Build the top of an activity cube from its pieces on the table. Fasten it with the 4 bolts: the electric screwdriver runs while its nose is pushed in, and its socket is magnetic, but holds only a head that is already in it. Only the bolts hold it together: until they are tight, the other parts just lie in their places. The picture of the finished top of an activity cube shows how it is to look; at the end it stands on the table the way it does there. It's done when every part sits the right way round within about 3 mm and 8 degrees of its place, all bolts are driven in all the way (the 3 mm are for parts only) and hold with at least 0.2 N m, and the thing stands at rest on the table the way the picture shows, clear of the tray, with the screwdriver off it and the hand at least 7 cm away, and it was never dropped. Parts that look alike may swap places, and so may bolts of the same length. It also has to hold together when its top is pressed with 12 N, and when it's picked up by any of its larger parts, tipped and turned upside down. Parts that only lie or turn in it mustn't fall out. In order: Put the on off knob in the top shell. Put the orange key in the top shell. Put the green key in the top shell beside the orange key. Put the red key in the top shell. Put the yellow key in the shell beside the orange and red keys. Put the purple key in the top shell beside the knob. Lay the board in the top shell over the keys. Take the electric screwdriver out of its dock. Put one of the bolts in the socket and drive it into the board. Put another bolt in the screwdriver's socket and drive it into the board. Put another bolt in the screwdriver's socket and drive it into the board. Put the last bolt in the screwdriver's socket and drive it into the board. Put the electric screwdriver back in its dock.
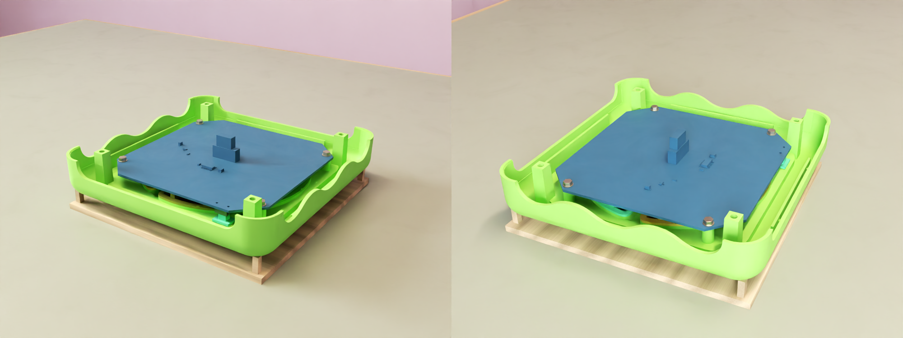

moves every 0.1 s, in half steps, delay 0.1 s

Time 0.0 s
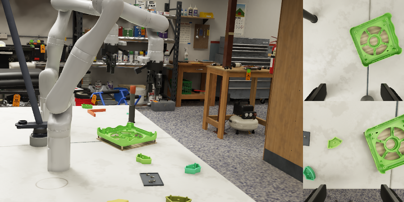C512 R507576659500600500467500594085e459482599 L450563726500600500532500405086e378473757

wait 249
L501488506500496500500
L500468514500490500500
L505462542500482500500
L510474573500476500500
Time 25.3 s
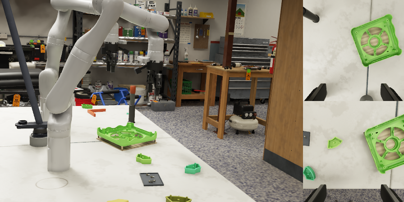C512 R507576659500600500467500594085e459482599 L450560727500600500536500407086e377473757

L513494599500472500500
L512508605500470500460
L510524606500470500460
L508534606500470500460
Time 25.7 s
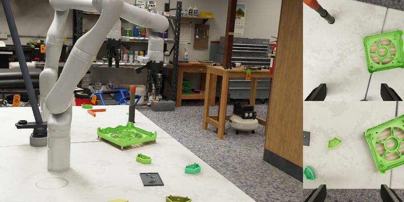C512 R507576659500600500467500594085e459482599 L453558748500600500555500417086e375473760

L509540602500470500460
L511544599500470500460
L513546597500470500471
L509546598502470500500
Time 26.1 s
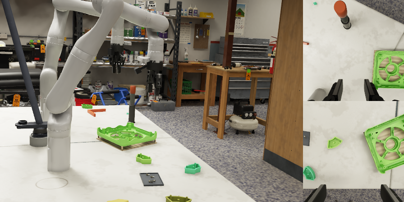C512 R507576659500600500467500594085e459482599 L455565767500600500570500429027e377473762

L508550594502472500500
L510554593500472500500
L510558593500470500500
L510556591502470500500
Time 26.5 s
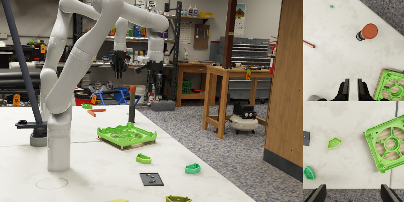C512 R507576659500600500467500594085e459482599 L457576787499600500584501445015e385475767

L512558589502470500500
L512560591500470498500
L510560591500470498500
L508558594502470498500
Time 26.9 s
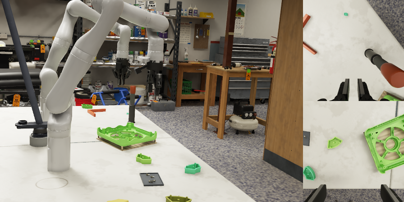C512 R507576659500600500467500594085e459482599 L460589806499600499594501465015e394479775

L510562589502472500500
L509562588502472500500e550536544
L509566584500470500500
L507566586502470498500
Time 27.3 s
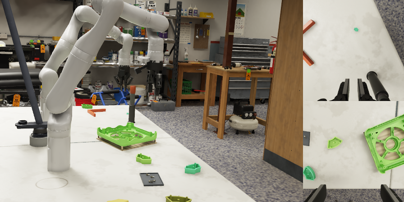C512 R507576659500600500467500594085e459482599 L462602826499600499599501486015e405486785

L509570582502470498500
L510572579502470498500
L510578573500472500500
L507580570500472500500
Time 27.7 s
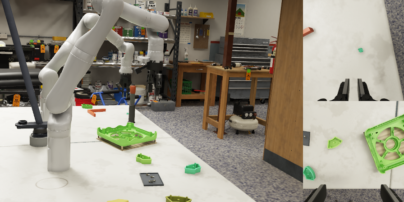C512 R507576659500600500467500594085e459482599 L464616843499600500600501508015e414497797

L505576556500474500500
L503568542502478498500
L503554524502484498500e522532517
L502540512502488500500
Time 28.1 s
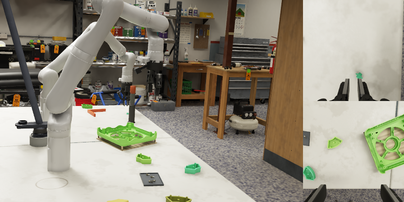C512 R507576659500600500467500594085e459482599 L465632855499600499596501527015e421509807

L504524503
hold
hold
L500498500500500498500
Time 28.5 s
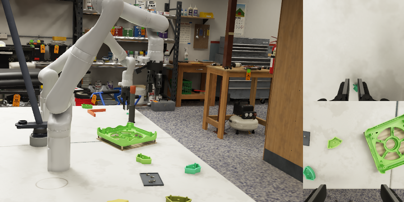C512 R507576659500600500467500594085e459482599 L466638857499600500595501532015e424512808

hold
L498500500
hold
hold
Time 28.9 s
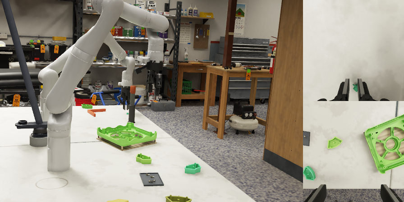C512 R507576659500600500467500594085e459482599 L465638857500600500595500532015e424512809

hold
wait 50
R499502494500498500500 L500500500502504500512
R496506482500494500500 L498498498506514497500
R492520469500490500500 L496496497510528497500
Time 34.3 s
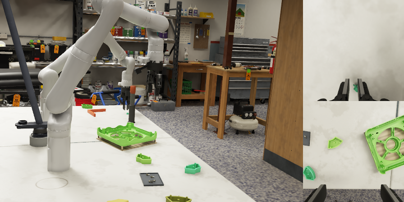C512 R507577658500600500466500594085e459482599 L465638857500600501595500530015e424512808

R489546459500486500500 L494496499515538494500
R487572449500482500500 L492496497517544494500
R487584447500480500500 L492494497520546495500
R485586449502480500460 L490494497522546497500
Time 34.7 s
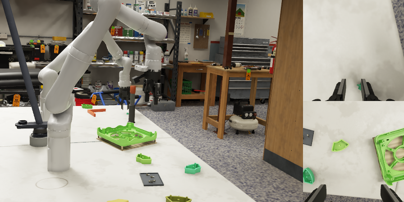C512 R505590648500600499454500589085e457481592 L464637856506599512600494497027e418504805

R486586451502480500460 L489494495522546497500
R488586451500480498460 L489496495520544499500
R488586455500480498460e534522467 L492496497520542501500
R489586459500480500470e549534457 L492500497518536502500
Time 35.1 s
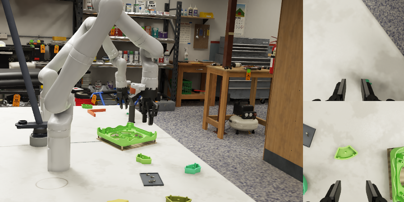C512 R502609638500600500441500581027e462484586 L461637856513596524593496464027e414499802

R491584463500480500500e555540456 L496500497516528502500
R492576469500482498500 L496500499510518501500
R495566474500486498500
R496554482500490498500
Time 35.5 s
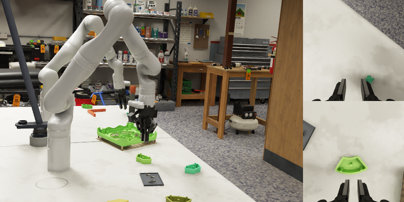C512 R500623632500600500432500573014e471491581 L461637855517594529587500451027e414498800

R498542488500492500500 L500502500500500500500
R499528494500494500500
hold
R500502500 L500500500
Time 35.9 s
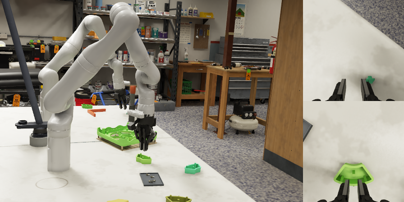C512 R500632630500600500428499569014e476495580 L460637855517594529587500451027e414498800

hold
hold
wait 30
L505502495
L517506488500502500500
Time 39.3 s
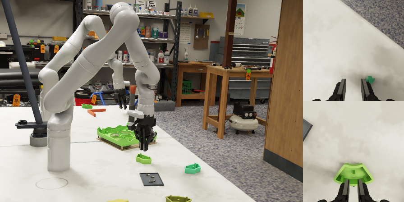C512 R500631629500600500428500569014e476495580 L461637855517594529587500451027e414498800

L526512480
L527514478500502500500
L526514482500502500500
L521516487
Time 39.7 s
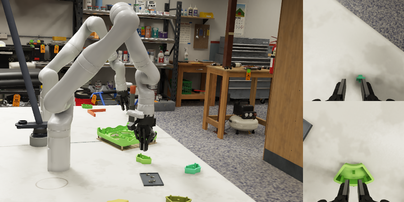C512 R500631629500600500428500569014e476495580 L465639851517594529586500450027e417499798

L513516494500502500500
L506514499
L504512503
L501512504
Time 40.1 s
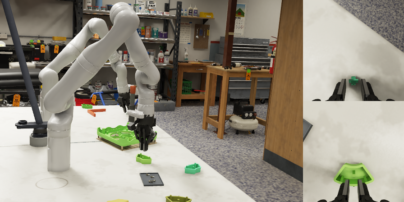C512 R500631629500600500428500569014e476495580 L468642851517594529586500449027e421502798

L500508502
hold
hold
L500500500500500500487
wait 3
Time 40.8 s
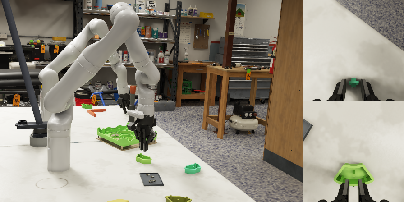C512 R500631629500600500428500569014e476495580 L468644851517594529586500449027e421503799

hold
hold
hold
hold
L500500500500500500496
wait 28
L498488498
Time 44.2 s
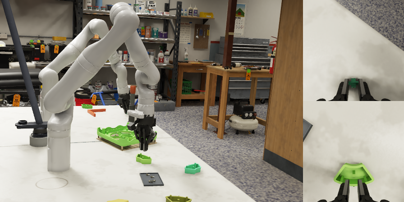C512 R500631629500600500428500569014e476495580 L468644851517594529586500449017e421503799

L496472497500498498500
L489462493493488493500
L480470488482476486500e448472517
L476478487477468481500
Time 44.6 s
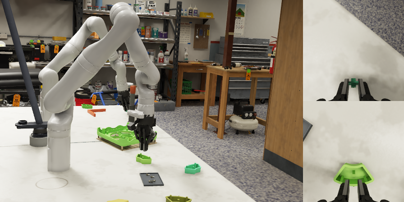C512 R500631629500600500428500569014e476495580 L466638850519595527589495454017e417499798

L478484487475464479500
L478490487473464479500
L478492487471464482500
L478492487469464482500
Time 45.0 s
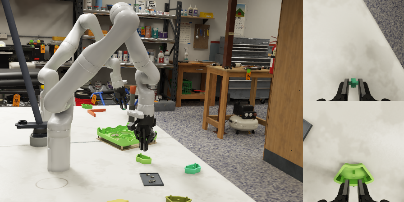C512 R500632629500600500428500569014e476495580 L462635847527595516595476481017e405495805

L476492487470464484500
L474496487468464484500
L478498487468464486500
L476502487466466488500
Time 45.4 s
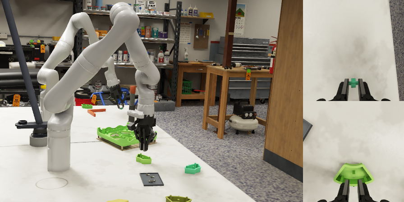C512 R500632629500600500428500569014e476495580 L457633844535594503593465513017e392495814

L476502487466466490500
L474504489466466490500
L476504487464466491500
L476506487465466493500
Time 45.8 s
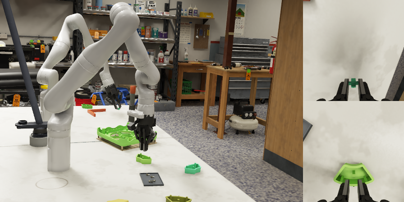C512 R500632629500600500428500569014e476495580 L452634841542590490583466544017e382497821

L478506489465468495500
L478510487463468497500
L479508491463468497500
L480514488462470499500
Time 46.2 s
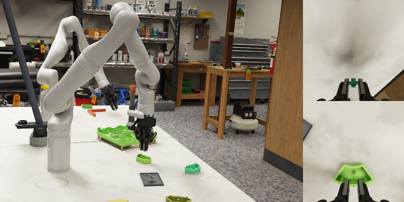C512 R500632629500600500428500569014e476495580 L447635839548585479568479570017e374502828

L481516490464472501500
L480522488470478502500
L483528490480484501500
L489528493488490500500
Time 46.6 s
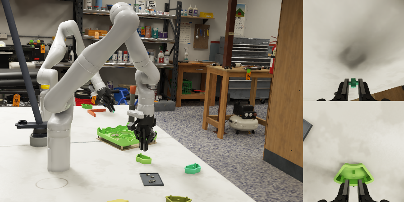C512 R500631629500600500428500569014e476495580 L443639837553579468554498584017e369508835

L495522495e502516514
L500514498
L500510500
L500506500
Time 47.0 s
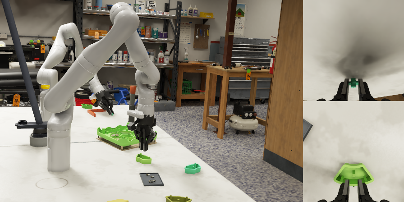C512 R500631629500600500428500569014e476495580 L442643836554578467552501586017e369512838

L500502502500500500514
L500502500500500500510
hold
hold
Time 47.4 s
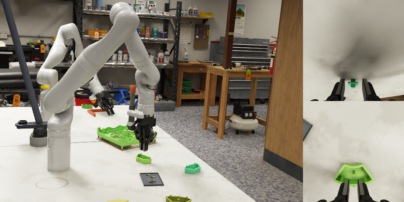C512 R500631629500600500428500569014e476495580 L442644836554578467552501586031e369513839

hold
hold
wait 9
L498496502
L491486505
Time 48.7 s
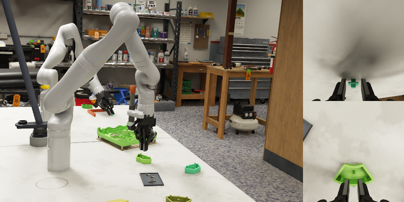C512 R500631629500600500428500569014e476495580 L442643836554578467552501586027e369513839

L483476510502502502500
L485480510512512502500
L495488505520524501500
L498494500525530503500
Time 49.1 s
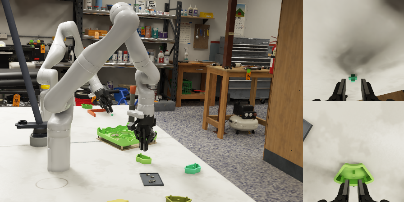C512 R500631629500600500428500569014e476495580 L440640838551581469559494581027e369508835

L498494502529534504485
L498494502529536504500
L499496504529536504500
L499496504527538507500
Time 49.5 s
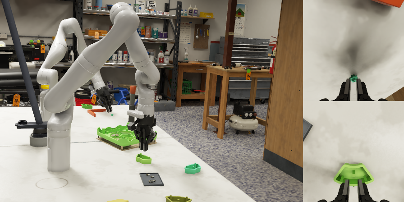C512 R500631629500600500428500569014e476495580 L439639838543587474575482564012e372504831

L499494504525538509500
L499494504525538509500
L498496502523540507500
L498496500521540509500
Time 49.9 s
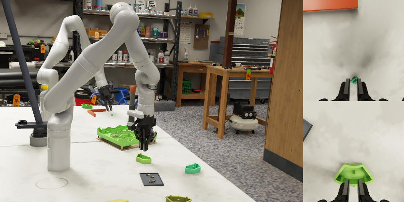C512 R500631629500600500428500569014e476495580 L439638839532593480590477536012e378500825

L497496506521540509500
L499496504522540511500
L497496504520540512500
L501494504518542512500
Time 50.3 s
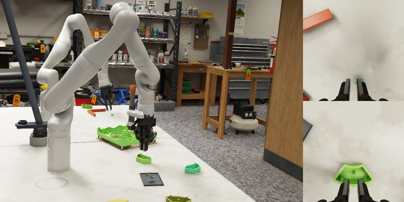C512 R500631629500600500428500569014e476495580 L438637840521597487598480504012e384497820

L497498506516542512500
L501496506516542512500e539496475
L501496506514540514500
L501498506512538515500
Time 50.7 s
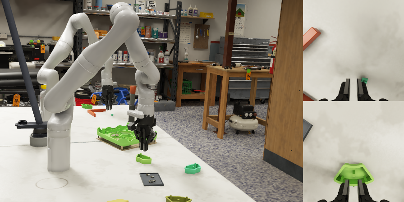C512 R500631629500600500428500569014e476495580 L438636841510599494595489472012e390496816

L499500504510536513500
L498502502508528511500
L498502502505518507500
L500502500503510504500
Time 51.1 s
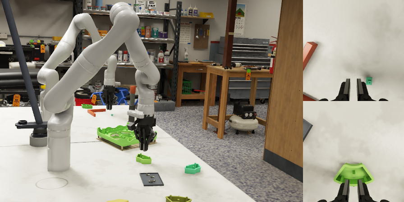C512 R500631629500600500428500569014e476495580 L438636842501600499587499450012e396496813

hold
hold
hold
hold
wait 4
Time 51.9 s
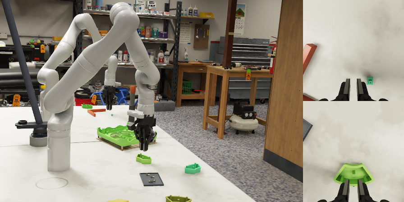C512 R500631629500600500428500569014e476495580 L438636842500600500585500448012e397496812

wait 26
L507504491
L516506482
L525510475
L525510475502500500500
L521514477
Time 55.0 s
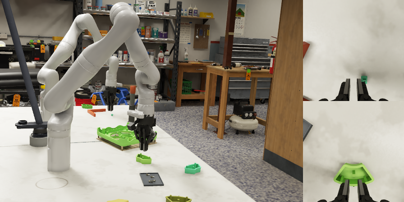C512 R500631629500600500428500569014e476495580 L441638838500600500585500448012e401497811

L514514484
L507514493
L504514497
L500512500
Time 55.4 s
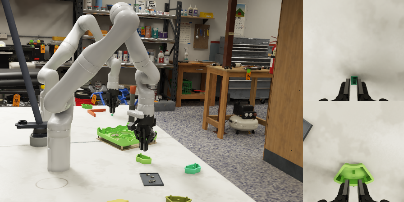C512 R500631629500600500428500569014e476495580 L444641835500600501585500448012e404498810

L500512500
hold
L500504500
hold
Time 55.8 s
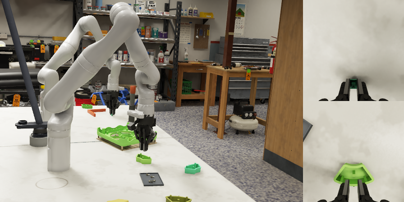C512 R500631629500600500428500569014e476495580 L444643835500600500585500448012e404499811

L500500500500500500495
hold
hold
hold
hold
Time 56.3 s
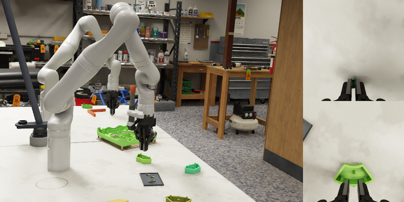C512 R500631629500600500428500569014e476495580 L444642835500600501585500448006e404499811

hold
L500502500500500500497
hold
hold
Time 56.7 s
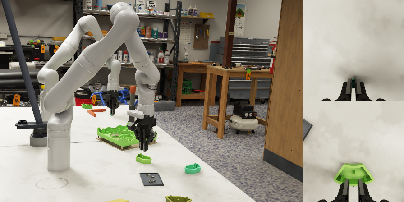C512 R500631629500600500428500569014e476495580 L444642835500600501585500448006e404499811

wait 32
L500496498
L500480498
L501462494500504500500
L506452483500510498500
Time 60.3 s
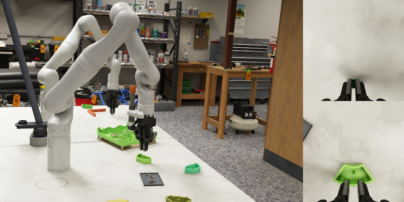C512 R500631629500600500428500569014e476495580 L444640835500600501585500448006e403498810

L509454459500518500500
L512460426500526500500
L519468399500534500500e498468442
L520474390500538502500
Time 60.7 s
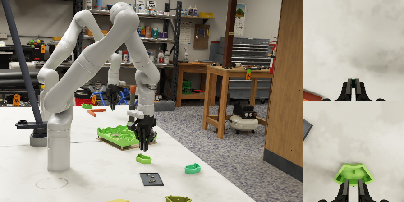C512 R500631629500600500428500569014e476495580 L446631823501600500576500435006e399492804

L522478390500538502500
L520482392500536500500
L520486390500536500500
L518488393500536500500
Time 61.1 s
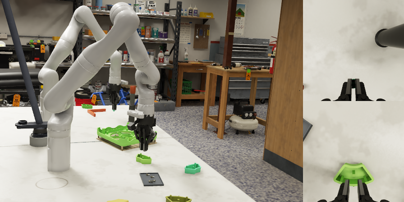C512 R500631629500600500428500569014e476495580 L450626801500600501556501417006e400486792

L518488391500538500500
L518490391500538500500
L517492387498536500500e520496455
L518494389498536502500
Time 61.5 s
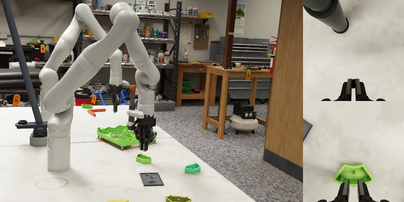C512 R500631629500600500428500569014e476495580 L454624777501600501531501405006e402484784

L519494387500538500500
L523494384500538500500
L521494384500536500500
L522494388500536500500
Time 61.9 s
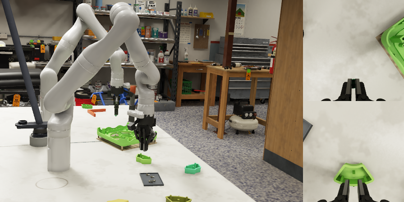C512 R500631629500600500428500569014e476495580 L458622750500600501501501400006e409485772

L518496391500538500500
L518496391500538500500
L518496389500536500500
L517496387500536500500e538520449
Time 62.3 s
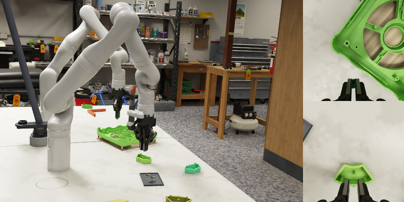C512 R500631629500600500428500569014e476495580 L461622730500600501477501403006e415488766

L520496388500538500500
L519498387500538500500
L522502388500536500500
L519506387500536500500
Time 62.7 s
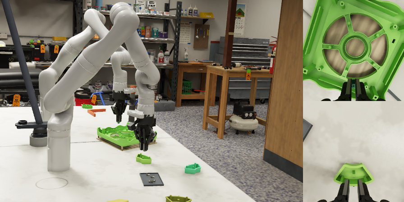C512 R500631629500600500428500569014e476495580 L465621706500600501452501412006e423493755

L520510392500536498500
L519512399500534498500
L517514415500528500500e529538442
L510520438500522500500
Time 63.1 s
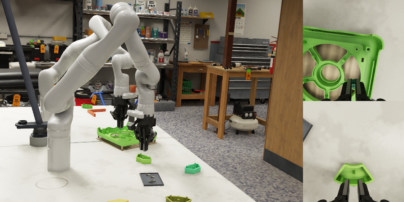C512 R500631629500600500428500569014e476495580 L470623682500600501430501429006e434504739

L505528463500514500500
L502536484e526528495
L501538496498502498500e525528507
L500538502
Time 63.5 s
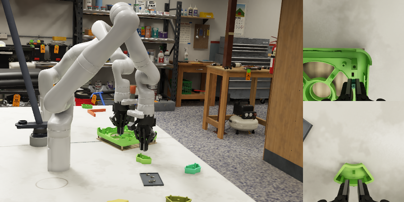C512 R500631629500600500428500569014e476495580 L470629677500600501425501434006e437509736

L500528498
hold
hold
L500498500
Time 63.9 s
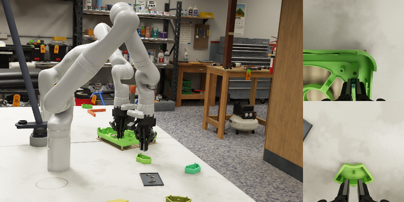C512 R500631629500600500428500569014e476495580 L470634677501600500425501434006e440512736

hold
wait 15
L500504502
L500506502
L500508502
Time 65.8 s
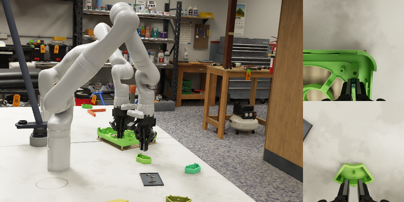C512 R500631629500600500428500569014e476495580 L470634677501600500425501434006e440512736

L500506500
L500506500
L500504502
L502504502
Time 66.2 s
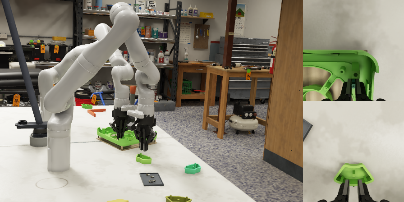C512 R500631629500600500428500569014e476495580 L470636677501600500425501434006e441512736

hold
hold
L500504500
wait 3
L500506500
L500510500
L500512502
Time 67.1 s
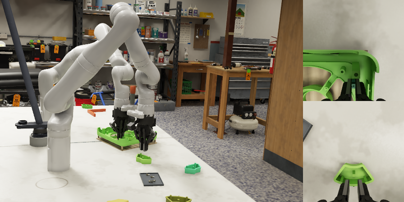C512 R500631629500600500428500569014e476495580 L470636677501600500425501434006e441512736

L500500500
hold
hold
hold
hold
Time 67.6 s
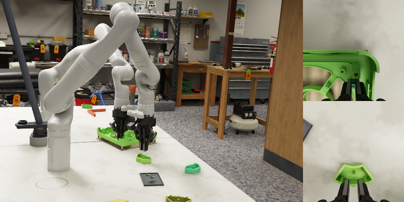C512 R500631629500600500428500569014e476495580 L470636677501600500425501434006e441513736

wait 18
L500498500
L500500500
L500502500
hold
L498502500
hold
hold
L500502498
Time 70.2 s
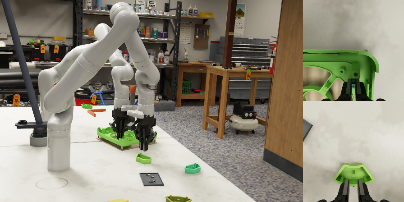C512 R500631629500600500428500569014e476495580 L470636677501600500425501434006e441512736

L502504500
hold
L502504500
L502504500
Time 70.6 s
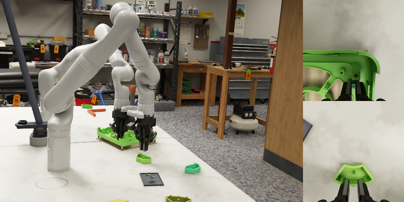C512 R500631629500600500428500569014e476495580 L470637677501600500425501434006e441513736

hold
L502502500
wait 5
L502500500500500500505
hold
hold
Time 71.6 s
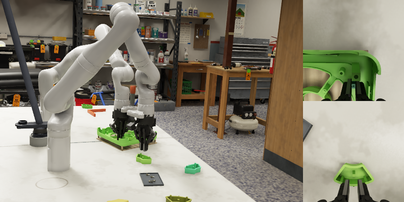C512 R500631629500600500428500569014e476495580 L470637677501600500425501434006e441513736

hold
hold
L498488500
L498468500
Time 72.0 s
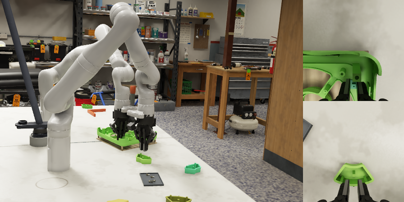C512 R500631629500600500428500569014e476495580 L471637677501600500425501434011e441514736

L500454500
L500456500
L500470502
L500486500
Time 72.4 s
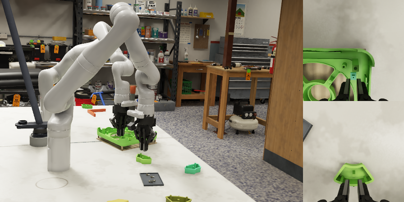C512 R500631629500600500428500569014e476495580 L470629677501600500425501434011e439510738

hold
hold
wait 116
R500504500
R500516500
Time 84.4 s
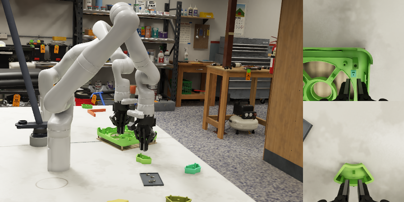C512 R500631629500600500428500569014e476495580 L470628677501600500425501434011e438509738

R498526500
R498526500
R498524500
R498524500
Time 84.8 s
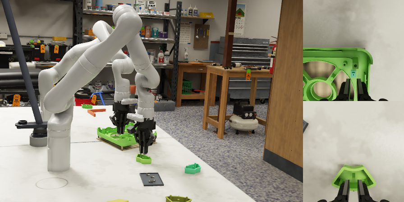C512 R500636629500600500428500569014e479497582 L470628677501600500425501434011e438509738

R500522500
R500520500
R501516504
R500510502
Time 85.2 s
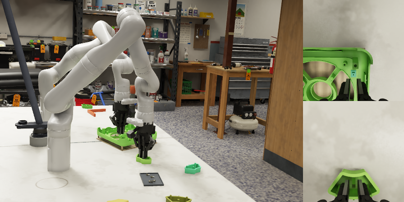C512 R500641630500600500428500569014e482499583 L470628677501600500425501434011e438509738

hold
hold
R500498500500500500486
hold
R502500500
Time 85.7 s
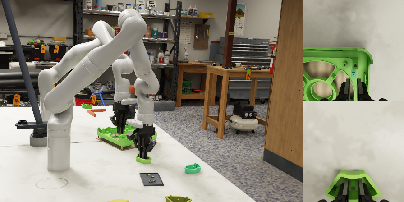C512 R499642630500600500428500569014e483500584 L470628677501600500425501434011e438509738

hold
hold
hold
hold
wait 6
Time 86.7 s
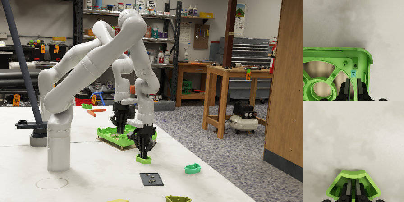C512 R500642630500600500428500569005e483500584 L470628677501600500425501434011e438509738

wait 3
R500492500 L495494511500496500503
R500474500 L488484530500490500500
R501456506500502500500 L479478557500482500500
R500446518500504500500 L469482583500476500500
R498446545500508500500 L462488598500472500500
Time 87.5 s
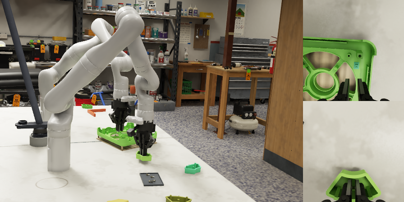C512 R500637630500600500428500570005e480497583 L468625683501600501430501429014e435505742

R494450577500512500500 L459490600500470500500
R489458602498514502500 L456494599500470502500
R488468608498514502500 L458494598500470502500
R486476609500514500500 L461496600500470500500e442460548
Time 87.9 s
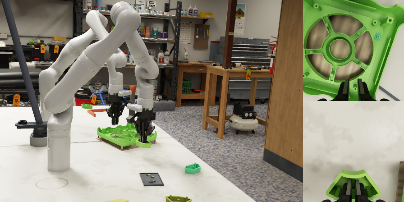C512 R499626644500600500434500575005e477493590 L460623704501600501446501416014e425494755

R484484607502516500500 L461494602500472500500
R482486607502516500500 L459494602500472502500
R484488609500514500500 L459496600500470502500
R487486613500514500500 L459496600500470500500
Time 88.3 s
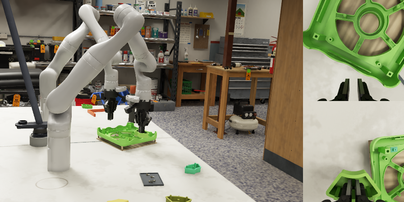C512 R496622667500600500443500582005e479495606 L451622726501600501466501406014e413486766

R489490612500514500500 L459496604500470500500
R488494606500514500500 L461496604500470500500e437478530
R485500603500514500500 L461500602500470502500
R490508590502512498500 L459500602500470502500
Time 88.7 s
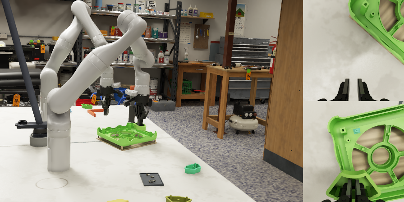C512 R493620691499600500452500588005e481500624 L443621747501600501487501401014e400481774

R492518576502510498500 L457500602500470500500
R497526553502508500500 L457498602500472500500
R499536526 L459502602500472500500
R501540508 L461502602500470500500
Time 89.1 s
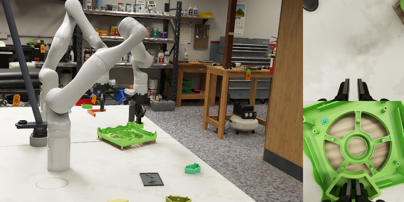C512 R491623707499600500459500591005e481506638 L434621769500600500509500400014e388478780

R498536500 L459502602500470502500
R500524500 L461500602500470502500e464502533
R502510500 L463502600500470500500e460508550
L460506598500470500500e456514562
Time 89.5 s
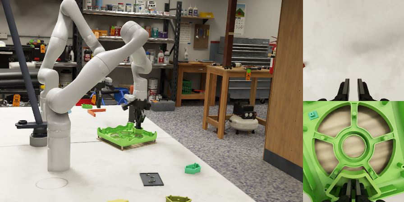C512 R491630708500600500460500591005e483510641 L426621790500600500530500405014e380478786

L460508598502470500500e454518567
R500500498 L461508600502470502500e449524569
L459506602500470502500e443528570
L457504604500470500500e438530565
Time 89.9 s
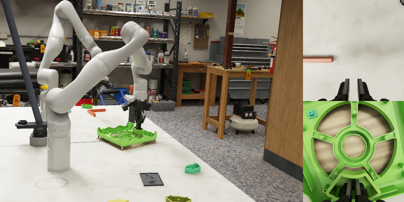C512 R491631708500600500460499591005e484510641 L417623814500600500553500415014e366483804

L457504604502470500500
L459504602502470500500
L461506602500470500500
R500500500498502500500 L459508602500470502500
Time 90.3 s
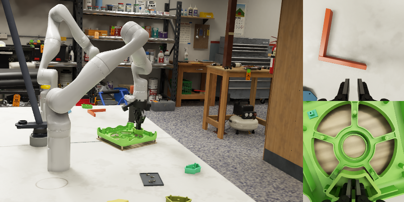C512 R491631708500600500460499591005e484510641 L410623833500600500568500427014e359487811

L463508602500470502500
R500500500500500500500 L463508602500470500500
R500500500 L461512600502470500500
L460514598502472500500
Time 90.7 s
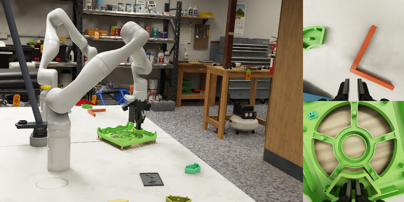C512 R491631708499600500460500592005e483510641 L400625857500600499584500446014e353495822

L466516593500474500500
L469516583500476502500
L478516565502480502500
L484516546502484500500
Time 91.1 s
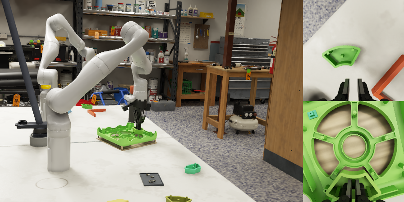C512 R491631708500600500460500592005e483510641 L394628874500600499592500461014e352501828

L490518532502490500500
L492516519500494500500
hold
hold
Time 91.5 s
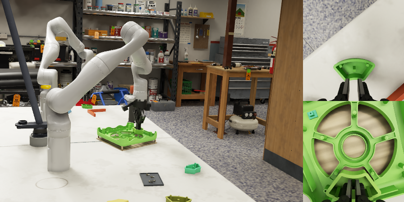C512 R491631708500600500460500592005e483510641 L391632882500600499595500469014e352505833

L500500498
hold
hold
hold
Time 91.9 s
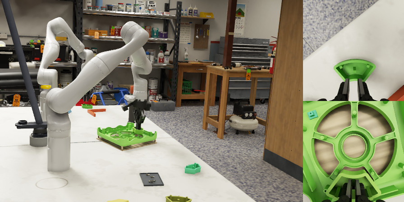C512 R491631708500600500460500592005e483510641 L391632882500600499595500469014e351505833

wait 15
R500504502
R500508502
R500512502
R500512502
R498512502
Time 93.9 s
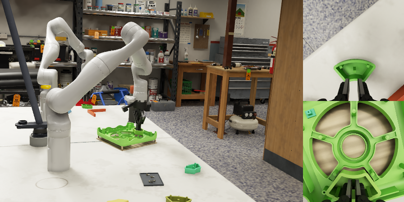C512 R491632708500600500460500592005e484511642 L391632882500600500595500469014e351505833

R498510502500500498500
R500508500
R500510500
R500510500
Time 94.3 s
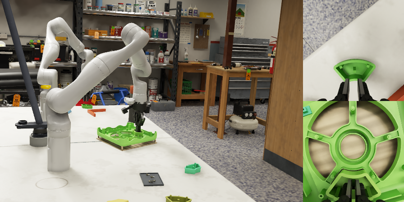C512 R491634708500600500460500592005e484512643 L391632882500600500595500469014e351505833

R500510502
R500508502
R500510502
R500512502
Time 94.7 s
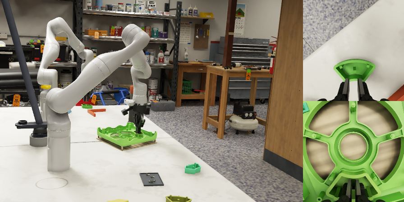C512 R491637708500600500460500592005e484513644 L391632882500600500595500469014e351505833

R500512502
R500512502
R500510502
R500508502
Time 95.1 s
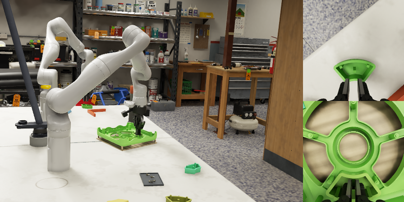C512 R491639708500600500460500592005e485514644 L391632882500600500595500469014e351505833

hold
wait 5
R500504502500500500514
R500504502500500500507
hold
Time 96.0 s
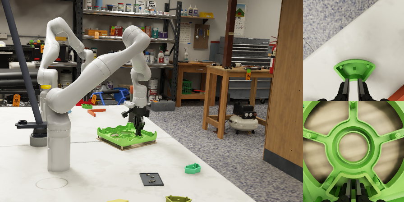C512 R491640708500600500460500592016e485514645 L391632882500600500595500469014e351505833

hold
hold
hold
R500496500
R500482500
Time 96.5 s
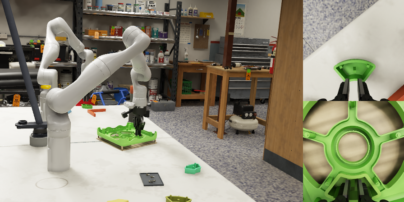C512 R491640708500600500460500592013e485514645 L391632882500600500595500469014e351505833

R500468500
R502458500
R500460498
R500464500
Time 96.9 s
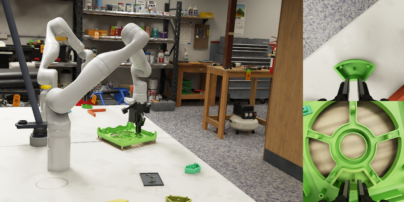C512 R491633708500600500460500592013e484512643 L391632882500600500595500469014e351505833

R500474500
R500488500
hold
hold
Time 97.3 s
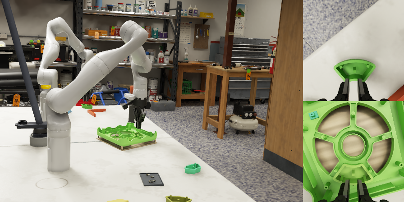C512 R491629708500600500460500592013e482509641 L391632882500600500595500469014e351505833

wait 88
L500500502
L505510505500498500500
L507520507500494502500
L507526505500494502500
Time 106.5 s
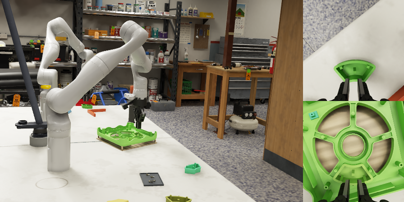C512 R491629708500600500460500592013e482509641 L392633883500600500595500470014e353507834

L503524506502496500500
L501526504
L500526500
L500522502
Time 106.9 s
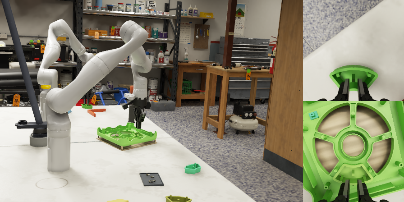C512 R491629708500600500460500592013e482509641 L393639884499600500596501473014e354510837

L500520500
L502514498
hold
hold
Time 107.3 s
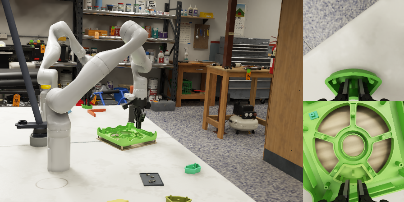C512 R491629708500600500460500592013e482509641 L393642883499600500596501472014e354511838

L498498500500500500486
hold
hold
hold
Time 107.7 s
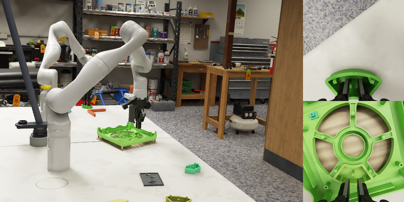C512 R491629708500600500460500592013e482509641 L392642883499600500596501472009e354511838

hold
hold
hold
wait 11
R499498494500504500540 L500494500
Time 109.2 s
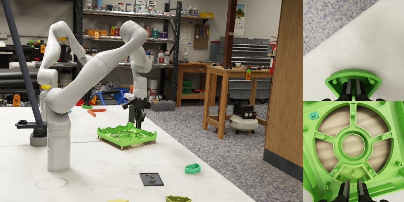C512 R491629708500600500460500592013e482509641 L392642884499600500596501472005e354511838

R499488476500512500540 L500478500
R499480450500524500540 L504462497500502500500
R498480422500536498540 L508456487500506500500
R491484402498546498519 L520460465500514500500
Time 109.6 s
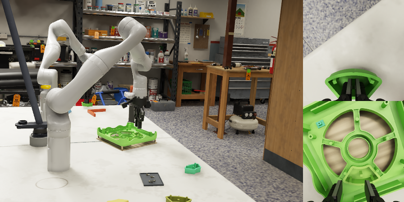C512 R491626701501600499472501596049e481505637 L393637883499600500596501471005e354509836

R492484392498550498500 L534466437500522500500
R494486390498550498500 L545474413500528500500
R493490388498550498500 L548480405500530502500
R492492390498552498500 L544482403498530502500
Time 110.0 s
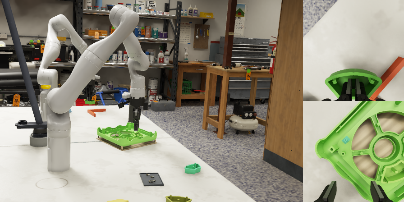C512 R489623679502600497508502600058e473493625 L400630869499600501590501456005e355501829

R493496388498552498500 L546482403498532500500
R496498390498550498500 L548484401498532498500
R495498388499550496500 L550486403500530498500
R495498388499550496500 L550488403500530500500
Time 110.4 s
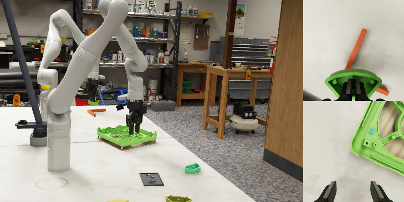C512 R488622655502600495544503590058e463485613 L410627848500600500577501437005e359494821

R495498386497550496500 L550490403500530500500
R495498388497550496500 L550490403498530500500
R491498388499552496500 L550490403498532500500
R491498388499552494500 L550490403498532500500
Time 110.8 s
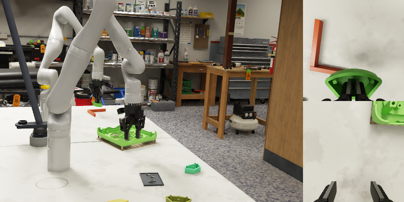C512 R486622632504600494574502567058e453479604 L420624827499600501561501421005e366489814

R491498386499550494500 L548492403500530500500
R491500386499550494500 L548490405500530500500
R491502388499550496500 L548488403500532500500
R492504392499550494500 L546490401498532500500
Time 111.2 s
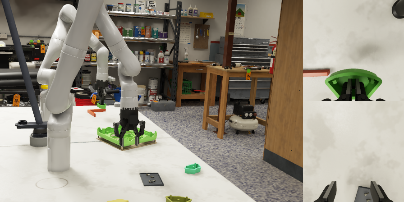C512 R484622608505600492594498535058e443476597 L430622807499600501542501409005e374486808

R494504392499550494500 L548494403498530498500
R494504390499550494500 L548496405498530498500
R495504388499550494500 L550498405500530500500
R493506386499552492500 L552496404500530500500
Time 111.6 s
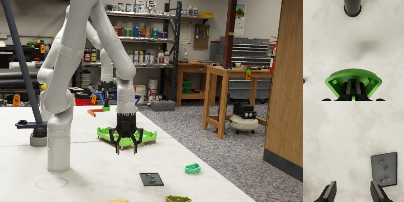C512 R483623585506599490600494499058e439475592 L440621786500600500520500402005e384486804

R493506386499552492500 L550496401500532500500
R493504388499550492500 L546498401500532500500
R493504388499550492500 L548496401500530498500
R493506388499550492500 L548496401500530498500
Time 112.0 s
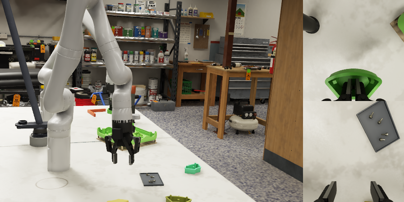C512 R481624561507599488592489462058e439476585 L450621766500600501498501400005e399489799

R493508388501550492500 L548494401500532498500
R496510392501550492500 L548498403500530500500
R494516396499548492500 L550498403500530500500
R494518406499542492500 L550500403500530500500
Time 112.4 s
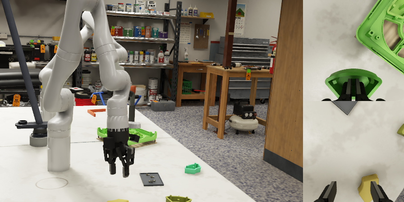C512 R480627535508599486568484428058e443480572 L461620742500600501473501404005e417495790

R494520422499536494500 L551500400500532498500
R494520442501528494500 L551500400500532498500
R499520462499520496500 L550500401500530500500
R501516476499514496500 L550500401500530500500
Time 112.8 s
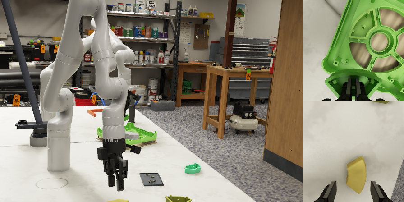C512 R478631522509598484550482415058e446484563 L472620721500600500451500413005e432503778

R503510492 L550502401500530498500
L550506403500530498500
L547510411500528498500
L540514424500526500500
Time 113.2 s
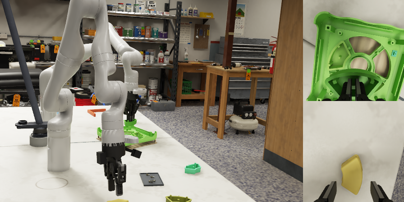C512 R479632521509598484547482414058e446484562 L481620703500600500435500424005e441511768

L532514437500522498500
L522520453500516498500
L513528474500508498500
L505536489500504500500
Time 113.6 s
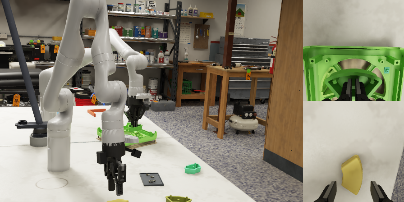C512 R479632521509598484548482414058e446484562 L487624691501600500425501434005e448519756

L504536497
L500530500
L500514502
hold
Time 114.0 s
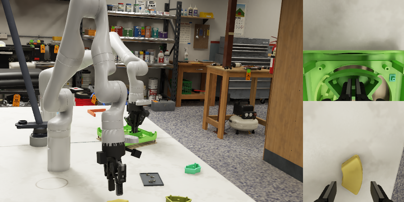C512 R479632521509598484548482414058e446484562 L487631690501600500424501435005e451523754

hold
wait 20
L500504500
L498510500
L498514500
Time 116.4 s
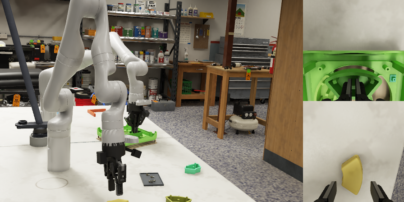C512 R479632521509598484548482414058e446484562 L487631690501600500424501434005e451524755

L500512500
L500510500
L500510500
L500512500
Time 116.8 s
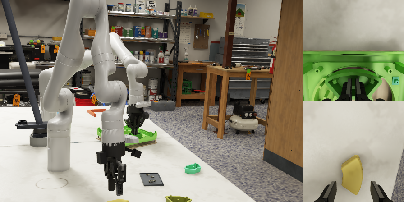C512 R479632521509598484548482414058e446484562 L487634691501600500425501434005e451525754

L500512502
L498512502
L500510500
L500510502
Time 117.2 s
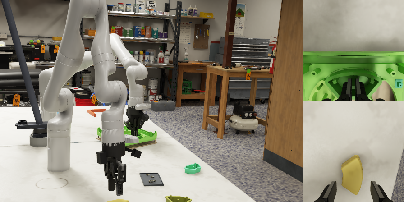C512 R479632521509598484548482414058e446484562 L487636691501600500424501435005e452526754

L500510500
L500510500
L500512500
L500510500
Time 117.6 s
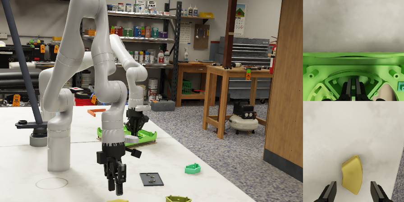C512 R479632521509598484548482414058e446484562 L487638691501600500424501435005e452527754

L500510500
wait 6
L500506502500500500514
L500506502500500500507
hold
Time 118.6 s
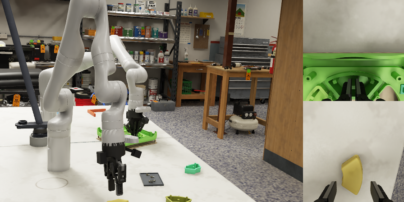C512 R479632521509598484548482414058e446484562 L487640691501600500424501435005e453528754

hold
L500496498
L500488498
L500476500
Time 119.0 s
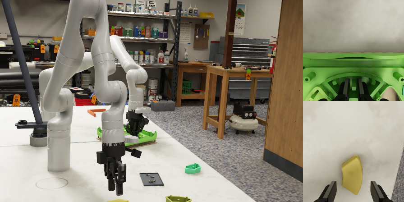C512 R479632521509598484548482414058e446484562 L487640691501600500424501434013e453528754

L500462500
L500456502
L498460500
L500468500
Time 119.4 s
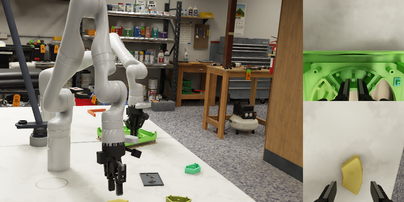C512 R479632521509598484548482414058e446484562 L487634691501600500424501435013e451524755

L500480498
hold
hold
hold
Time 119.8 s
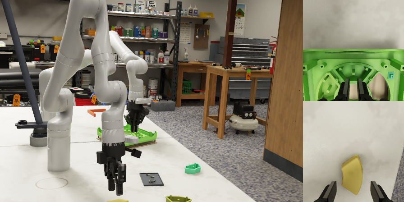C512 R479632521509598484548482414058e446484562 L487629691501600500424501435013e450522755

hold
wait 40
R500502500
R498514498
R498524498500502502500
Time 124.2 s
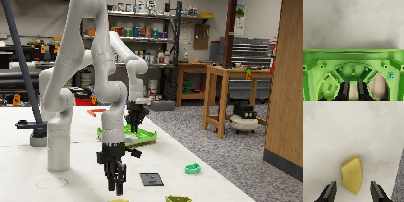C512 R479633521509598484548481414058e447485561 L487629691501600500424501435013e450522755

R500530498
R504526497
R500526498
R502524498
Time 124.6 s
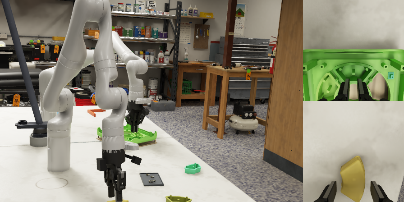C512 R479639520508598484547482414058e451488557 L487629691501600500424501435013e450522755

R502522498
R502518498
R500510500
R500504500
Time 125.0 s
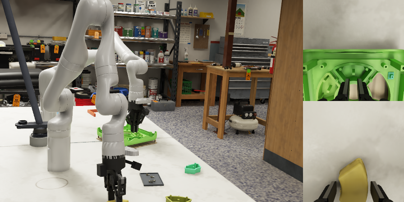C512 R479642520508598484547482414058e454490555 L487629691501600500424501435013e450522755

hold
R500500500500500500480
R500500500
hold
hold
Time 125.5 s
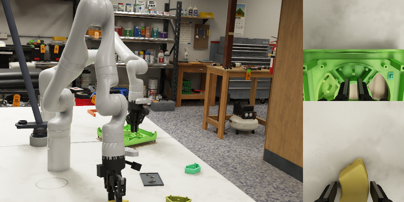C512 R479643520508598484547482414044e454491555 L487629691501600500424501435013e450522755

hold
hold
R500500500500500500492
hold
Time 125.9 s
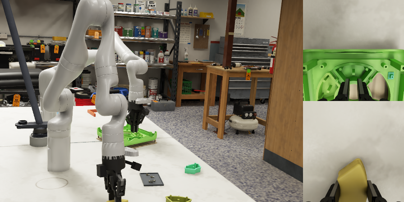C512 R479643520508598484547482414043e454491555 L487629691501600500424501435013e450522755

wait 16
R500498500 L500498500498498500504
R500486500 L500494500496488501500
R502472500 L498488502492476499500
R502464502502500500500 L497484504488464498500
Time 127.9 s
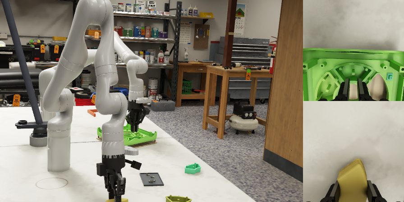C512 R479641520508598484547482414043e453490555 L487628691501600498428499430018e449522756

R499464508504502501500 L495482509486456498497
R497466527510508503500e484480528 L495480511484454498500
R500468546517512504500 L495480511484452500500
R501470566521514507500 L494482513482452502500
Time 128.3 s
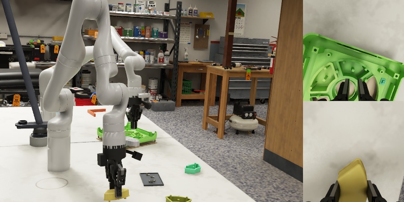C512 R479633524507599489544487411043e448486560 L486624692504599489454492412014e445515762

R500474581525516509500 L493484511482454502500
R502476591527518509500 L496484515482454504500
R502478591528518510500 L494484513481456507500
R499478587526518511500 L494484515481456507500
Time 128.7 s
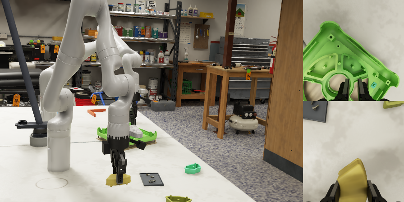C512 R479628541501600506533505406043e447483566 L484621695507597479487480403014e439509769

R495478583526518513500 L494486513481456507500
R495480583528518512500 L492484513479456509500
R497482585526518513500 L492486517479456511500
R498486589526518515500 L492486517479456511500
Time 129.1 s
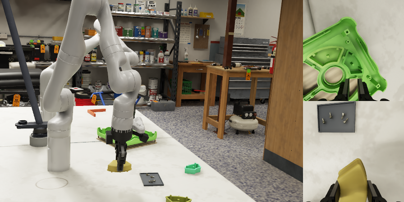C512 R479623558495597524519525405043e447482569 L483618698511594468520466408014e433504777

R498486591526518515500 L494484515479458511500
R498486591524516517500 L494486517478458513500
R496484593524516517500 L492486515476458515500
R496484591524516517500 L490486515476460517500
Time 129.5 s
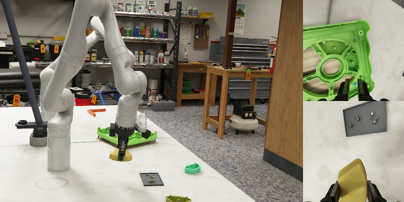C512 R478620578488590541504542409043e450483570 L482615701514590458550457425014e427501784

R498486589524516517500 L492484515478460517500
R498486589525516519500 L492486515478460517500
R496484589523514519500 L490486515476462519500
R497484587523514519500 L492488517474462520500
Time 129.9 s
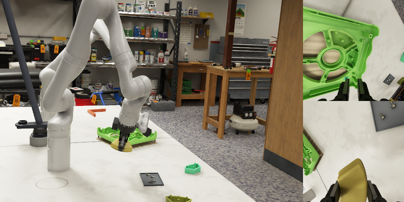C512 R478616597483580558487556418043e455485569 L480611704517584449575455451014e422500792

R497484587523514521500 L494488515475462521500
R499482585523514521500 L492488515475464521500
R497482587523512521500 L492486517475464521500
R498482589523512521500 L492488515475466523500
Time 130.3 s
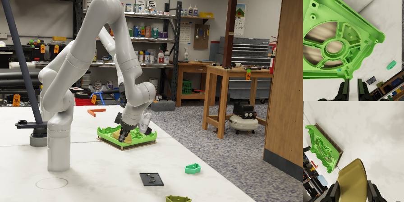C512 R478613615478567571470565430043e461488569 L478608708520577439591462482014e418502802

R496484589521512523500 L494486515475466525500
R496486589521510523500 L494486515473466526500
R496486589521510523500 L494486515473468526500
R496484589521510523500 L492488513473470528500
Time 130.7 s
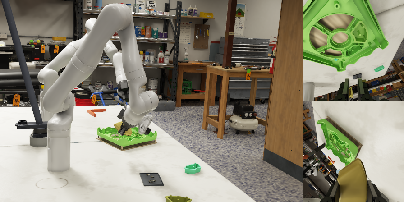C512 R477609634474551582454568443043e470494569 L477605711523569431597479512014e414506812

R495484587519508524500 L494486513473470528500
R495486587519508524500 L490488515472472530500
R495486585521506525500 L492486515472472530500
R495488585520506526500 L492486515472472530500
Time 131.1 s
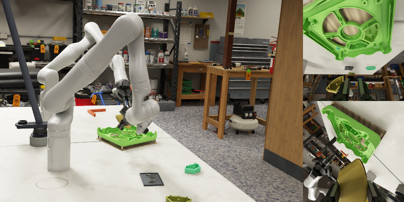C512 R476606655470531590437565457043e484505570 L475602715526559424592508537014e408513824

R497488587520506526500 L492486513472474532500
R498488589520504526500 L492488515472476532500
R499490587520504526500 L492486515472476532500
R497488587520502526500 L490486517472478532500
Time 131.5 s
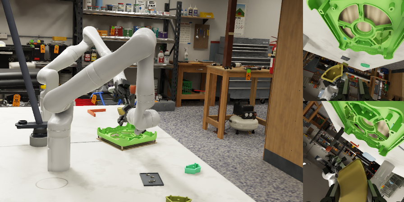C512 R476603671468514594426558466043e494515574 L474600717528551418581534548014e405518831

R499486587520502526500 L490484517472478534500
R497484587520502526500 L492486515470480534500
R497486587520500526500 L492486515470482534500e481528527
R497488583518500526500 L492486515470482536500
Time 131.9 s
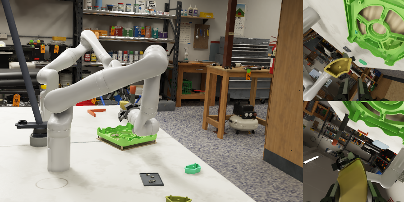C512 R476600692468492594415546475043e509535584 L472596721530539413558565549014e399526839

R498490575515500522500 L492484515470482536500
R496492563513500519500 L492488513472484534500
R496492549512498515500e518554530 L493488511474488532500
R497494537509498511500 L495490505479492525500
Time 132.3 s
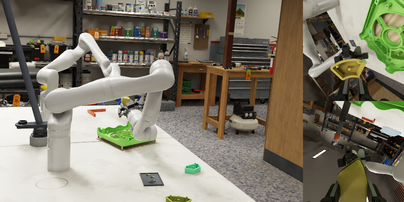C512 R475598705469479593410536477043e513545592 L470593724531530410536584541014e396529842

R497496527505498507500 L500494498484494518500
R498498516503500504500
hold
L500500500500500500500
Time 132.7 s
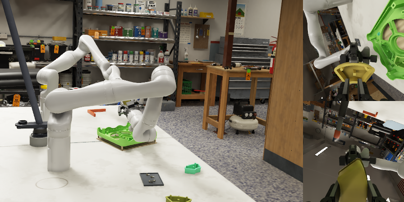C512 R475597710469474591408533478043e515552596 L470592724531525408525591534014e396532844

hold
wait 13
L502502498
L504508487
L507512479
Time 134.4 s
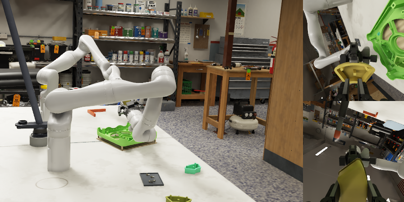C512 R475597709469474591408533478043e515552596 L470592724531525409525591534014e396532844

L507510475498500498500
L507508477
L505506475
L507506477
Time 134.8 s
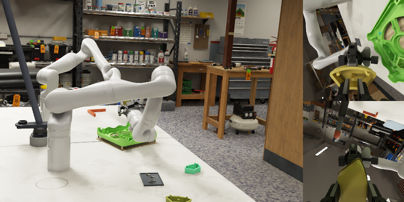C512 R475597709469474591408533478043e515552596 L472595719532524408525591533014e401538845

L507506479
L506504483
L503502492
hold
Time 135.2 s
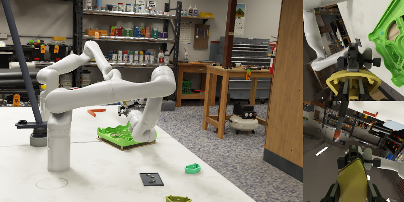C512 R475597709469474591408533478043e515552596 L473596714531524408526591533014e405541844

hold
L500500500500500500486
hold
hold
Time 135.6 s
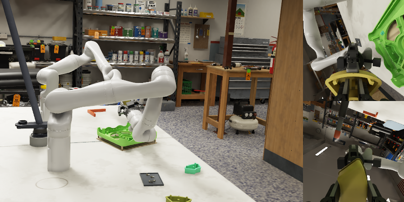C512 R475597709469475592408533478043e515552596 L473596714532524408526591533006e405542844

hold
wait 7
R500500500500500500515
R500498500500500500513
hold
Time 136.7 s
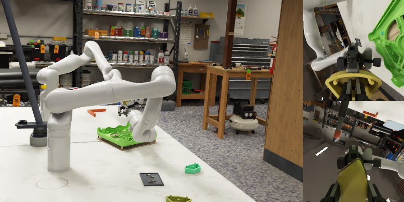C512 R475597709469474592408533478043e515552596 L473596714532524408526591533005e405541844

R500500500
hold
hold
hold
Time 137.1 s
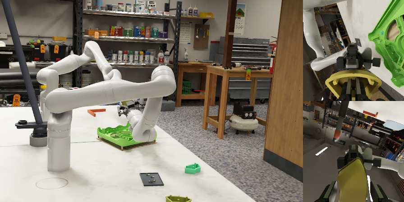C512 R475597709469474591408533478056e515552596 L473596714532524408525591533005e405541844

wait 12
R502500498
R506504483 L497498508504500501500
R512508468 L492498517510500503500
R517510457494500497500 L488506514521500505500
R522510453485500494500 L484518502531502506500
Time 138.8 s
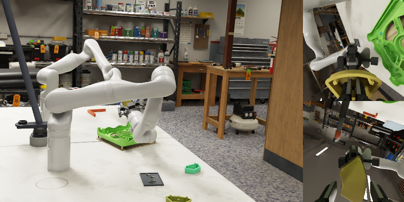C512 R476598706469475592408533478056e515552593 L472596716531528409525590536005e404536843

R535514445477500491500 L483524490537504507500
R546518437470500488460 L484528486539504507500
R552518435466500486460 L484528482538504509500
R554520434466498484460 L485526482538502509500
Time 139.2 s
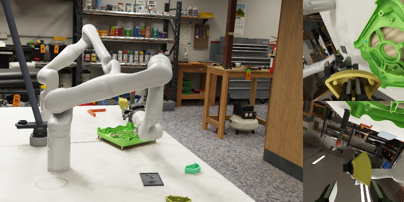C512 R482601695468491594410535473056e510537586 L469601715528550418522580556005e404512826

R556518434466498484465 L488526483537504507500
R558518432464498485500 L490524485537504507500
R558518432464498487500 L492522487533504508500
R558518432464500487500 L492520489531504506500
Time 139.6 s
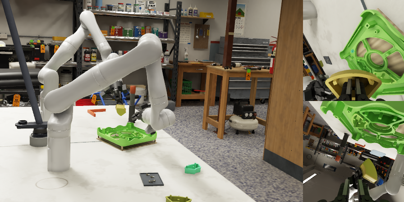C512 R495605678469521592414535463014e496514584 L466607711522573435519562576005e406490793

R560518434464498485500 L493520491529502506500
R560518436466498484500 L492518489527502507500
R560520434466498484500 L493516491527504507500
R560522432464498487500 L493518491527504507500
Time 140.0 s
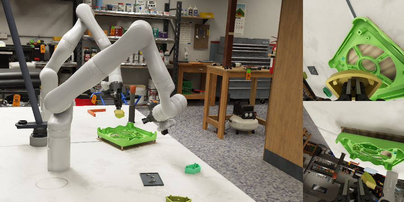C512 R506609666471544585417534455014e490506587 L465611709517584448518549585005e406485777

R560520434464498487500 L495518491527502507500
R560520432464498487500 L493520491527504507500
R562518433464498485500 L495522493527504507500
R562520433464498485500 L495526493529504508500
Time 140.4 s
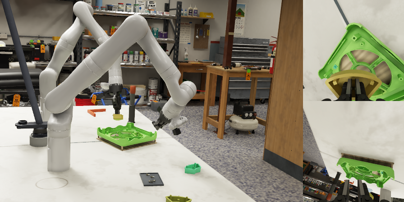C512 R518613651476566571421529446014e486501592 L463615707512593464519533592005e407483760

R560520436464496487500 L493530491532504510500
R560522436464498487500 L493530491534506512500
R558522436462498487500 L493528495532506510500
R554524436462496487500 L496528497529504508500
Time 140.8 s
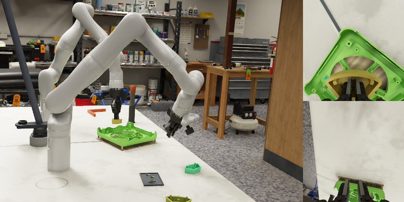C512 R531617636483584552424522439014e485499598 L462620705504599485520514597005e410485744

R556524434464496487500 L498532500519502506500
R556528432464498487500 L498538500511502505500
R556530436464498487500 L500538502
R555532440464496487500 L500534498
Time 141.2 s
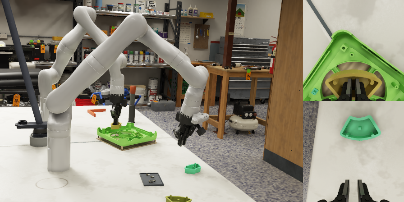C512 R543622621490595528426512434014e486501605 L462626706500600499522501598005e414490734

R548536449468496488500 L500520500
R537534461474498489500
R523530477481498492500
R512524486485498496500
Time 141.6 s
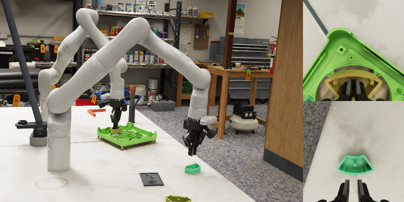C512 R552628610498600507428503431014e489505612 L462631705500600499522501597005e417492732

R506514497
R502508500496500499500
hold
hold
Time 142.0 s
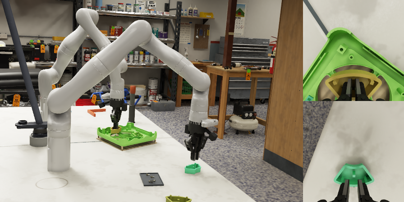C512 R554631608500600500428500430014e490507615 L462631705500600499522501597005e417492732

hold
hold
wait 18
L500504500
L498508500500500498500
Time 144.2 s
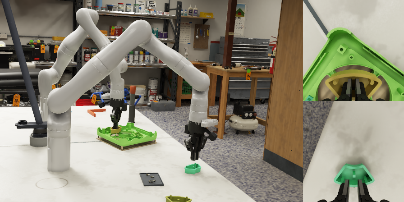C512 R554632608500600500428500430014e490507616 L462631705500600499522501597005e417492732

L496512503
L496512501
L498512500
L500510500
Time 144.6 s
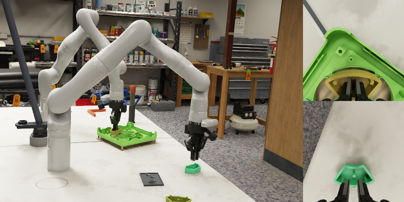C512 R554632608500600500428500430014e490507616 L461633705500600499522501597005e418492732

L502510500
L502510500
L500510500
L500510500
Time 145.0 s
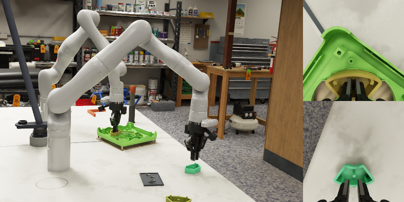C512 R554632608500600500428500430014e490507616 L461635705500600499522501597005e419494731

L500510500
L500510500
L500510500
L500512500
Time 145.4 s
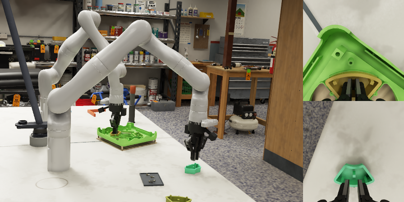C512 R554632608500600500428500430014e490507616 L461637705500600499522501597005e420494730

L500512500
L500510502
L500506502
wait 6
L500506502500500500514
L500506502500500500507
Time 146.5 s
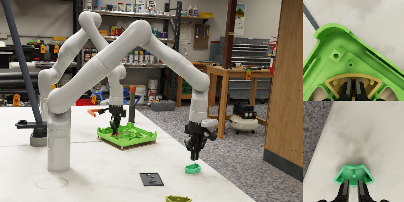C512 R554632608500600500428500430014e490507616 L461639705500600499522501597005e421496730

hold
hold
hold
hold
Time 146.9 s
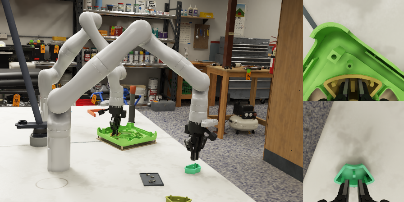C512 R554632608500600500428500430014e490507616 L461640706500600499522501597013e422496730

L500490500
L498476500
L500464500
L500458500
L502460500
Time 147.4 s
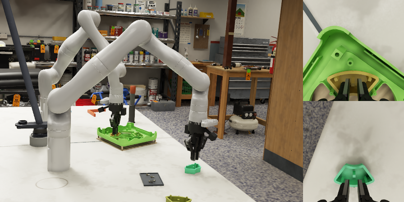C512 R554632608500600500428500430014e490507616 L461636706501600499522501597013e419494731

L500466498
L498480500
hold
hold
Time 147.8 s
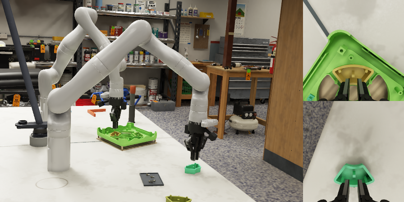C512 R554632608500600500428500430014e490507616 L461629706501600499522501597013e415490733

hold
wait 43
R500508500
R498520500
R496528501
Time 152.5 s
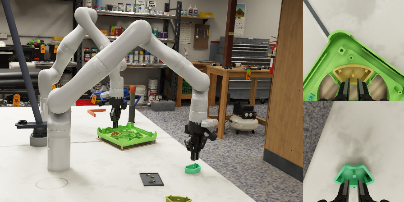C512 R554632608500600500428500430014e490507616 L461629706500600499522501597013e415490733

R498528500
R502524500
R500526498
R500522498
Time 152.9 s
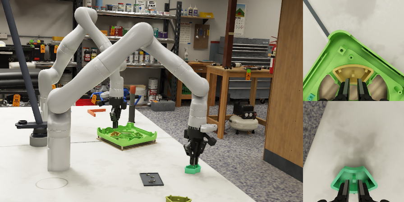C512 R554638608500600500428500430014e492509616 L461629706500600499522501597013e415490733

R500520500
R500514500
hold
R500500500
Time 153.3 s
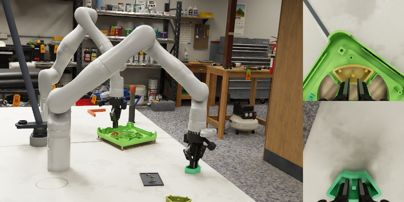C512 R554642608500600500428500430014e494511616 L461629706500600499522501597013e415490733

R500500500502500500486
hold
R500500498500500500500
hold
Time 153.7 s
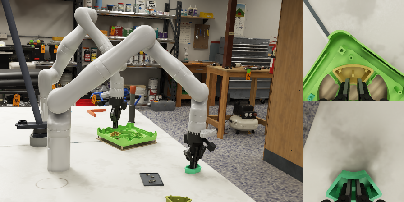C512 R554642608500600501428500430006e494511615 L461629706500600499522501597013e415490733

hold
hold
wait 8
R500494500 L493494507500498500503
R498478500 L481484525502496500500
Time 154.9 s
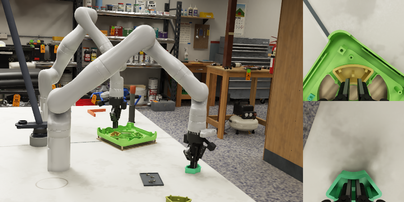C512 R554642608500600500428500430005e494511616 L461629706500600499522501597013e415490733

R499460506 L466474551502494502500
R494448517500504498500 L453472573504492501500
R476452535500508500500 L443476588504490501500
R457458560500512500500 L440480593504490501500
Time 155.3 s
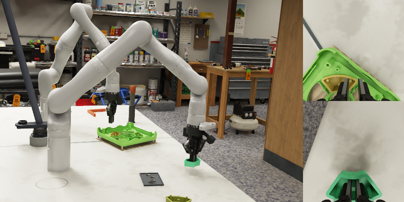C512 R552634611500600501427501432005e491507616 L453624718500600501517499598016e409485738

R444468580498514500500 L438482597504488501500
R439474589498514500500 L436482593504490503500
R439478587498516500500 L436482593504490503500
R439478585500516502500 L435486591506490503500
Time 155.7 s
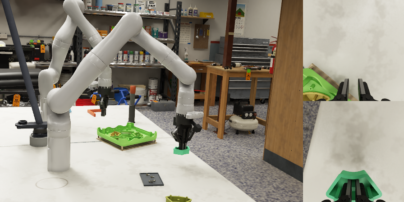C512 R541627627501600500420500440005e480499626 L440620738498600504510496599016e396478747

R435480587500514502500 L435490591506490501500
R435482585500514502500 L435492591504490501500
R435484589500514500500 L435490591504490501500
R435488587500516500500 L436490593506490501500
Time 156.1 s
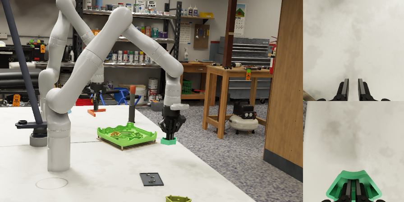C512 R528623645500600500414500449005e468494635 L427618757497600507502493600016e384474754

R435488587500516500500 L438490593506490501500
R435490585500514502500 L440490593506488503500
R437492587500514500500 L440490593506488503500
R437496587500514500500 L440492595506490501500
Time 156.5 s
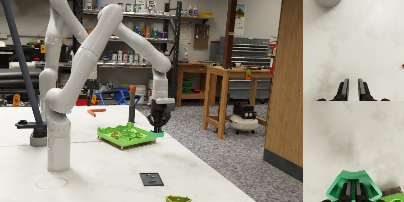C512 R514621664500600500409500459005e457492644 L414615777496599510495490599016e373472758

R435500589500514500500 L438492595506490501500
R437498585500516500500 L440492597506490501500
R437496587500516502500 L438494597506490501500
R437498589500514502500 L438496597508490501500
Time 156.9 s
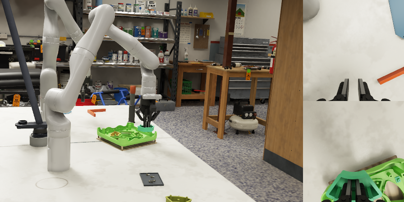C512 R501620682500600500405500470005e446492652 L401614797495599513488487598016e366472759

R435504589500514500500 L436496597508490501500
R435504587500514500500 L434496595508490503500
R435504585502514500500 L432496598506488501500
R437506585502514500500 L434498597506488501500
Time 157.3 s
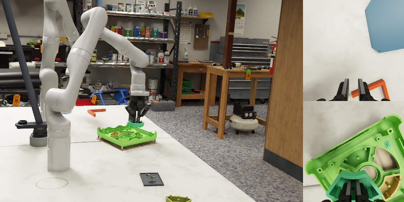C512 R487621701500600500402500480005e437495661 L387613816493598516480483597016e367472762

R441512574500514500500 L437498601508490501500
R455516560500512500500 L438500599506490501500
R473524542502508502500 L438502599506490501500
R487532522502504502500 L436504597506490501500
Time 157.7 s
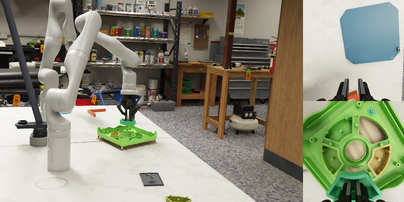C512 R476623716501600500401501490005e429499669 L374613837492598519473479594016e372473771

R497536508 L436506593506490501500
R500534502 L437506591506490499500
R502526500 L444508582506492499500
L453510569506492499500e499520557
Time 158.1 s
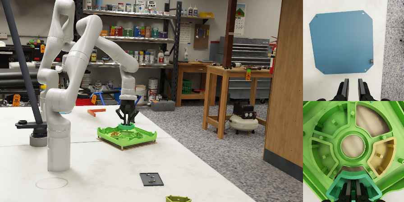C512 R475631717500600500400500491005e430503673 L361614857491597522466476591016e375477786

R502502500 L464514551504494499500
L476518535504496499500
L486516520
L495510509
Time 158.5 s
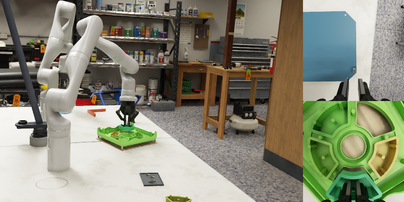C512 R476631718500600500400500491005e430504674 L354618867490597524463474589016e374481796

hold
hold
hold
hold
hold
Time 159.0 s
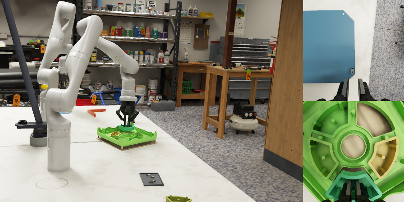C512 R476631718500600500400500491005e430504674 L354618867490596525463473589016e374481798

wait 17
R500502500500502498500
R500506500499502496500
R500510500499502496500
R500512500501502496500
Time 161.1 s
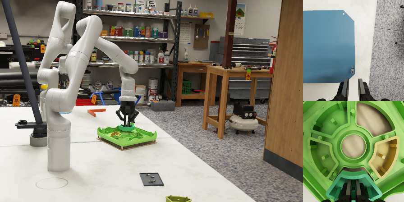C512 R476632718501600500400501492005e430504674 L354618867490596525463473589016e374481798

R500512500501502496500
R498512500
R500510498
R500510500
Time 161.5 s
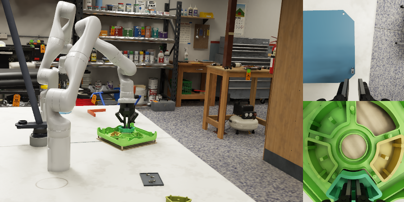C512 R476634718504600501400504493005e428505675 L354618867490596525463473589016e374481798

R500510500
R500512500
R500510500
R500510500
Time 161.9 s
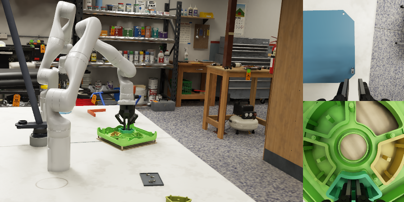C512 R476637718504600501400504493005e429506676 L354618867490596525463473589016e374481798

R500510500
R500510500
R498510500
R498510500
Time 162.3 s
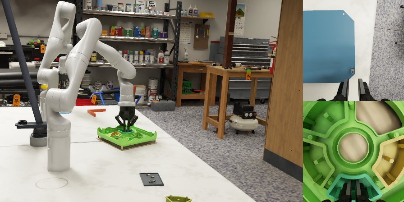C512 R476639718504600501400504493005e429507677 L354618867490596525463473589016e374481798

R500508498
R500504498
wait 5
R500504498500500500514
R500504498500500500507
hold
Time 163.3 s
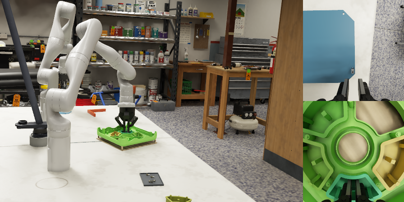C512 R475640718504600501400504493005e429507677 L354618867490596525463473589016e374481798

hold
R500494502
R500478502
R498464502
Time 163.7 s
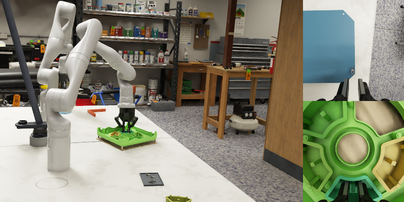C512 R475640717504600501400504493013e429507677 L354618867490596525463473589016e374481798

R498458502
R498460500
R500466500
R500478498
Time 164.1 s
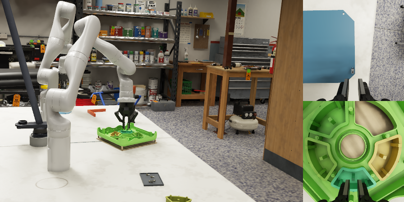C512 R475632718504600501400504493013e427503674 L354618867490596525463473589016e374481798

R500490500
R502496500
hold
hold
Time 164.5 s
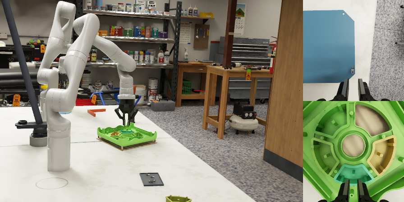C512 R475629718504600501400504493013e427502673 L354618867490596525463473589016e374481798

hold
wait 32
R503496494500500500504
R509484473
R517474447500502500500
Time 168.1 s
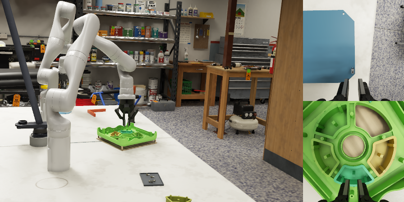C512 R475629717504600501400504493013e427502673 L354618867490596525463473589016e374481798

R526474422500504502496
R530480405
R533486397500502500500
R531490397500502500500
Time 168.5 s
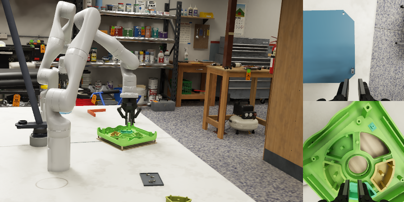C512 R481624699503600501400503495014e430492660 L354618867490596525463473589016e374481798

R533492395498504500500
R533490397
R533490397500504502500
R533492395
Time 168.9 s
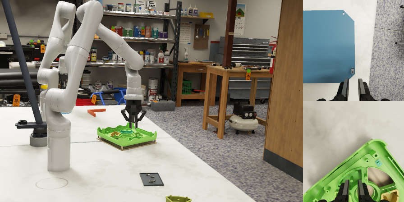C512 R486622680503600501400503496014e434488652 L354618867490596525463473589016e374481798

R533494395
R533498395498502500500
R535500397498504500500
R533500397498504500500
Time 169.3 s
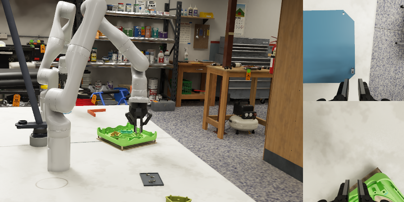C512 R493621658502600501400502498014e440484641 L354618867490596525463473589016e374481798

R533498399
R531498397500504500500
R531500397
R533502395
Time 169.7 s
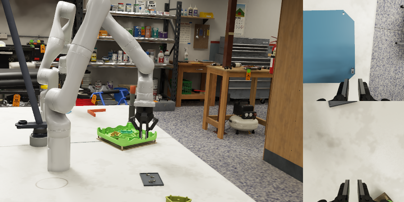C512 R500621636502600501400502500014e446482633 L354618867490596525463473589016e374481798

R535504397498502500500
R533504399498504500500
R533500399
R535500397500504500500
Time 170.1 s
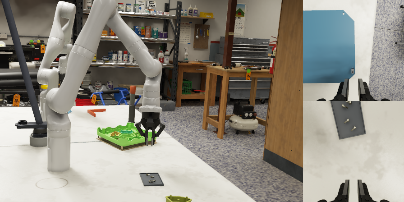C512 R508621612502600501400502502014e456483622 L354618867490596525463473589016e374481798

R535500397
R533504397500504502500
R533508397
R533510395498502500500
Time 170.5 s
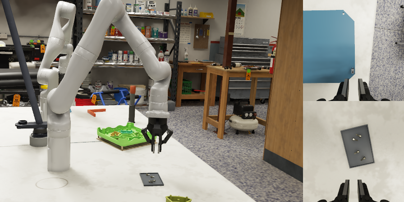C512 R514622593501600501400501504014e463485615 L354618867490596525463473589016e374481798

R533508395498502500500
R533508397500504500500
R531510397500504500500
R531512397
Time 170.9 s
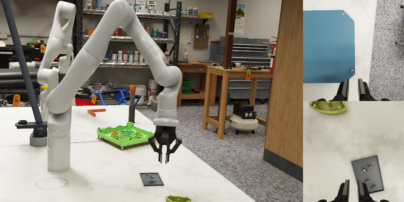C512 R520623570500600500400500506014e473490604 L354618867490596525463473589016e374481798

R529512397500502500500
R529512397500504500500
R529514401
R529516413
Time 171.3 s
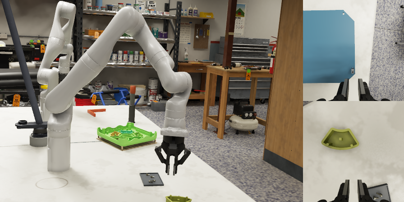C512 R527626546500600501400500509014e484500589 L354618867490596525463473589016e374481798

R523518430500502500500
R517520447
R511520464
R507516479
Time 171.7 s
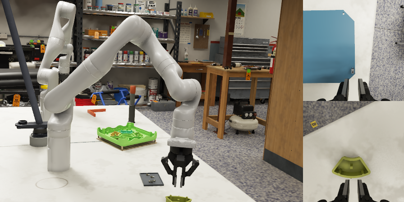C512 R531630533500600501400499510014e488505581 L354618867490596525463473589016e374481798

hold
hold
R500498500
hold
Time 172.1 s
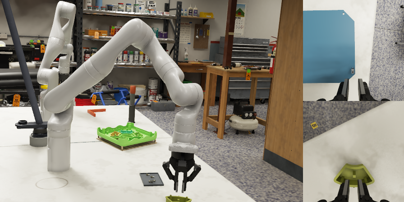C512 R532632530500600501400500510014e490507579 L354618867490596525463473589016e374481798

R500500500
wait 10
R500502500498502500500
R500510502
R499520504500502500500
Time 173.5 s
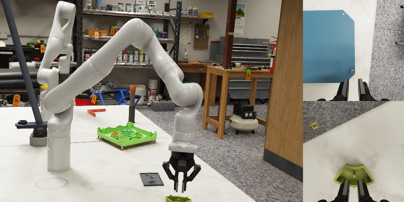C512 R532632530500600500401500510014e490507580 L354618867490596525463473589016e374481798

R496528503500504500500
R498526500
R500526502
R498524502
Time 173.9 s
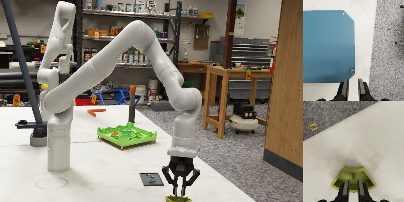C512 R532637531500600500401500512014e491509579 L354618867490596525463473589016e374481798

R498524498
R500518498
R500512500
hold
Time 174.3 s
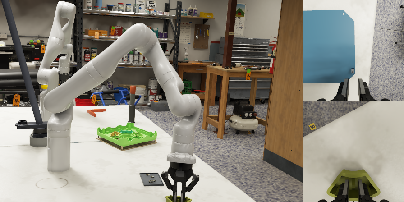C512 R532641531500600500401500512014e493512578 L354618867490596525463473589016e374481798

hold
R500500500500500500486
hold
hold
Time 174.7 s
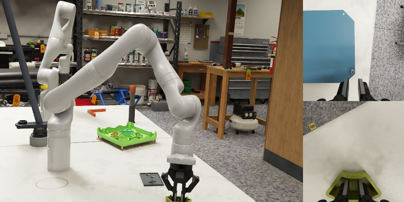C512 R532642531500600500401500512005e493512578 L354618867490596525463473589016e374481798

hold
hold
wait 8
R500488500
R500470500
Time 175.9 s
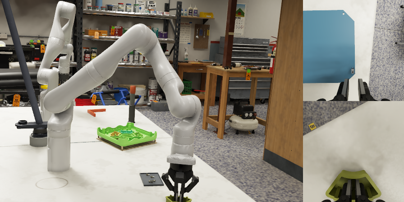C512 R532641531500600500401500512005e493512578 L354618867490596525463473589016e374481798

R501454506500494500500
R494454517500486500500
R484460545500474500500
R469466573500462500500
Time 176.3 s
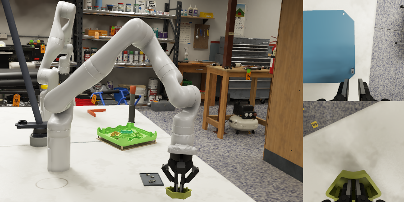C512 R531633533500600500400500505005e490507580 L354618867490596525463473589016e374481798

R464474593500454500500
R458478598500452500500
R457482600500450502500
R459482602500450502500
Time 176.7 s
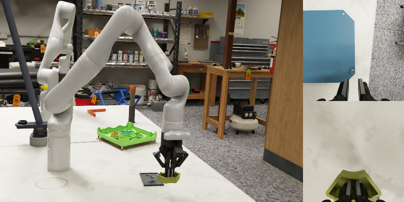C512 R523628553501600500404501472005e480496589 L354618867490596525463473589016e374481798

R459484604500450502500
R459486602500450500500
R457486602500450500500
R457486602500450500500
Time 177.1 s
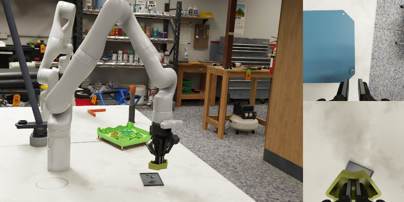C512 R514625574500600500421500439005e469487598 L354618867490596525463473589016e374481798

R459486602500450500500
R463488602500450502500
R463488602500452502500
R457488600500452502500
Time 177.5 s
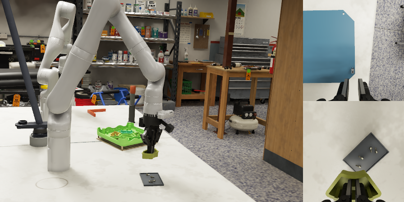C512 R506622596500600500448500414005e458481605 L354618867490596525463473589016e374481798

R453492601502450500500
R457494602502450500500
R459496604500450500500
R459496604500450500500
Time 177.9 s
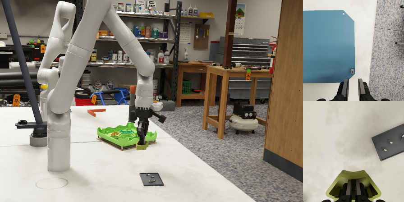C512 R497620618500600500482500402005e450478610 L354618867490596525463473589016e374481798

R459496602500450500500
R459496602502450500500
R459498602502450500500
R459498604500450500500
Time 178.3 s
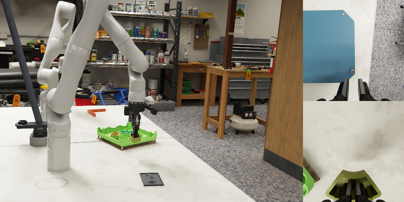C512 R489620640501600500519500402005e445478616 L354618867490596525463473589016e374481798

R457500604500450502500
R455502603500450500500
R455504601500452500500
R457504600502450500500
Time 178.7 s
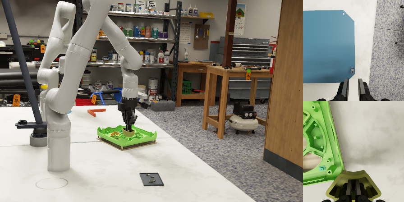C512 R479620661500600500553500415005e445479623 L354618867490596525463473589016e374481798

R460506598502452502500
R462508592502454500500
R466512579500462500500
R472518562500470500500
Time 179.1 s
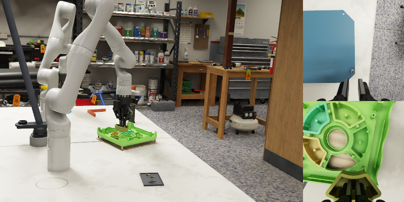C512 R470622683500600500581500441005e447483635 L354618867490596525463473589016e374481798

R485526538502480500500
R492534519502490500500
R499536506502496500500
R500534502
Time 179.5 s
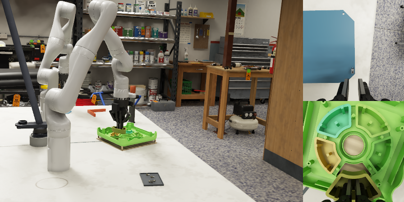C512 R468627689500600500586500449005e449486640 L354618867490596525463473589016e374481798

R502524500500500500500
hold
hold
hold
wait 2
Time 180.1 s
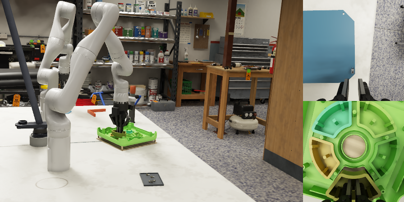C512 R468631689500600501586500449005e451489644 L354618867490596525463473589016e374481798

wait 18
R500502500
R502504500
R502508500
R502510500500500498500
R500510498
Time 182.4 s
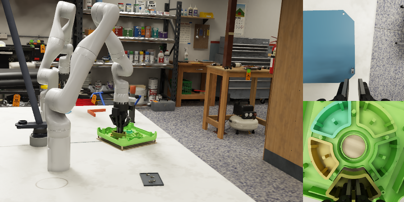C512 R469632689500600500586500449005e451489645 L354618867490596525463473589016e374481798

R500510500
R500510500
R500510500
R500510500
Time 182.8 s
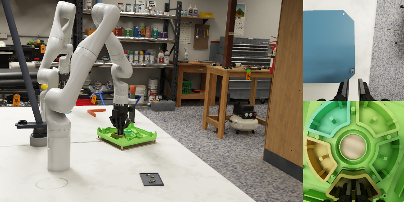C512 R469634689501600500586499449005e452490646 L354618867490596525463473589016e374481798

R502512500
R502512500
R500510500
R500510500
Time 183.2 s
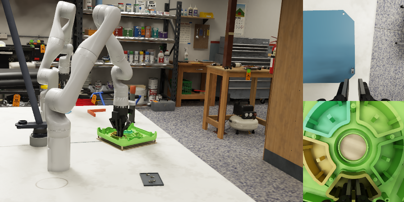C512 R469637689501600500586500449005e453492647 L354618867490596525463473589016e374481798

R502510500
R502510500
R502510500
R502510500
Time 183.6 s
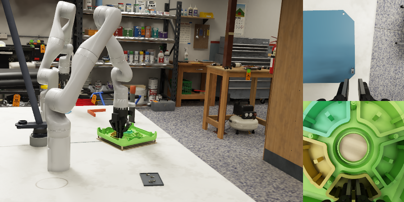C512 R469639689501600500586500449005e453492648 L354618867490596525463473589016e374481798

hold
R502504500
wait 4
R502504500500500500514
R502504500500500500507
hold
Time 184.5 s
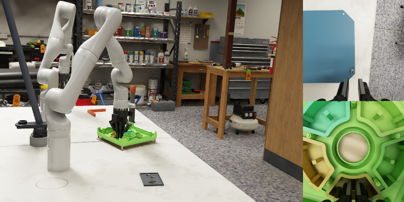C512 R469640689501600500586500449005e454493649 L354618867490596525463473589016e374481798

hold
hold
R500488500
R500474498
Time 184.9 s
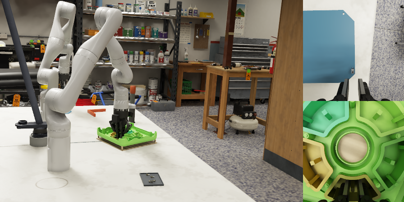C512 R469640689501600500586500449013e454493649 L354618867490596525463473589016e374481798

R500462500
R498458498
R500460502
R500470500
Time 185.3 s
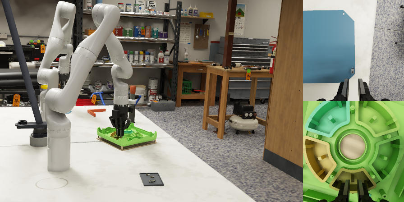C512 R469632688501600501586500449013e451488643 L354618867490596525463473589016e374481798

R500482500
hold
hold
hold
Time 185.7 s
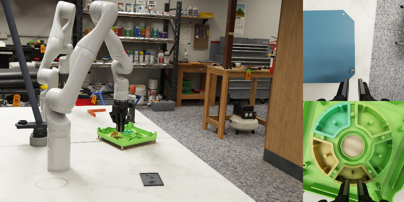C512 R469629688501600500586500449013e450487642 L354618867490596525463473589016e374481798

hold
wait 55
L498508502498498498500
L497520506494498497500
L495532509489498495500
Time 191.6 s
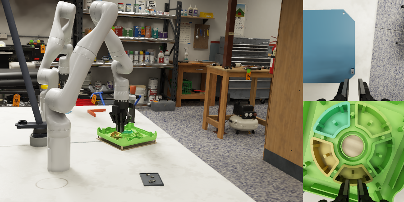C512 R469629688501600500586500449013e450488642 L353619868490597523462475589016e374481799

L495536511487498494500
L495534509487498496500
L499528506492500497500
L499524506
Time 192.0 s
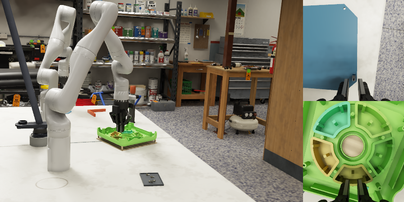C512 R469629688501600500586500449013e450488642 L353626870493599515460484590016e372486808

L499522504
L499522504
L501518504
L500514502
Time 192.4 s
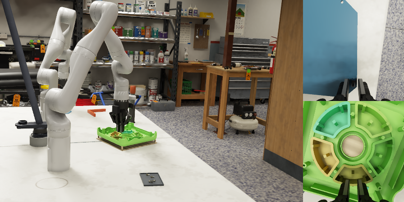C512 R469629688501600500586500449013e450488642 L352631871494599514460485590016e371489813

hold
hold
L500500500500500498484
hold
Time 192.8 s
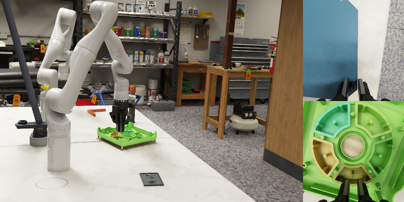C512 R469629688501600500586500449013e450488642 L352632871494599514460485590016e371490815

hold
hold
hold
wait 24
R500498500502502500506 L500494500
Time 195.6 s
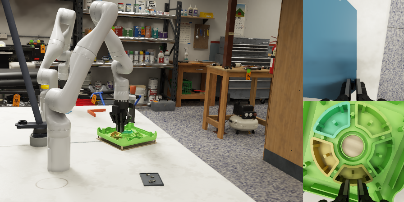C512 R469629688501600500586500449013e450488642 L352632871495599514460485590008e370490815

R500492502506508501500 L500478500
R500486502509518505500 L500460500
R502480500513526506500 L500450500
R504478499515532508500 L505448493496498501500
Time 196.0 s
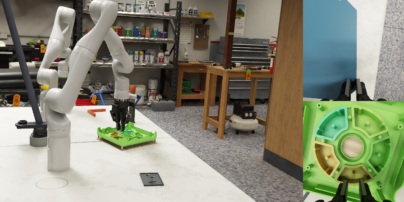C512 R469626689499600506580505440019e450486638 L352626871495599514460485590008e371487810

R506476499517536510500 L517452476489490495500
R504476497518536512500 L530462452483484492500
R506474499518534514500 L539470428476478489500
R506476499516534514500 L551476413470474488500
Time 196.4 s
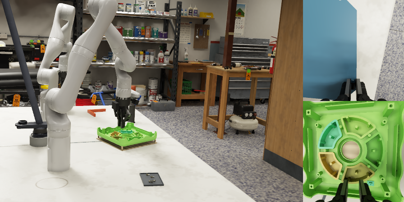C512 R470622689495598518563517425019e450483630 L357618864498600506452494588008e372484804

R508476499514534516500 L558480404468472488500
R504476499515534518500 L560482401466472490500
R506476499516534518500 L559484399466472490500
R506476499515534518500 L560484401464470491500
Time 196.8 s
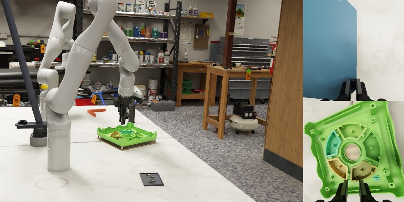C512 R471617688490595530540532414019e452481622 L368613844506599485436516575008e374482799

R508476499515532520500 L560486401465472493500e518502500
R508476499515532522500 L560486403463474495500
R508476497513532522500 L562486403463474497500
R506476499513530522500 L562486401461474497500
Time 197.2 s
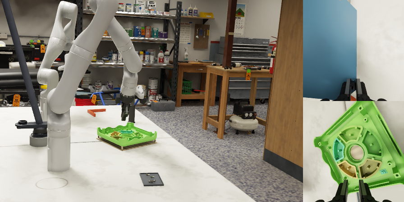C512 R473611688486589544509546412019e453480611 L382609821517591461422536551008e377481797

R506476499513530524500 L561488399462474499500
R508476499513530524500 L563492397462476501500
R508474499512528527500 L563492397462478501500
R508474499512528527500 L561492399460478501500
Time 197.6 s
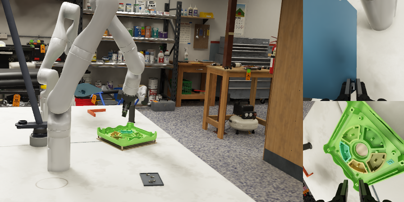C512 R474606688483582554485552416019e455480606 L393608802524580444415545529008e380482797

R508476499512528529500 L560490403460478503500
R506478499512526529500 L562488405460480505500
R508478499510526529500 L558488406461482507500
R508476499510526531500 L556486406461482507500
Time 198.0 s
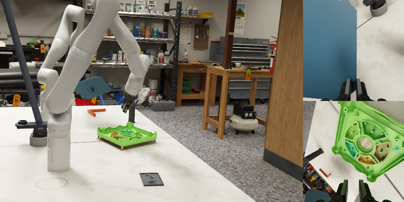C512 R476601688479574564458553426019e457481602 L406605782530563428411546502008e386485801

R508476499510524533500 L554488404459484507500
R510476501510522533500 L554488402459486507500
R510476501510522533500 L555488400459486509500
R510474501510522533500 L556488402459488509500
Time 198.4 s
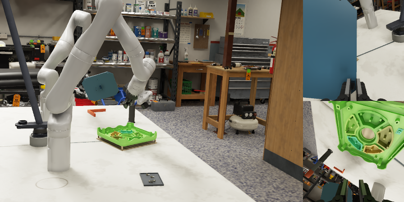C512 R477595688475563573435545439019e460482598 L418603761535542416409537480008e395492808

R508476499508520533500 L556490404459490511500e579570536
R506476501509518535500 L556490404459490511500
R506476501509518535500 L558492404459492511500
R506474501509518535500 L558492404457494512500
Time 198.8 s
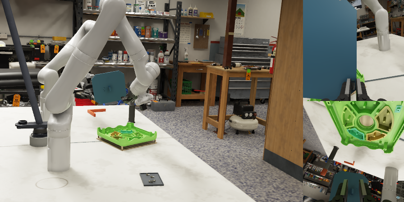C512 R479590688472552581417530453019e464485595 L429601741538519410408520466008e411505814

R506474503509516537500 L558490404457496514500
R506474503509514537500 L558488404459496513500
R507476505507514537500 L556490406459498513500
R507478505507514537500 L553492410461500511500
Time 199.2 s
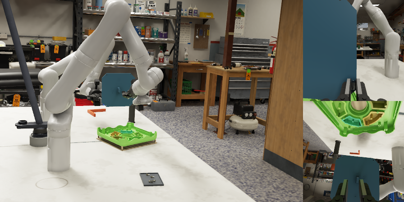C512 R481585688470539587407508464019e469487592 L442598720539495408408499461008e432527814

R505480507506510533500 L544492422467500510500
R503484508506508528500 L536492437473500508500
R499490510505506522500 L526494454480500505500
R497498508504504516500 L516496470486502504500
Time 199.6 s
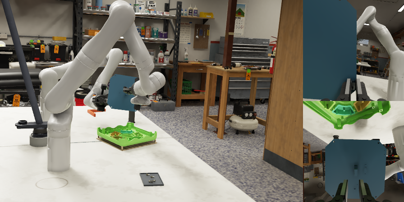C512 R482581690469529591405488472019e473490591 L451597705538477411408484464008e447546806

L508498485
L501500496498500500500
R500500500
hold
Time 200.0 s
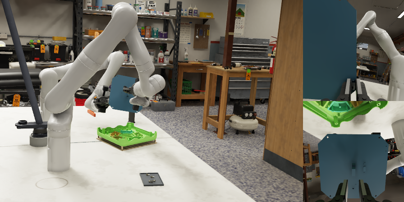C512 R481581691469526591405484472019e475492591 L452596702538474411408481466008e450550803

hold
hold
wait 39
R496504513
R488510532
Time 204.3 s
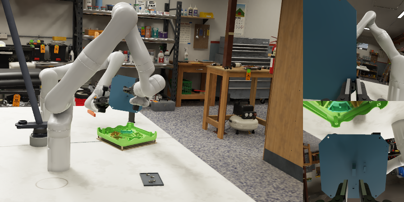C512 R481581691469526591405484472019e475492591 L452596702538474411408481466008e450551803

R481512543498502502500
R485512540
R488510534
R490510528
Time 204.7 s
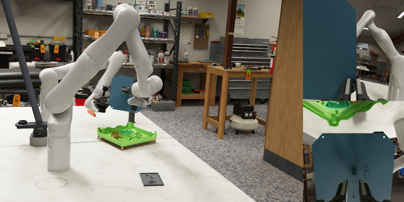C512 R478583699469527591405483473019e478494596 L452596702538474411408481466008e450551803

R491508523
R491506521
R494504515
R499502506
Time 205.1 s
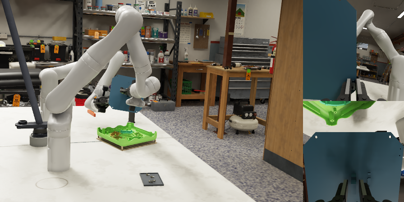C512 R477585703469527591405483473019e479495598 L452596702538474411408481466008e450551803

R500500502
R500500500500500498481
hold
R500498500500500500500
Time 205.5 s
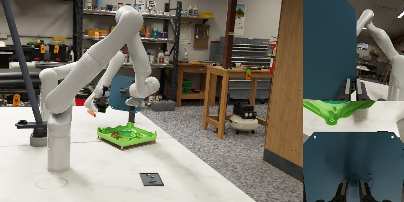C512 R476585704470527591405484473009e479495599 L452596702538474411408481466008e450551803

hold
hold
hold
hold
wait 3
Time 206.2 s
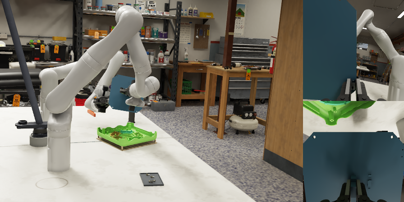C512 R476585704469527591405483473008e479495599 L452596702538474411408481466008e450550803

hold
hold
L500500498500500500515
L500500500500500500513
hold
L500500500
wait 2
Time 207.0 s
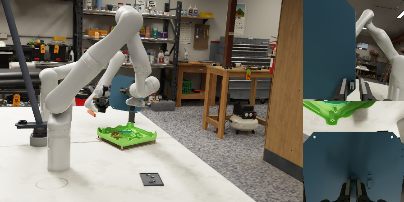C512 R477585704470527591405483474008e479495599 L452596702538474411408481466021e450551803

hold
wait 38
R501500494498500498500 L497504508
R506498485495500495500 L489508522
R510504481489498489500 L487510536506498499530
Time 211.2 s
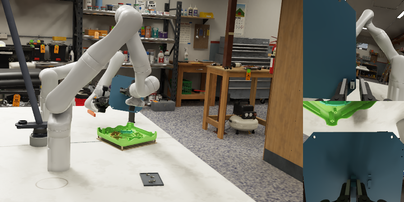C512 R476585704470528591405484474008e479494599 L451597703538474411408481466021e450551804

R506520483480496483500 L490506544514498500500
R501534490473494477500 L499500551524498501500
R499538496470492474500 L506494558532500500500
R500538498468492474500 L510490561536500499500
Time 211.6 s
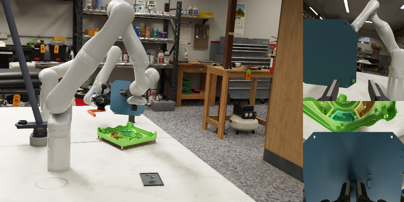C512 R477590701472545585404492472008e471489601 L450598713540485409409485462051e444542809

R500536500468492474500 L514486561538500499500
R500536502468490474500 L518486562540500499500
R500536502467490476500 L520484562540502499500
R497536504467490476500 L522486562540504499500
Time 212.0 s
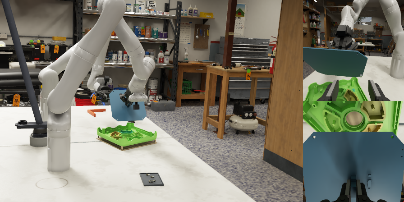C512 R477599701477570568406503465008e459483611 L454595728539513409408499460051e423505801

R497536504469488478500 L522484560540504501500
R499536504469486478500 L522484562540504501500
R498538502467486478500 L522480564540506501500
R499536504465486480500 L523480566542508500500
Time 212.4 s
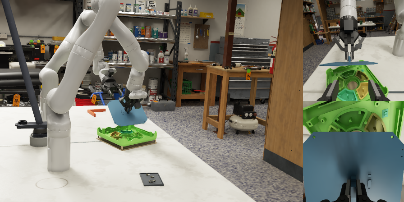C512 R477606701483585551411508456008e455482619 L458592739537536414407508463051e410491790

R498536502465486480500 L522480564542508500500
R498538502465486480500 L522484564541510503500
R497538504465484482500 L522486564539510503500
R499538504466484484500 L522486564539512503500
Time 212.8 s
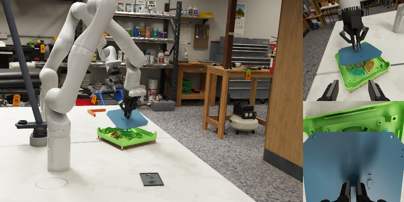C512 R477614702492597524418507443008e447484637 L463587755531562428405518474051e397481777

R498538500466484486500 L522486562539512503500
R498538498470486488500 L522486562541514505500
R499532496477490491500 L522486562539514507500
R499534496483494494500 L522486564539514507500
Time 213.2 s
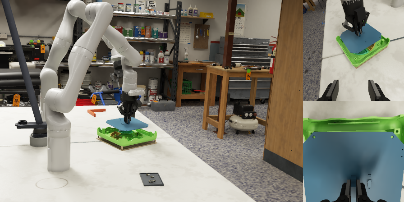C512 R477621702498600505424502435008e444488648 L467584767525579444403521487051e395479773

R498538498 L523488566539514507500
R498540498 L524490563538516509500
R500536498 L522490564538516511500
R500526500 L523492566538518511500
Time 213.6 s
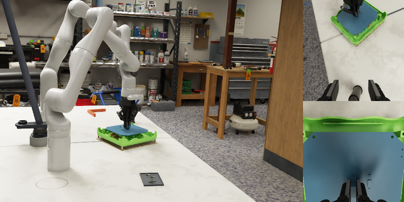C512 R477628702500600499425500434008e444493656 L472581781516592465402517502051e397479769

R500514500 L522492564536518511500
L522502560534516514500
R500500498 L520506558532514512500
L514512545526514511500
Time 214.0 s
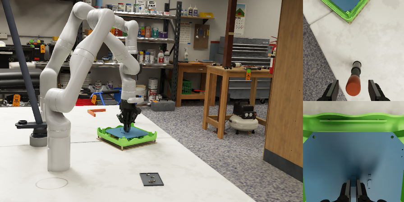C512 R477631702500600500425500434008e445495657 L477579794506599489402508516051e404482767

L507518525517510510500
L505518509511506507500
hold
hold
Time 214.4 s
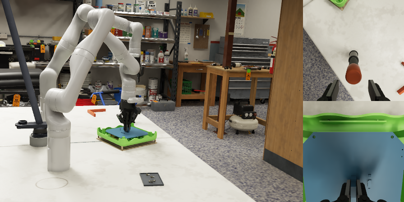C512 R477631702500600500425500434008e445494657 L479582800500600500403501523051e410485766

hold
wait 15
R500502500
R502504498
R502504498502500500500
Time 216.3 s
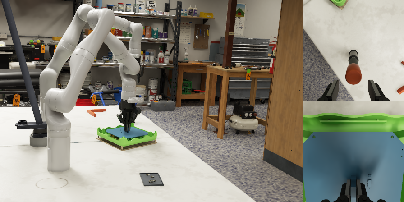C512 R477631702500600500425500434008e445494657 L479582800500600500403500523051e410485765

R502504498
R500502502
R500504502
hold
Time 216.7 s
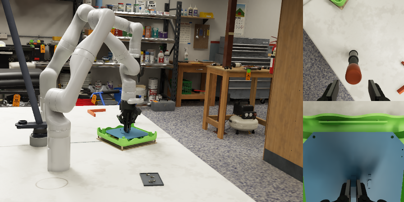C512 R477632702500600500425500434008e446495657 L478582800500600500403500523051e410485765

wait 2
R500502502
hold
R500502500
hold
R500502500
hold
R498502500
hold
R500502500
hold
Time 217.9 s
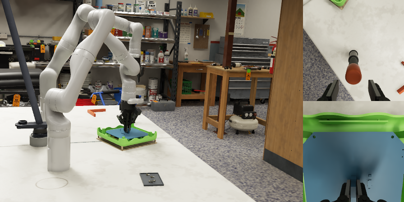C512 R477632702500600500425500434008e446495658 L478582800500600500403500523051e410485765

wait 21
R498500500
R500500502
hold
R500500500
hold
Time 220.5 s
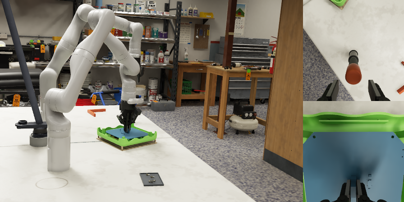C512 R477632702500600500425500434008e446495658 L478582800500600500403500523051e410485765

hold
hold
R500502502
R498502502
R500502500
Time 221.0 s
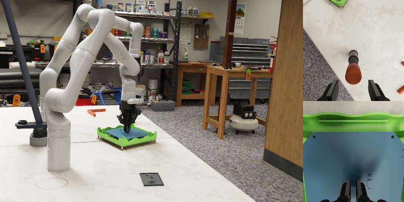C512 R477632702500600500425500434008e446495658 L478582800500600500403500523051e410485765

hold
hold
hold
R500498502
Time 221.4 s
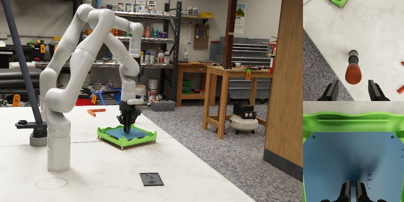C512 R477632702500600501425501434008e446495657 L478582800500600500403500523051e410485765

hold
hold
hold
hold
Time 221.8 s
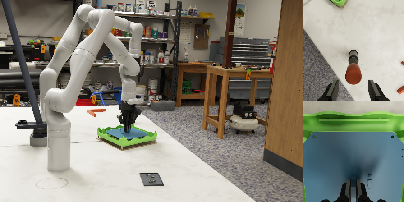C512 R477632702500600501425501434008e446495658 L478582800500600500403500523051e410485765

hold
hold
hold
hold
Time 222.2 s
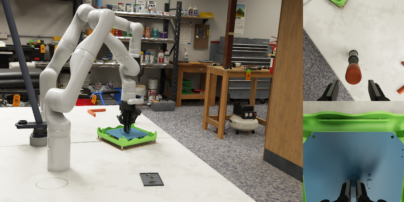C512 R477632702500600501425501434008e446495658 L478582800500600500403500523051e410485765

hold
hold
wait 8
R500500498
R498502498
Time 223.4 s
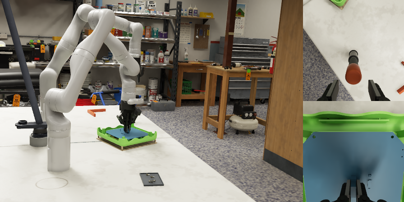C512 R477632702500600501425501434008e446495658 L478582800500600500403500523051e410485765

R500502498
hold
hold
hold
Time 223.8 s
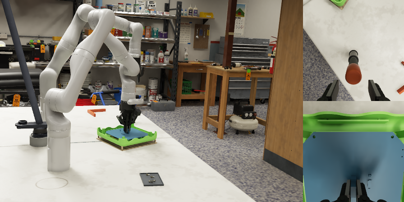C512 R477633702500600500425500434008e446495658 L478582800500600500403500523051e410485765

hold
hold
hold
hold
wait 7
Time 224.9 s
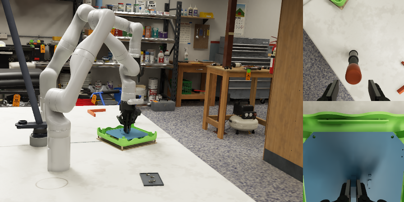C512 R477633702500600500425500434008e446495658 L478582800500600500403500523051e410485765

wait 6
R498500500
hold
hold
hold
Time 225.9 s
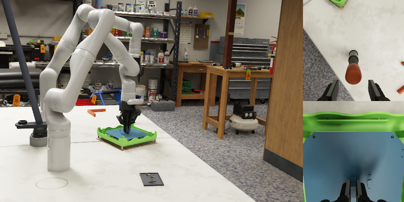C512 R477633702500600500425500434008e446495658 L478582800500600500403500523051e410485765

R500502500
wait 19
R500502500502502500514
R500502500502502500508
hold
hold
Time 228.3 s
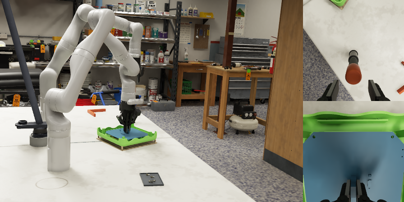C512 R477633702500600501425501434014e446495658 L478582800500600500403500523051e410485765

R500500500500500500500
hold
R500490502
R500472502
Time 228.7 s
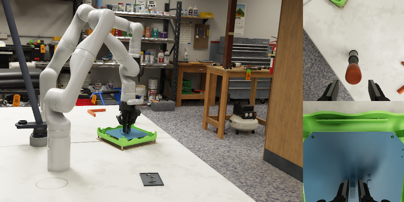C512 R477633702500600500425500434016e446495658 L478582800500600500403500523051e410485765

R500456502
R500452500
R500454498
R502452500
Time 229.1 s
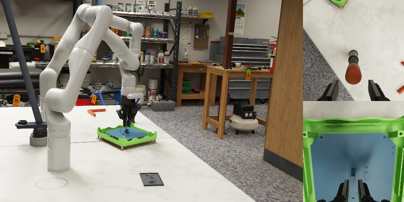C512 R477624702500600501425501434016e443492654 L478582800500600500403500523051e410485765

R502454502
R500460502
R500474498
R500488498
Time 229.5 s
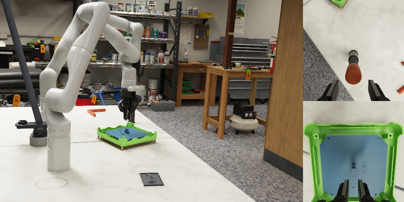C512 R477615702500600501425501434016e441488650 L478582800500600500403500523051e410485765

hold
hold
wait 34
R502498498
R504490481500498500500
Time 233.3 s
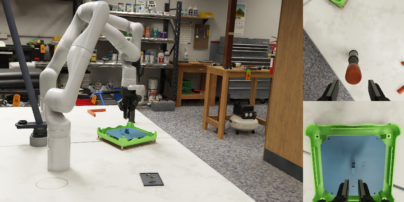C512 R477614702500600501425501434016e440488649 L478582800500600500403500523051e410485765

R508480457500494500500
R516480425500492500500
R523486402500490500500
R526494390500490500500
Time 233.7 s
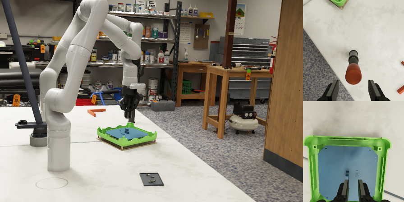C512 R479611690500600500428500431016e440484642 L478582800500600500403500523051e410485765

R526500390500490500494
R526504390500490500500
R528504389500490500500
R526504392498488500500
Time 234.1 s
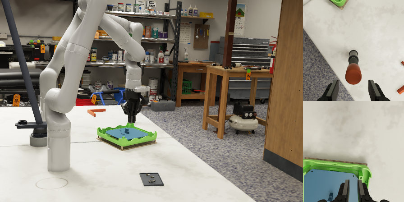C512 R485611667500600501433501426009e440479629 L478582800500600500403500523051e410485765

R522508394498488500500
R522510392500490500500
R524514390500490500500
R524516390498490500500
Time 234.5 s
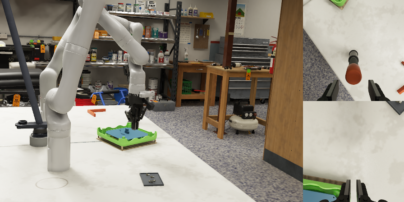C512 R489613644500600501440501420010e440477619 L479582800500600500403500523051e410485765

R522518392498490498500
R522518390500490498500
R524520390500490500500
R524522392498490500500 Le501500492
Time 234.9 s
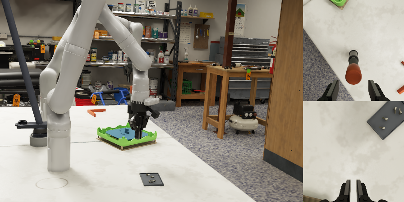C512 R495617618500600501447501415010e445477609 L478582800500600500403500523051e410485765

R524524394498490500500
R525524396500490500500
R525524398500490498500
R521528413500492498500
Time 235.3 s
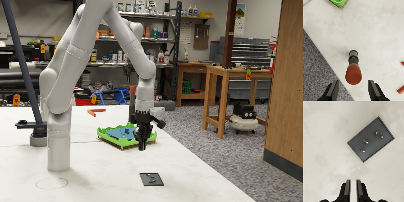C512 R499622599500600501453501412010e451479604 L479582799500600500403500523051e410485764

R517530429498492500500e537516459
R510532452498494500500
R506528471500496500500
R502518488
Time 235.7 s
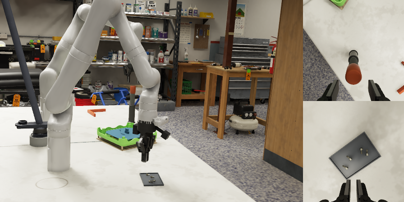C512 R502628585500600500457500410010e459482595 L478582800500600500403500523051e410485765

hold
R502500500
hold
R500500500
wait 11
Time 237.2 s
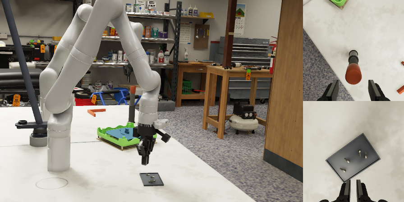C512 R502630584500600501458500409010e461483593 L478582800500600500403500523051e410485765

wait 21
L500502500
R506498501500508500500 L500516498
R512494500500518500500 L499534496
R514494502500532500500 L499548496
R512496502500546500500 L502548498
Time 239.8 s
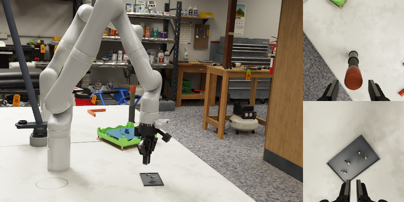C512 R504629584500600500450500414010e462483594 L478587799500600500403500523051e411485764

R512498502498552500500 L500544500
R512498502498552500500 L500540500
R512500502500552500500 L500536500
R510502503500552500500 L498534500
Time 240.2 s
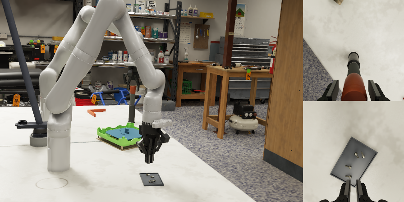C512 R506629585500600500422500438010e463484599 L479596799500600500403500523051e414487765

R510502503500552500500 L500522500
R511502505500552500500 L500508500500500500460
R510504501500552500500 L500500498500500500460
R510506503500552500500 L500500500500500500460
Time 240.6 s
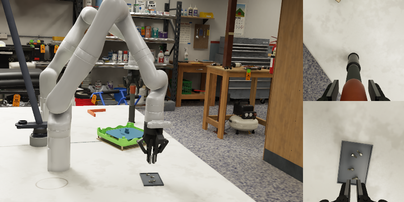C512 R509629585500600500404500472010e465485603 L478600799500600500403500523045e415488765

R510506501500552500500 L500500500500500500466
R508506503500552500500
R506508501500552500500
R506510501500552500500
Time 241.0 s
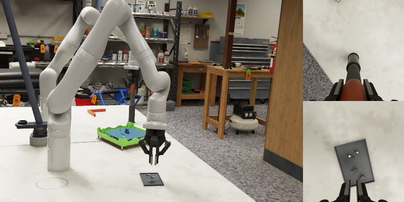C512 R511630586500600500401500511010e468487608 L478600799500600500403500523035e415488765

R506512501500552500500
R504512501500552500500
R504512499500552500500
R504510499500552500500
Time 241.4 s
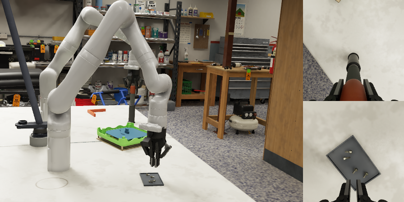C512 R512633586500600500412500548010e472490612 L478600799500600500403500523035e415488765

R504510499500550500500
R504510501500550500500
R502510500500548500500
R502514502500544500500
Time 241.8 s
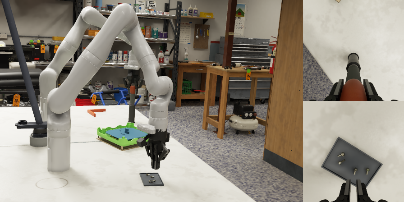C512 R513635586500600500439500579010e475493618 L478600799500600500403500523035e415488765

R500518500500532500500
R500518500500518500500
R498512498
R500506500500502500500
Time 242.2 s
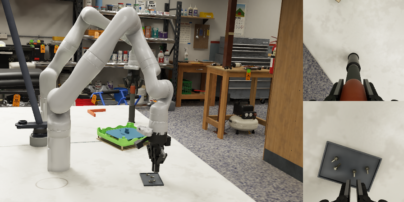C512 R513638586500600500453500588010e478496619 L478600799500600500403500523035e415488765

hold
hold
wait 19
R498506500
R498514500500502500500
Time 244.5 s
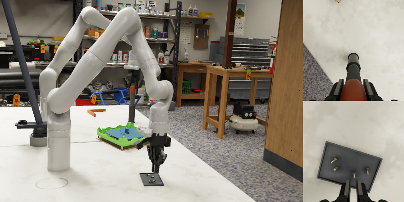C512 R513639586500600500453500588010e478496619 L478600799500600500403500523035e415488765

R498518500500504500500
R500516500
R500514500
R500512500
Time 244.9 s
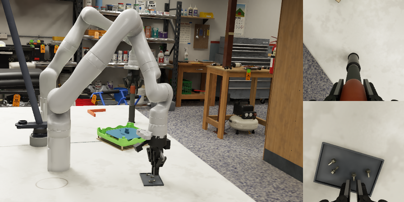C512 R512642586500600500455500589010e480498619 L478600799500600500403500523035e415488765

R500508502
R500508500
R500506500
hold
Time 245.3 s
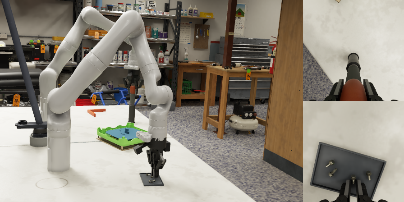C512 R512644586500600500455500589010e482499619 L478600799500600500403500523035e415488765

hold
R500500502500500500495
R500500502500500500495
R500502500500500500490
hold
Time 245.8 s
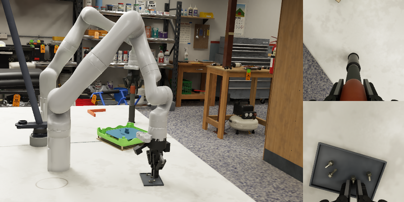C512 R512644586500600500455500589003e482499619 L478600799500600500403500523035e415488765

hold
hold
hold
R500500500
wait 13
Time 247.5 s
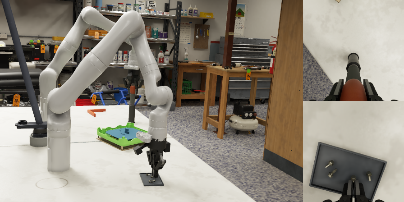C512 R512644586500600500455500589003e482499619 L478600799500600500403500523035e415488765

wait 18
L500498500
R500486500 L500486500
R499468504 L500470500
R489454524502492502500 L500454500
R471454544503482506500 L500448502
R468464551505468507500 L500448502
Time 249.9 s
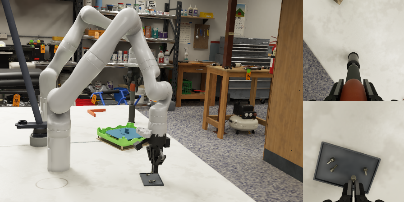C512 R511638588500600501453499588003e477496620 L478595799500600500403500523035e413487765

R473480540507458509500 L502446502
R480490531509452509500 L500450500
R483494526511452509500 L500448500
R485494524513452508500 L500448500
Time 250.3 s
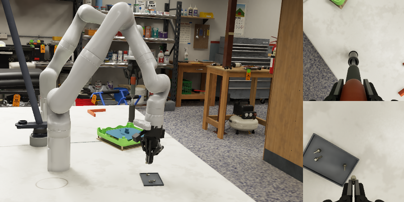C512 R506633597494600504430493571003e471491621 L478584799500600500403500523035e411485764

R487496522513450508500 L500448500
R487496522515450506500 L500450500
R486498520515452506500 L500450498500502500500
R486498518515452504500 L499452494500508500500
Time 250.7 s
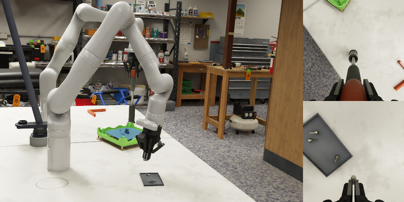C512 R503632602486598510410483540003e472491616 L478574799500600500403500523035e408484764

R486496520517452504500 L501454490500518500500
R486496520519452504500 L499454480500528500500
R486496520519454504500 L496456468500534500500
R484498520521454503500 L494462454500536500500
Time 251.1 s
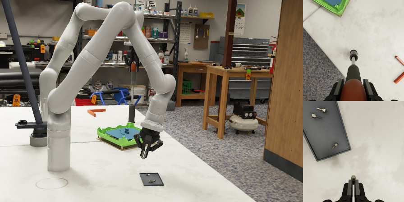C512 R500631606479597515403478504003e473491611 L478564797500600500406500534035e407483764

R486496520520454501500 L493470448500536500500
R484498520522454501500 L495474444500536500500
R485496522522454499500 L495478444500536500500
R486498520522456499500 L496482440500538500500
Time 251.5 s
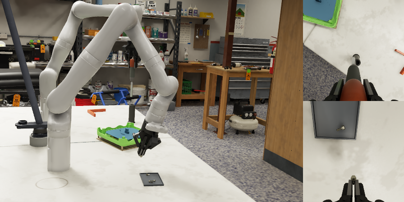C512 R497631611470593521409479463003e476492605 L477557785500600500420500561035e401480761

R487498522524456499500 L492484441500536500500
R486500520526456499500 L492486441500536500500
R486498520526456499500 L492490441498536500500
R486496520526458497500 L492490441498536500500
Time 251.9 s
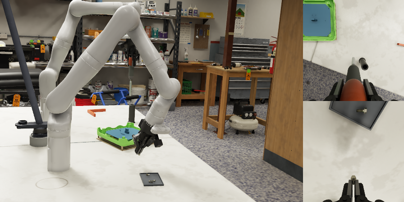C512 R494630615464590526424488436003e478494601 L475554774500600500437500578035e398479759

R484496520528458496500 L492492439500536500500
R484498518528458496500 L492492439500538500500
R486498518530458496500 L492492439500538500500
R486496520530460496500 L492494441500536500500
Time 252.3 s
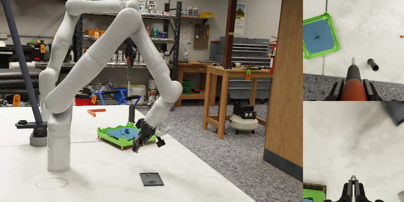C512 R491629619458585531448505415003e481496596 L474553761500600500460500592035e395478756

R487498522529460494500 L494494438500536500500
R485496524531460494500 L494494440500536500500
R487498522533462494500 L494496438498536500500
R486498520533462494500 L494498440498536500500
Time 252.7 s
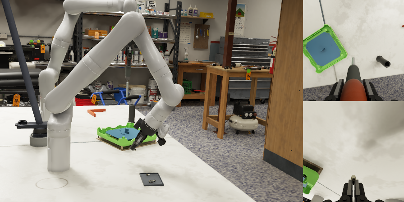C512 R488629624451580535476527407003e484499591 L472552748500600500486500599035e394477754

R486498520533462492500 L492498441500536500500
R486498520535464491500 L492498441500536500500
R486498520535466491500 L492498437500538500500
R486498520535466491500 L494500438500536500500
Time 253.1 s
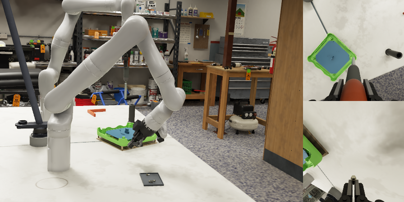C512 R485628628445574540504550413003e487503585 L470552735500600499513501599035e393477752

R486496520537466489500 L494502438500536500500
R486498520537466489500 L496502440500536500500
R486498520537468489500 L494502438498536500500
R486498520537468491500 L492500439498536500500
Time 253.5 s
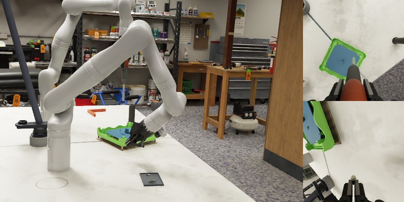C512 R482627632440567544529569433003e490508578 L469552723500600500539500592035e395478749

R486498520539470489500 L492500441500536500500
R485498522541470489500 L494504440500538500500
R486500520541472489500e517542459 L494508438500538500500
R486498520541472487500 L494508440500536500500
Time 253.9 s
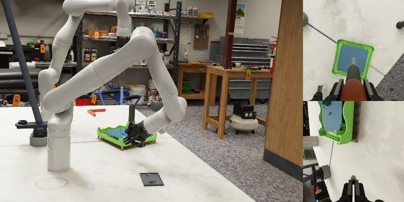C512 R479627637435558548549581468003e495518569 L467553708500600500565501576035e399480745

R486498520541474487500 L494508440500536500500
R487498522541474487500 L494510442498536500500
R488500520543474486500 L492510441498536500500
R488500520543476486500 L492512441500536500500
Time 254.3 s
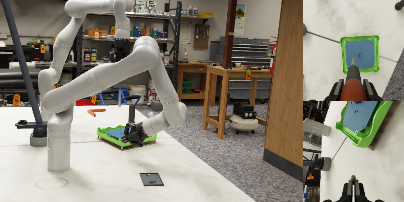C512 R477627641431552551559580499003e497524564 L466555697499600499581501558035e401481742

R486500520543478486500 L494510440500536498500
R485498522543478486500 L494514442500536498500
R485498522544480484500 L494516442500536500500
R487498522544480484500 L492518441500536500500
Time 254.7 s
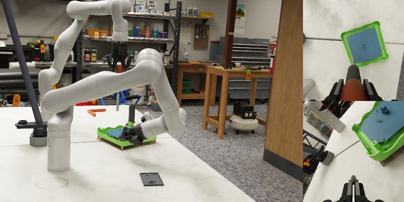C512 R474627645427543553565568534003e501535558 L464558685500600500594500535035e405484736

R485500522544480484500 L492520441500536500500
R487500522544482484500 L493522444498536500500
R486500520546484484500 L491526447498536500500
R485498522546484484500 L494528456500534500500
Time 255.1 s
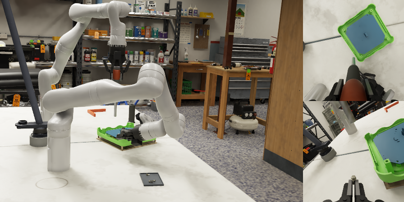C512 R471626650424535555565544562003e503548553 L463563672499600500600501508035e410488730

R483496524544486484500 L495526460500530500500
R482498529540488485500 L498526470500524500500
R478500531537490487500 L499522480498520500500
R478502533525494491500 L498520488500516500500
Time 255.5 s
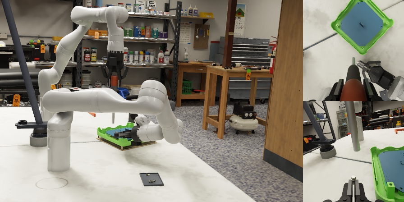C512 R467626655422526557561513578003e504562549 L462569664499600500599500486035e413491725

R482500529515498494500 L499516496500512500500
R488500518 L500508498
R495500507 L500502502500502500500
R500500500500500500500
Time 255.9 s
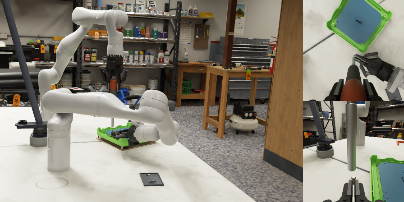C512 R464626661421522558559500581003e506568550 L461572662499600500597501477035e414492725

hold
hold
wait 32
R500498500
R500492498
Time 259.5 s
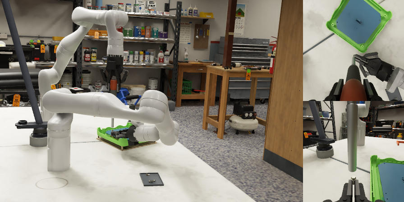C512 R464626661421522558559500581003e506568550 L461572662499600500597501477035e414492725

R499486496
R500486498
R500490500
R500492500
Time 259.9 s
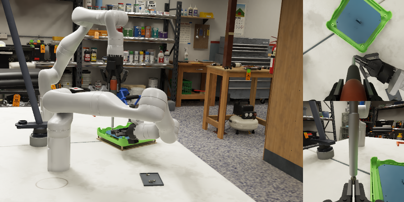C512 R463624660421522558559500581003e505566550 L461572662499600500597501477035e414492725

R502492500
R502494500
R502496500 L500498500500506500500
L500500498500518500500
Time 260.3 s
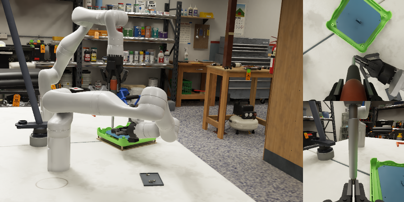C512 R464623660421522558559500581003e505565550 L461572662499600500597501477035e414492725

R502496500 L500500498500530500500
R500498502 L500500500500542500500
L500500502500550500500
R496498503 L500502502500552502500
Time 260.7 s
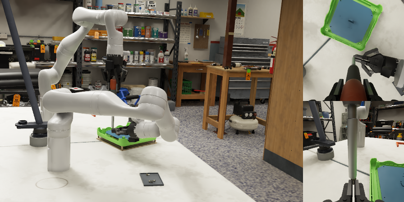C512 R464622661421523558559500581003e505565550 L461572662500600500586500449035e415492726

R496498501 L502500500500552502500
R496498499 L502500500500552500500
R499498496 L500500500500552500500
L500500500498550500500
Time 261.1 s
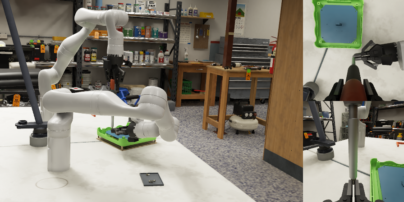C512 R463622660421523558559500581003e505565550 L461572662499600501564501423035e417493727

R502498498 L502500500500550500500
R504498499 L502502500502552500500
R502500502 L500502500502552500500
R501500504 L500502502500552502500
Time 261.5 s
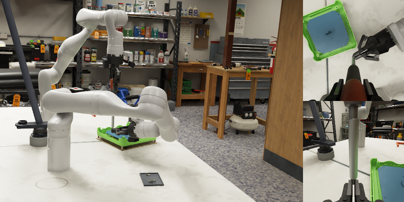C512 R464622660421522557559500581003e505565549 L461572662500600500531500405035e419494728

R498500502 L500500500500548502500
R498498500 L500498498500540500500
L498498498500524500500
L500498500500496500500
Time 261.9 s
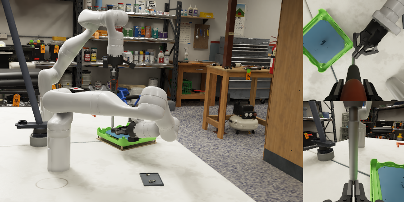C512 R463622661421522557559500581003e505565550 L461572662500600501499501400035e421495729

R500500498 L500496500500470500500
R502500498 L500496500500456500500
L500496500500450500500
R504500501 L498496500500448500500
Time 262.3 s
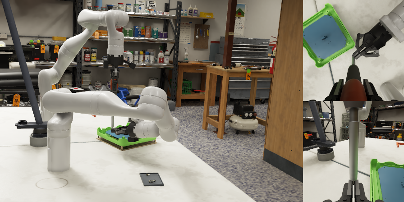C512 R463622660421522558559500581003e505565550 L462572662499600500521500402035e420495729

L498496500500448500500
R500502502 L498498500500448500500
R498502500500500500500 L498498500500448500500
L498496500500448500500
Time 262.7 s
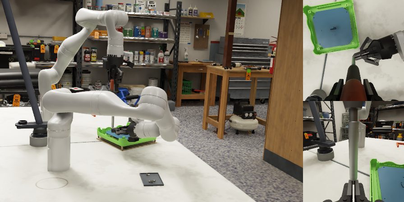C512 R464622661421522557559500581003e505565550 L461572662500600500556501417035e418494728

L500496500500448500500
L500496500500448500500
L500496500500452500500
L498496500500460500500
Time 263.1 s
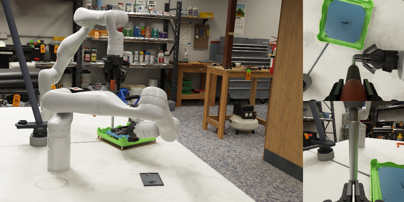C512 R463622661421522557559500581003e505565550 L461572662499600500583501445035e416493726

R500498500 L498496500500470500500
L500498500498484500500
hold
R500500500
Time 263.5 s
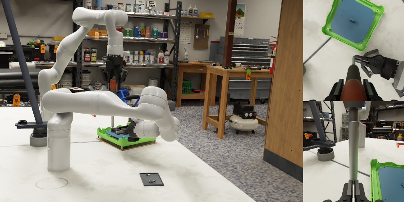C512 R463622660421522557559500581003e505565550 L461572662499600500592501460035e414492726

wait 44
L500498500
hold
hold
hold
hold
hold
hold
hold
hold
hold
hold
hold
hold
hold
hold
hold
hold
hold
hold
hold
hold
hold
R500500500500500500514
R500500500500500500504
hold
hold
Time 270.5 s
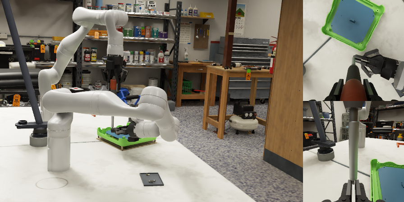C512 R463622660421522557559500581016e505565550 L461572662499600500592501460035e415492726

hold
hold
hold
R511496491 L497490508
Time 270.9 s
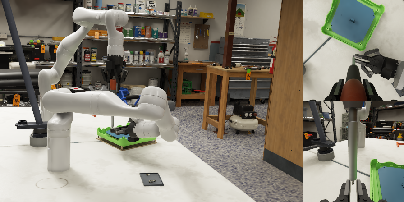C512 R463622660421522557559500581010e505565550 L461572662499600500592501460035e415492726

R525492479500500498500 L499482520
R540488465500498488500 L521482540
R542486454503494477500 L549492554
R542488450504492467500 L571504567
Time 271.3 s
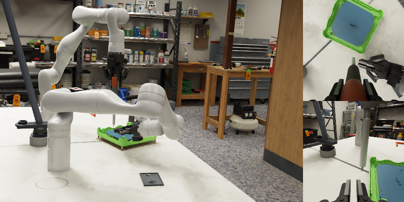C512 R469620655422526557558496582010e504562548 L464569668500600500592500460035e414490729

R536496451505490461500 L580510568
R532498455505488459500 L585514565
R530502454503486459500 L587516563
R528502454501484460500 L585520563
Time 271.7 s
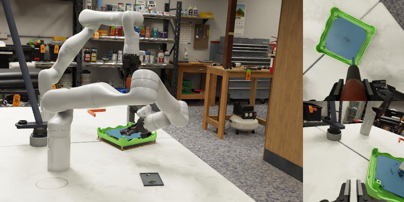C512 R478619643429548552546476585010e496547542 L483573683499600499592501460035e424496735

R528504454501484460500 L580522560
R529504456501482462500 L569524551
R530506454499482462500 L558524541
R529506456499480462500 L542522529
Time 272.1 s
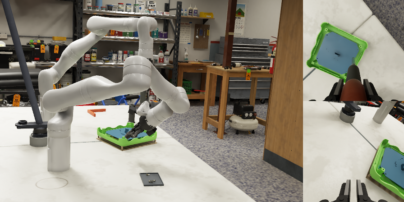C512 R483620635438565545529466589010e491539540 L497577693499600499592501460035e431502737

R528506454497478462500 L529522520
R527506456497476464500 L515524510
R528508452495478464500 L506524503
R526510452494476467500 L502524500
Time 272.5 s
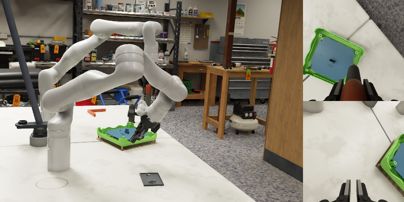C512 R489622625452580535505463593010e485530538 L502582697499600499592501460035e436506738

R526510454494474467500 L500520500
R527512456494474467500 L500512500
R528512454492474467500
R526512454490474467500
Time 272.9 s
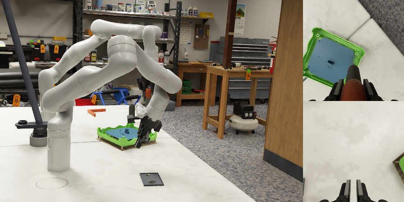C512 R494624615467592524479469593010e479524537 L503586697499600500592501460035e436506739

R524514454488472469500
R526518454486472470500
R526518452486472472500
R528520450486472474500
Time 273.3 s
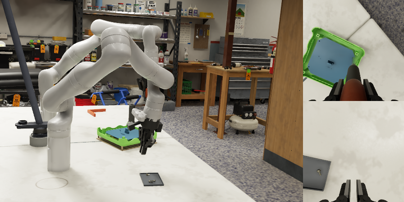C512 R500628605485598510455484588010e473518537 L503586697499600500592501460035e436506739

R529524448487474476500
R530532450489482481500
R526538454493492491500e502520482
R518538467497498496500
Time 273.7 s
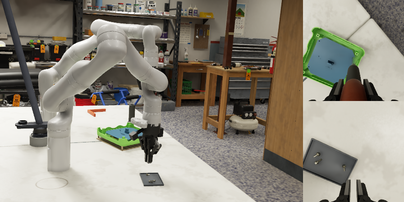C512 R506633595499600501440499580010e470516536 L503586697499600500592500460035e436506739

R508532481
R501520492
hold
hold
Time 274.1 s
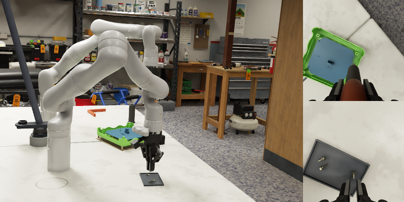C512 R508639591500600500440499580010e471520533 L503586697499600500592500460035e436506739

hold
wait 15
L500500500
L500502502
L500504502
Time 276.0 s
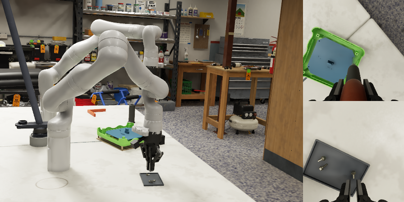C512 R508639591500600500440500580010e471520533 L503586697499600500592500460035e436506739

L500504502
hold
L502500500
L502500500
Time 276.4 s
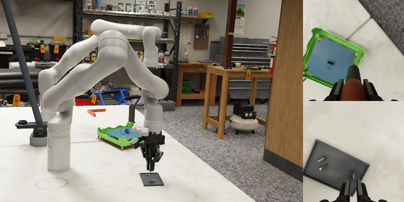C512 R507639591500600500440500580010e471520533 L503587697499600500592501460035e436506739

L502500502
hold
L500498502
L498498502
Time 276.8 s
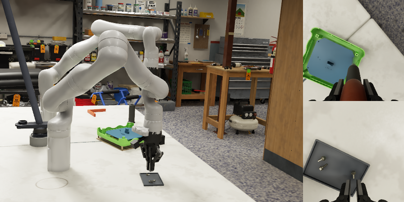C512 R507639591500600500440500580010e472520533 L503588697499600499592501460035e436507739

L496498501
L498498498
L499498496
L502500498
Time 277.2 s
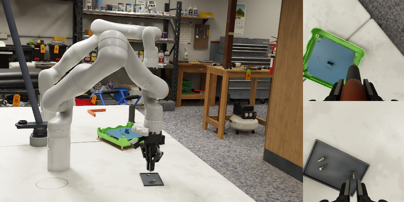C512 R508639591500600500440500580010e472520533 L503588697499600500592500460035e436506739

hold
L503502504
hold
L500500502
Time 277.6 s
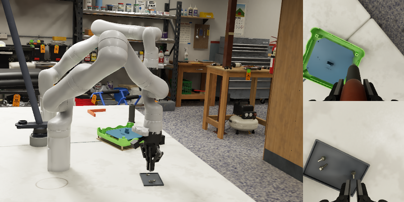C512 R507639591500600500440500580010e472520533 L503588698499600500592501460035e436506739

hold
hold
hold
hold
L500498500
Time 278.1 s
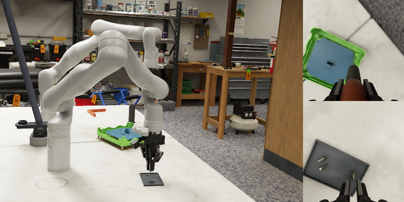C512 R508639591500600500440500580010e471520533 L503588698499600500592501460035e436506739

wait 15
L498500500
hold
L500500500
L500498500
L500500498
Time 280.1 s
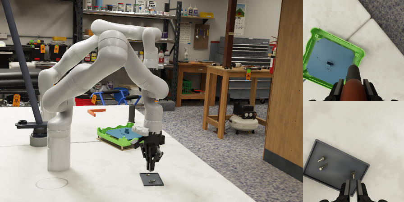C512 R508639591500600500440500580010e472520533 L503589698499600500592500460035e436506740

L502500498
hold
L502500502
hold
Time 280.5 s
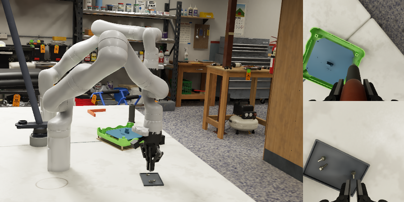C512 R507639591500600500440500580010e472520533 L503589697499600500592501460035e437507739

L499500504
hold
L496500501
L498500498502500500500
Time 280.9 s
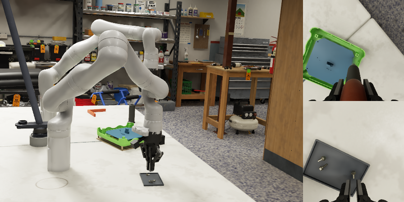C512 R507639591500600500440500580010e471520533 L503589698499600499592500460035e436506740

L499498496
L502500498
L504500499
L502500502
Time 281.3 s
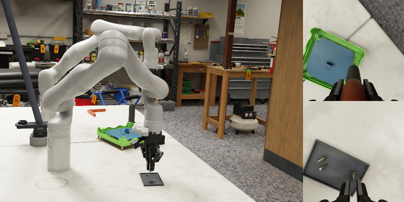C512 R507639591500600500440500580010e472520533 L503589697499600500592501460035e436507739

L500500502
L498500502
hold
hold
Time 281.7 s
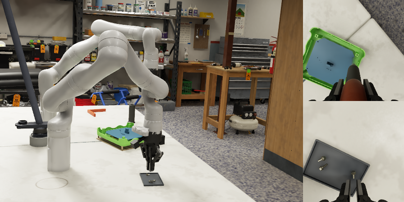C512 R508639591500600500440500580010e471520533 L503589698499600500592500460035e436506740

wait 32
R498500498500498500504
R489502491500494500500 L500504500
R482506486500492500500 L500506500
R482510484500490500500 L500512500
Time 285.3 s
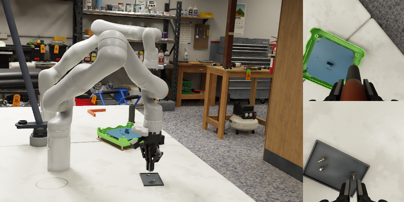C512 R507639590500600500438500579011e471520532 L503589698499600499592500460035e436506740

R486514488500492500500 L500514500
R493516493 L500514500
R498514498500498500500 L500514500
R502512502 L500516500
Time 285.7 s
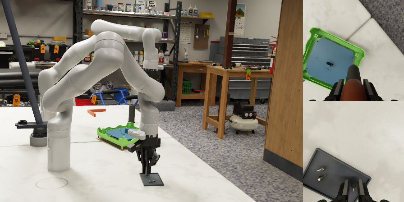C512 R504642588500600500435499576014e469522530 L503590698499600500592500460035e436506740

R500510502
R500506502 L500514502
R500502498498500500493 L500516502
hold
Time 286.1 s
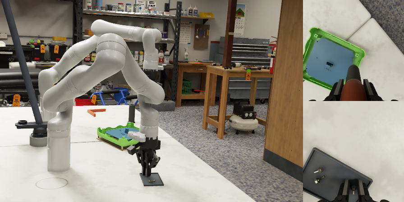C512 R504644588500600500434500575014e470523530 L503590698499600500592500460035e436506740

R502500498 L500516500
R503500494 L500518500
R504500487
R502500486502500500497
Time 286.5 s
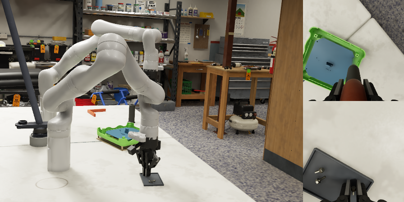C512 R504644588500600499434500575009e471523530 L503591698499600500592501460035e436507740

R503500490
R501500496500500500500
R500500498500500500506
hold
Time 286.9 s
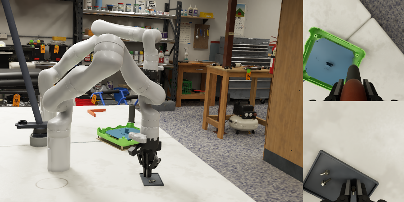C512 R505644585500600500434500575008e469523528 L503591698499600500592501460035e437507740

hold
hold
R500496500
R500488502
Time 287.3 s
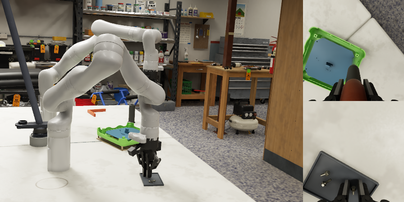C512 R504644585500600500434500575015e469523528 L503591698499600500592501460035e437507740

R505480505
R513480510
R518484516500500500496
R518490518
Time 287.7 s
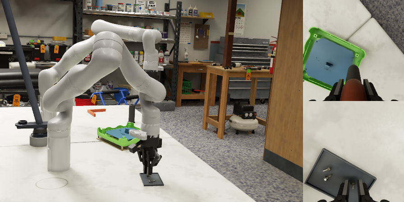C512 R506641586500600500434500575015e468521529 L503591698499600500592501460035e437507740

R516494514
R509496507
hold
hold
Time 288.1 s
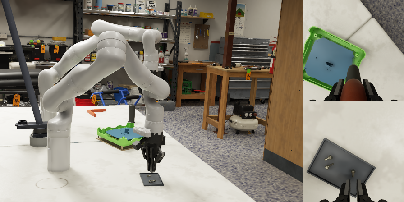C512 R509639589500600500434500575011e471521531 L503591697499600500592501461035e437507740

hold
L500506500
L498500500
L498498500
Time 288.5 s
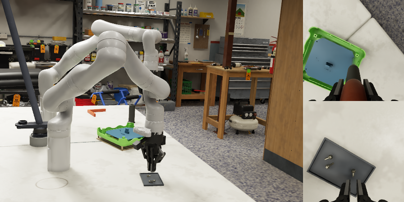C512 R509639589500600500434500575011e471521531 L503591698499600500592501460035e437507740

L498498502
L500500502
hold
hold
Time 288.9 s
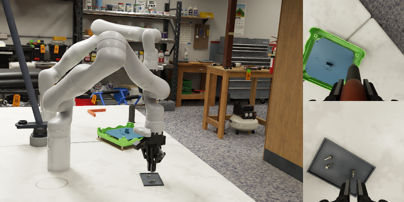C512 R509639589500600500434500575011e471521531 L503590698500600499592500460035e436506740

hold
hold
hold
hold
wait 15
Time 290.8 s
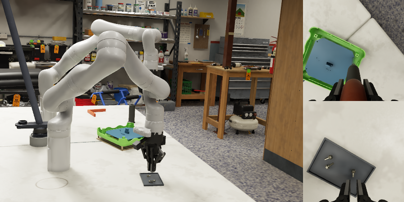C512 R509639589500600500434500575011e471521531 L503590698500600499592500460035e436506740

hold
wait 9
R500502500
R500508500
R498514500
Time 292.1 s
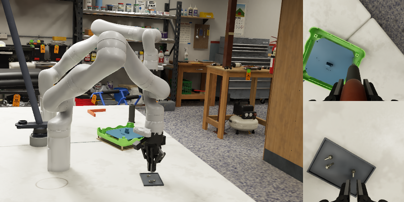C512 R509639589500600500434500575011e471521531 L503590698500600499592500460035e436506740

R498516500500498500500
R500514500e508514497
R500512498
R498510498
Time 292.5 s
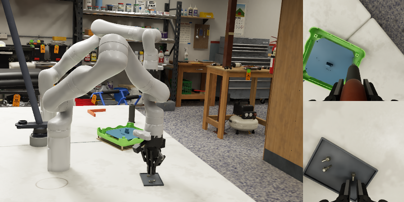C512 R509642589500600500433500574011e472523531 L503590698500600499592500460035e436506740

R500510498
R500510500
hold
R500502500
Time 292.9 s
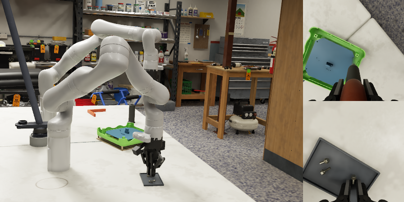C512 R508644589500600500433500575011e473525531 L503590698500600499592500460035e436506740

R500502500500500500495
R500502500500500500495
R500502500500500500495
hold
hold
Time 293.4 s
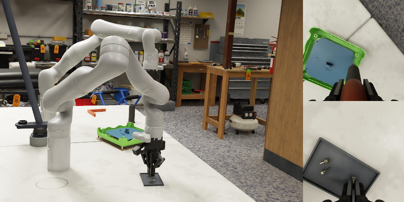C512 R509644589500600500433500575003e473525531 L503590698500600499592500460035e436506740

hold
hold
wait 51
L500500500502496500500
L500500500502490500500
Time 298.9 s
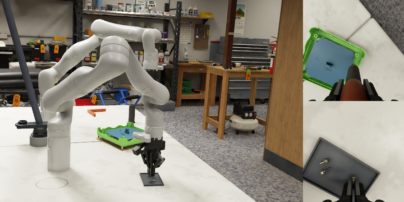C512 R509644589500600500433500575003e473525531 L503590698500600499592500460035e436506740

L500498500502490500500
L500494500
L500490500
L500486500
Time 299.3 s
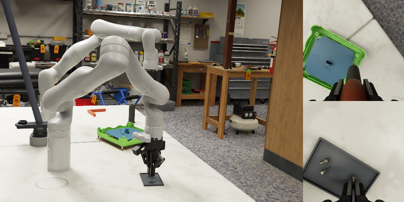C512 R509644589500600500433500575003e473525531 L503590698500600500594500465035e436506739

L500484500500500500500
hold
hold
hold
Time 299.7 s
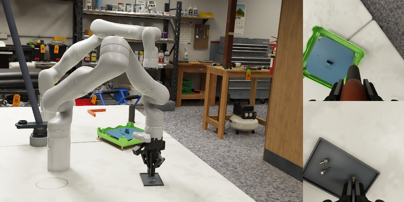C512 R509644589500600500433500575003e473525531 L503588698500600500594500465035e436506739

hold
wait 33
R498490500 L502492500
R496472503 L502484500
R488454520500502502500 L500476500
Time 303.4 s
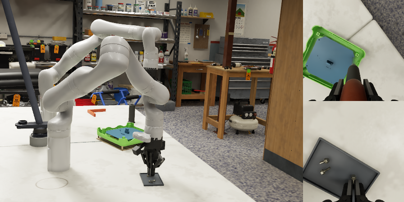C512 R508644589500600500433499575003e473524531 L503588698500600500594500465035e436506739

R472448548501504508500 L498474500
R462454565502510516500 L498470498
R460468564505518526500 L497468496
R463482559506524531500 L491468489
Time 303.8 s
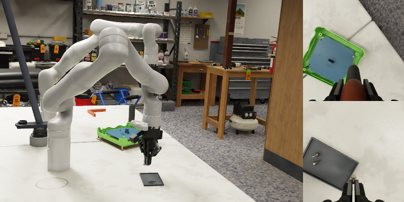C512 R503634597495600501436496577003e472517536 L503583698500600500594500465035e435506739

R467490559505526536500e551534522 L480466483
R469492557505526536500 L468466472
R469492553503524536500 L461470467
R468494551501522536500 L457476463
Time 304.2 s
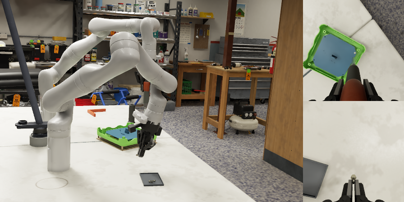C512 R496630609473596508454480587003e481522541 L499576694500600500594500465035e433503737

R469496553499522538500 L455482464
R467496553499522538500 L452482460
R465496553497522537500 L453486462
R467496553495520537500 L454488460
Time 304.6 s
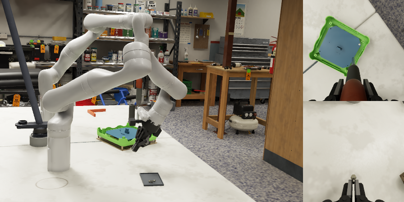C512 R490629620450586514475471592003e492530547 L489572686500600500594500465035e427499734

R469496553495520537500 L457490461
R466498551493520537500 L455490462
R466498551493518537500 L455492462
R467498553491516538500 L452492460
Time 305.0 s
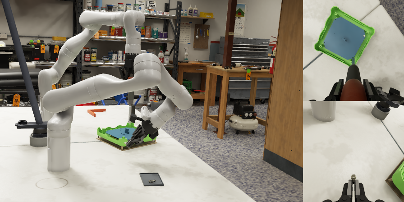C512 R483628631432571519498471596003e500539554 L480570678500600500594500465035e422495731

R467496553491514538500 L454492460
R465494555489514538500 L459496463
R469496553489514538500 L463498466
R471496552489512540500 L468502472
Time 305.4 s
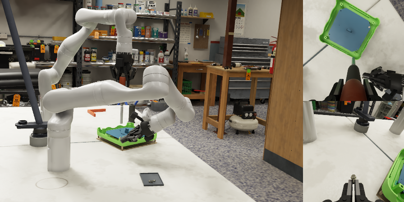C512 R475627644416549524517482597003e510553565 L469570669500600500594500465035e417493728

R471498552489510540500 L471504476
R469498553488506534500 L478506483
R468500551491506525500 L484506486
R471500544494504517500 L488506487
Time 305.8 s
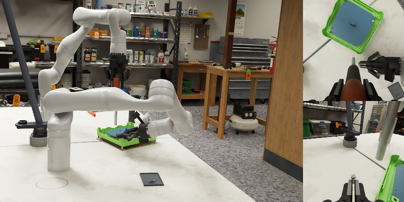C512 R469626654408529526525494597003e514563572 L464571665500600500594500465035e415492726

R478500533497502510500 L491506491
R487498522 L491506495
R493500509
hold
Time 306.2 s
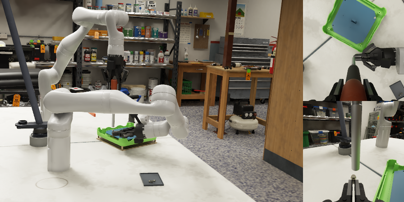C512 R465626661406522526527499596003e516568578 L462572663499600500594501465035e414492726

hold
hold
hold
hold
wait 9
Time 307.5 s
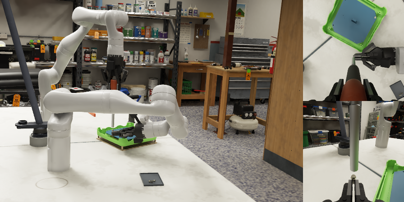C512 R464626662406522527527499596003e516568577 L462572663500600500594500465035e414492726

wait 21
R500496500
R500492502
R500490502
R500490502
R500490502
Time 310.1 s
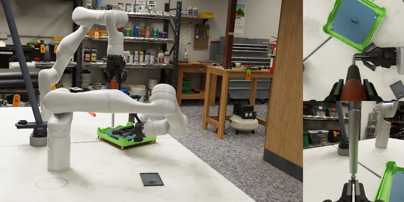C512 R464625662406522527527499596003e516567577 L462572663500600500594500465035e414492726

R500492502
R498494500
R500494498
L500498500500506500500
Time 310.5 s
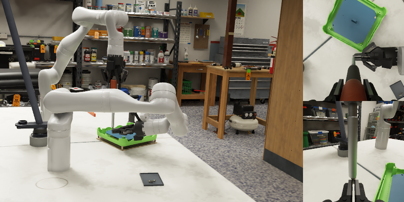C512 R464623662406522527527499596003e516566578 L462572663500600500594500465035e414492726

L500498500500518500500
R502498500 L500500500500532500500
R500498502 L500500500500544500500
L500500500500550502500
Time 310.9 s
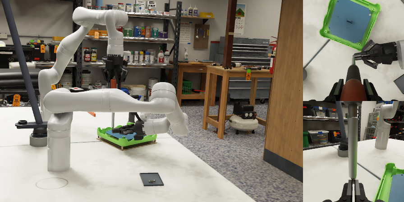C512 R465623662406522527527499596003e515565577 L462572663500600500587500450035e414492726

L502502500500552502500
R498500498 L502502500500552500500
L500500500500552500500
R497500496 L500500500500552500500
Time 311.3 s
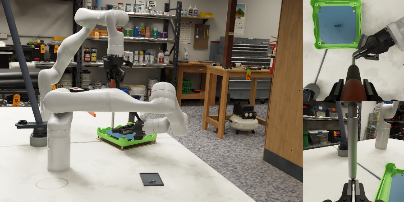C512 R464623662406522527527499596003e515565577 L462572663499600500557500418035e417493728

R500500498 L500500500500552500500
R502500500 L500500500500550500500
R504498501 L500498500500550500500
L500498500500552500500
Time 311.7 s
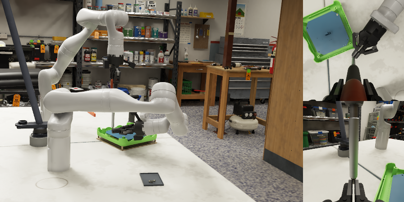C512 R464623662406522527527499596003e515565577 L462572663500600500523500403035e419494729

R501500504 L500498500500552502500
L498498500500548502500
R498500500 L500498500500540502500
hold
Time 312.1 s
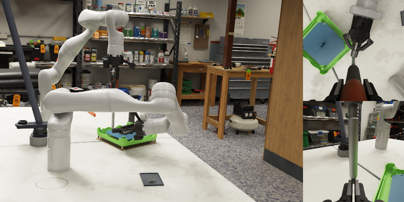C512 R464623662406522527527499596003e516565578 L462572663500600501491501400035e421495730

L500500500500492500500
R500498498 L500500500500468500500
R500498498 L498498500500456500500
R502498500 L500498500500450500500
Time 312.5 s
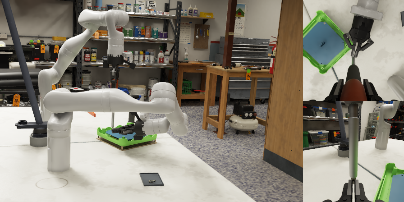C512 R464623662406522527527499596003e515565577 L462572663499600500500500400035e421495730

L500500500500448500500
R500500502 L500500500500448500500
L500500500500448500500
R498500502 L500500500500448500500
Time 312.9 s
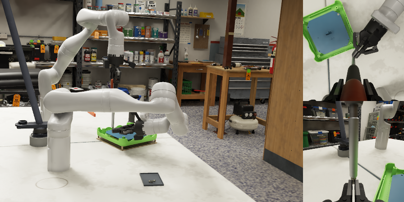C512 R464623662406522527527499596003e515565577 L462572663499600501542501409035e418494728

R498500500 L500500500500448500500
L498500500500448498500
R502498498 L498500500500448498500
L500498500500452500500
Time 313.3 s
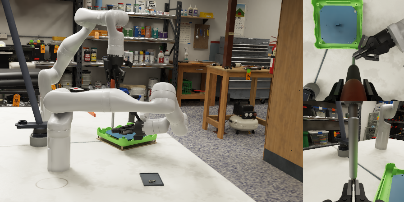C512 R464623662406522527527499596003e515565577 L462572663500600500570501429035e417493727

R502498500 L500500500500460500500
R500498500 L500500500500472500500
L500500500500486500500
hold
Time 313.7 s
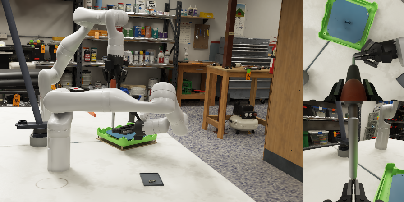C512 R464623662406522527527499596003e515565577 L462572663500600500586500449035e415492726

hold
hold
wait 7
R500498500
hold
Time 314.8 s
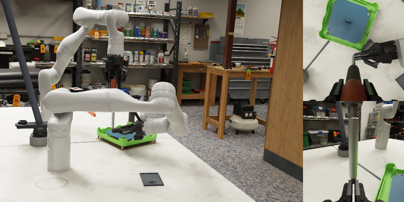C512 R464623662406522527527499596003e515565577 L462572663499600500586501450035e415492726

hold
hold
hold
hold
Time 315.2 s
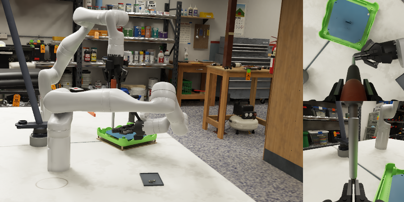C512 R464623662406522527527499596003e515565577 L462572663499600500586501450035e415492726

hold
hold
hold
hold
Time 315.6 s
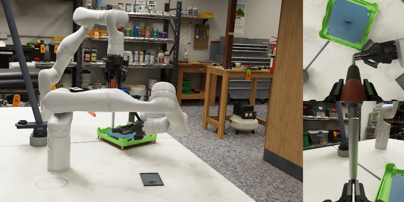C512 R464623662406522527527499596003e515565577 L462572663499600500586501450035e415492726

R500504500
R500510500
R500516500
R502516500
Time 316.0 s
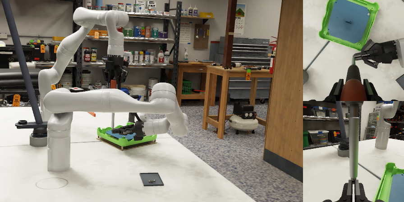C512 R464624662406522527527499596003e516566577 L462573663499600500586501450035e415492726

R502512500
hold
hold
hold
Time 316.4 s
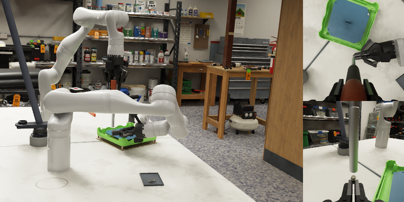C512 R465626662406522527527499596003e516567578 L462572663499600500586501450035e415492726

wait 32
R498496500
R498492500
R498490500
R500490500
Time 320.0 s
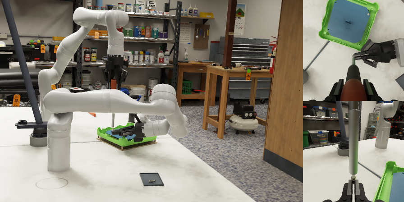C512 R464625662406522527527499596003e516567578 L462572663499600500586501450035e415492726

R500490500
R500492500
R500494500
L500498500500504500500
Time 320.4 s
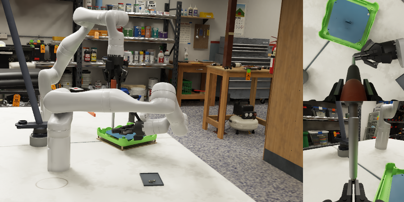C512 R464623662406522527527499596003e515565577 L462572663499600500586501450035e415492726

R500496500 L500498500500516500500
L500500500500528500500
R498498500 L502500500500540500500
L502502500500548500500
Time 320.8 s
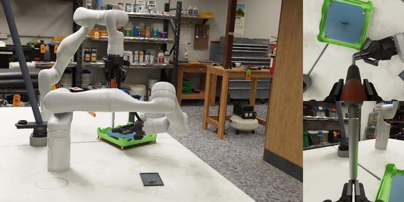C512 R464622662406522527527499596003e515565577 L462572663500600500578500438035e416492727

R498498498 L500500500500552500500
L500500500500552500500
R502498498 L502500500500552500500
R504498499 L502502500500552500500
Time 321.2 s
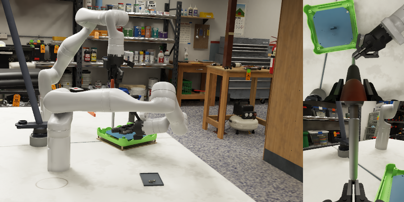C512 R464622662406522527527499596003e515565577 L462572663499600500549500413035e418493728

L500502500500550500500
R501498504 L500502500500550500500
L500502500502552502500
R498498502 L500500500500552502500
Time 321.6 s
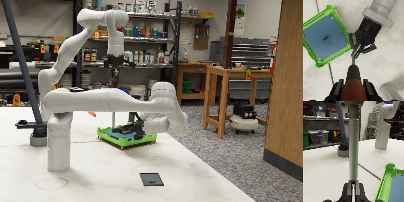C512 R464622662406522527527499596003e515565577 L462572663500600501509501400035e420495729

R498500498 L498502500500552500500
L498500500500550500500
R499500496 L500500498500542500500
R501498496 L500500500500530502500
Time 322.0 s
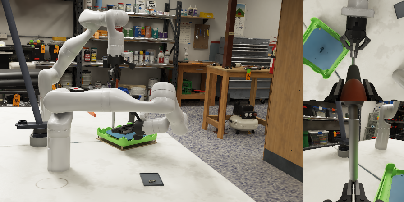C512 R464622662406522527527499596003e515565577 L462572663500600500473500404035e422496731

R504500497 L500500500500502500500
L500500502502474500500
R502498502 L500498502502456502500
R498498502 L498498502500450502500
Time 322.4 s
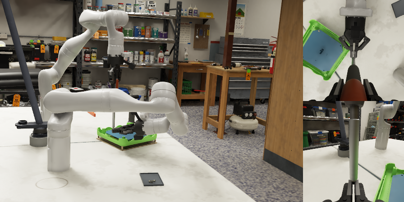C512 R464622662406522527527499596003e515565577 L462572663500600500480500402035e422495731

L498500502500448502500
R498500500 L498500500500448500500
L498500498502448500500
R500498498 L498498500500448500500
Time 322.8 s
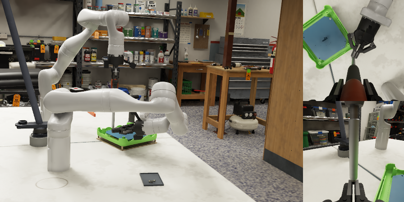C512 R464622662406522527527499596003e515565577 L462572663500600500519500402035e420494730

L500498500500448500500
L500498502500450500500
L498500500500450502500
L498498500500450502500
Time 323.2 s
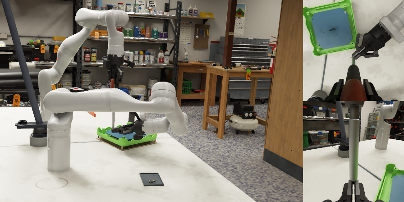C512 R464622662406522527527499596003e515565577 L462572663500600500554500416035e418493728

L498498500502456502500
R502498500 L498498500502468500500
L500500502500482500500
hold
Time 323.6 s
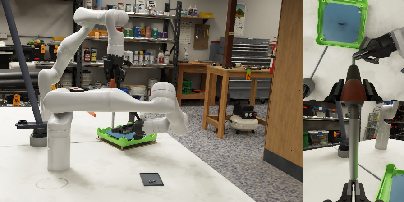C512 R464622662406522527527499596003e515565577 L462572663500600500576500434035e416493727

hold
L500500500
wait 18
R500504502
R500512502
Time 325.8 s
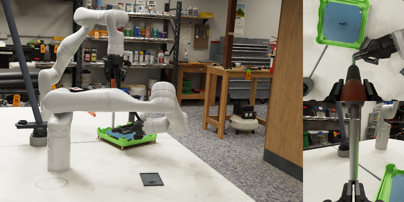C512 R464622662406522527527499596003e515565577 L462572663500600500576500435035e416492727

R500516502
R500516502
R500510502
hold
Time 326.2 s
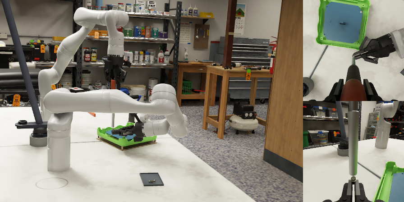C512 R464625662406522527527499596003e516567578 L462572663499600500576500435035e416493727

hold
hold
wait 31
R500500500498500498500
R500500500497500492500
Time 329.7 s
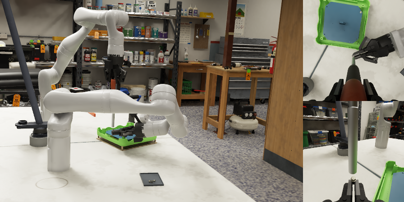C512 R464625662406522527527499596003e516567578 L462572663500600500576500435035e416492727

R500500500496500488500
R502498498498500488500
R502498498499500492500
hold
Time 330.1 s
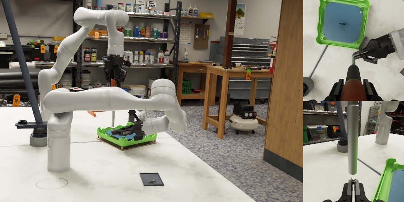C512 R464625662408529526527499596003e515562578 L462572663499600500576500435035e416492727

hold
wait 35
R500496500
R500492500
R500490500
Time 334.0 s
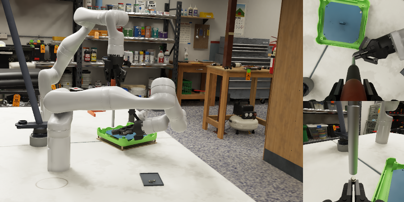C512 R464625662408530526527499596003e515560578 L462572663500600500576500435035e416492727

R500490498
R500490498
R500492500
R500494500
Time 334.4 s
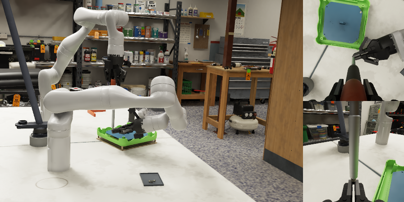C512 R464623662408530526527499596003e515559577 L462572663500600500576500435035e416492727

R500494500 L500498500500504500500
L500498500500516500500
R500496500 L500498500500530500500
R500498498 L500500500500542500500
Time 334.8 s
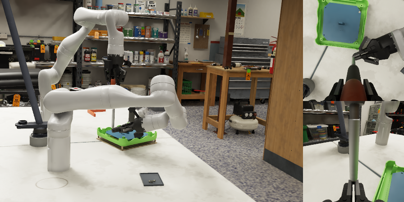C512 R464622662408530526527499596003e514558577 L462572663500600500573500432035e416492727

R502498498 L500500500500548500500
R504500499 L500500500502552502500
R503500504 L500498500502552502500
L500498500502552502500
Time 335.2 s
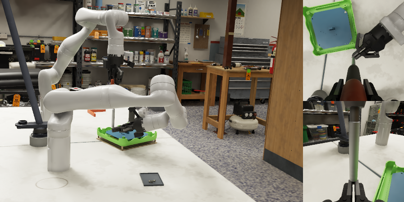C512 R464621662408530526527499596003e514558577 L462572663500600500546500411035e418493729

R499500504 L500498500500550502500
R496502503 L500498498500550500500
R496500501 L500496498500552500500
R497500496 L500496498500552500500
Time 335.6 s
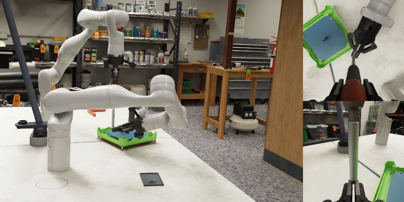C512 R464622662408530526527499596003e514558577 L462572663499600501510501400035e420495729

R499500496 L502496500498550500500
R501502496 L502498500498552500500
R504502497 L502498500500550500500
L500498500502542498500
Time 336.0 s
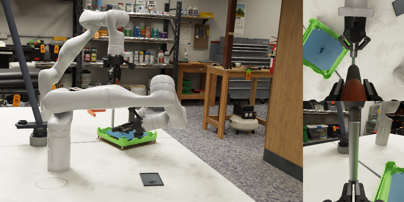C512 R464621662408530526527499596003e514558577 L462572663499600500471500404035e423496731

R502500502 L498498500502526500500
R498500502 L500498502500498502500
R496500503 L500498502500472502500
L500498500500456500500
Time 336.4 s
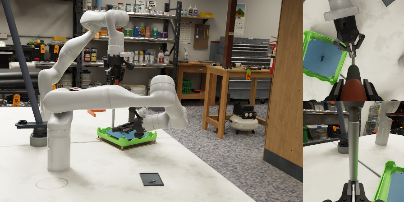C512 R464622662408530526527499596003e514558577 L462572663500600500455500411035e424497731

L500498500502450498500
R500500498 L500498500500448498500
R500500498 L500498502500448498500
L500498500500450498500
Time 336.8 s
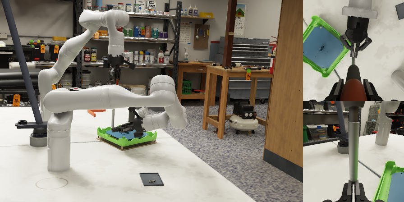C512 R464622662408530526527499596003e514558577 L462572663499600500488500401035e422496730

R502500500 L500498500502450498500
L500498500502448498500
R500500502 L500498502500448500500
L500498502500448500500
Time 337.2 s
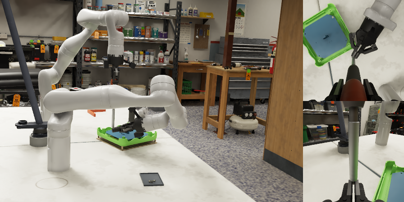C512 R464622662408530526527499596003e514558577 L462572663500600500526500403035e419494729

R498498500 L500498500500452500500
L498498500500458498500
R502496500 L500498500500468498500
hold
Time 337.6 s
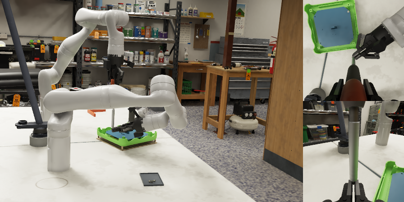C512 R464621662408530526527499596003e514558577 L462572663499600500558500418035e417493728

L500500500500496500500
hold
hold
L500500500
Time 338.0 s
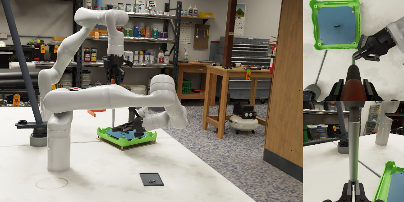C512 R464621662408530526527499596003e514558577 L462572663500600500564500423035e417493728

hold
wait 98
R500500500500500500504
hold
hold
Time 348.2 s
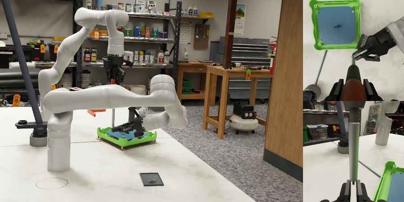C512 R464621662408530526527499596010e514558577 L462572663499600500563500423035e417493728

hold
R506498497 L496492503
R521492491 L487484508
R536486481492504499500 L477480527
R546484466477508497500 L474488560
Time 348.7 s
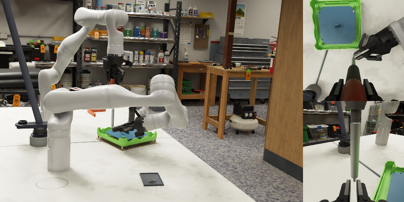C512 R466621661408530526527499596010e514558577 L461571664499600500563500423035e416492729

R545488456465512496500 L475502588
R535492457459514495500 L477510600
R527496460455516494500 L475518604
R524498465453518494500 L478524606
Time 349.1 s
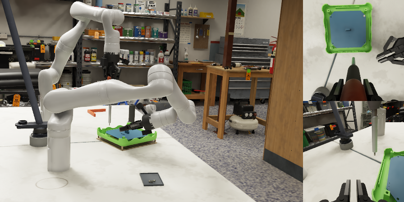C512 R475618652412539526537523590010e510543575 L455572682500600500563500423035e404482746

R521500463455522494500 L481528599
R517500463457522494500 L487526584
R519500463457524492500 L490524566
R520502465457524492500 L494524545
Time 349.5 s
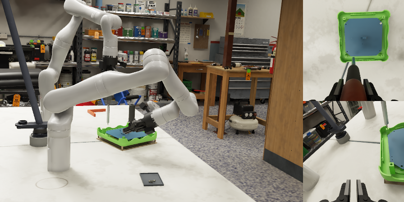C512 R479618645417550525549546574010e506533575 L452577700500600499563500423035e396478753

R519502463457526492500 L497522527
R517502463459526493500 L500522514
R517502463461528493500 L499524506
R515504464461530491500 L498524500
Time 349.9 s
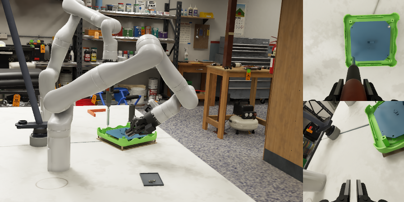C512 R483618638424561522564562546010e499521577 L451582707500600500563500423035e394477756

R516504466462532491500 L500518498
R518504465462532491500
R517504463462532491500
R518504465464534491500
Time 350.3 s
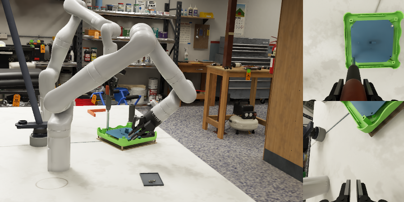C512 R487619630433571520574567511010e493511579 L451587707499600500564500423035e396478756

R515504464466534490500
R517506463468536490500
R515506464468536488500
R515506464468538488500
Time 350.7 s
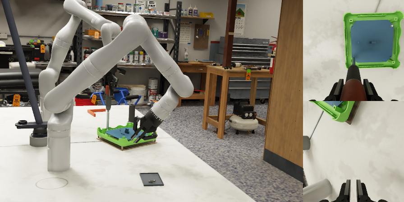C512 R490620623442580517576560476010e486503582 L451587707500600500564500423035e396478756

R516504466470538488500
R517506463472540488500
R515508464474540487500
R515508464474542487500
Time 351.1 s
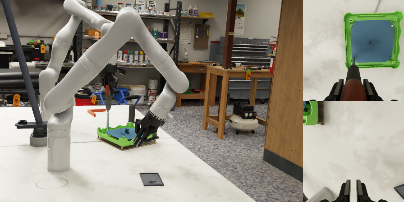C512 R493622615453587514568546443010e479496585 L451587707500600500564500423035e396478756

R515506464476542487500
R515506464478542487500
R517508463478542487500
R517508463480544486500
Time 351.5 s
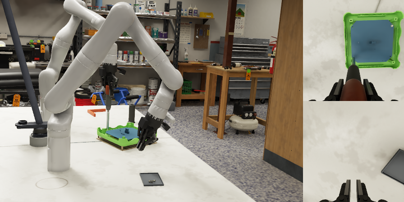C512 R497624607465593511549528418010e473491588 L451587707500600500564500423035e396478756

R515508464482544486500
R515508464484544484500
R513510464484544484500
R513510464484546484500
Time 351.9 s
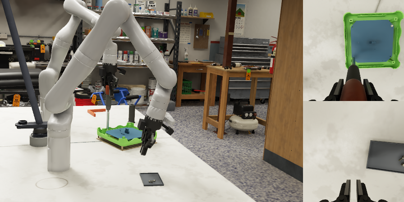C512 R500626600477597508521513403010e468487590 L451587707500600500564500423035e396478756

R513510464488546483500
R515508464490546483500
R517512459490544483500
R518520453492542485500
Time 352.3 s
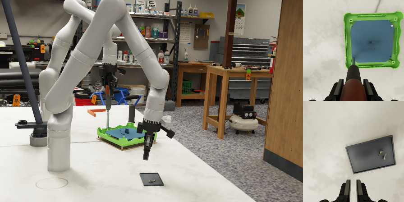C512 R504628591492600503484502401010e464485593 L451587707500600500564500423035e396478756

R521526447494534487500
R521536445497522492500
R518538455
R512534468498502498500
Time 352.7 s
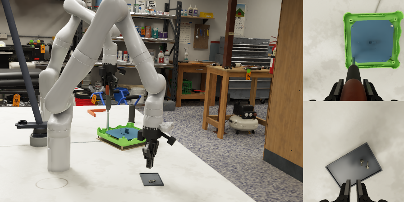C512 R507633581499600501464500407010e467487590 L451587707500600500564500423035e396478756

R506524487
R499514496
hold
hold
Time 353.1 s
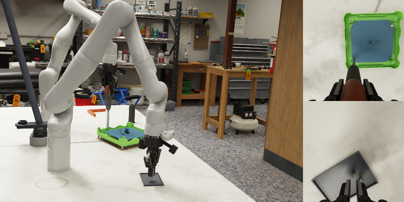C512 R509639577500600500463500407010e472490587 L451587707500600500564500423035e396478756

hold
hold
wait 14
L500500500
L500502500
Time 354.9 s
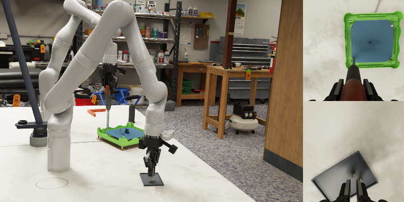C512 R509639577500600500464500407010e472490588 L451587707500600500564500423035e396478756

L500504500
hold
L502500500
L502500500
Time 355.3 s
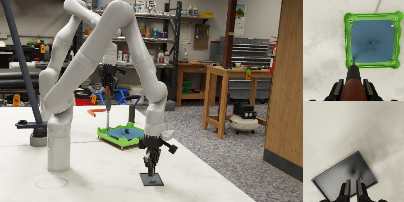C512 R509639577500600500464500407010e472490588 L451587707500600500564500423035e396478756

L502500502
L502498502
L500498502
hold
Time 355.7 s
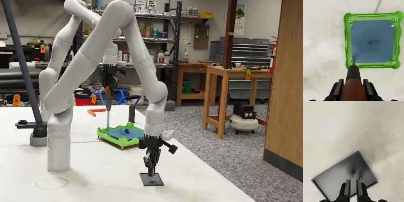C512 R509639577500600500464500407010e472490588 L451588707499600500563500423035e397478756

L498498498
hold
L499498496
hold
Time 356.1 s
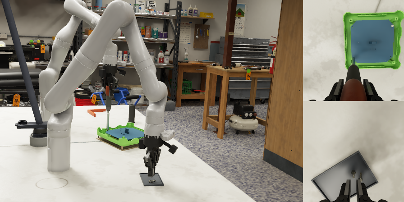C512 R509639577500600500464500407010e472490588 L451588707500600500564500423035e396478756

L502500500
L503502504
L501502504
L500502502
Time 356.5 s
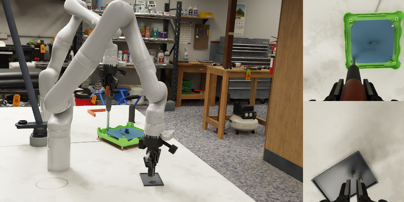C512 R509639577500600500464500407010e472490588 L451588707499600500564500423035e397478756

hold
hold
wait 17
L500500500
hold
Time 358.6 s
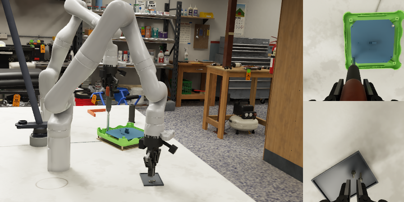C512 R509639577500600500464500407010e472490588 L451588707499600500564500423035e397478756

L498502500
hold
hold
L500498500
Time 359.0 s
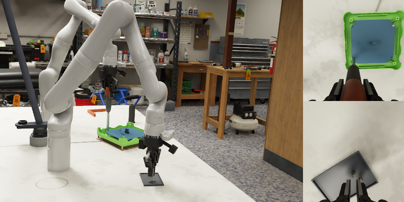C512 R509639577500600500464500407010e472490588 L451589707500600500564500423035e397478756

L502498500
hold
L502498502
hold
L501498504
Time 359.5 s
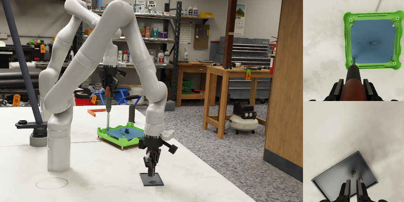C512 R509639577500600500464500407010e472490588 L451589707499600500563500423035e397478756

L498498502
L496500501
L496500499
L497500496504500499500
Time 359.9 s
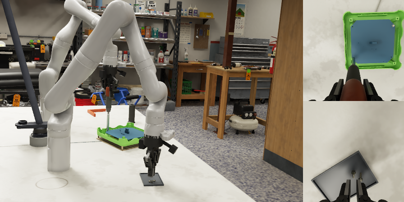C512 R509639577500600500464500407010e472490588 L451589708500600499564500423035e397478756

L502498498
L504500499
hold
L500500502
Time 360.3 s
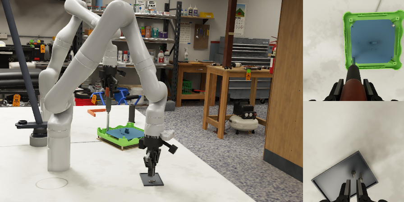C512 R509639577500600500464500407010e472490588 L451589707499600500564501423035e397478755

hold
hold
hold
hold
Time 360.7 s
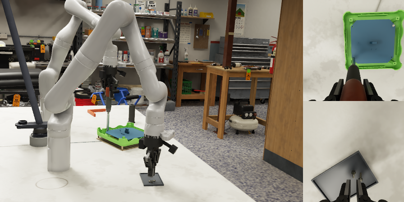C512 R509639577500600500464500407010e472490588 L451589707499600500564500423035e397478756

hold
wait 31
R502500500500498500505
R506500499500486500500 L500502500
R510502497500472500500 L500506500
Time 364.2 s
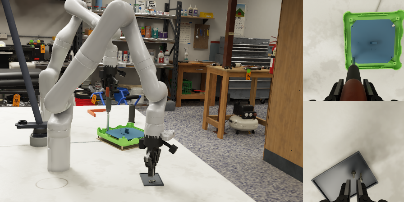C512 R509639577500600500465500406012e472490588 L451589707499600500564500423035e397478756

R512504496500460500500 L500510500
R514506498500452500500 L500514502
R516506498500450500500 L500514502
R516506496500454500500 L500514502
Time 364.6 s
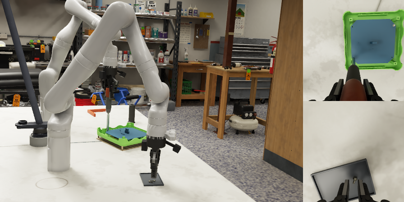C512 R512640576500600500495500400015e473491584 L451590707499600500563501423035e398479755

R510506497502462500500
R506508499502472500500 L498514502
R502510500500486500500 L498514502
R500510502500494500500
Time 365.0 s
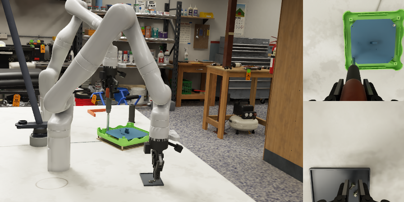C512 R514641576500600500520500402015e474493580 L451590707499600500564501423035e398479755

R500512500 L500516502
R500512500
R500508500 L500516502
R500502500500500500491
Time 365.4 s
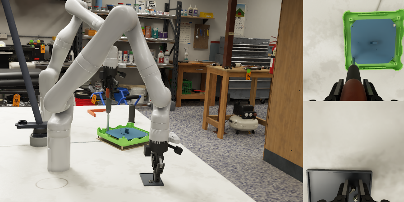C512 R514643576500600500521500402015e476494579 L451591707499600500564501423035e398479755

L500518502
hold
hold
R500500502
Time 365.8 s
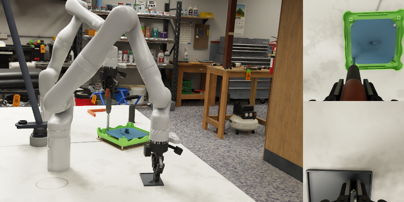C512 R514643576500600500521500402008e476495579 L451591707499600500564501423035e399479755

R499502508
R498502516
R497502521
R498502518
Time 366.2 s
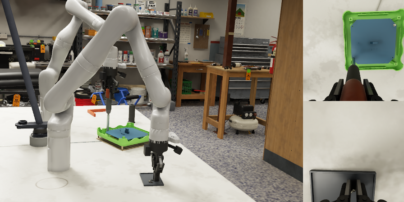C512 R514644578500600500521500402008e476494580 L451591707499600500563501423035e399479755

R497502510
R499502504500500500506
hold
hold
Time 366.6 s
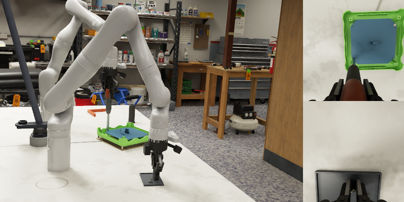C512 R513644580500600500521500402016e476494582 L451591707499600500563501423035e399479755

hold
R500498500
R500488500500502500500
R500480500500506500500 L500512502
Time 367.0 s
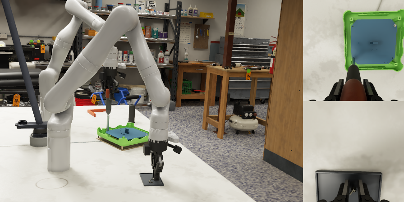C512 R513643580500600500521500402015e476494582 L451591707499600500564501423035e399479755

R498480500500518500500
R490486501500532500500
R486492504500542500500
R484494502500544500496
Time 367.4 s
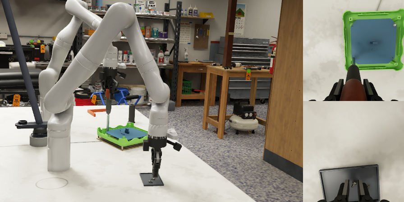C512 R512640580500600500505500400015e473492584 L451591707499600500564501423035e399479755

R486494502500542500500 L500506502
R486496502500538500500 L500502502
R488498502500528500500 L500498502
R492498503500518500500 L500496502
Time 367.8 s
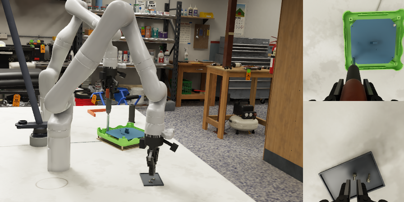C512 R509639581500600500475501403011e472490588 L451591707499600500564501423035e398479755

hold
R498500500500504502500
hold
R500502500500500500500
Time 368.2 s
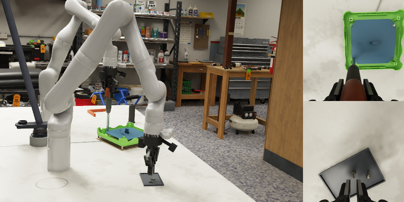C512 R508639581500600500469500405011e471490589 L451590707499600500564500423035e398479755

hold
hold
hold
hold
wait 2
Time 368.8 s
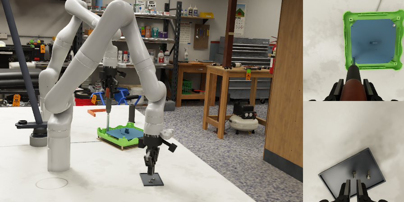C512 R508639581500600500469500405011e472490589 L451590707499600500564500423035e398479755

hold
hold
hold
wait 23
R500506500
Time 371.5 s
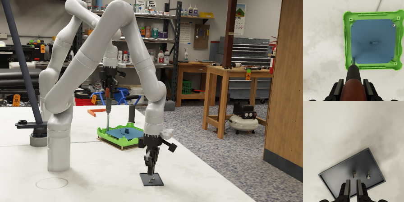C512 R508639581500600500469500405011e472490589 L451590707499600500564500423035e398479755

R500512500
R498516500
R500514500500498500500
R500514500
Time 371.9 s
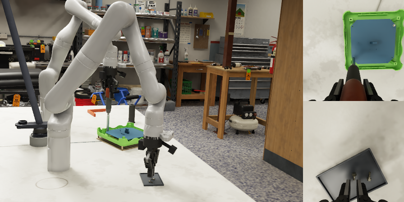C512 R508641581500600500469500405011e473491589 L451590707499600500564500423035e398479755

R502512500
R500510500
R500508500
R498506500
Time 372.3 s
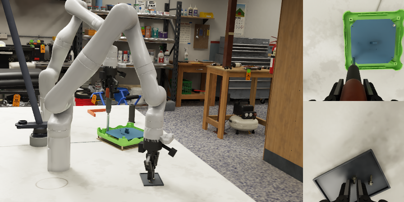C512 R508644581500600500470500405011e475492588 L451590707499600500564500423035e398479755

hold
hold
R500502500500500500495
R500502500500500500495
R500502500500500500495
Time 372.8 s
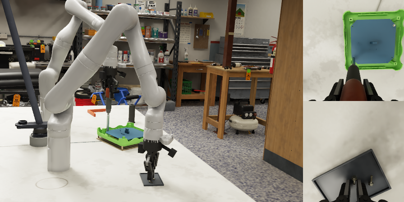C512 R508644581500600500470500405010e476493588 L451590707499600500564500423035e398479755

hold
R500496500
hold
R502502500
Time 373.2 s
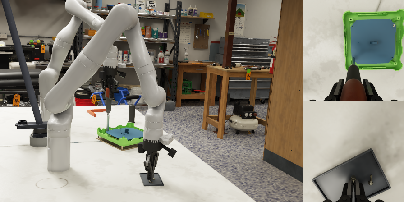C512 R508644581500600500470500405003e476493588 L451590707499600500564500423035e398479755

hold
hold
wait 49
L500500500502498500500
L500500500502492500500
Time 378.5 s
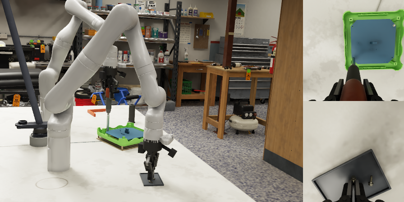C512 R508644581500600500470500405003e476493588 L451590707499600500564500423035e398479755

L500500500502490500500
L500496502500494500500
L500492500
L500488500
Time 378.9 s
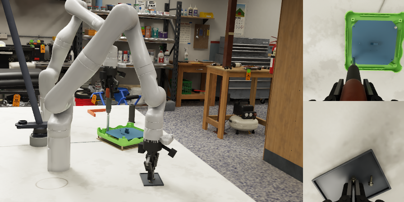C512 R508644581500600500470500405003e476493588 L451590707499600500567501426035e398479755

L502486498
hold
L500498500
hold
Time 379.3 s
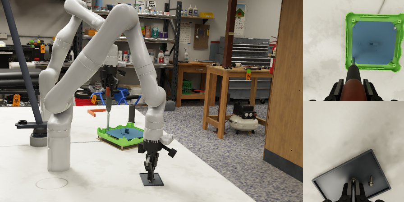C512 R508644581500600500470500405003e476493588 L451589707499600500567501426035e397478755

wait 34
R500496500 L500496500
R498480500 L500488500
R495462509500498500500 L500480500
R480452535501492504500 L500476500
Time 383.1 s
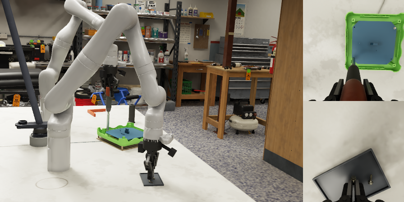C512 R508643581500600500470500405003e474492588 L451588707499600500567501426035e397478755

R467456557503482508500 L500476500
R467468559504470512500 L502472498500498500500
R472480548506460515500 L501470496
R477490541509456519500 L503468490500496500500
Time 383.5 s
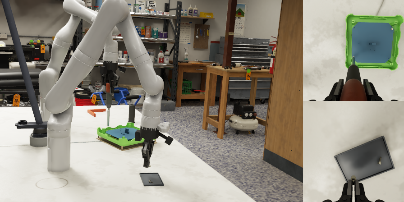C512 R503634590495600502482501402003e467486593 L452583707499600500568501427035e395478756

R480492535513454519500 L504468481500496500500
R480496533515454518500 L508468469500494500500
R482496533514456516500 L511472458500492500500
R482496535514456516500e525518479 L512478452500492500500
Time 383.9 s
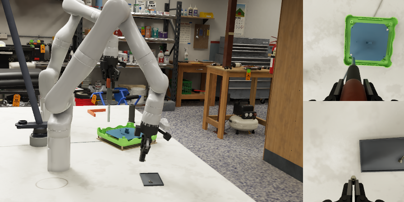C512 R498632599480598506519510402003e470488591 L453576702499600500571500429035e397478753

R482494533516458516500 L511482448500492500500
R482494533518458516500 L511484446500492500500
R482496535520458516500 L513484446500492500500
R480498535522458515500 L513488448500492500500
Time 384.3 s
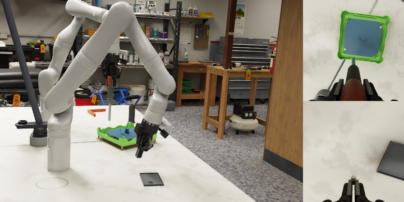C512 R495630606469595509543522413003e474491588 L455572693499600500575501433035e401480749

R482498535524460515500 L515490446500492500500
R482498535524460515500 L515490446500492500500
R480498533526460515500 L513492446500492500500
R480498533528462512500 L514496450498492498500
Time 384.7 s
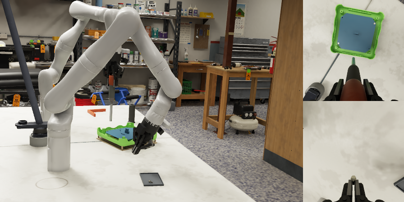C512 R491629613456589513564541434003e480497584 L458570681499600501578501438035e408484741

R482496533528464512500 L512496452498492498500
R482496533530464512500 L510496456500492500500
R484496532530464512500 L509500461500494500500
R484498532532464512500 L510504466500496500500
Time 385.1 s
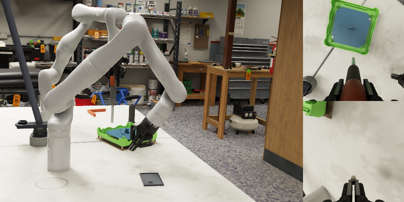C512 R487629620445582516574557464003e487504580 L460569671499600500582501443035e412488733

R482498535534464512500 L509504473500496500500
R480498533534468512500 L505504477
R478498535534468512500 L504506481500498498500
R478498535536470511500 L502508488500496498500
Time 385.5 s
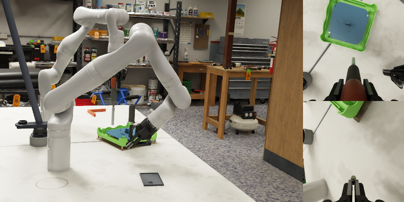C512 R483628627434573519574567499003e494513577 L462570665499600500584501445035e415492728

R478498533538470511500 L501508492
R482498533539472509500
R482498533539472509500 L500498498
R482498533539474509500
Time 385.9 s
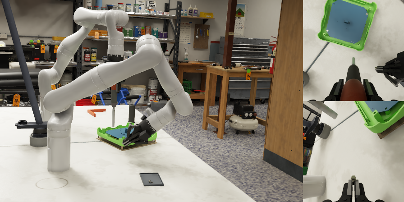C512 R478627635424561522564567537003e502527573 L462572663500600500585500447035e416493727

R480498533539476509500
R482498533541476509500
R482498533543478508500
R482498535543480508500
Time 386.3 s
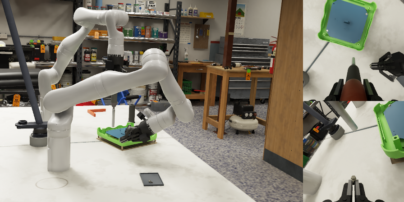C512 R475627641417551524553556563003e506536572 L462572663500600500585500447035e416493727

R482498533543480508500
R480498533543482508500
R480498533545484508500
R480496535545484508500
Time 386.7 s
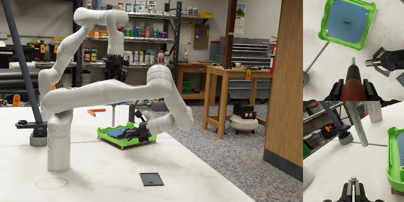C512 R471626649411537526538531587003e512555571 L462572663500600500585500447035e416493727

R479496537543486508500
R477498541537490507500
R479500541529494504500
R483500537518496502500
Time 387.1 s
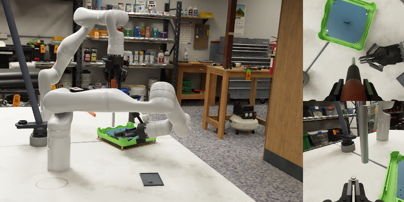C512 R467626656407526526529508595003e514565572 L462572663500600500585500447035e416493727

R488502528510498501500
hold
R497500504
hold
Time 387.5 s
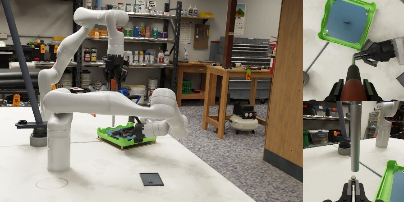C512 R464626662406522526527499596003e516570576 L462572663500600500585500447035e416493727

hold
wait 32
R502496502
R502488502
R502486502
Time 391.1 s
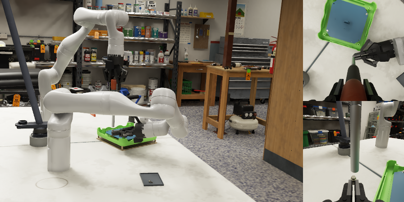C512 R464626662406522527527499596003e515570576 L462572663500600500585500447035e416493727

R500488500
R500492500
R500492502
R500492502
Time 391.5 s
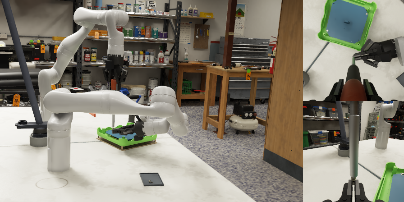C512 R465623662406522527527499596003e515568576 L462572663500600500585500447035e416493727

hold
R500496500 L500498500500510500500
L502498500500524500500
L502500500500536500500
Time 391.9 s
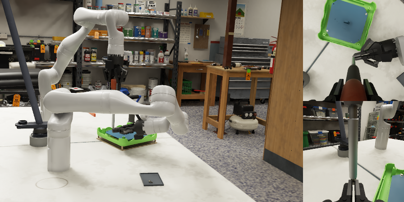C512 R465622662406523527527499596003e515567576 L462572663500600500583500444035e416493727

R500500502 L502500502500546500500
L500500502500550500500
R498498502 L500500500500552500500
R496498501 L500500498500552500500
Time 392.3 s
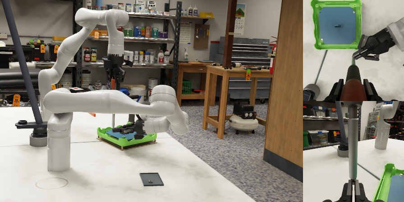C512 R465622662406523527527499596003e515567576 L462572663500600500562500421035e417493728

R496498499 L500500498500552500500
R499498496 L502500500500550500500
R503498496 L502500500500550500500
R504500497 L500502500500552502500
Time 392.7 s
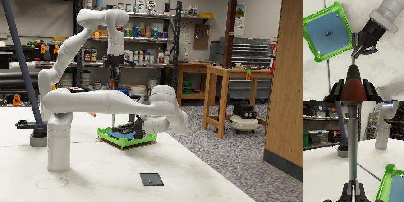C512 R464622662406523527527499596003e515567576 L462572663500600500528500404035e420494729

R502500502 L498502500500552502500
L500500500500552500500
R499500504 L498500498500552500500
L499500496500546500500
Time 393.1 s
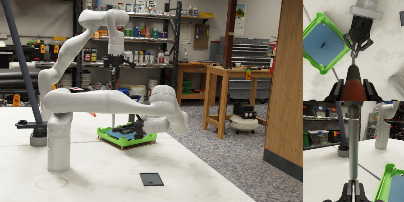C512 R465622662406523527527499596003e515567576 L462572663500600500484501401035e422496730

R498500500 L500500498500536502500
L500498498498512500500
R500500498 L500498500498484500500
R500498498 L500498498500462500500
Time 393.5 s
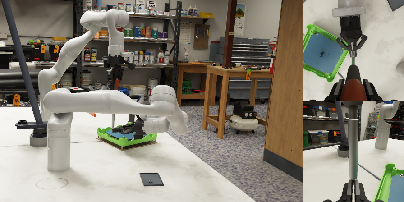C512 R464622662406523527527499596003e515567576 L462572663500600501467501405035e423497730

L500500500500452500500
R502498500 L498500500500450498500
L500500502498448500500
L500500502498448500500
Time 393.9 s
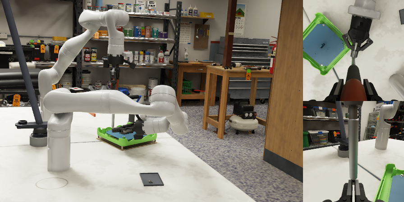C512 R464622662406522527527499596003e515567575 L462572663500600501497501400035e421496729

R500498502 L500500500500448500500
R498498500 L498498498500448500500
L500500500500448500500
L500500502498448500500
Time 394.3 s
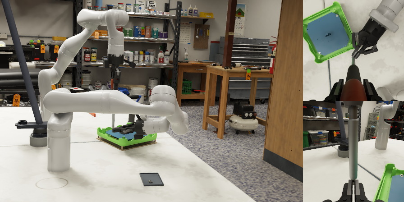C512 R464622662406523526527499596003e515567576 L462572663499600501539501408035e419494728

R502498500 L500500502498450500500
L500500500500454500500
L500500498500462500500
L500500498500476500500
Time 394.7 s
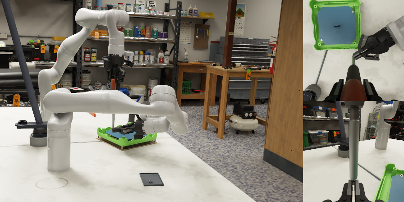C512 R464622662406523527527499596003e515567575 L462572663499600500569501428035e417493727

hold
hold
hold
hold
hold
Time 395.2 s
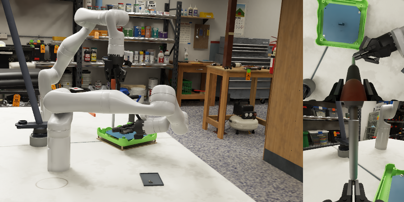C512 R465622662406523527527499596003e515567576 L462572663499600501574501432035e417493727

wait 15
R500500500
R500506500
R500512500
R500516500
R500514500
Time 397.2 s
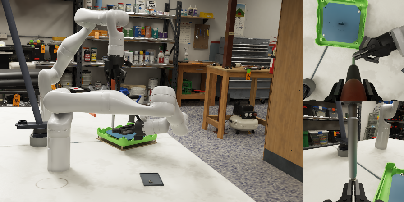C512 R464623662406522527527499596003e515568576 L462572663499600500574501432035e417493727

hold
hold
hold
hold
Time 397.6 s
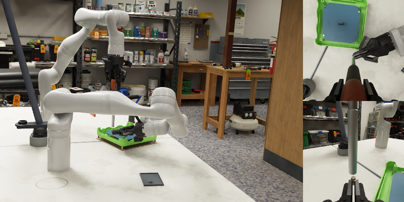C512 R464625662406522527527499596003e516569576 L462572663499600500574501432035e417493727

hold
hold
hold
hold
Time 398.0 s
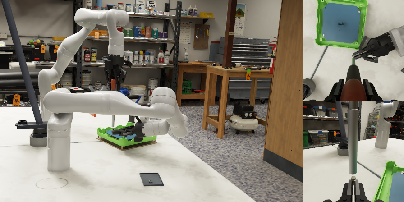C512 R464625662406522527527499596003e515569576 L462572663499600500574501432035e417493727

hold
hold
hold
hold
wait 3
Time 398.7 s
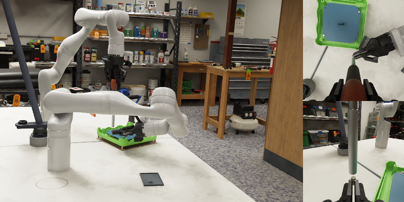C512 R464625662406522527527499596003e515569576 L462572663499600500574501432035e417493727

hold
hold
hold
hold
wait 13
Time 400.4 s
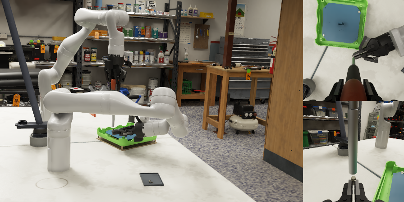C512 R464625662406522527527499596003e515569576 L462572663499600500574501432035e417493727

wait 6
R498496500
R498494498
R500490500
R502490500
R500492500
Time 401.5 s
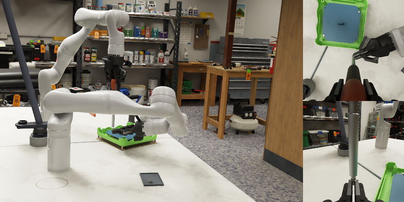C512 R464623662406522527527499596003e515569576 L462572663499600500574501432035e417493727

R500494498
R500496500
L500498500500510500500
R498498502 L500498500500522500500
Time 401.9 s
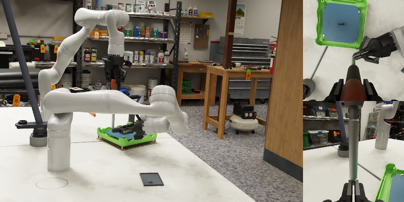C512 R464622662406522527527499596003e515567575 L462572663499600500573501432035e417493727

L502498500500536500500
R496500501 L502498500500546500500
R498502498 L500498500500550500500
R499502496 L500498500500552500500
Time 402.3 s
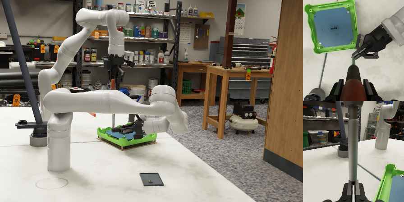C512 R464622662406522527527499596003e515567576 L462572663499600500551500414035e418494728

L500498500500552500500
R504500499 L500500500500550500500
L498498500500550500500
R503500504 L498498500500552500500
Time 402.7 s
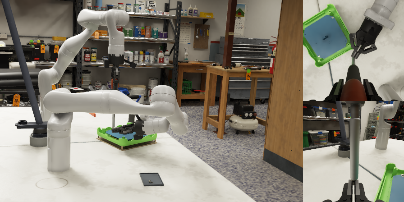C512 R465622662406522527527499596003e515567575 L462572663500600500516500401035e420495729

R499500504 L502498500500552500500
R496500503 L502498500500552500500
R496500499 L500500498502550500500
L498498498500550500500
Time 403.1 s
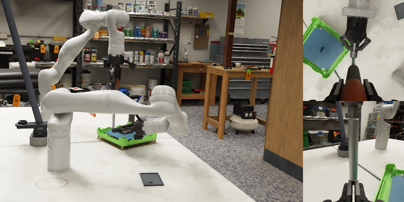C512 R464622662406522527527499596003e515568576 L462572663500600500477500403035e422496730

R499500496 L500500498500546500500
L500498500500538500500
R502498498 L500500498500514500500
L500498500500484500500
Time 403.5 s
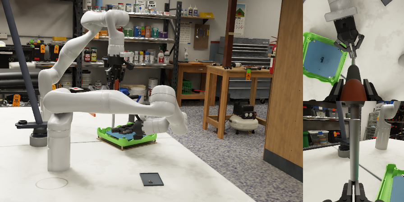C512 R464622662406522527527499596003e515567575 L462572663500600500449500414035e424497731

R502498502 L500498502500462500500
R501500504 L498498500500452500500
L498498500500448500500
R498498500 L500498498500448500500
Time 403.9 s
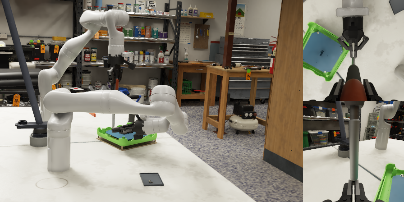C512 R464622662406522527527499596003e515567575 L462572663500600501480500402035e422496730

L500498500500450500500
L500498500500450500500
L500500502500448500500
L500500500500448500500
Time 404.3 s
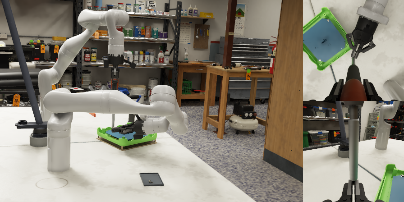C512 R464622662406522527527499596003e515567575 L462572663500600501513501401035e421495729

L500500500500448500500
L500498500500450500500
L500500502500454500500
L500500502500462498500
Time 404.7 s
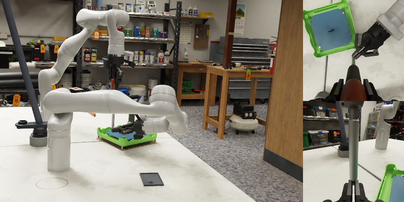C512 R464622662406522527527499596003e515567575 L462572663499600501549501413035e419494728

L498500500500476498500
hold
R500498500
hold
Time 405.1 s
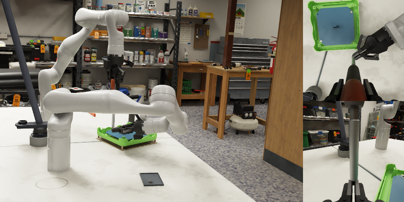C512 R464622662406523527527499596003e515567575 L462572663500600500561501421035e417493727

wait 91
R500502500
R500508500
R502514500
R502516500
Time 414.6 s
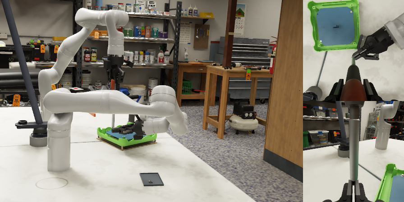C512 R464623662406522527527499596003e515568575 L462572663500600500561501421035e417493727

R500512500
hold
hold
hold
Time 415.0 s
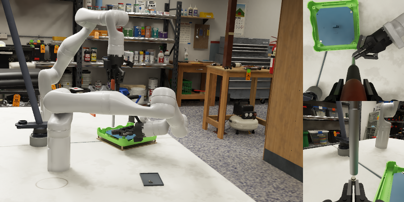C512 R464625662406522527527499596003e515569576 L462572663500600500561500421035e417493727

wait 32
R500498500
R502494500
R502492500
R500490500
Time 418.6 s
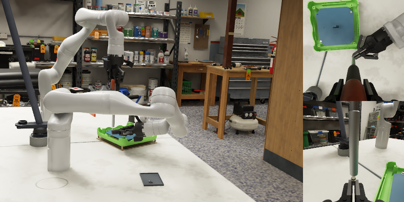C512 R464624662406522527527499596003e515569576 L462572663500600500561500421035e417493727

R500492500
R500492500
R500494500
hold
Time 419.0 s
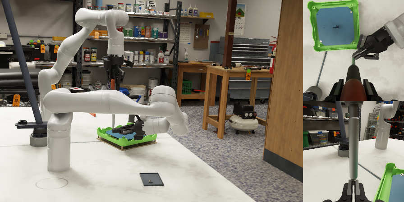C512 R464622662406522527527499596003e515568575 L462572663500600500561500421035e417493727

R498498500 L500498500500512500500
L500498500500528500500
R500500498 L500498500500540502500
R504500497 L500498500500548502500
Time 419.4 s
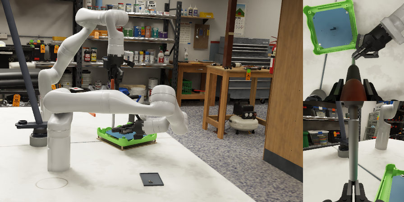C512 R464622662406522527527499596003e515567575 L462572663500600500550500413035e418494728

L500498498500550500500
R504500501 L500498500500550500500
L500500500500552500500
R499500504 L502498500500552500500
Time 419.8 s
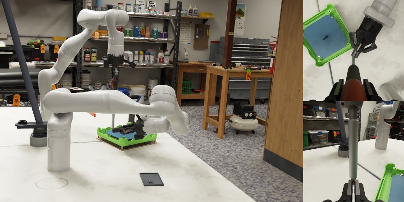C512 R465622662406523527527499596003e515567575 L462572663499600500515500401035e420495729

R496500503 L500498498500552500500
R496500501 L500498500500550500500
R498500498 L500498500500550500500
R499500496 L500498500500552500500
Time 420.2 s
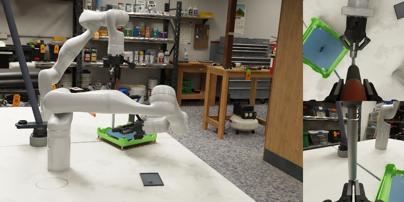C512 R464622662406522527527499596003e515567576 L462572663500600500477500403035e422496730

L500498498500552500500
R502500500 L500500498500550500500
R502500502 L500500500500544500500
L500498500502532500500
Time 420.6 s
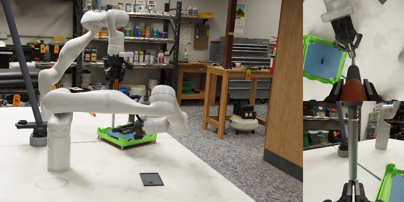C512 R465622662406522527527499596003e515567575 L462572662500600500440500420035e425498731

R500500502 L498498500500504500500
R498500502 L498498498500476500500
R498498500 L500498502500458500500
R498498498 L500496502500452500500
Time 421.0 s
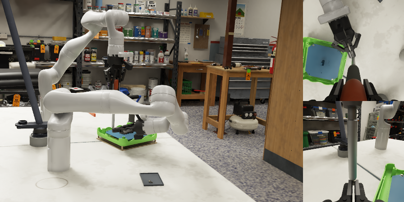C512 R464622662406522527527499596003e515567576 L462572662500600501445500417035e424497731

L500498502500448500500
R500500498 L500498502500448500500
R502500498 L500498500500450500500
R502500500 L500498500500450500500
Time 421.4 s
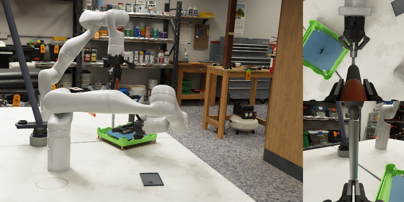C512 R464622662406522527527499596003e515567575 L462572663500600501484501401035e422496730

L498500498500448500500
L500500500500448500500
L500500500500448500500
R498498500 L500498500500450500500
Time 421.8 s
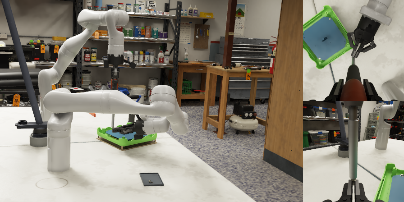C512 R465622662406522527527499596003e515567575 L462572663499600501522501403035e420495729

L500498500500458500500
L500498502500466500500
L500500502500480500500
hold
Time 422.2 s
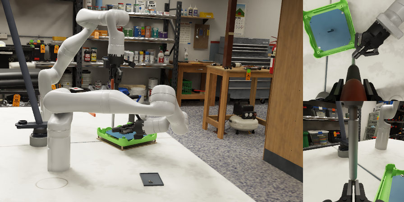C512 R464622662406522527527499596003e515567575 L462572663499600500545501411035e419494728

hold
L500498500500500500500
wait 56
L500498500500496500500
L500500500500482500500
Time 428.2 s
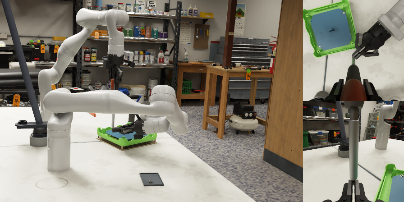C512 R464622662406522527527499596003e515567575 L462572663499600500546501411035e418494728

L500500500500468500500
L500500500500460500500
L500498502500456500500
L500498500500452500500
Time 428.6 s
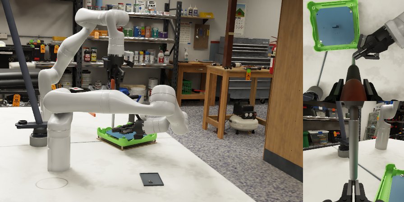C512 R464622662406522527527499596003e515567575 L462572663499600500563501422035e417493727

L498500500500452498500
R500498500 L498500500500454498500
L500498500500454500500
L500500500500452500500
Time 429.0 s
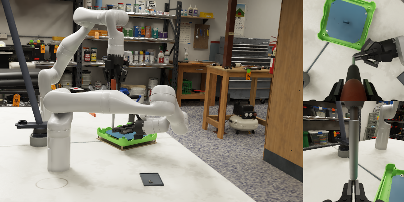C512 R464622662406522527527499596003e515567575 L462572663500600500586500449035e415492726

L498500500500452500500
L498498500500454500500
L500498500500454500500
L500496500500454500500
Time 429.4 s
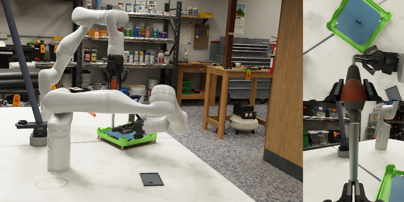C512 R464621662406522527527499596003e515567575 L462572663499600500598501481035e414492725

L500496500500462500500
L500496500500492500500
L500496500500522498500
R500500498 L500496500500540498500
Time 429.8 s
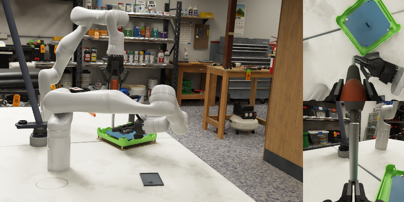C512 R464621662406522527527499596003e515567575 L462572663499600500600501504035e413492724

L502496500500546500500
R500500500 L504496499500548500500
L502496500500546500500
L500496500500546500500
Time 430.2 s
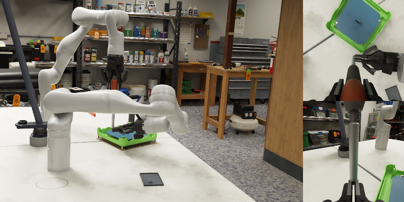C512 R464621662406522527527499596003e515567575 L462572663499600500595501469035e414492725

L502498500500546500500
L502498500500544500500
L502498500500534500500
R500500500 L500498500500512500500
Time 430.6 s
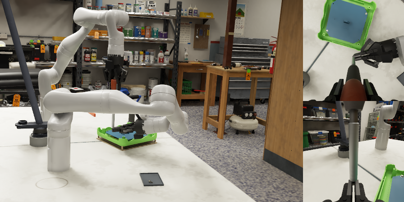C512 R464621662406522527527499596003e515567575 L462572663499600500580501440035e416493726

L500498500500494500500
L500498500500490500500
hold
hold
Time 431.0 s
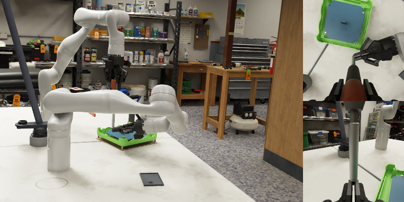C512 R464621662406522527527499596003e515567575 L462572663499600500580501440035e416493726

hold
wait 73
R500500500500500500504
hold
hold
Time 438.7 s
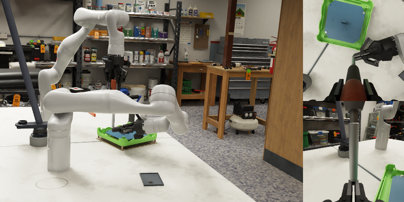C512 R464621662406522527527499596009e515567575 L462572663499600500581501441035e416493726

hold
R502500500 L500496500
R514496496 L495490507
R529490490 L488484516
R546486468497500492500 L492484545
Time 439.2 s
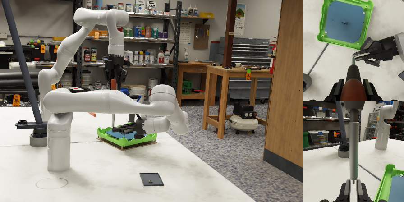C512 R465621661406522527527499596010e515567575 L462572663499600500581501441035e416493726

R555486444496500482500 L502492576
R554492434492500473500 L515500601
R542498438492500467500 L520504604
R534500439489500465500 L522506606
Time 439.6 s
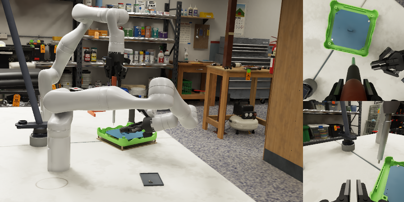C512 R476619652410534526528499596010e512558570 L462570677500600500581500441035e411487737

R534502437489500463500 L524510610
R532504437489498463500 L524514608
R530504436491498463500 L526516606500500500500
R528504436491500463500 L527516601
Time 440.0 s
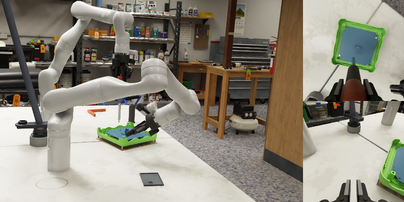C512 R484620637423560522527499596010e502537560 L468573702499600500581500441035e407483752

R530506436489500461500 L529518601
R530506438489500461500 L526518587
R528506438489500463500 L524518574
R528508436489500463500 L517518552
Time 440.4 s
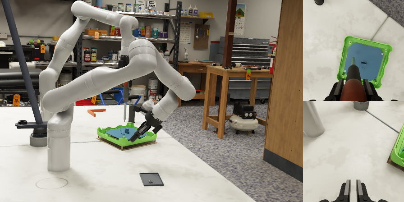C512 R489621625440578518527499596010e493525555 L473577720499600499581500441035e406482759

R528508436489498463500e434442472 L511522539
R528508436491498463500 L507522519
R528508440491500463500 L503522510
R528510440489500461500 L500524502
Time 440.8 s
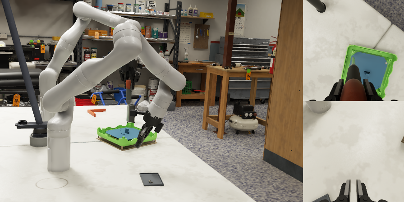C512 R494623611463592511526499597010e480512549 L476581729499600500581500441035e407483762

R528512438489500461500 L500522502
R528512436489500463500 L500512500
R526512436489500463500 L500504500
R526514436491500463500
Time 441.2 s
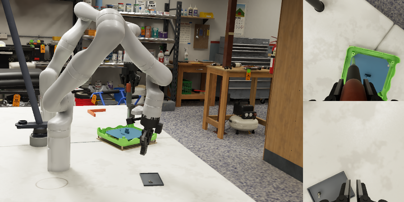C512 R500626598489599503526500597010e466502548 L476586729499600500581500441035e408484762

R526516434491500463500
R526518434492500467500
R528522434492500473500
R524528438496500484500
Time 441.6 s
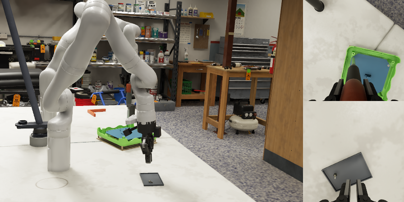C512 R506629585514599496525500597010e455494549 L476586729499600500581500441035e408484762

R519534445499500492500e506520471
R513536460
R507532477
R505520489
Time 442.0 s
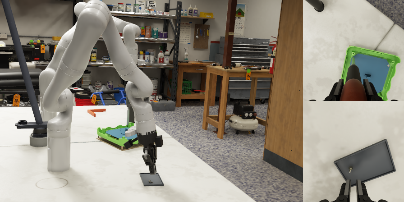C512 R510637573521598495525500597010e456498544 L476586729499600500581500441035e408484762

hold
hold
hold
hold
hold
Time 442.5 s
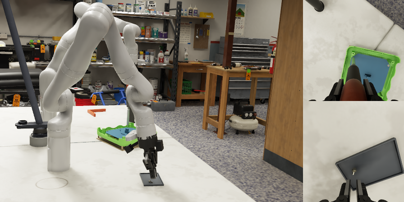C512 R510638572521598495525500597010e457499544 L476586729499600500581500441035e408484762

hold
hold
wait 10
L498500498
L498504498
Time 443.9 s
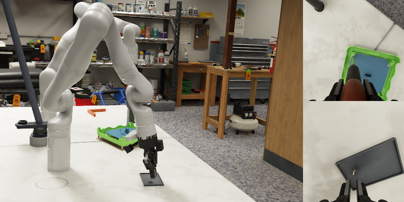C512 R510638572521598494525500597010e457499544 L476586729499600500581500441035e408484762

L498506498
L500504498
hold
L500502500
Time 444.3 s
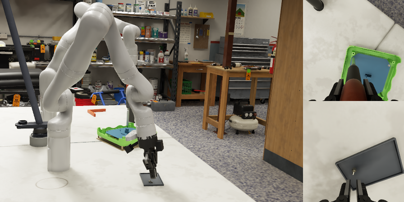C512 R510638572521598495525500597010e457499544 L476587729499600500581500441035e409484762

hold
hold
L498498502
hold
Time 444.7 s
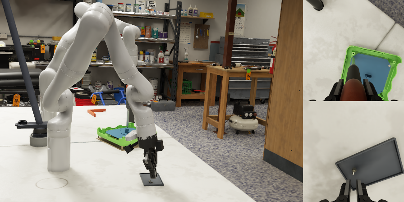C512 R510638572521598495525500597010e457499544 L476588729499600500581500441035e409484762

L498498500
L498498498
L497500496
L499500496
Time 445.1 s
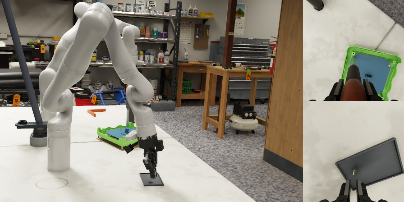C512 R510638572521598495525500597010e457499544 L476588729500600500581500441035e408484762

hold
L502500502
hold
hold
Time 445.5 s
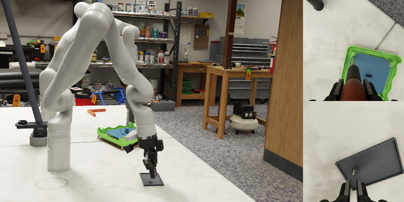C512 R510638572521598495525500597010e457499544 L476588729500600500580500441035e409484762

hold
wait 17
L500500500
L498502500
L498504500
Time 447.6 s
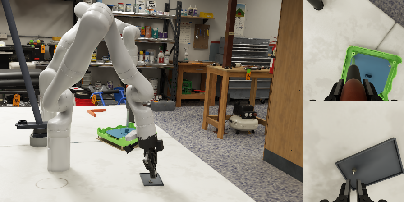C512 R510638572521598495525500597010e457499544 L476588729499600500581500441035e409484762

hold
L500498498
hold
L502500498
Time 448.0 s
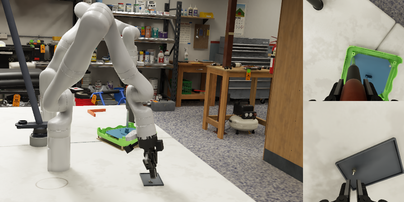C512 R510638572521598495525500597010e457499544 L476589729500600500581500441035e409484762

hold
hold
L500500502
hold
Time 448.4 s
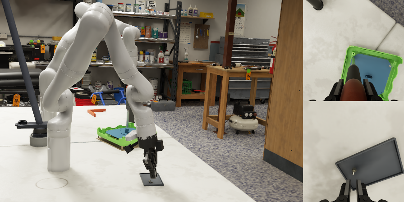C512 R510638572521598494525500597010e457499544 L476589729499600500581501441035e409484762

L498500502
hold
L498500498
L500500498
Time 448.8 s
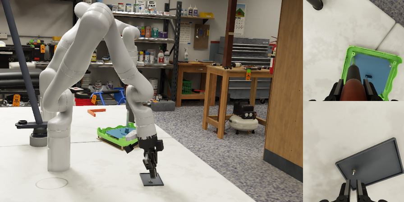C512 R510638572522598495525500597010e457499544 L476589729500600500581500441035e409484762

L501500496
L502500498
hold
hold
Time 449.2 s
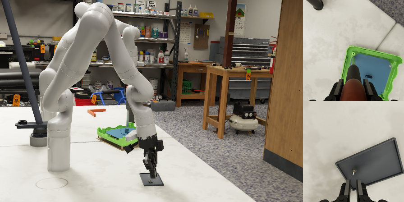C512 R510638572521598495525500597010e457499544 L476589728499600501581501441035e409484762

L498502502
hold
hold
hold
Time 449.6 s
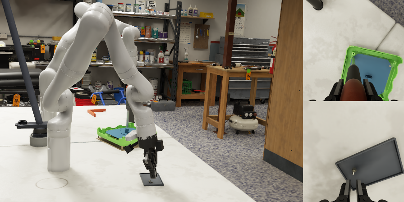C512 R510638572522598495525500597010e457499544 L476589729500600500581500441035e409484762

hold
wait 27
R500506502500498500500 L500504500
R500514502500496500500 L500508500
R500518502 L500510500
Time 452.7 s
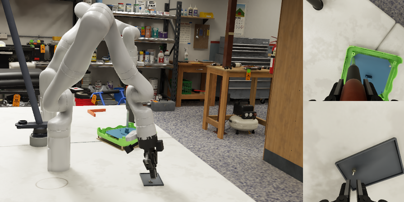C512 R511639572522597495524500597010e457499544 L476589729500600500581500441035e409484762

R502516500500498500500 L500512500
R500512500500498500500 L500514500
R498510498 L502516500
R498510500 L500514500
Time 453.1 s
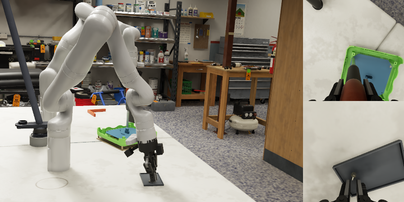C512 R511643572522598495523500597010e460501544 L476590729499600500581501441035e410484762

R500510500 L500516500
hold
R500502500500500500495
R500502500500500500495 L500518500
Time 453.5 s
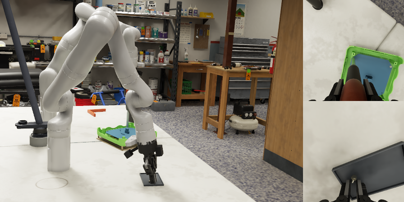C512 R511644572522598495523500597010e461502544 L476590729499600500581501441035e410484762

R500502500500500500495
R500502500500500500494
R500498500 L498518502
L498518500
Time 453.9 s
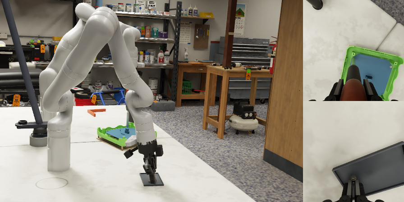C512 R510644572521598495523500597003e461502544 L476591729499600500581501441035e410485762

R502502500 L498518500
L498518500
hold
hold
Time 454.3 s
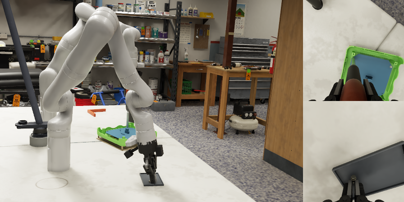C512 R511644572521598495523500597003e461502544 L476591729499600500581501441035e410484762

hold
hold
hold
hold
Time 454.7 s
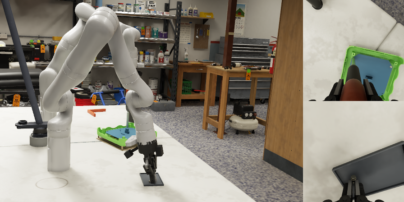C512 R511644572522598495523500597003e461502544 L476591729499600500581501441035e410484762

hold
hold
hold
hold
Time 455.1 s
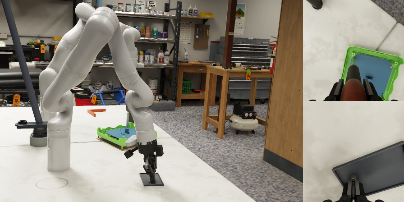C512 R511644572522598495523500597003e461502544 L476591729499600500581501441035e410484762

hold
hold
hold
L500508500
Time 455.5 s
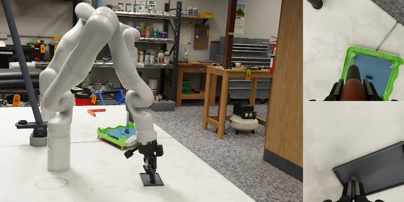C512 R511644572522598495523500597003e461502544 L476591729499600500581501441035e410484762

L500504500
L498498500
L498496500
hold
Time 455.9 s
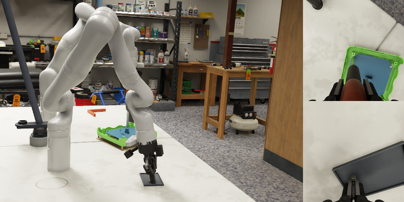C512 R511644572522598495523500597003e461502544 L476590729500600500581500441035e410484762

hold
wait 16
L500502500500496502500
L500502500500490502500
L500498500500490500500
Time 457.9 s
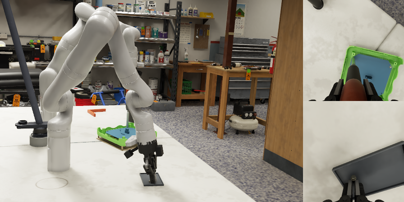C512 R511644572522598495523500597003e461502544 L476590729499600500582501443035e410484762

L498496500
L500492500
L500488500
L500486500
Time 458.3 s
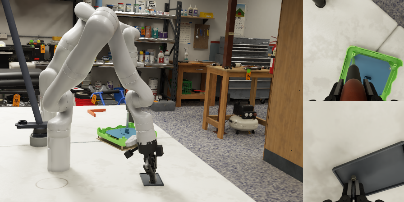C512 R511644572521598495523500597003e461502544 L476590729500600500584500445035e409484762

hold
hold
hold
hold
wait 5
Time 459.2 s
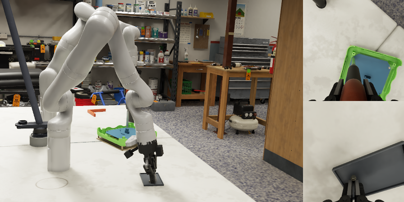C512 R511644572522598495523500597003e461502544 L476589729499600500584501445035e409484762

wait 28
R500490502 L500490500
R499474504 L500480500
R491458521 L500470500
R474452550501500504500 L500468502
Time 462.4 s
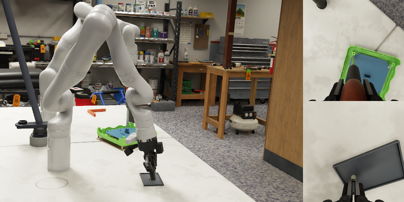C512 R510640573522597495523500597003e459500545 L476586729499600500584501445035e408483762

R466458567497498510500 L501464496
R465472571497496521500e518494526 L498462488500498500500
R463484569498494529500 L496464468500496500500
R463490569498494534500 L492468455500494500500
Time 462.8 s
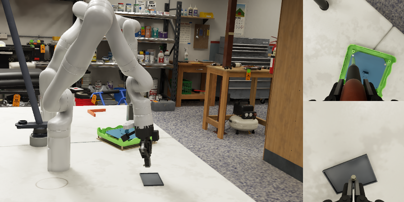C512 R504632586513599494521503598003e457494552 L475579727499600500584500446035e407483761

R463492569499494538500 L490474441500494500500
R461492570499492540500 L487476435500492500500
R461492570499492538500 L485480431500492500500
R461492570499492538500 L485484433500494500500
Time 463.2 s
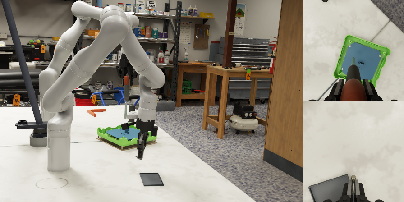C512 R495630603484598493513509599003e473502557 L473573713499600500587500451035e407483755

R463494571501492538500 L485488433500494500500
R465498571501494538500 L485488433500492500500
R465498571501494540500 L485488433500492500500
R465496571503494540500 L487490433498494500500
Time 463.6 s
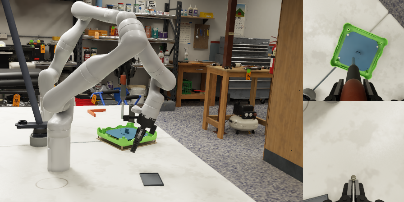C512 R487628617459591493506511599003e489513565 L469571699500600500590501456035e408484748

R463496571503494538500 L487492433498494500500
R463500571503494538500 L485492433500492500500
R463500571503494538500 L485492431500492500500
R463500569503496538500 L487498431500494500500
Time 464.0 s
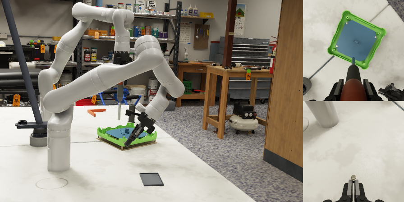C512 R481627631439579493499509600003e500523573 L467569686499600500592501460035e410485742

R463500571505496538500 L487498433500494500500
R463502569505496540500 L485500435500494500500
R463502569505496538500 L487500443498494498500
R463500569505498536500 L490504451498494498500
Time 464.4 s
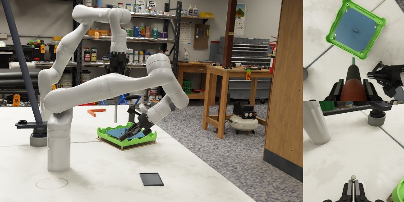C512 R472626647419558493494504600003e513544587 L463570671499600500594501465035e413489731

R464498567506498528500 L491504463500496500500
R470500560505498520500 L494502469500496500500
R476500550502500512500 L495506476
R483500537 L498510484
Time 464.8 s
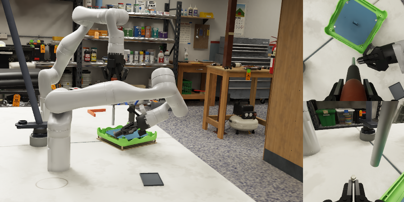C512 R467626659411545493492500600003e516553596 L462571664500600500595500468035e414491727

R489500522500502502500 L499508490
L499502496500498500500
hold
hold
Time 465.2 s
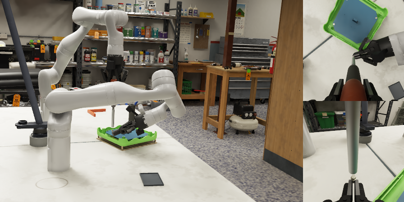C512 R465626663410544494493500600003e516556600 L462572663500600500595500469035e414492726

hold
hold
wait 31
R500494500
R500488500
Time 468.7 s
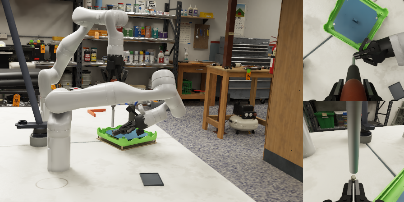C512 R465626662410544494493500600003e516556600 L462572663500600500595500469035e414492726

R500484500
R500488500
R500490500
R500492500
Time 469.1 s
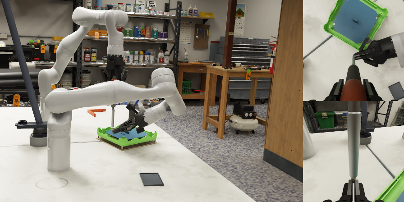C512 R465623662410544494493500600003e516554600 L462572663500600500595500469035e414492726

R500492502
R500494500
R500496500 L500498500500510500500
L500498498500524500500
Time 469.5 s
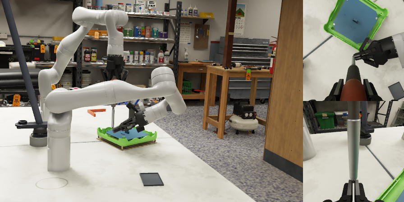C512 R465622662410544494493500600003e516553600 L462572663500600500595500468035e414492726

R502498502 L500500500500536500500
L500500500500546502500
R500502502 L500496500498552502500
R498502502e502510498 L500498498498552502500
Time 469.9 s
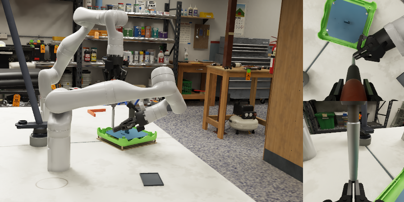C512 R465622663410544494493500600003e516553600 L462572663500600500582500442035e415492727

R498502500 L498498498498552502500
R498502498 L500496498498552502500
R500500498 L500496500498552500500
R502500498 L500496500498550500500
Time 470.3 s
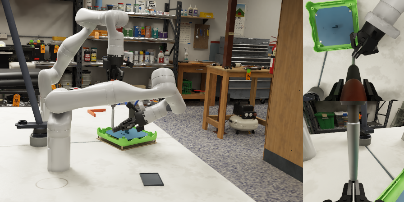C512 R464622663410544494493500600003e516554599 L462572663499600500554501416035e418494728

R504500499 L500496498500550500500
L502496500500552502500
L500498500500552502500
R498502502 L498498500500552502500
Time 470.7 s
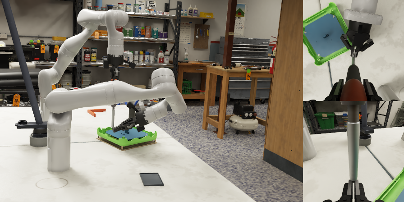C512 R465622663410544494493500600003e516554599 L462572663500600500514500401035e420495730

L498498498500546502500
L500496500500538502500
R500500500 L500496500498512502500
R500500498 L500496500498482500500
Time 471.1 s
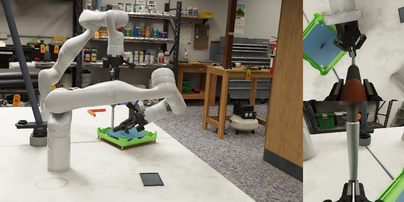C512 R465622663410544494493500600003e516554599 L462572663499600501488501401035e422496730

L500496500500462500500
R502500498 L500496500500454500500
R502500500 L500496502500448500500
R502500502 L500496502500448500500
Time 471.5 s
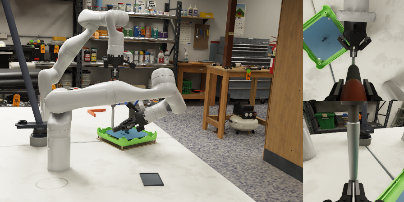C512 R465622663410544494493500600003e516554599 L462572663499600500521500402035e420495729

R500500502 L498498500500448500500
R498500502 L498498500500448500500
R498500500 L498498500500448500500
L500498500500448502500
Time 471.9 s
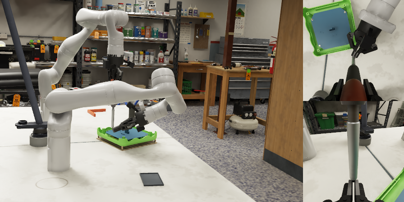C512 R465622663410544494493500600003e516554599 L461572663499600500557501418035e418493728

L502498500500450500500
L500498500500450500500
R500498498 L500498500500454498500
L500498500500462498500
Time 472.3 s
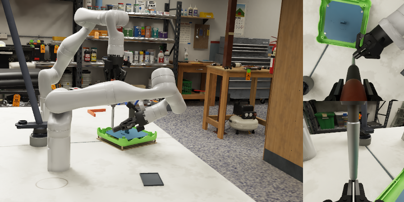C512 R465622663410544494493500600002e516554599 L462572663499600500580501440035e417493727

L500498500500476498500
hold
hold
hold
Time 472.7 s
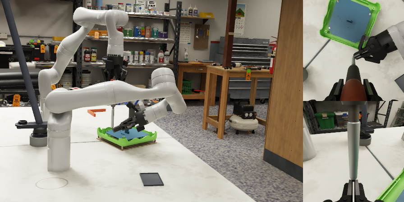C512 R465621662410544494493500600002e516554599 L461572663499600500588501452035e415492726

hold
hold
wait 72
R500500500500500502514
R500500500500500502504
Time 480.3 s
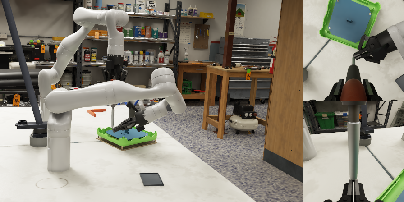C512 R465621662410544494493500600002e516554599 L461572663499600500588501452035e415492726

R500502500500500500500
hold
R504498499 L498496498
R514490500498500500500 L496490499
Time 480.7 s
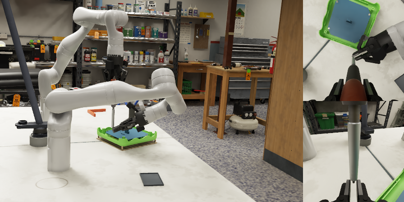C512 R465622662410544494493500600010e516554599 L462572663500600500588500452035e415492727

R526482499494504499500 L497486504
R531474492480510499500 L508490517
R532470480467516498500 L526500531
R530468466461518497500 L544510541
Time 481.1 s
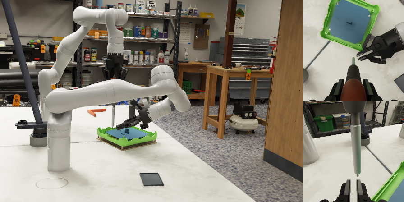C512 R470617661410543494498510600010e515551600 L462571665500600500588500452035e414491727

R526472454459520497500 L550516540
R521476447457520496500 L549522536
R515480444457520498500 L544524529
R512482440457520498500 L537524521
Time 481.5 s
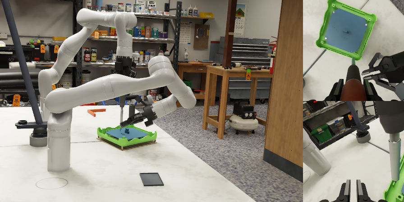C512 R475612651410544494513539591010e513542596 L472575673499600500588501452035e419493731

R510486436457520498500 L528522516500498500500
R508486434457520496500 L518522512
R506490435457522496500 L511520509
R504490435457520498500 L504520503
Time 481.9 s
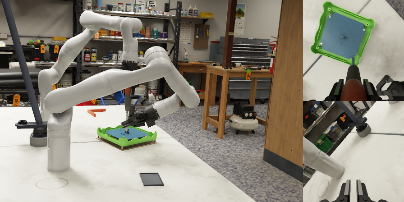C512 R477609638410544494527564572010e509533591 L478580676499600500588501453035e423496732

R502492439459520497500 L502520502
R501492449463516497500 L500516502
R501494460469514498500 L500516500
R498496470478510499500 L500516500
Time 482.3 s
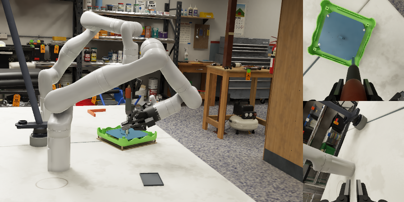C512 R477607625410544494537582544010e504525586 L478585676499600500588501453035e424497733

R499498478486506500500 L500512500
R499498492494502499500 L500506500
R500500498
hold
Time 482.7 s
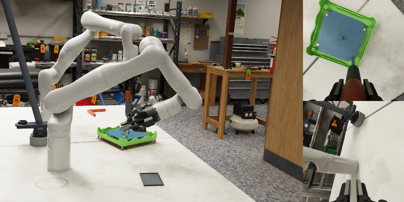C512 R477606623410544494539584537010e503523585 L478587676499600500588500453035e424497733

hold
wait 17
L500500500
L500502500
L500502500
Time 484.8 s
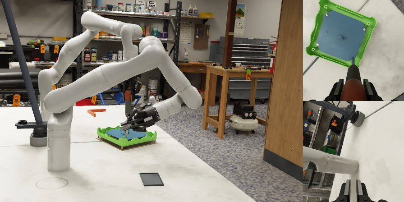C512 R477606623410544494539584538010e503523585 L478587676499600500588500453035e424497733

L502502500
hold
L502500500
L500498502
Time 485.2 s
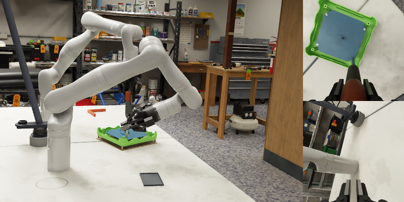C512 R477606623410544494539584538010e503523585 L479588676499600500588501453035e425497732

L498498502
hold
L498498500
L498498498
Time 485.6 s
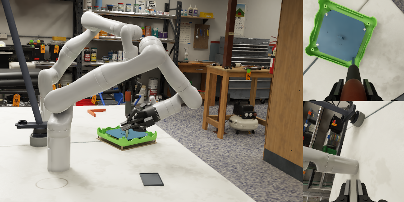C512 R477606623410544494539584538010e503523585 L478587677499600500588500453035e424497733

hold
L500498498
L502500500
L500502500
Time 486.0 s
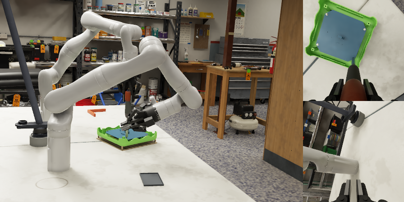C512 R477606623410544494539584538010e503523585 L478587676500600500588500453035e424497733

L500502500
hold
hold
hold
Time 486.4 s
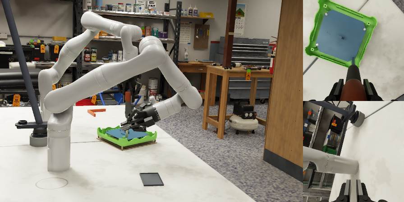C512 R477606623410544494539584538010e503523585 L478588676499600500588500453035e424497733

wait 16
L500500502
L500502502
L500502502
hold
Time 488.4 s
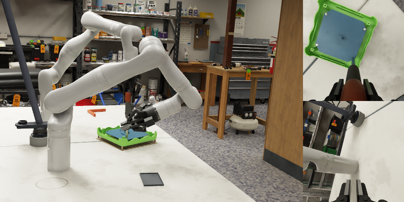C512 R477606623410544494539584538010e503523585 L478589676499600500588500453035e424497733

L500500500
L498500498
L500500498
L502498498
hold
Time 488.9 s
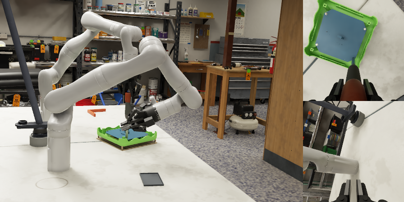C512 R477606623410544494539584538010e503523585 L478589676500600500588500453035e424497733

L502498502
hold
L501498504
L498500502
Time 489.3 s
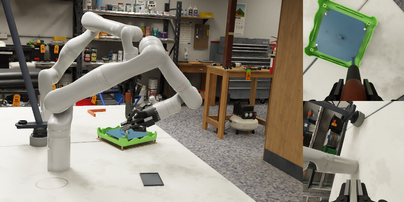C512 R477606623410544494539584538010e503523585 L479589676499600500588501453035e425497733

L496500501
hold
L497500496
L502500498
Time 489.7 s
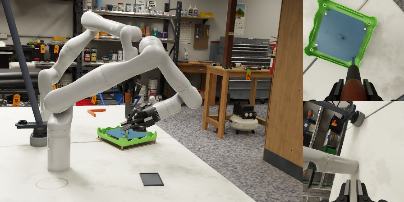C512 R477606623410544494539584538010e503523585 L478589676500600500588500453035e424497733

hold
L502500502
L500502502
hold
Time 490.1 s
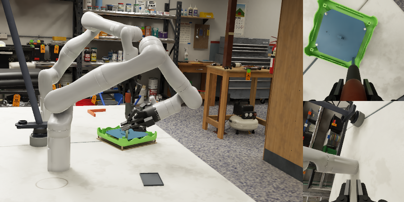C512 R477606623410544494539584538010e503523585 L478589676499600500588501453035e425497733

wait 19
L500504500
L500508500
L500512500
L500512500
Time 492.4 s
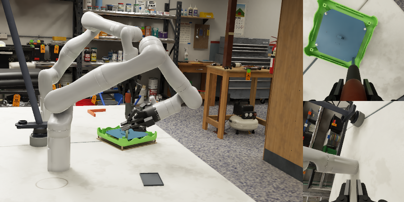C512 R477606623410544494539584538010e503523585 L478590676499600500588501453035e425497733

L500514500
L500514500
L500514500
L500514502
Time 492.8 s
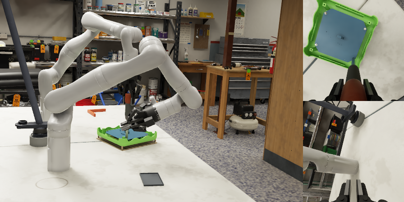C512 R477606623410544494539584538010e503523585 L478590676499600500588501453035e425497733

hold
L500516500
L500516500
L500516500
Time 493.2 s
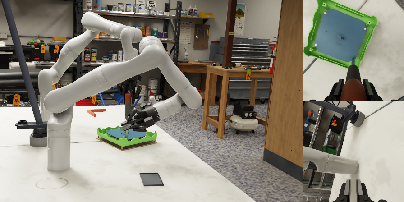C512 R477606623410544494539584538010e503523585 L478590676499600500588501453035e425497733

hold
L500518502
hold
L500518500
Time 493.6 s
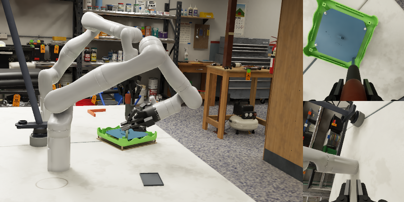C512 R477606623410544494539584538010e503523585 L478591676499600500588501453035e425497733

hold
hold
hold
hold
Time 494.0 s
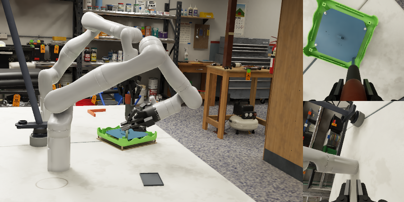C512 R477606623410544494539584538010e503523585 L478591676499600500588501453035e425498732

hold
hold
hold
hold
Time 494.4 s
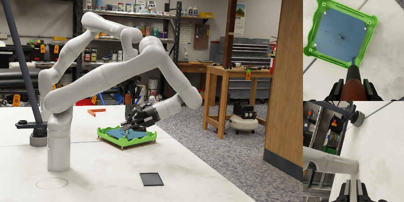C512 R477606623410544494539584538010e503523585 L478591676499600500588501453035e425498733

hold
hold
hold
hold
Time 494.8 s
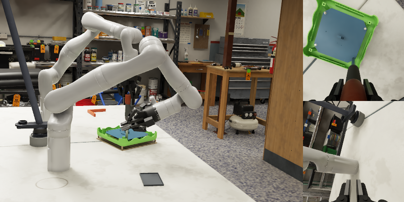C512 R477606623410544494539584538010e503523585 L478591676499600500588501453035e425498733

hold
L500510502
L500506502
L500500502
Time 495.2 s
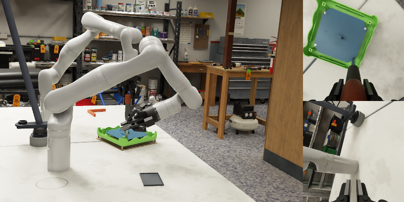C512 R477606623410544494539584538010e503523585 L478591676499600500588500453035e425498733

L500498500
L500498500
hold
hold
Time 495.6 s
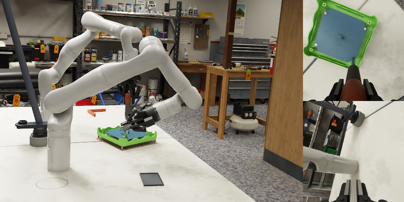C512 R477606623410544494539584538010e503523585 L478590676499600500588500453035e425497733

hold
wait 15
L500502502500498500500
L500500502500492500500
L500498502502490500500
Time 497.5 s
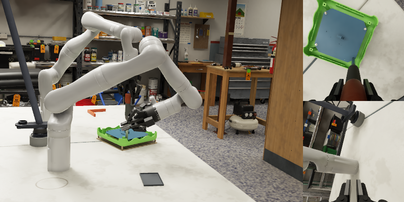C512 R477606623410544494539584538010e503523585 L478590676499600500589500454035e425497733

L500496500
L500492500
L502486500
L502484500
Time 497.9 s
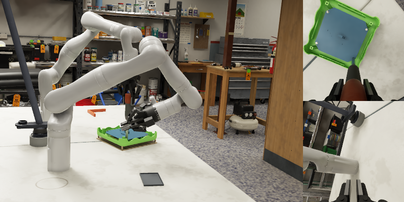C512 R477606623410544494539584538010e503523585 L478590676499600500590501457035e424497732

hold
L498498498
hold
L500498500498500500500
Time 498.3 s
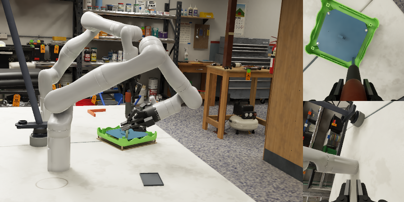C512 R477606623410544494539584538010e503523585 L478589676499600501590501457035e424497732

hold
hold
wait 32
L500496500
L500484500
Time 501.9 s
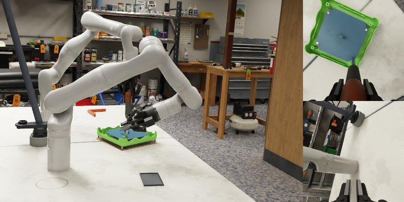C512 R477606623410544494539584538010e503523585 L478589676499600500590501457035e424497732

L500466500
L498450502500498500500
L497444508500494500500
L498442534500486500500
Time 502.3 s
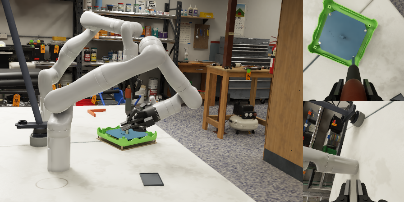C512 R477606623410544494539584538010e503523585 L478583677499600500591501458035e423496733

L503440566500478500500
L502446593500476500500
L499458601500476500500
L498466605500474500500
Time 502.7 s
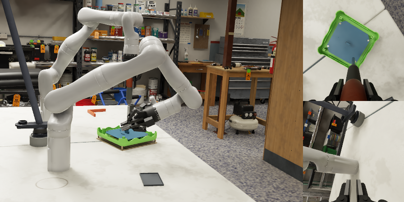C512 R477607623410544494539584538010e503523585 L478570691500600499596500472035e416489743

L500470609500474502500
L500474611500474502500
L500476611502474500500
L500480611502476500500
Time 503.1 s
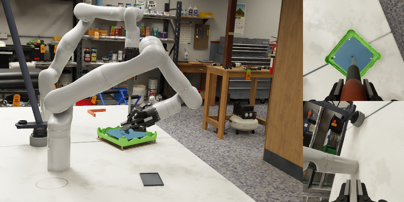C512 R477607623410544494539584538010e503523585 L478565711499600499599501489035e410485751

L502482609500476500500
L500488609500474502500
L498490607500474500500
L498492607500476500500
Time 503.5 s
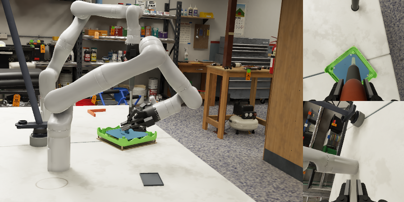C512 R477607623410544494539584538010e503523585 L479561737499600499600501509035e403481761

L498492609502474500500
L500496611502474502500
L500498611500474500500
L498500611500476500500
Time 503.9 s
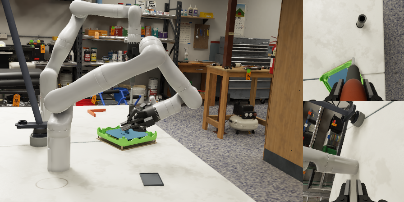C512 R477607623410544494539584538010e503523585 L479560757500600500597501526035e401480766

L496504607500476500500
L497506603502476500500
L499510603502474500500
L500518595500476500500
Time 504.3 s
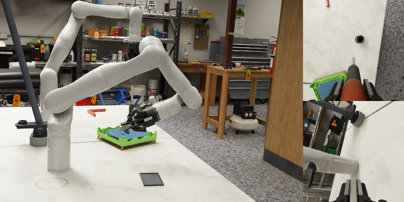C512 R477606623410544494539584538010e503523585 L479561780500600499591500542035e400481772

L499524583500480500500
L499536555500486500500e510508513
L498548529502492500500
L499556510502496500500
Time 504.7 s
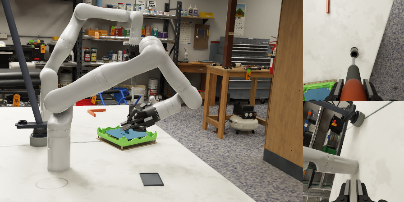C512 R477606623410544494539584538010e503523585 L479567797500600499583501556035e403483778

L501558504
L498562500
L496564499
L498562498
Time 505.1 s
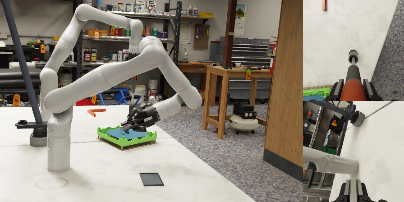C512 R477606623410544494539584538010e503523585 L478580799500600500582500557035e404484778

L500560498
L500554498
L500546498
L500532498
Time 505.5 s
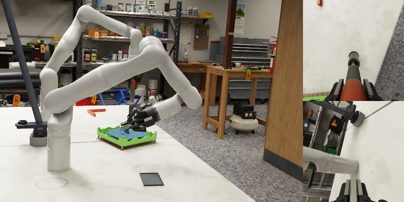C512 R477606623410544494539584538010e503523585 L478593799500600500582500557035e407486780

L500520500
L502514500
L500514500
L500512500
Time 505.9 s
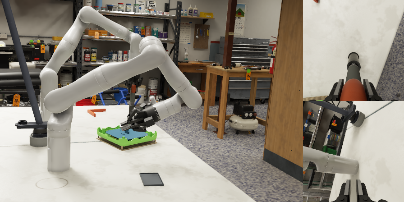C512 R477606623410544494539584538010e503523585 L478599799500600500582500557035e408487780

hold
hold
hold
hold
hold
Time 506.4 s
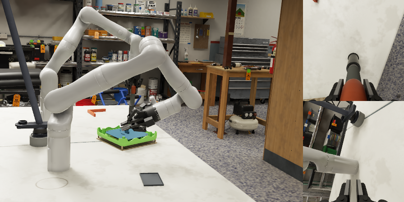C512 R477606623410544494539584538010e503523585 L478600799500600500582500557035e409487780

hold
L500504498498500500515
L500504498498500500514
L500502498
hold
L500490502
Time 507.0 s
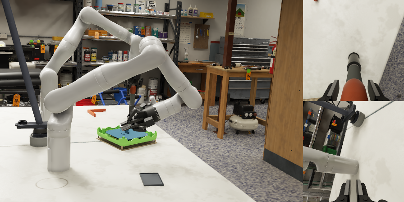C512 R477606623410544494539584538010e503523585 L478600798499600500582501557049e409487781

L500474502
L500454502
L500440500
L498440500
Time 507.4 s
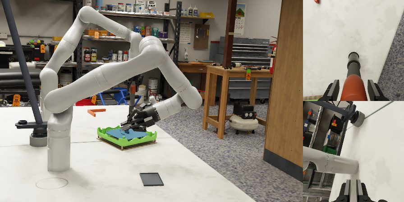C512 R477606623410544494539584538010e503523585 L478594799500600500582500557049e406485780

L500450500
L498468502
L500484500
hold
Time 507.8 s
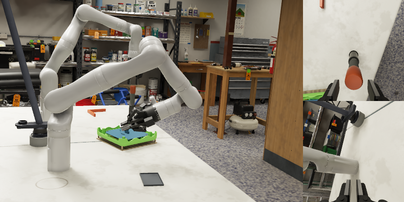C512 R477606623410544494539584538010e503523585 L478584799500600500582500557049e404484779

L500500500
hold
hold
hold
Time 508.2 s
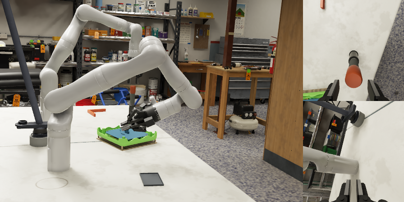C512 R477606623410544494539584538010e503523585 L478584799500600500582501557049e405484779

hold
hold
hold
hold
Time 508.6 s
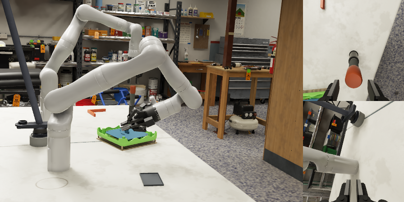C512 R477606623410544494539584538010e503523585 L478584799500600500582501557049e405484779

hold
hold
hold
hold
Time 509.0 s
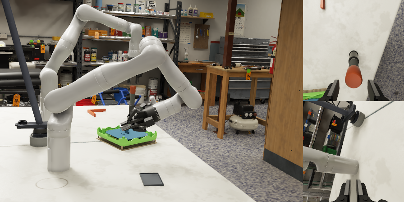C512 R477606623410544494539584538010e503523585 L478584799500600500582501557049e405484779

done
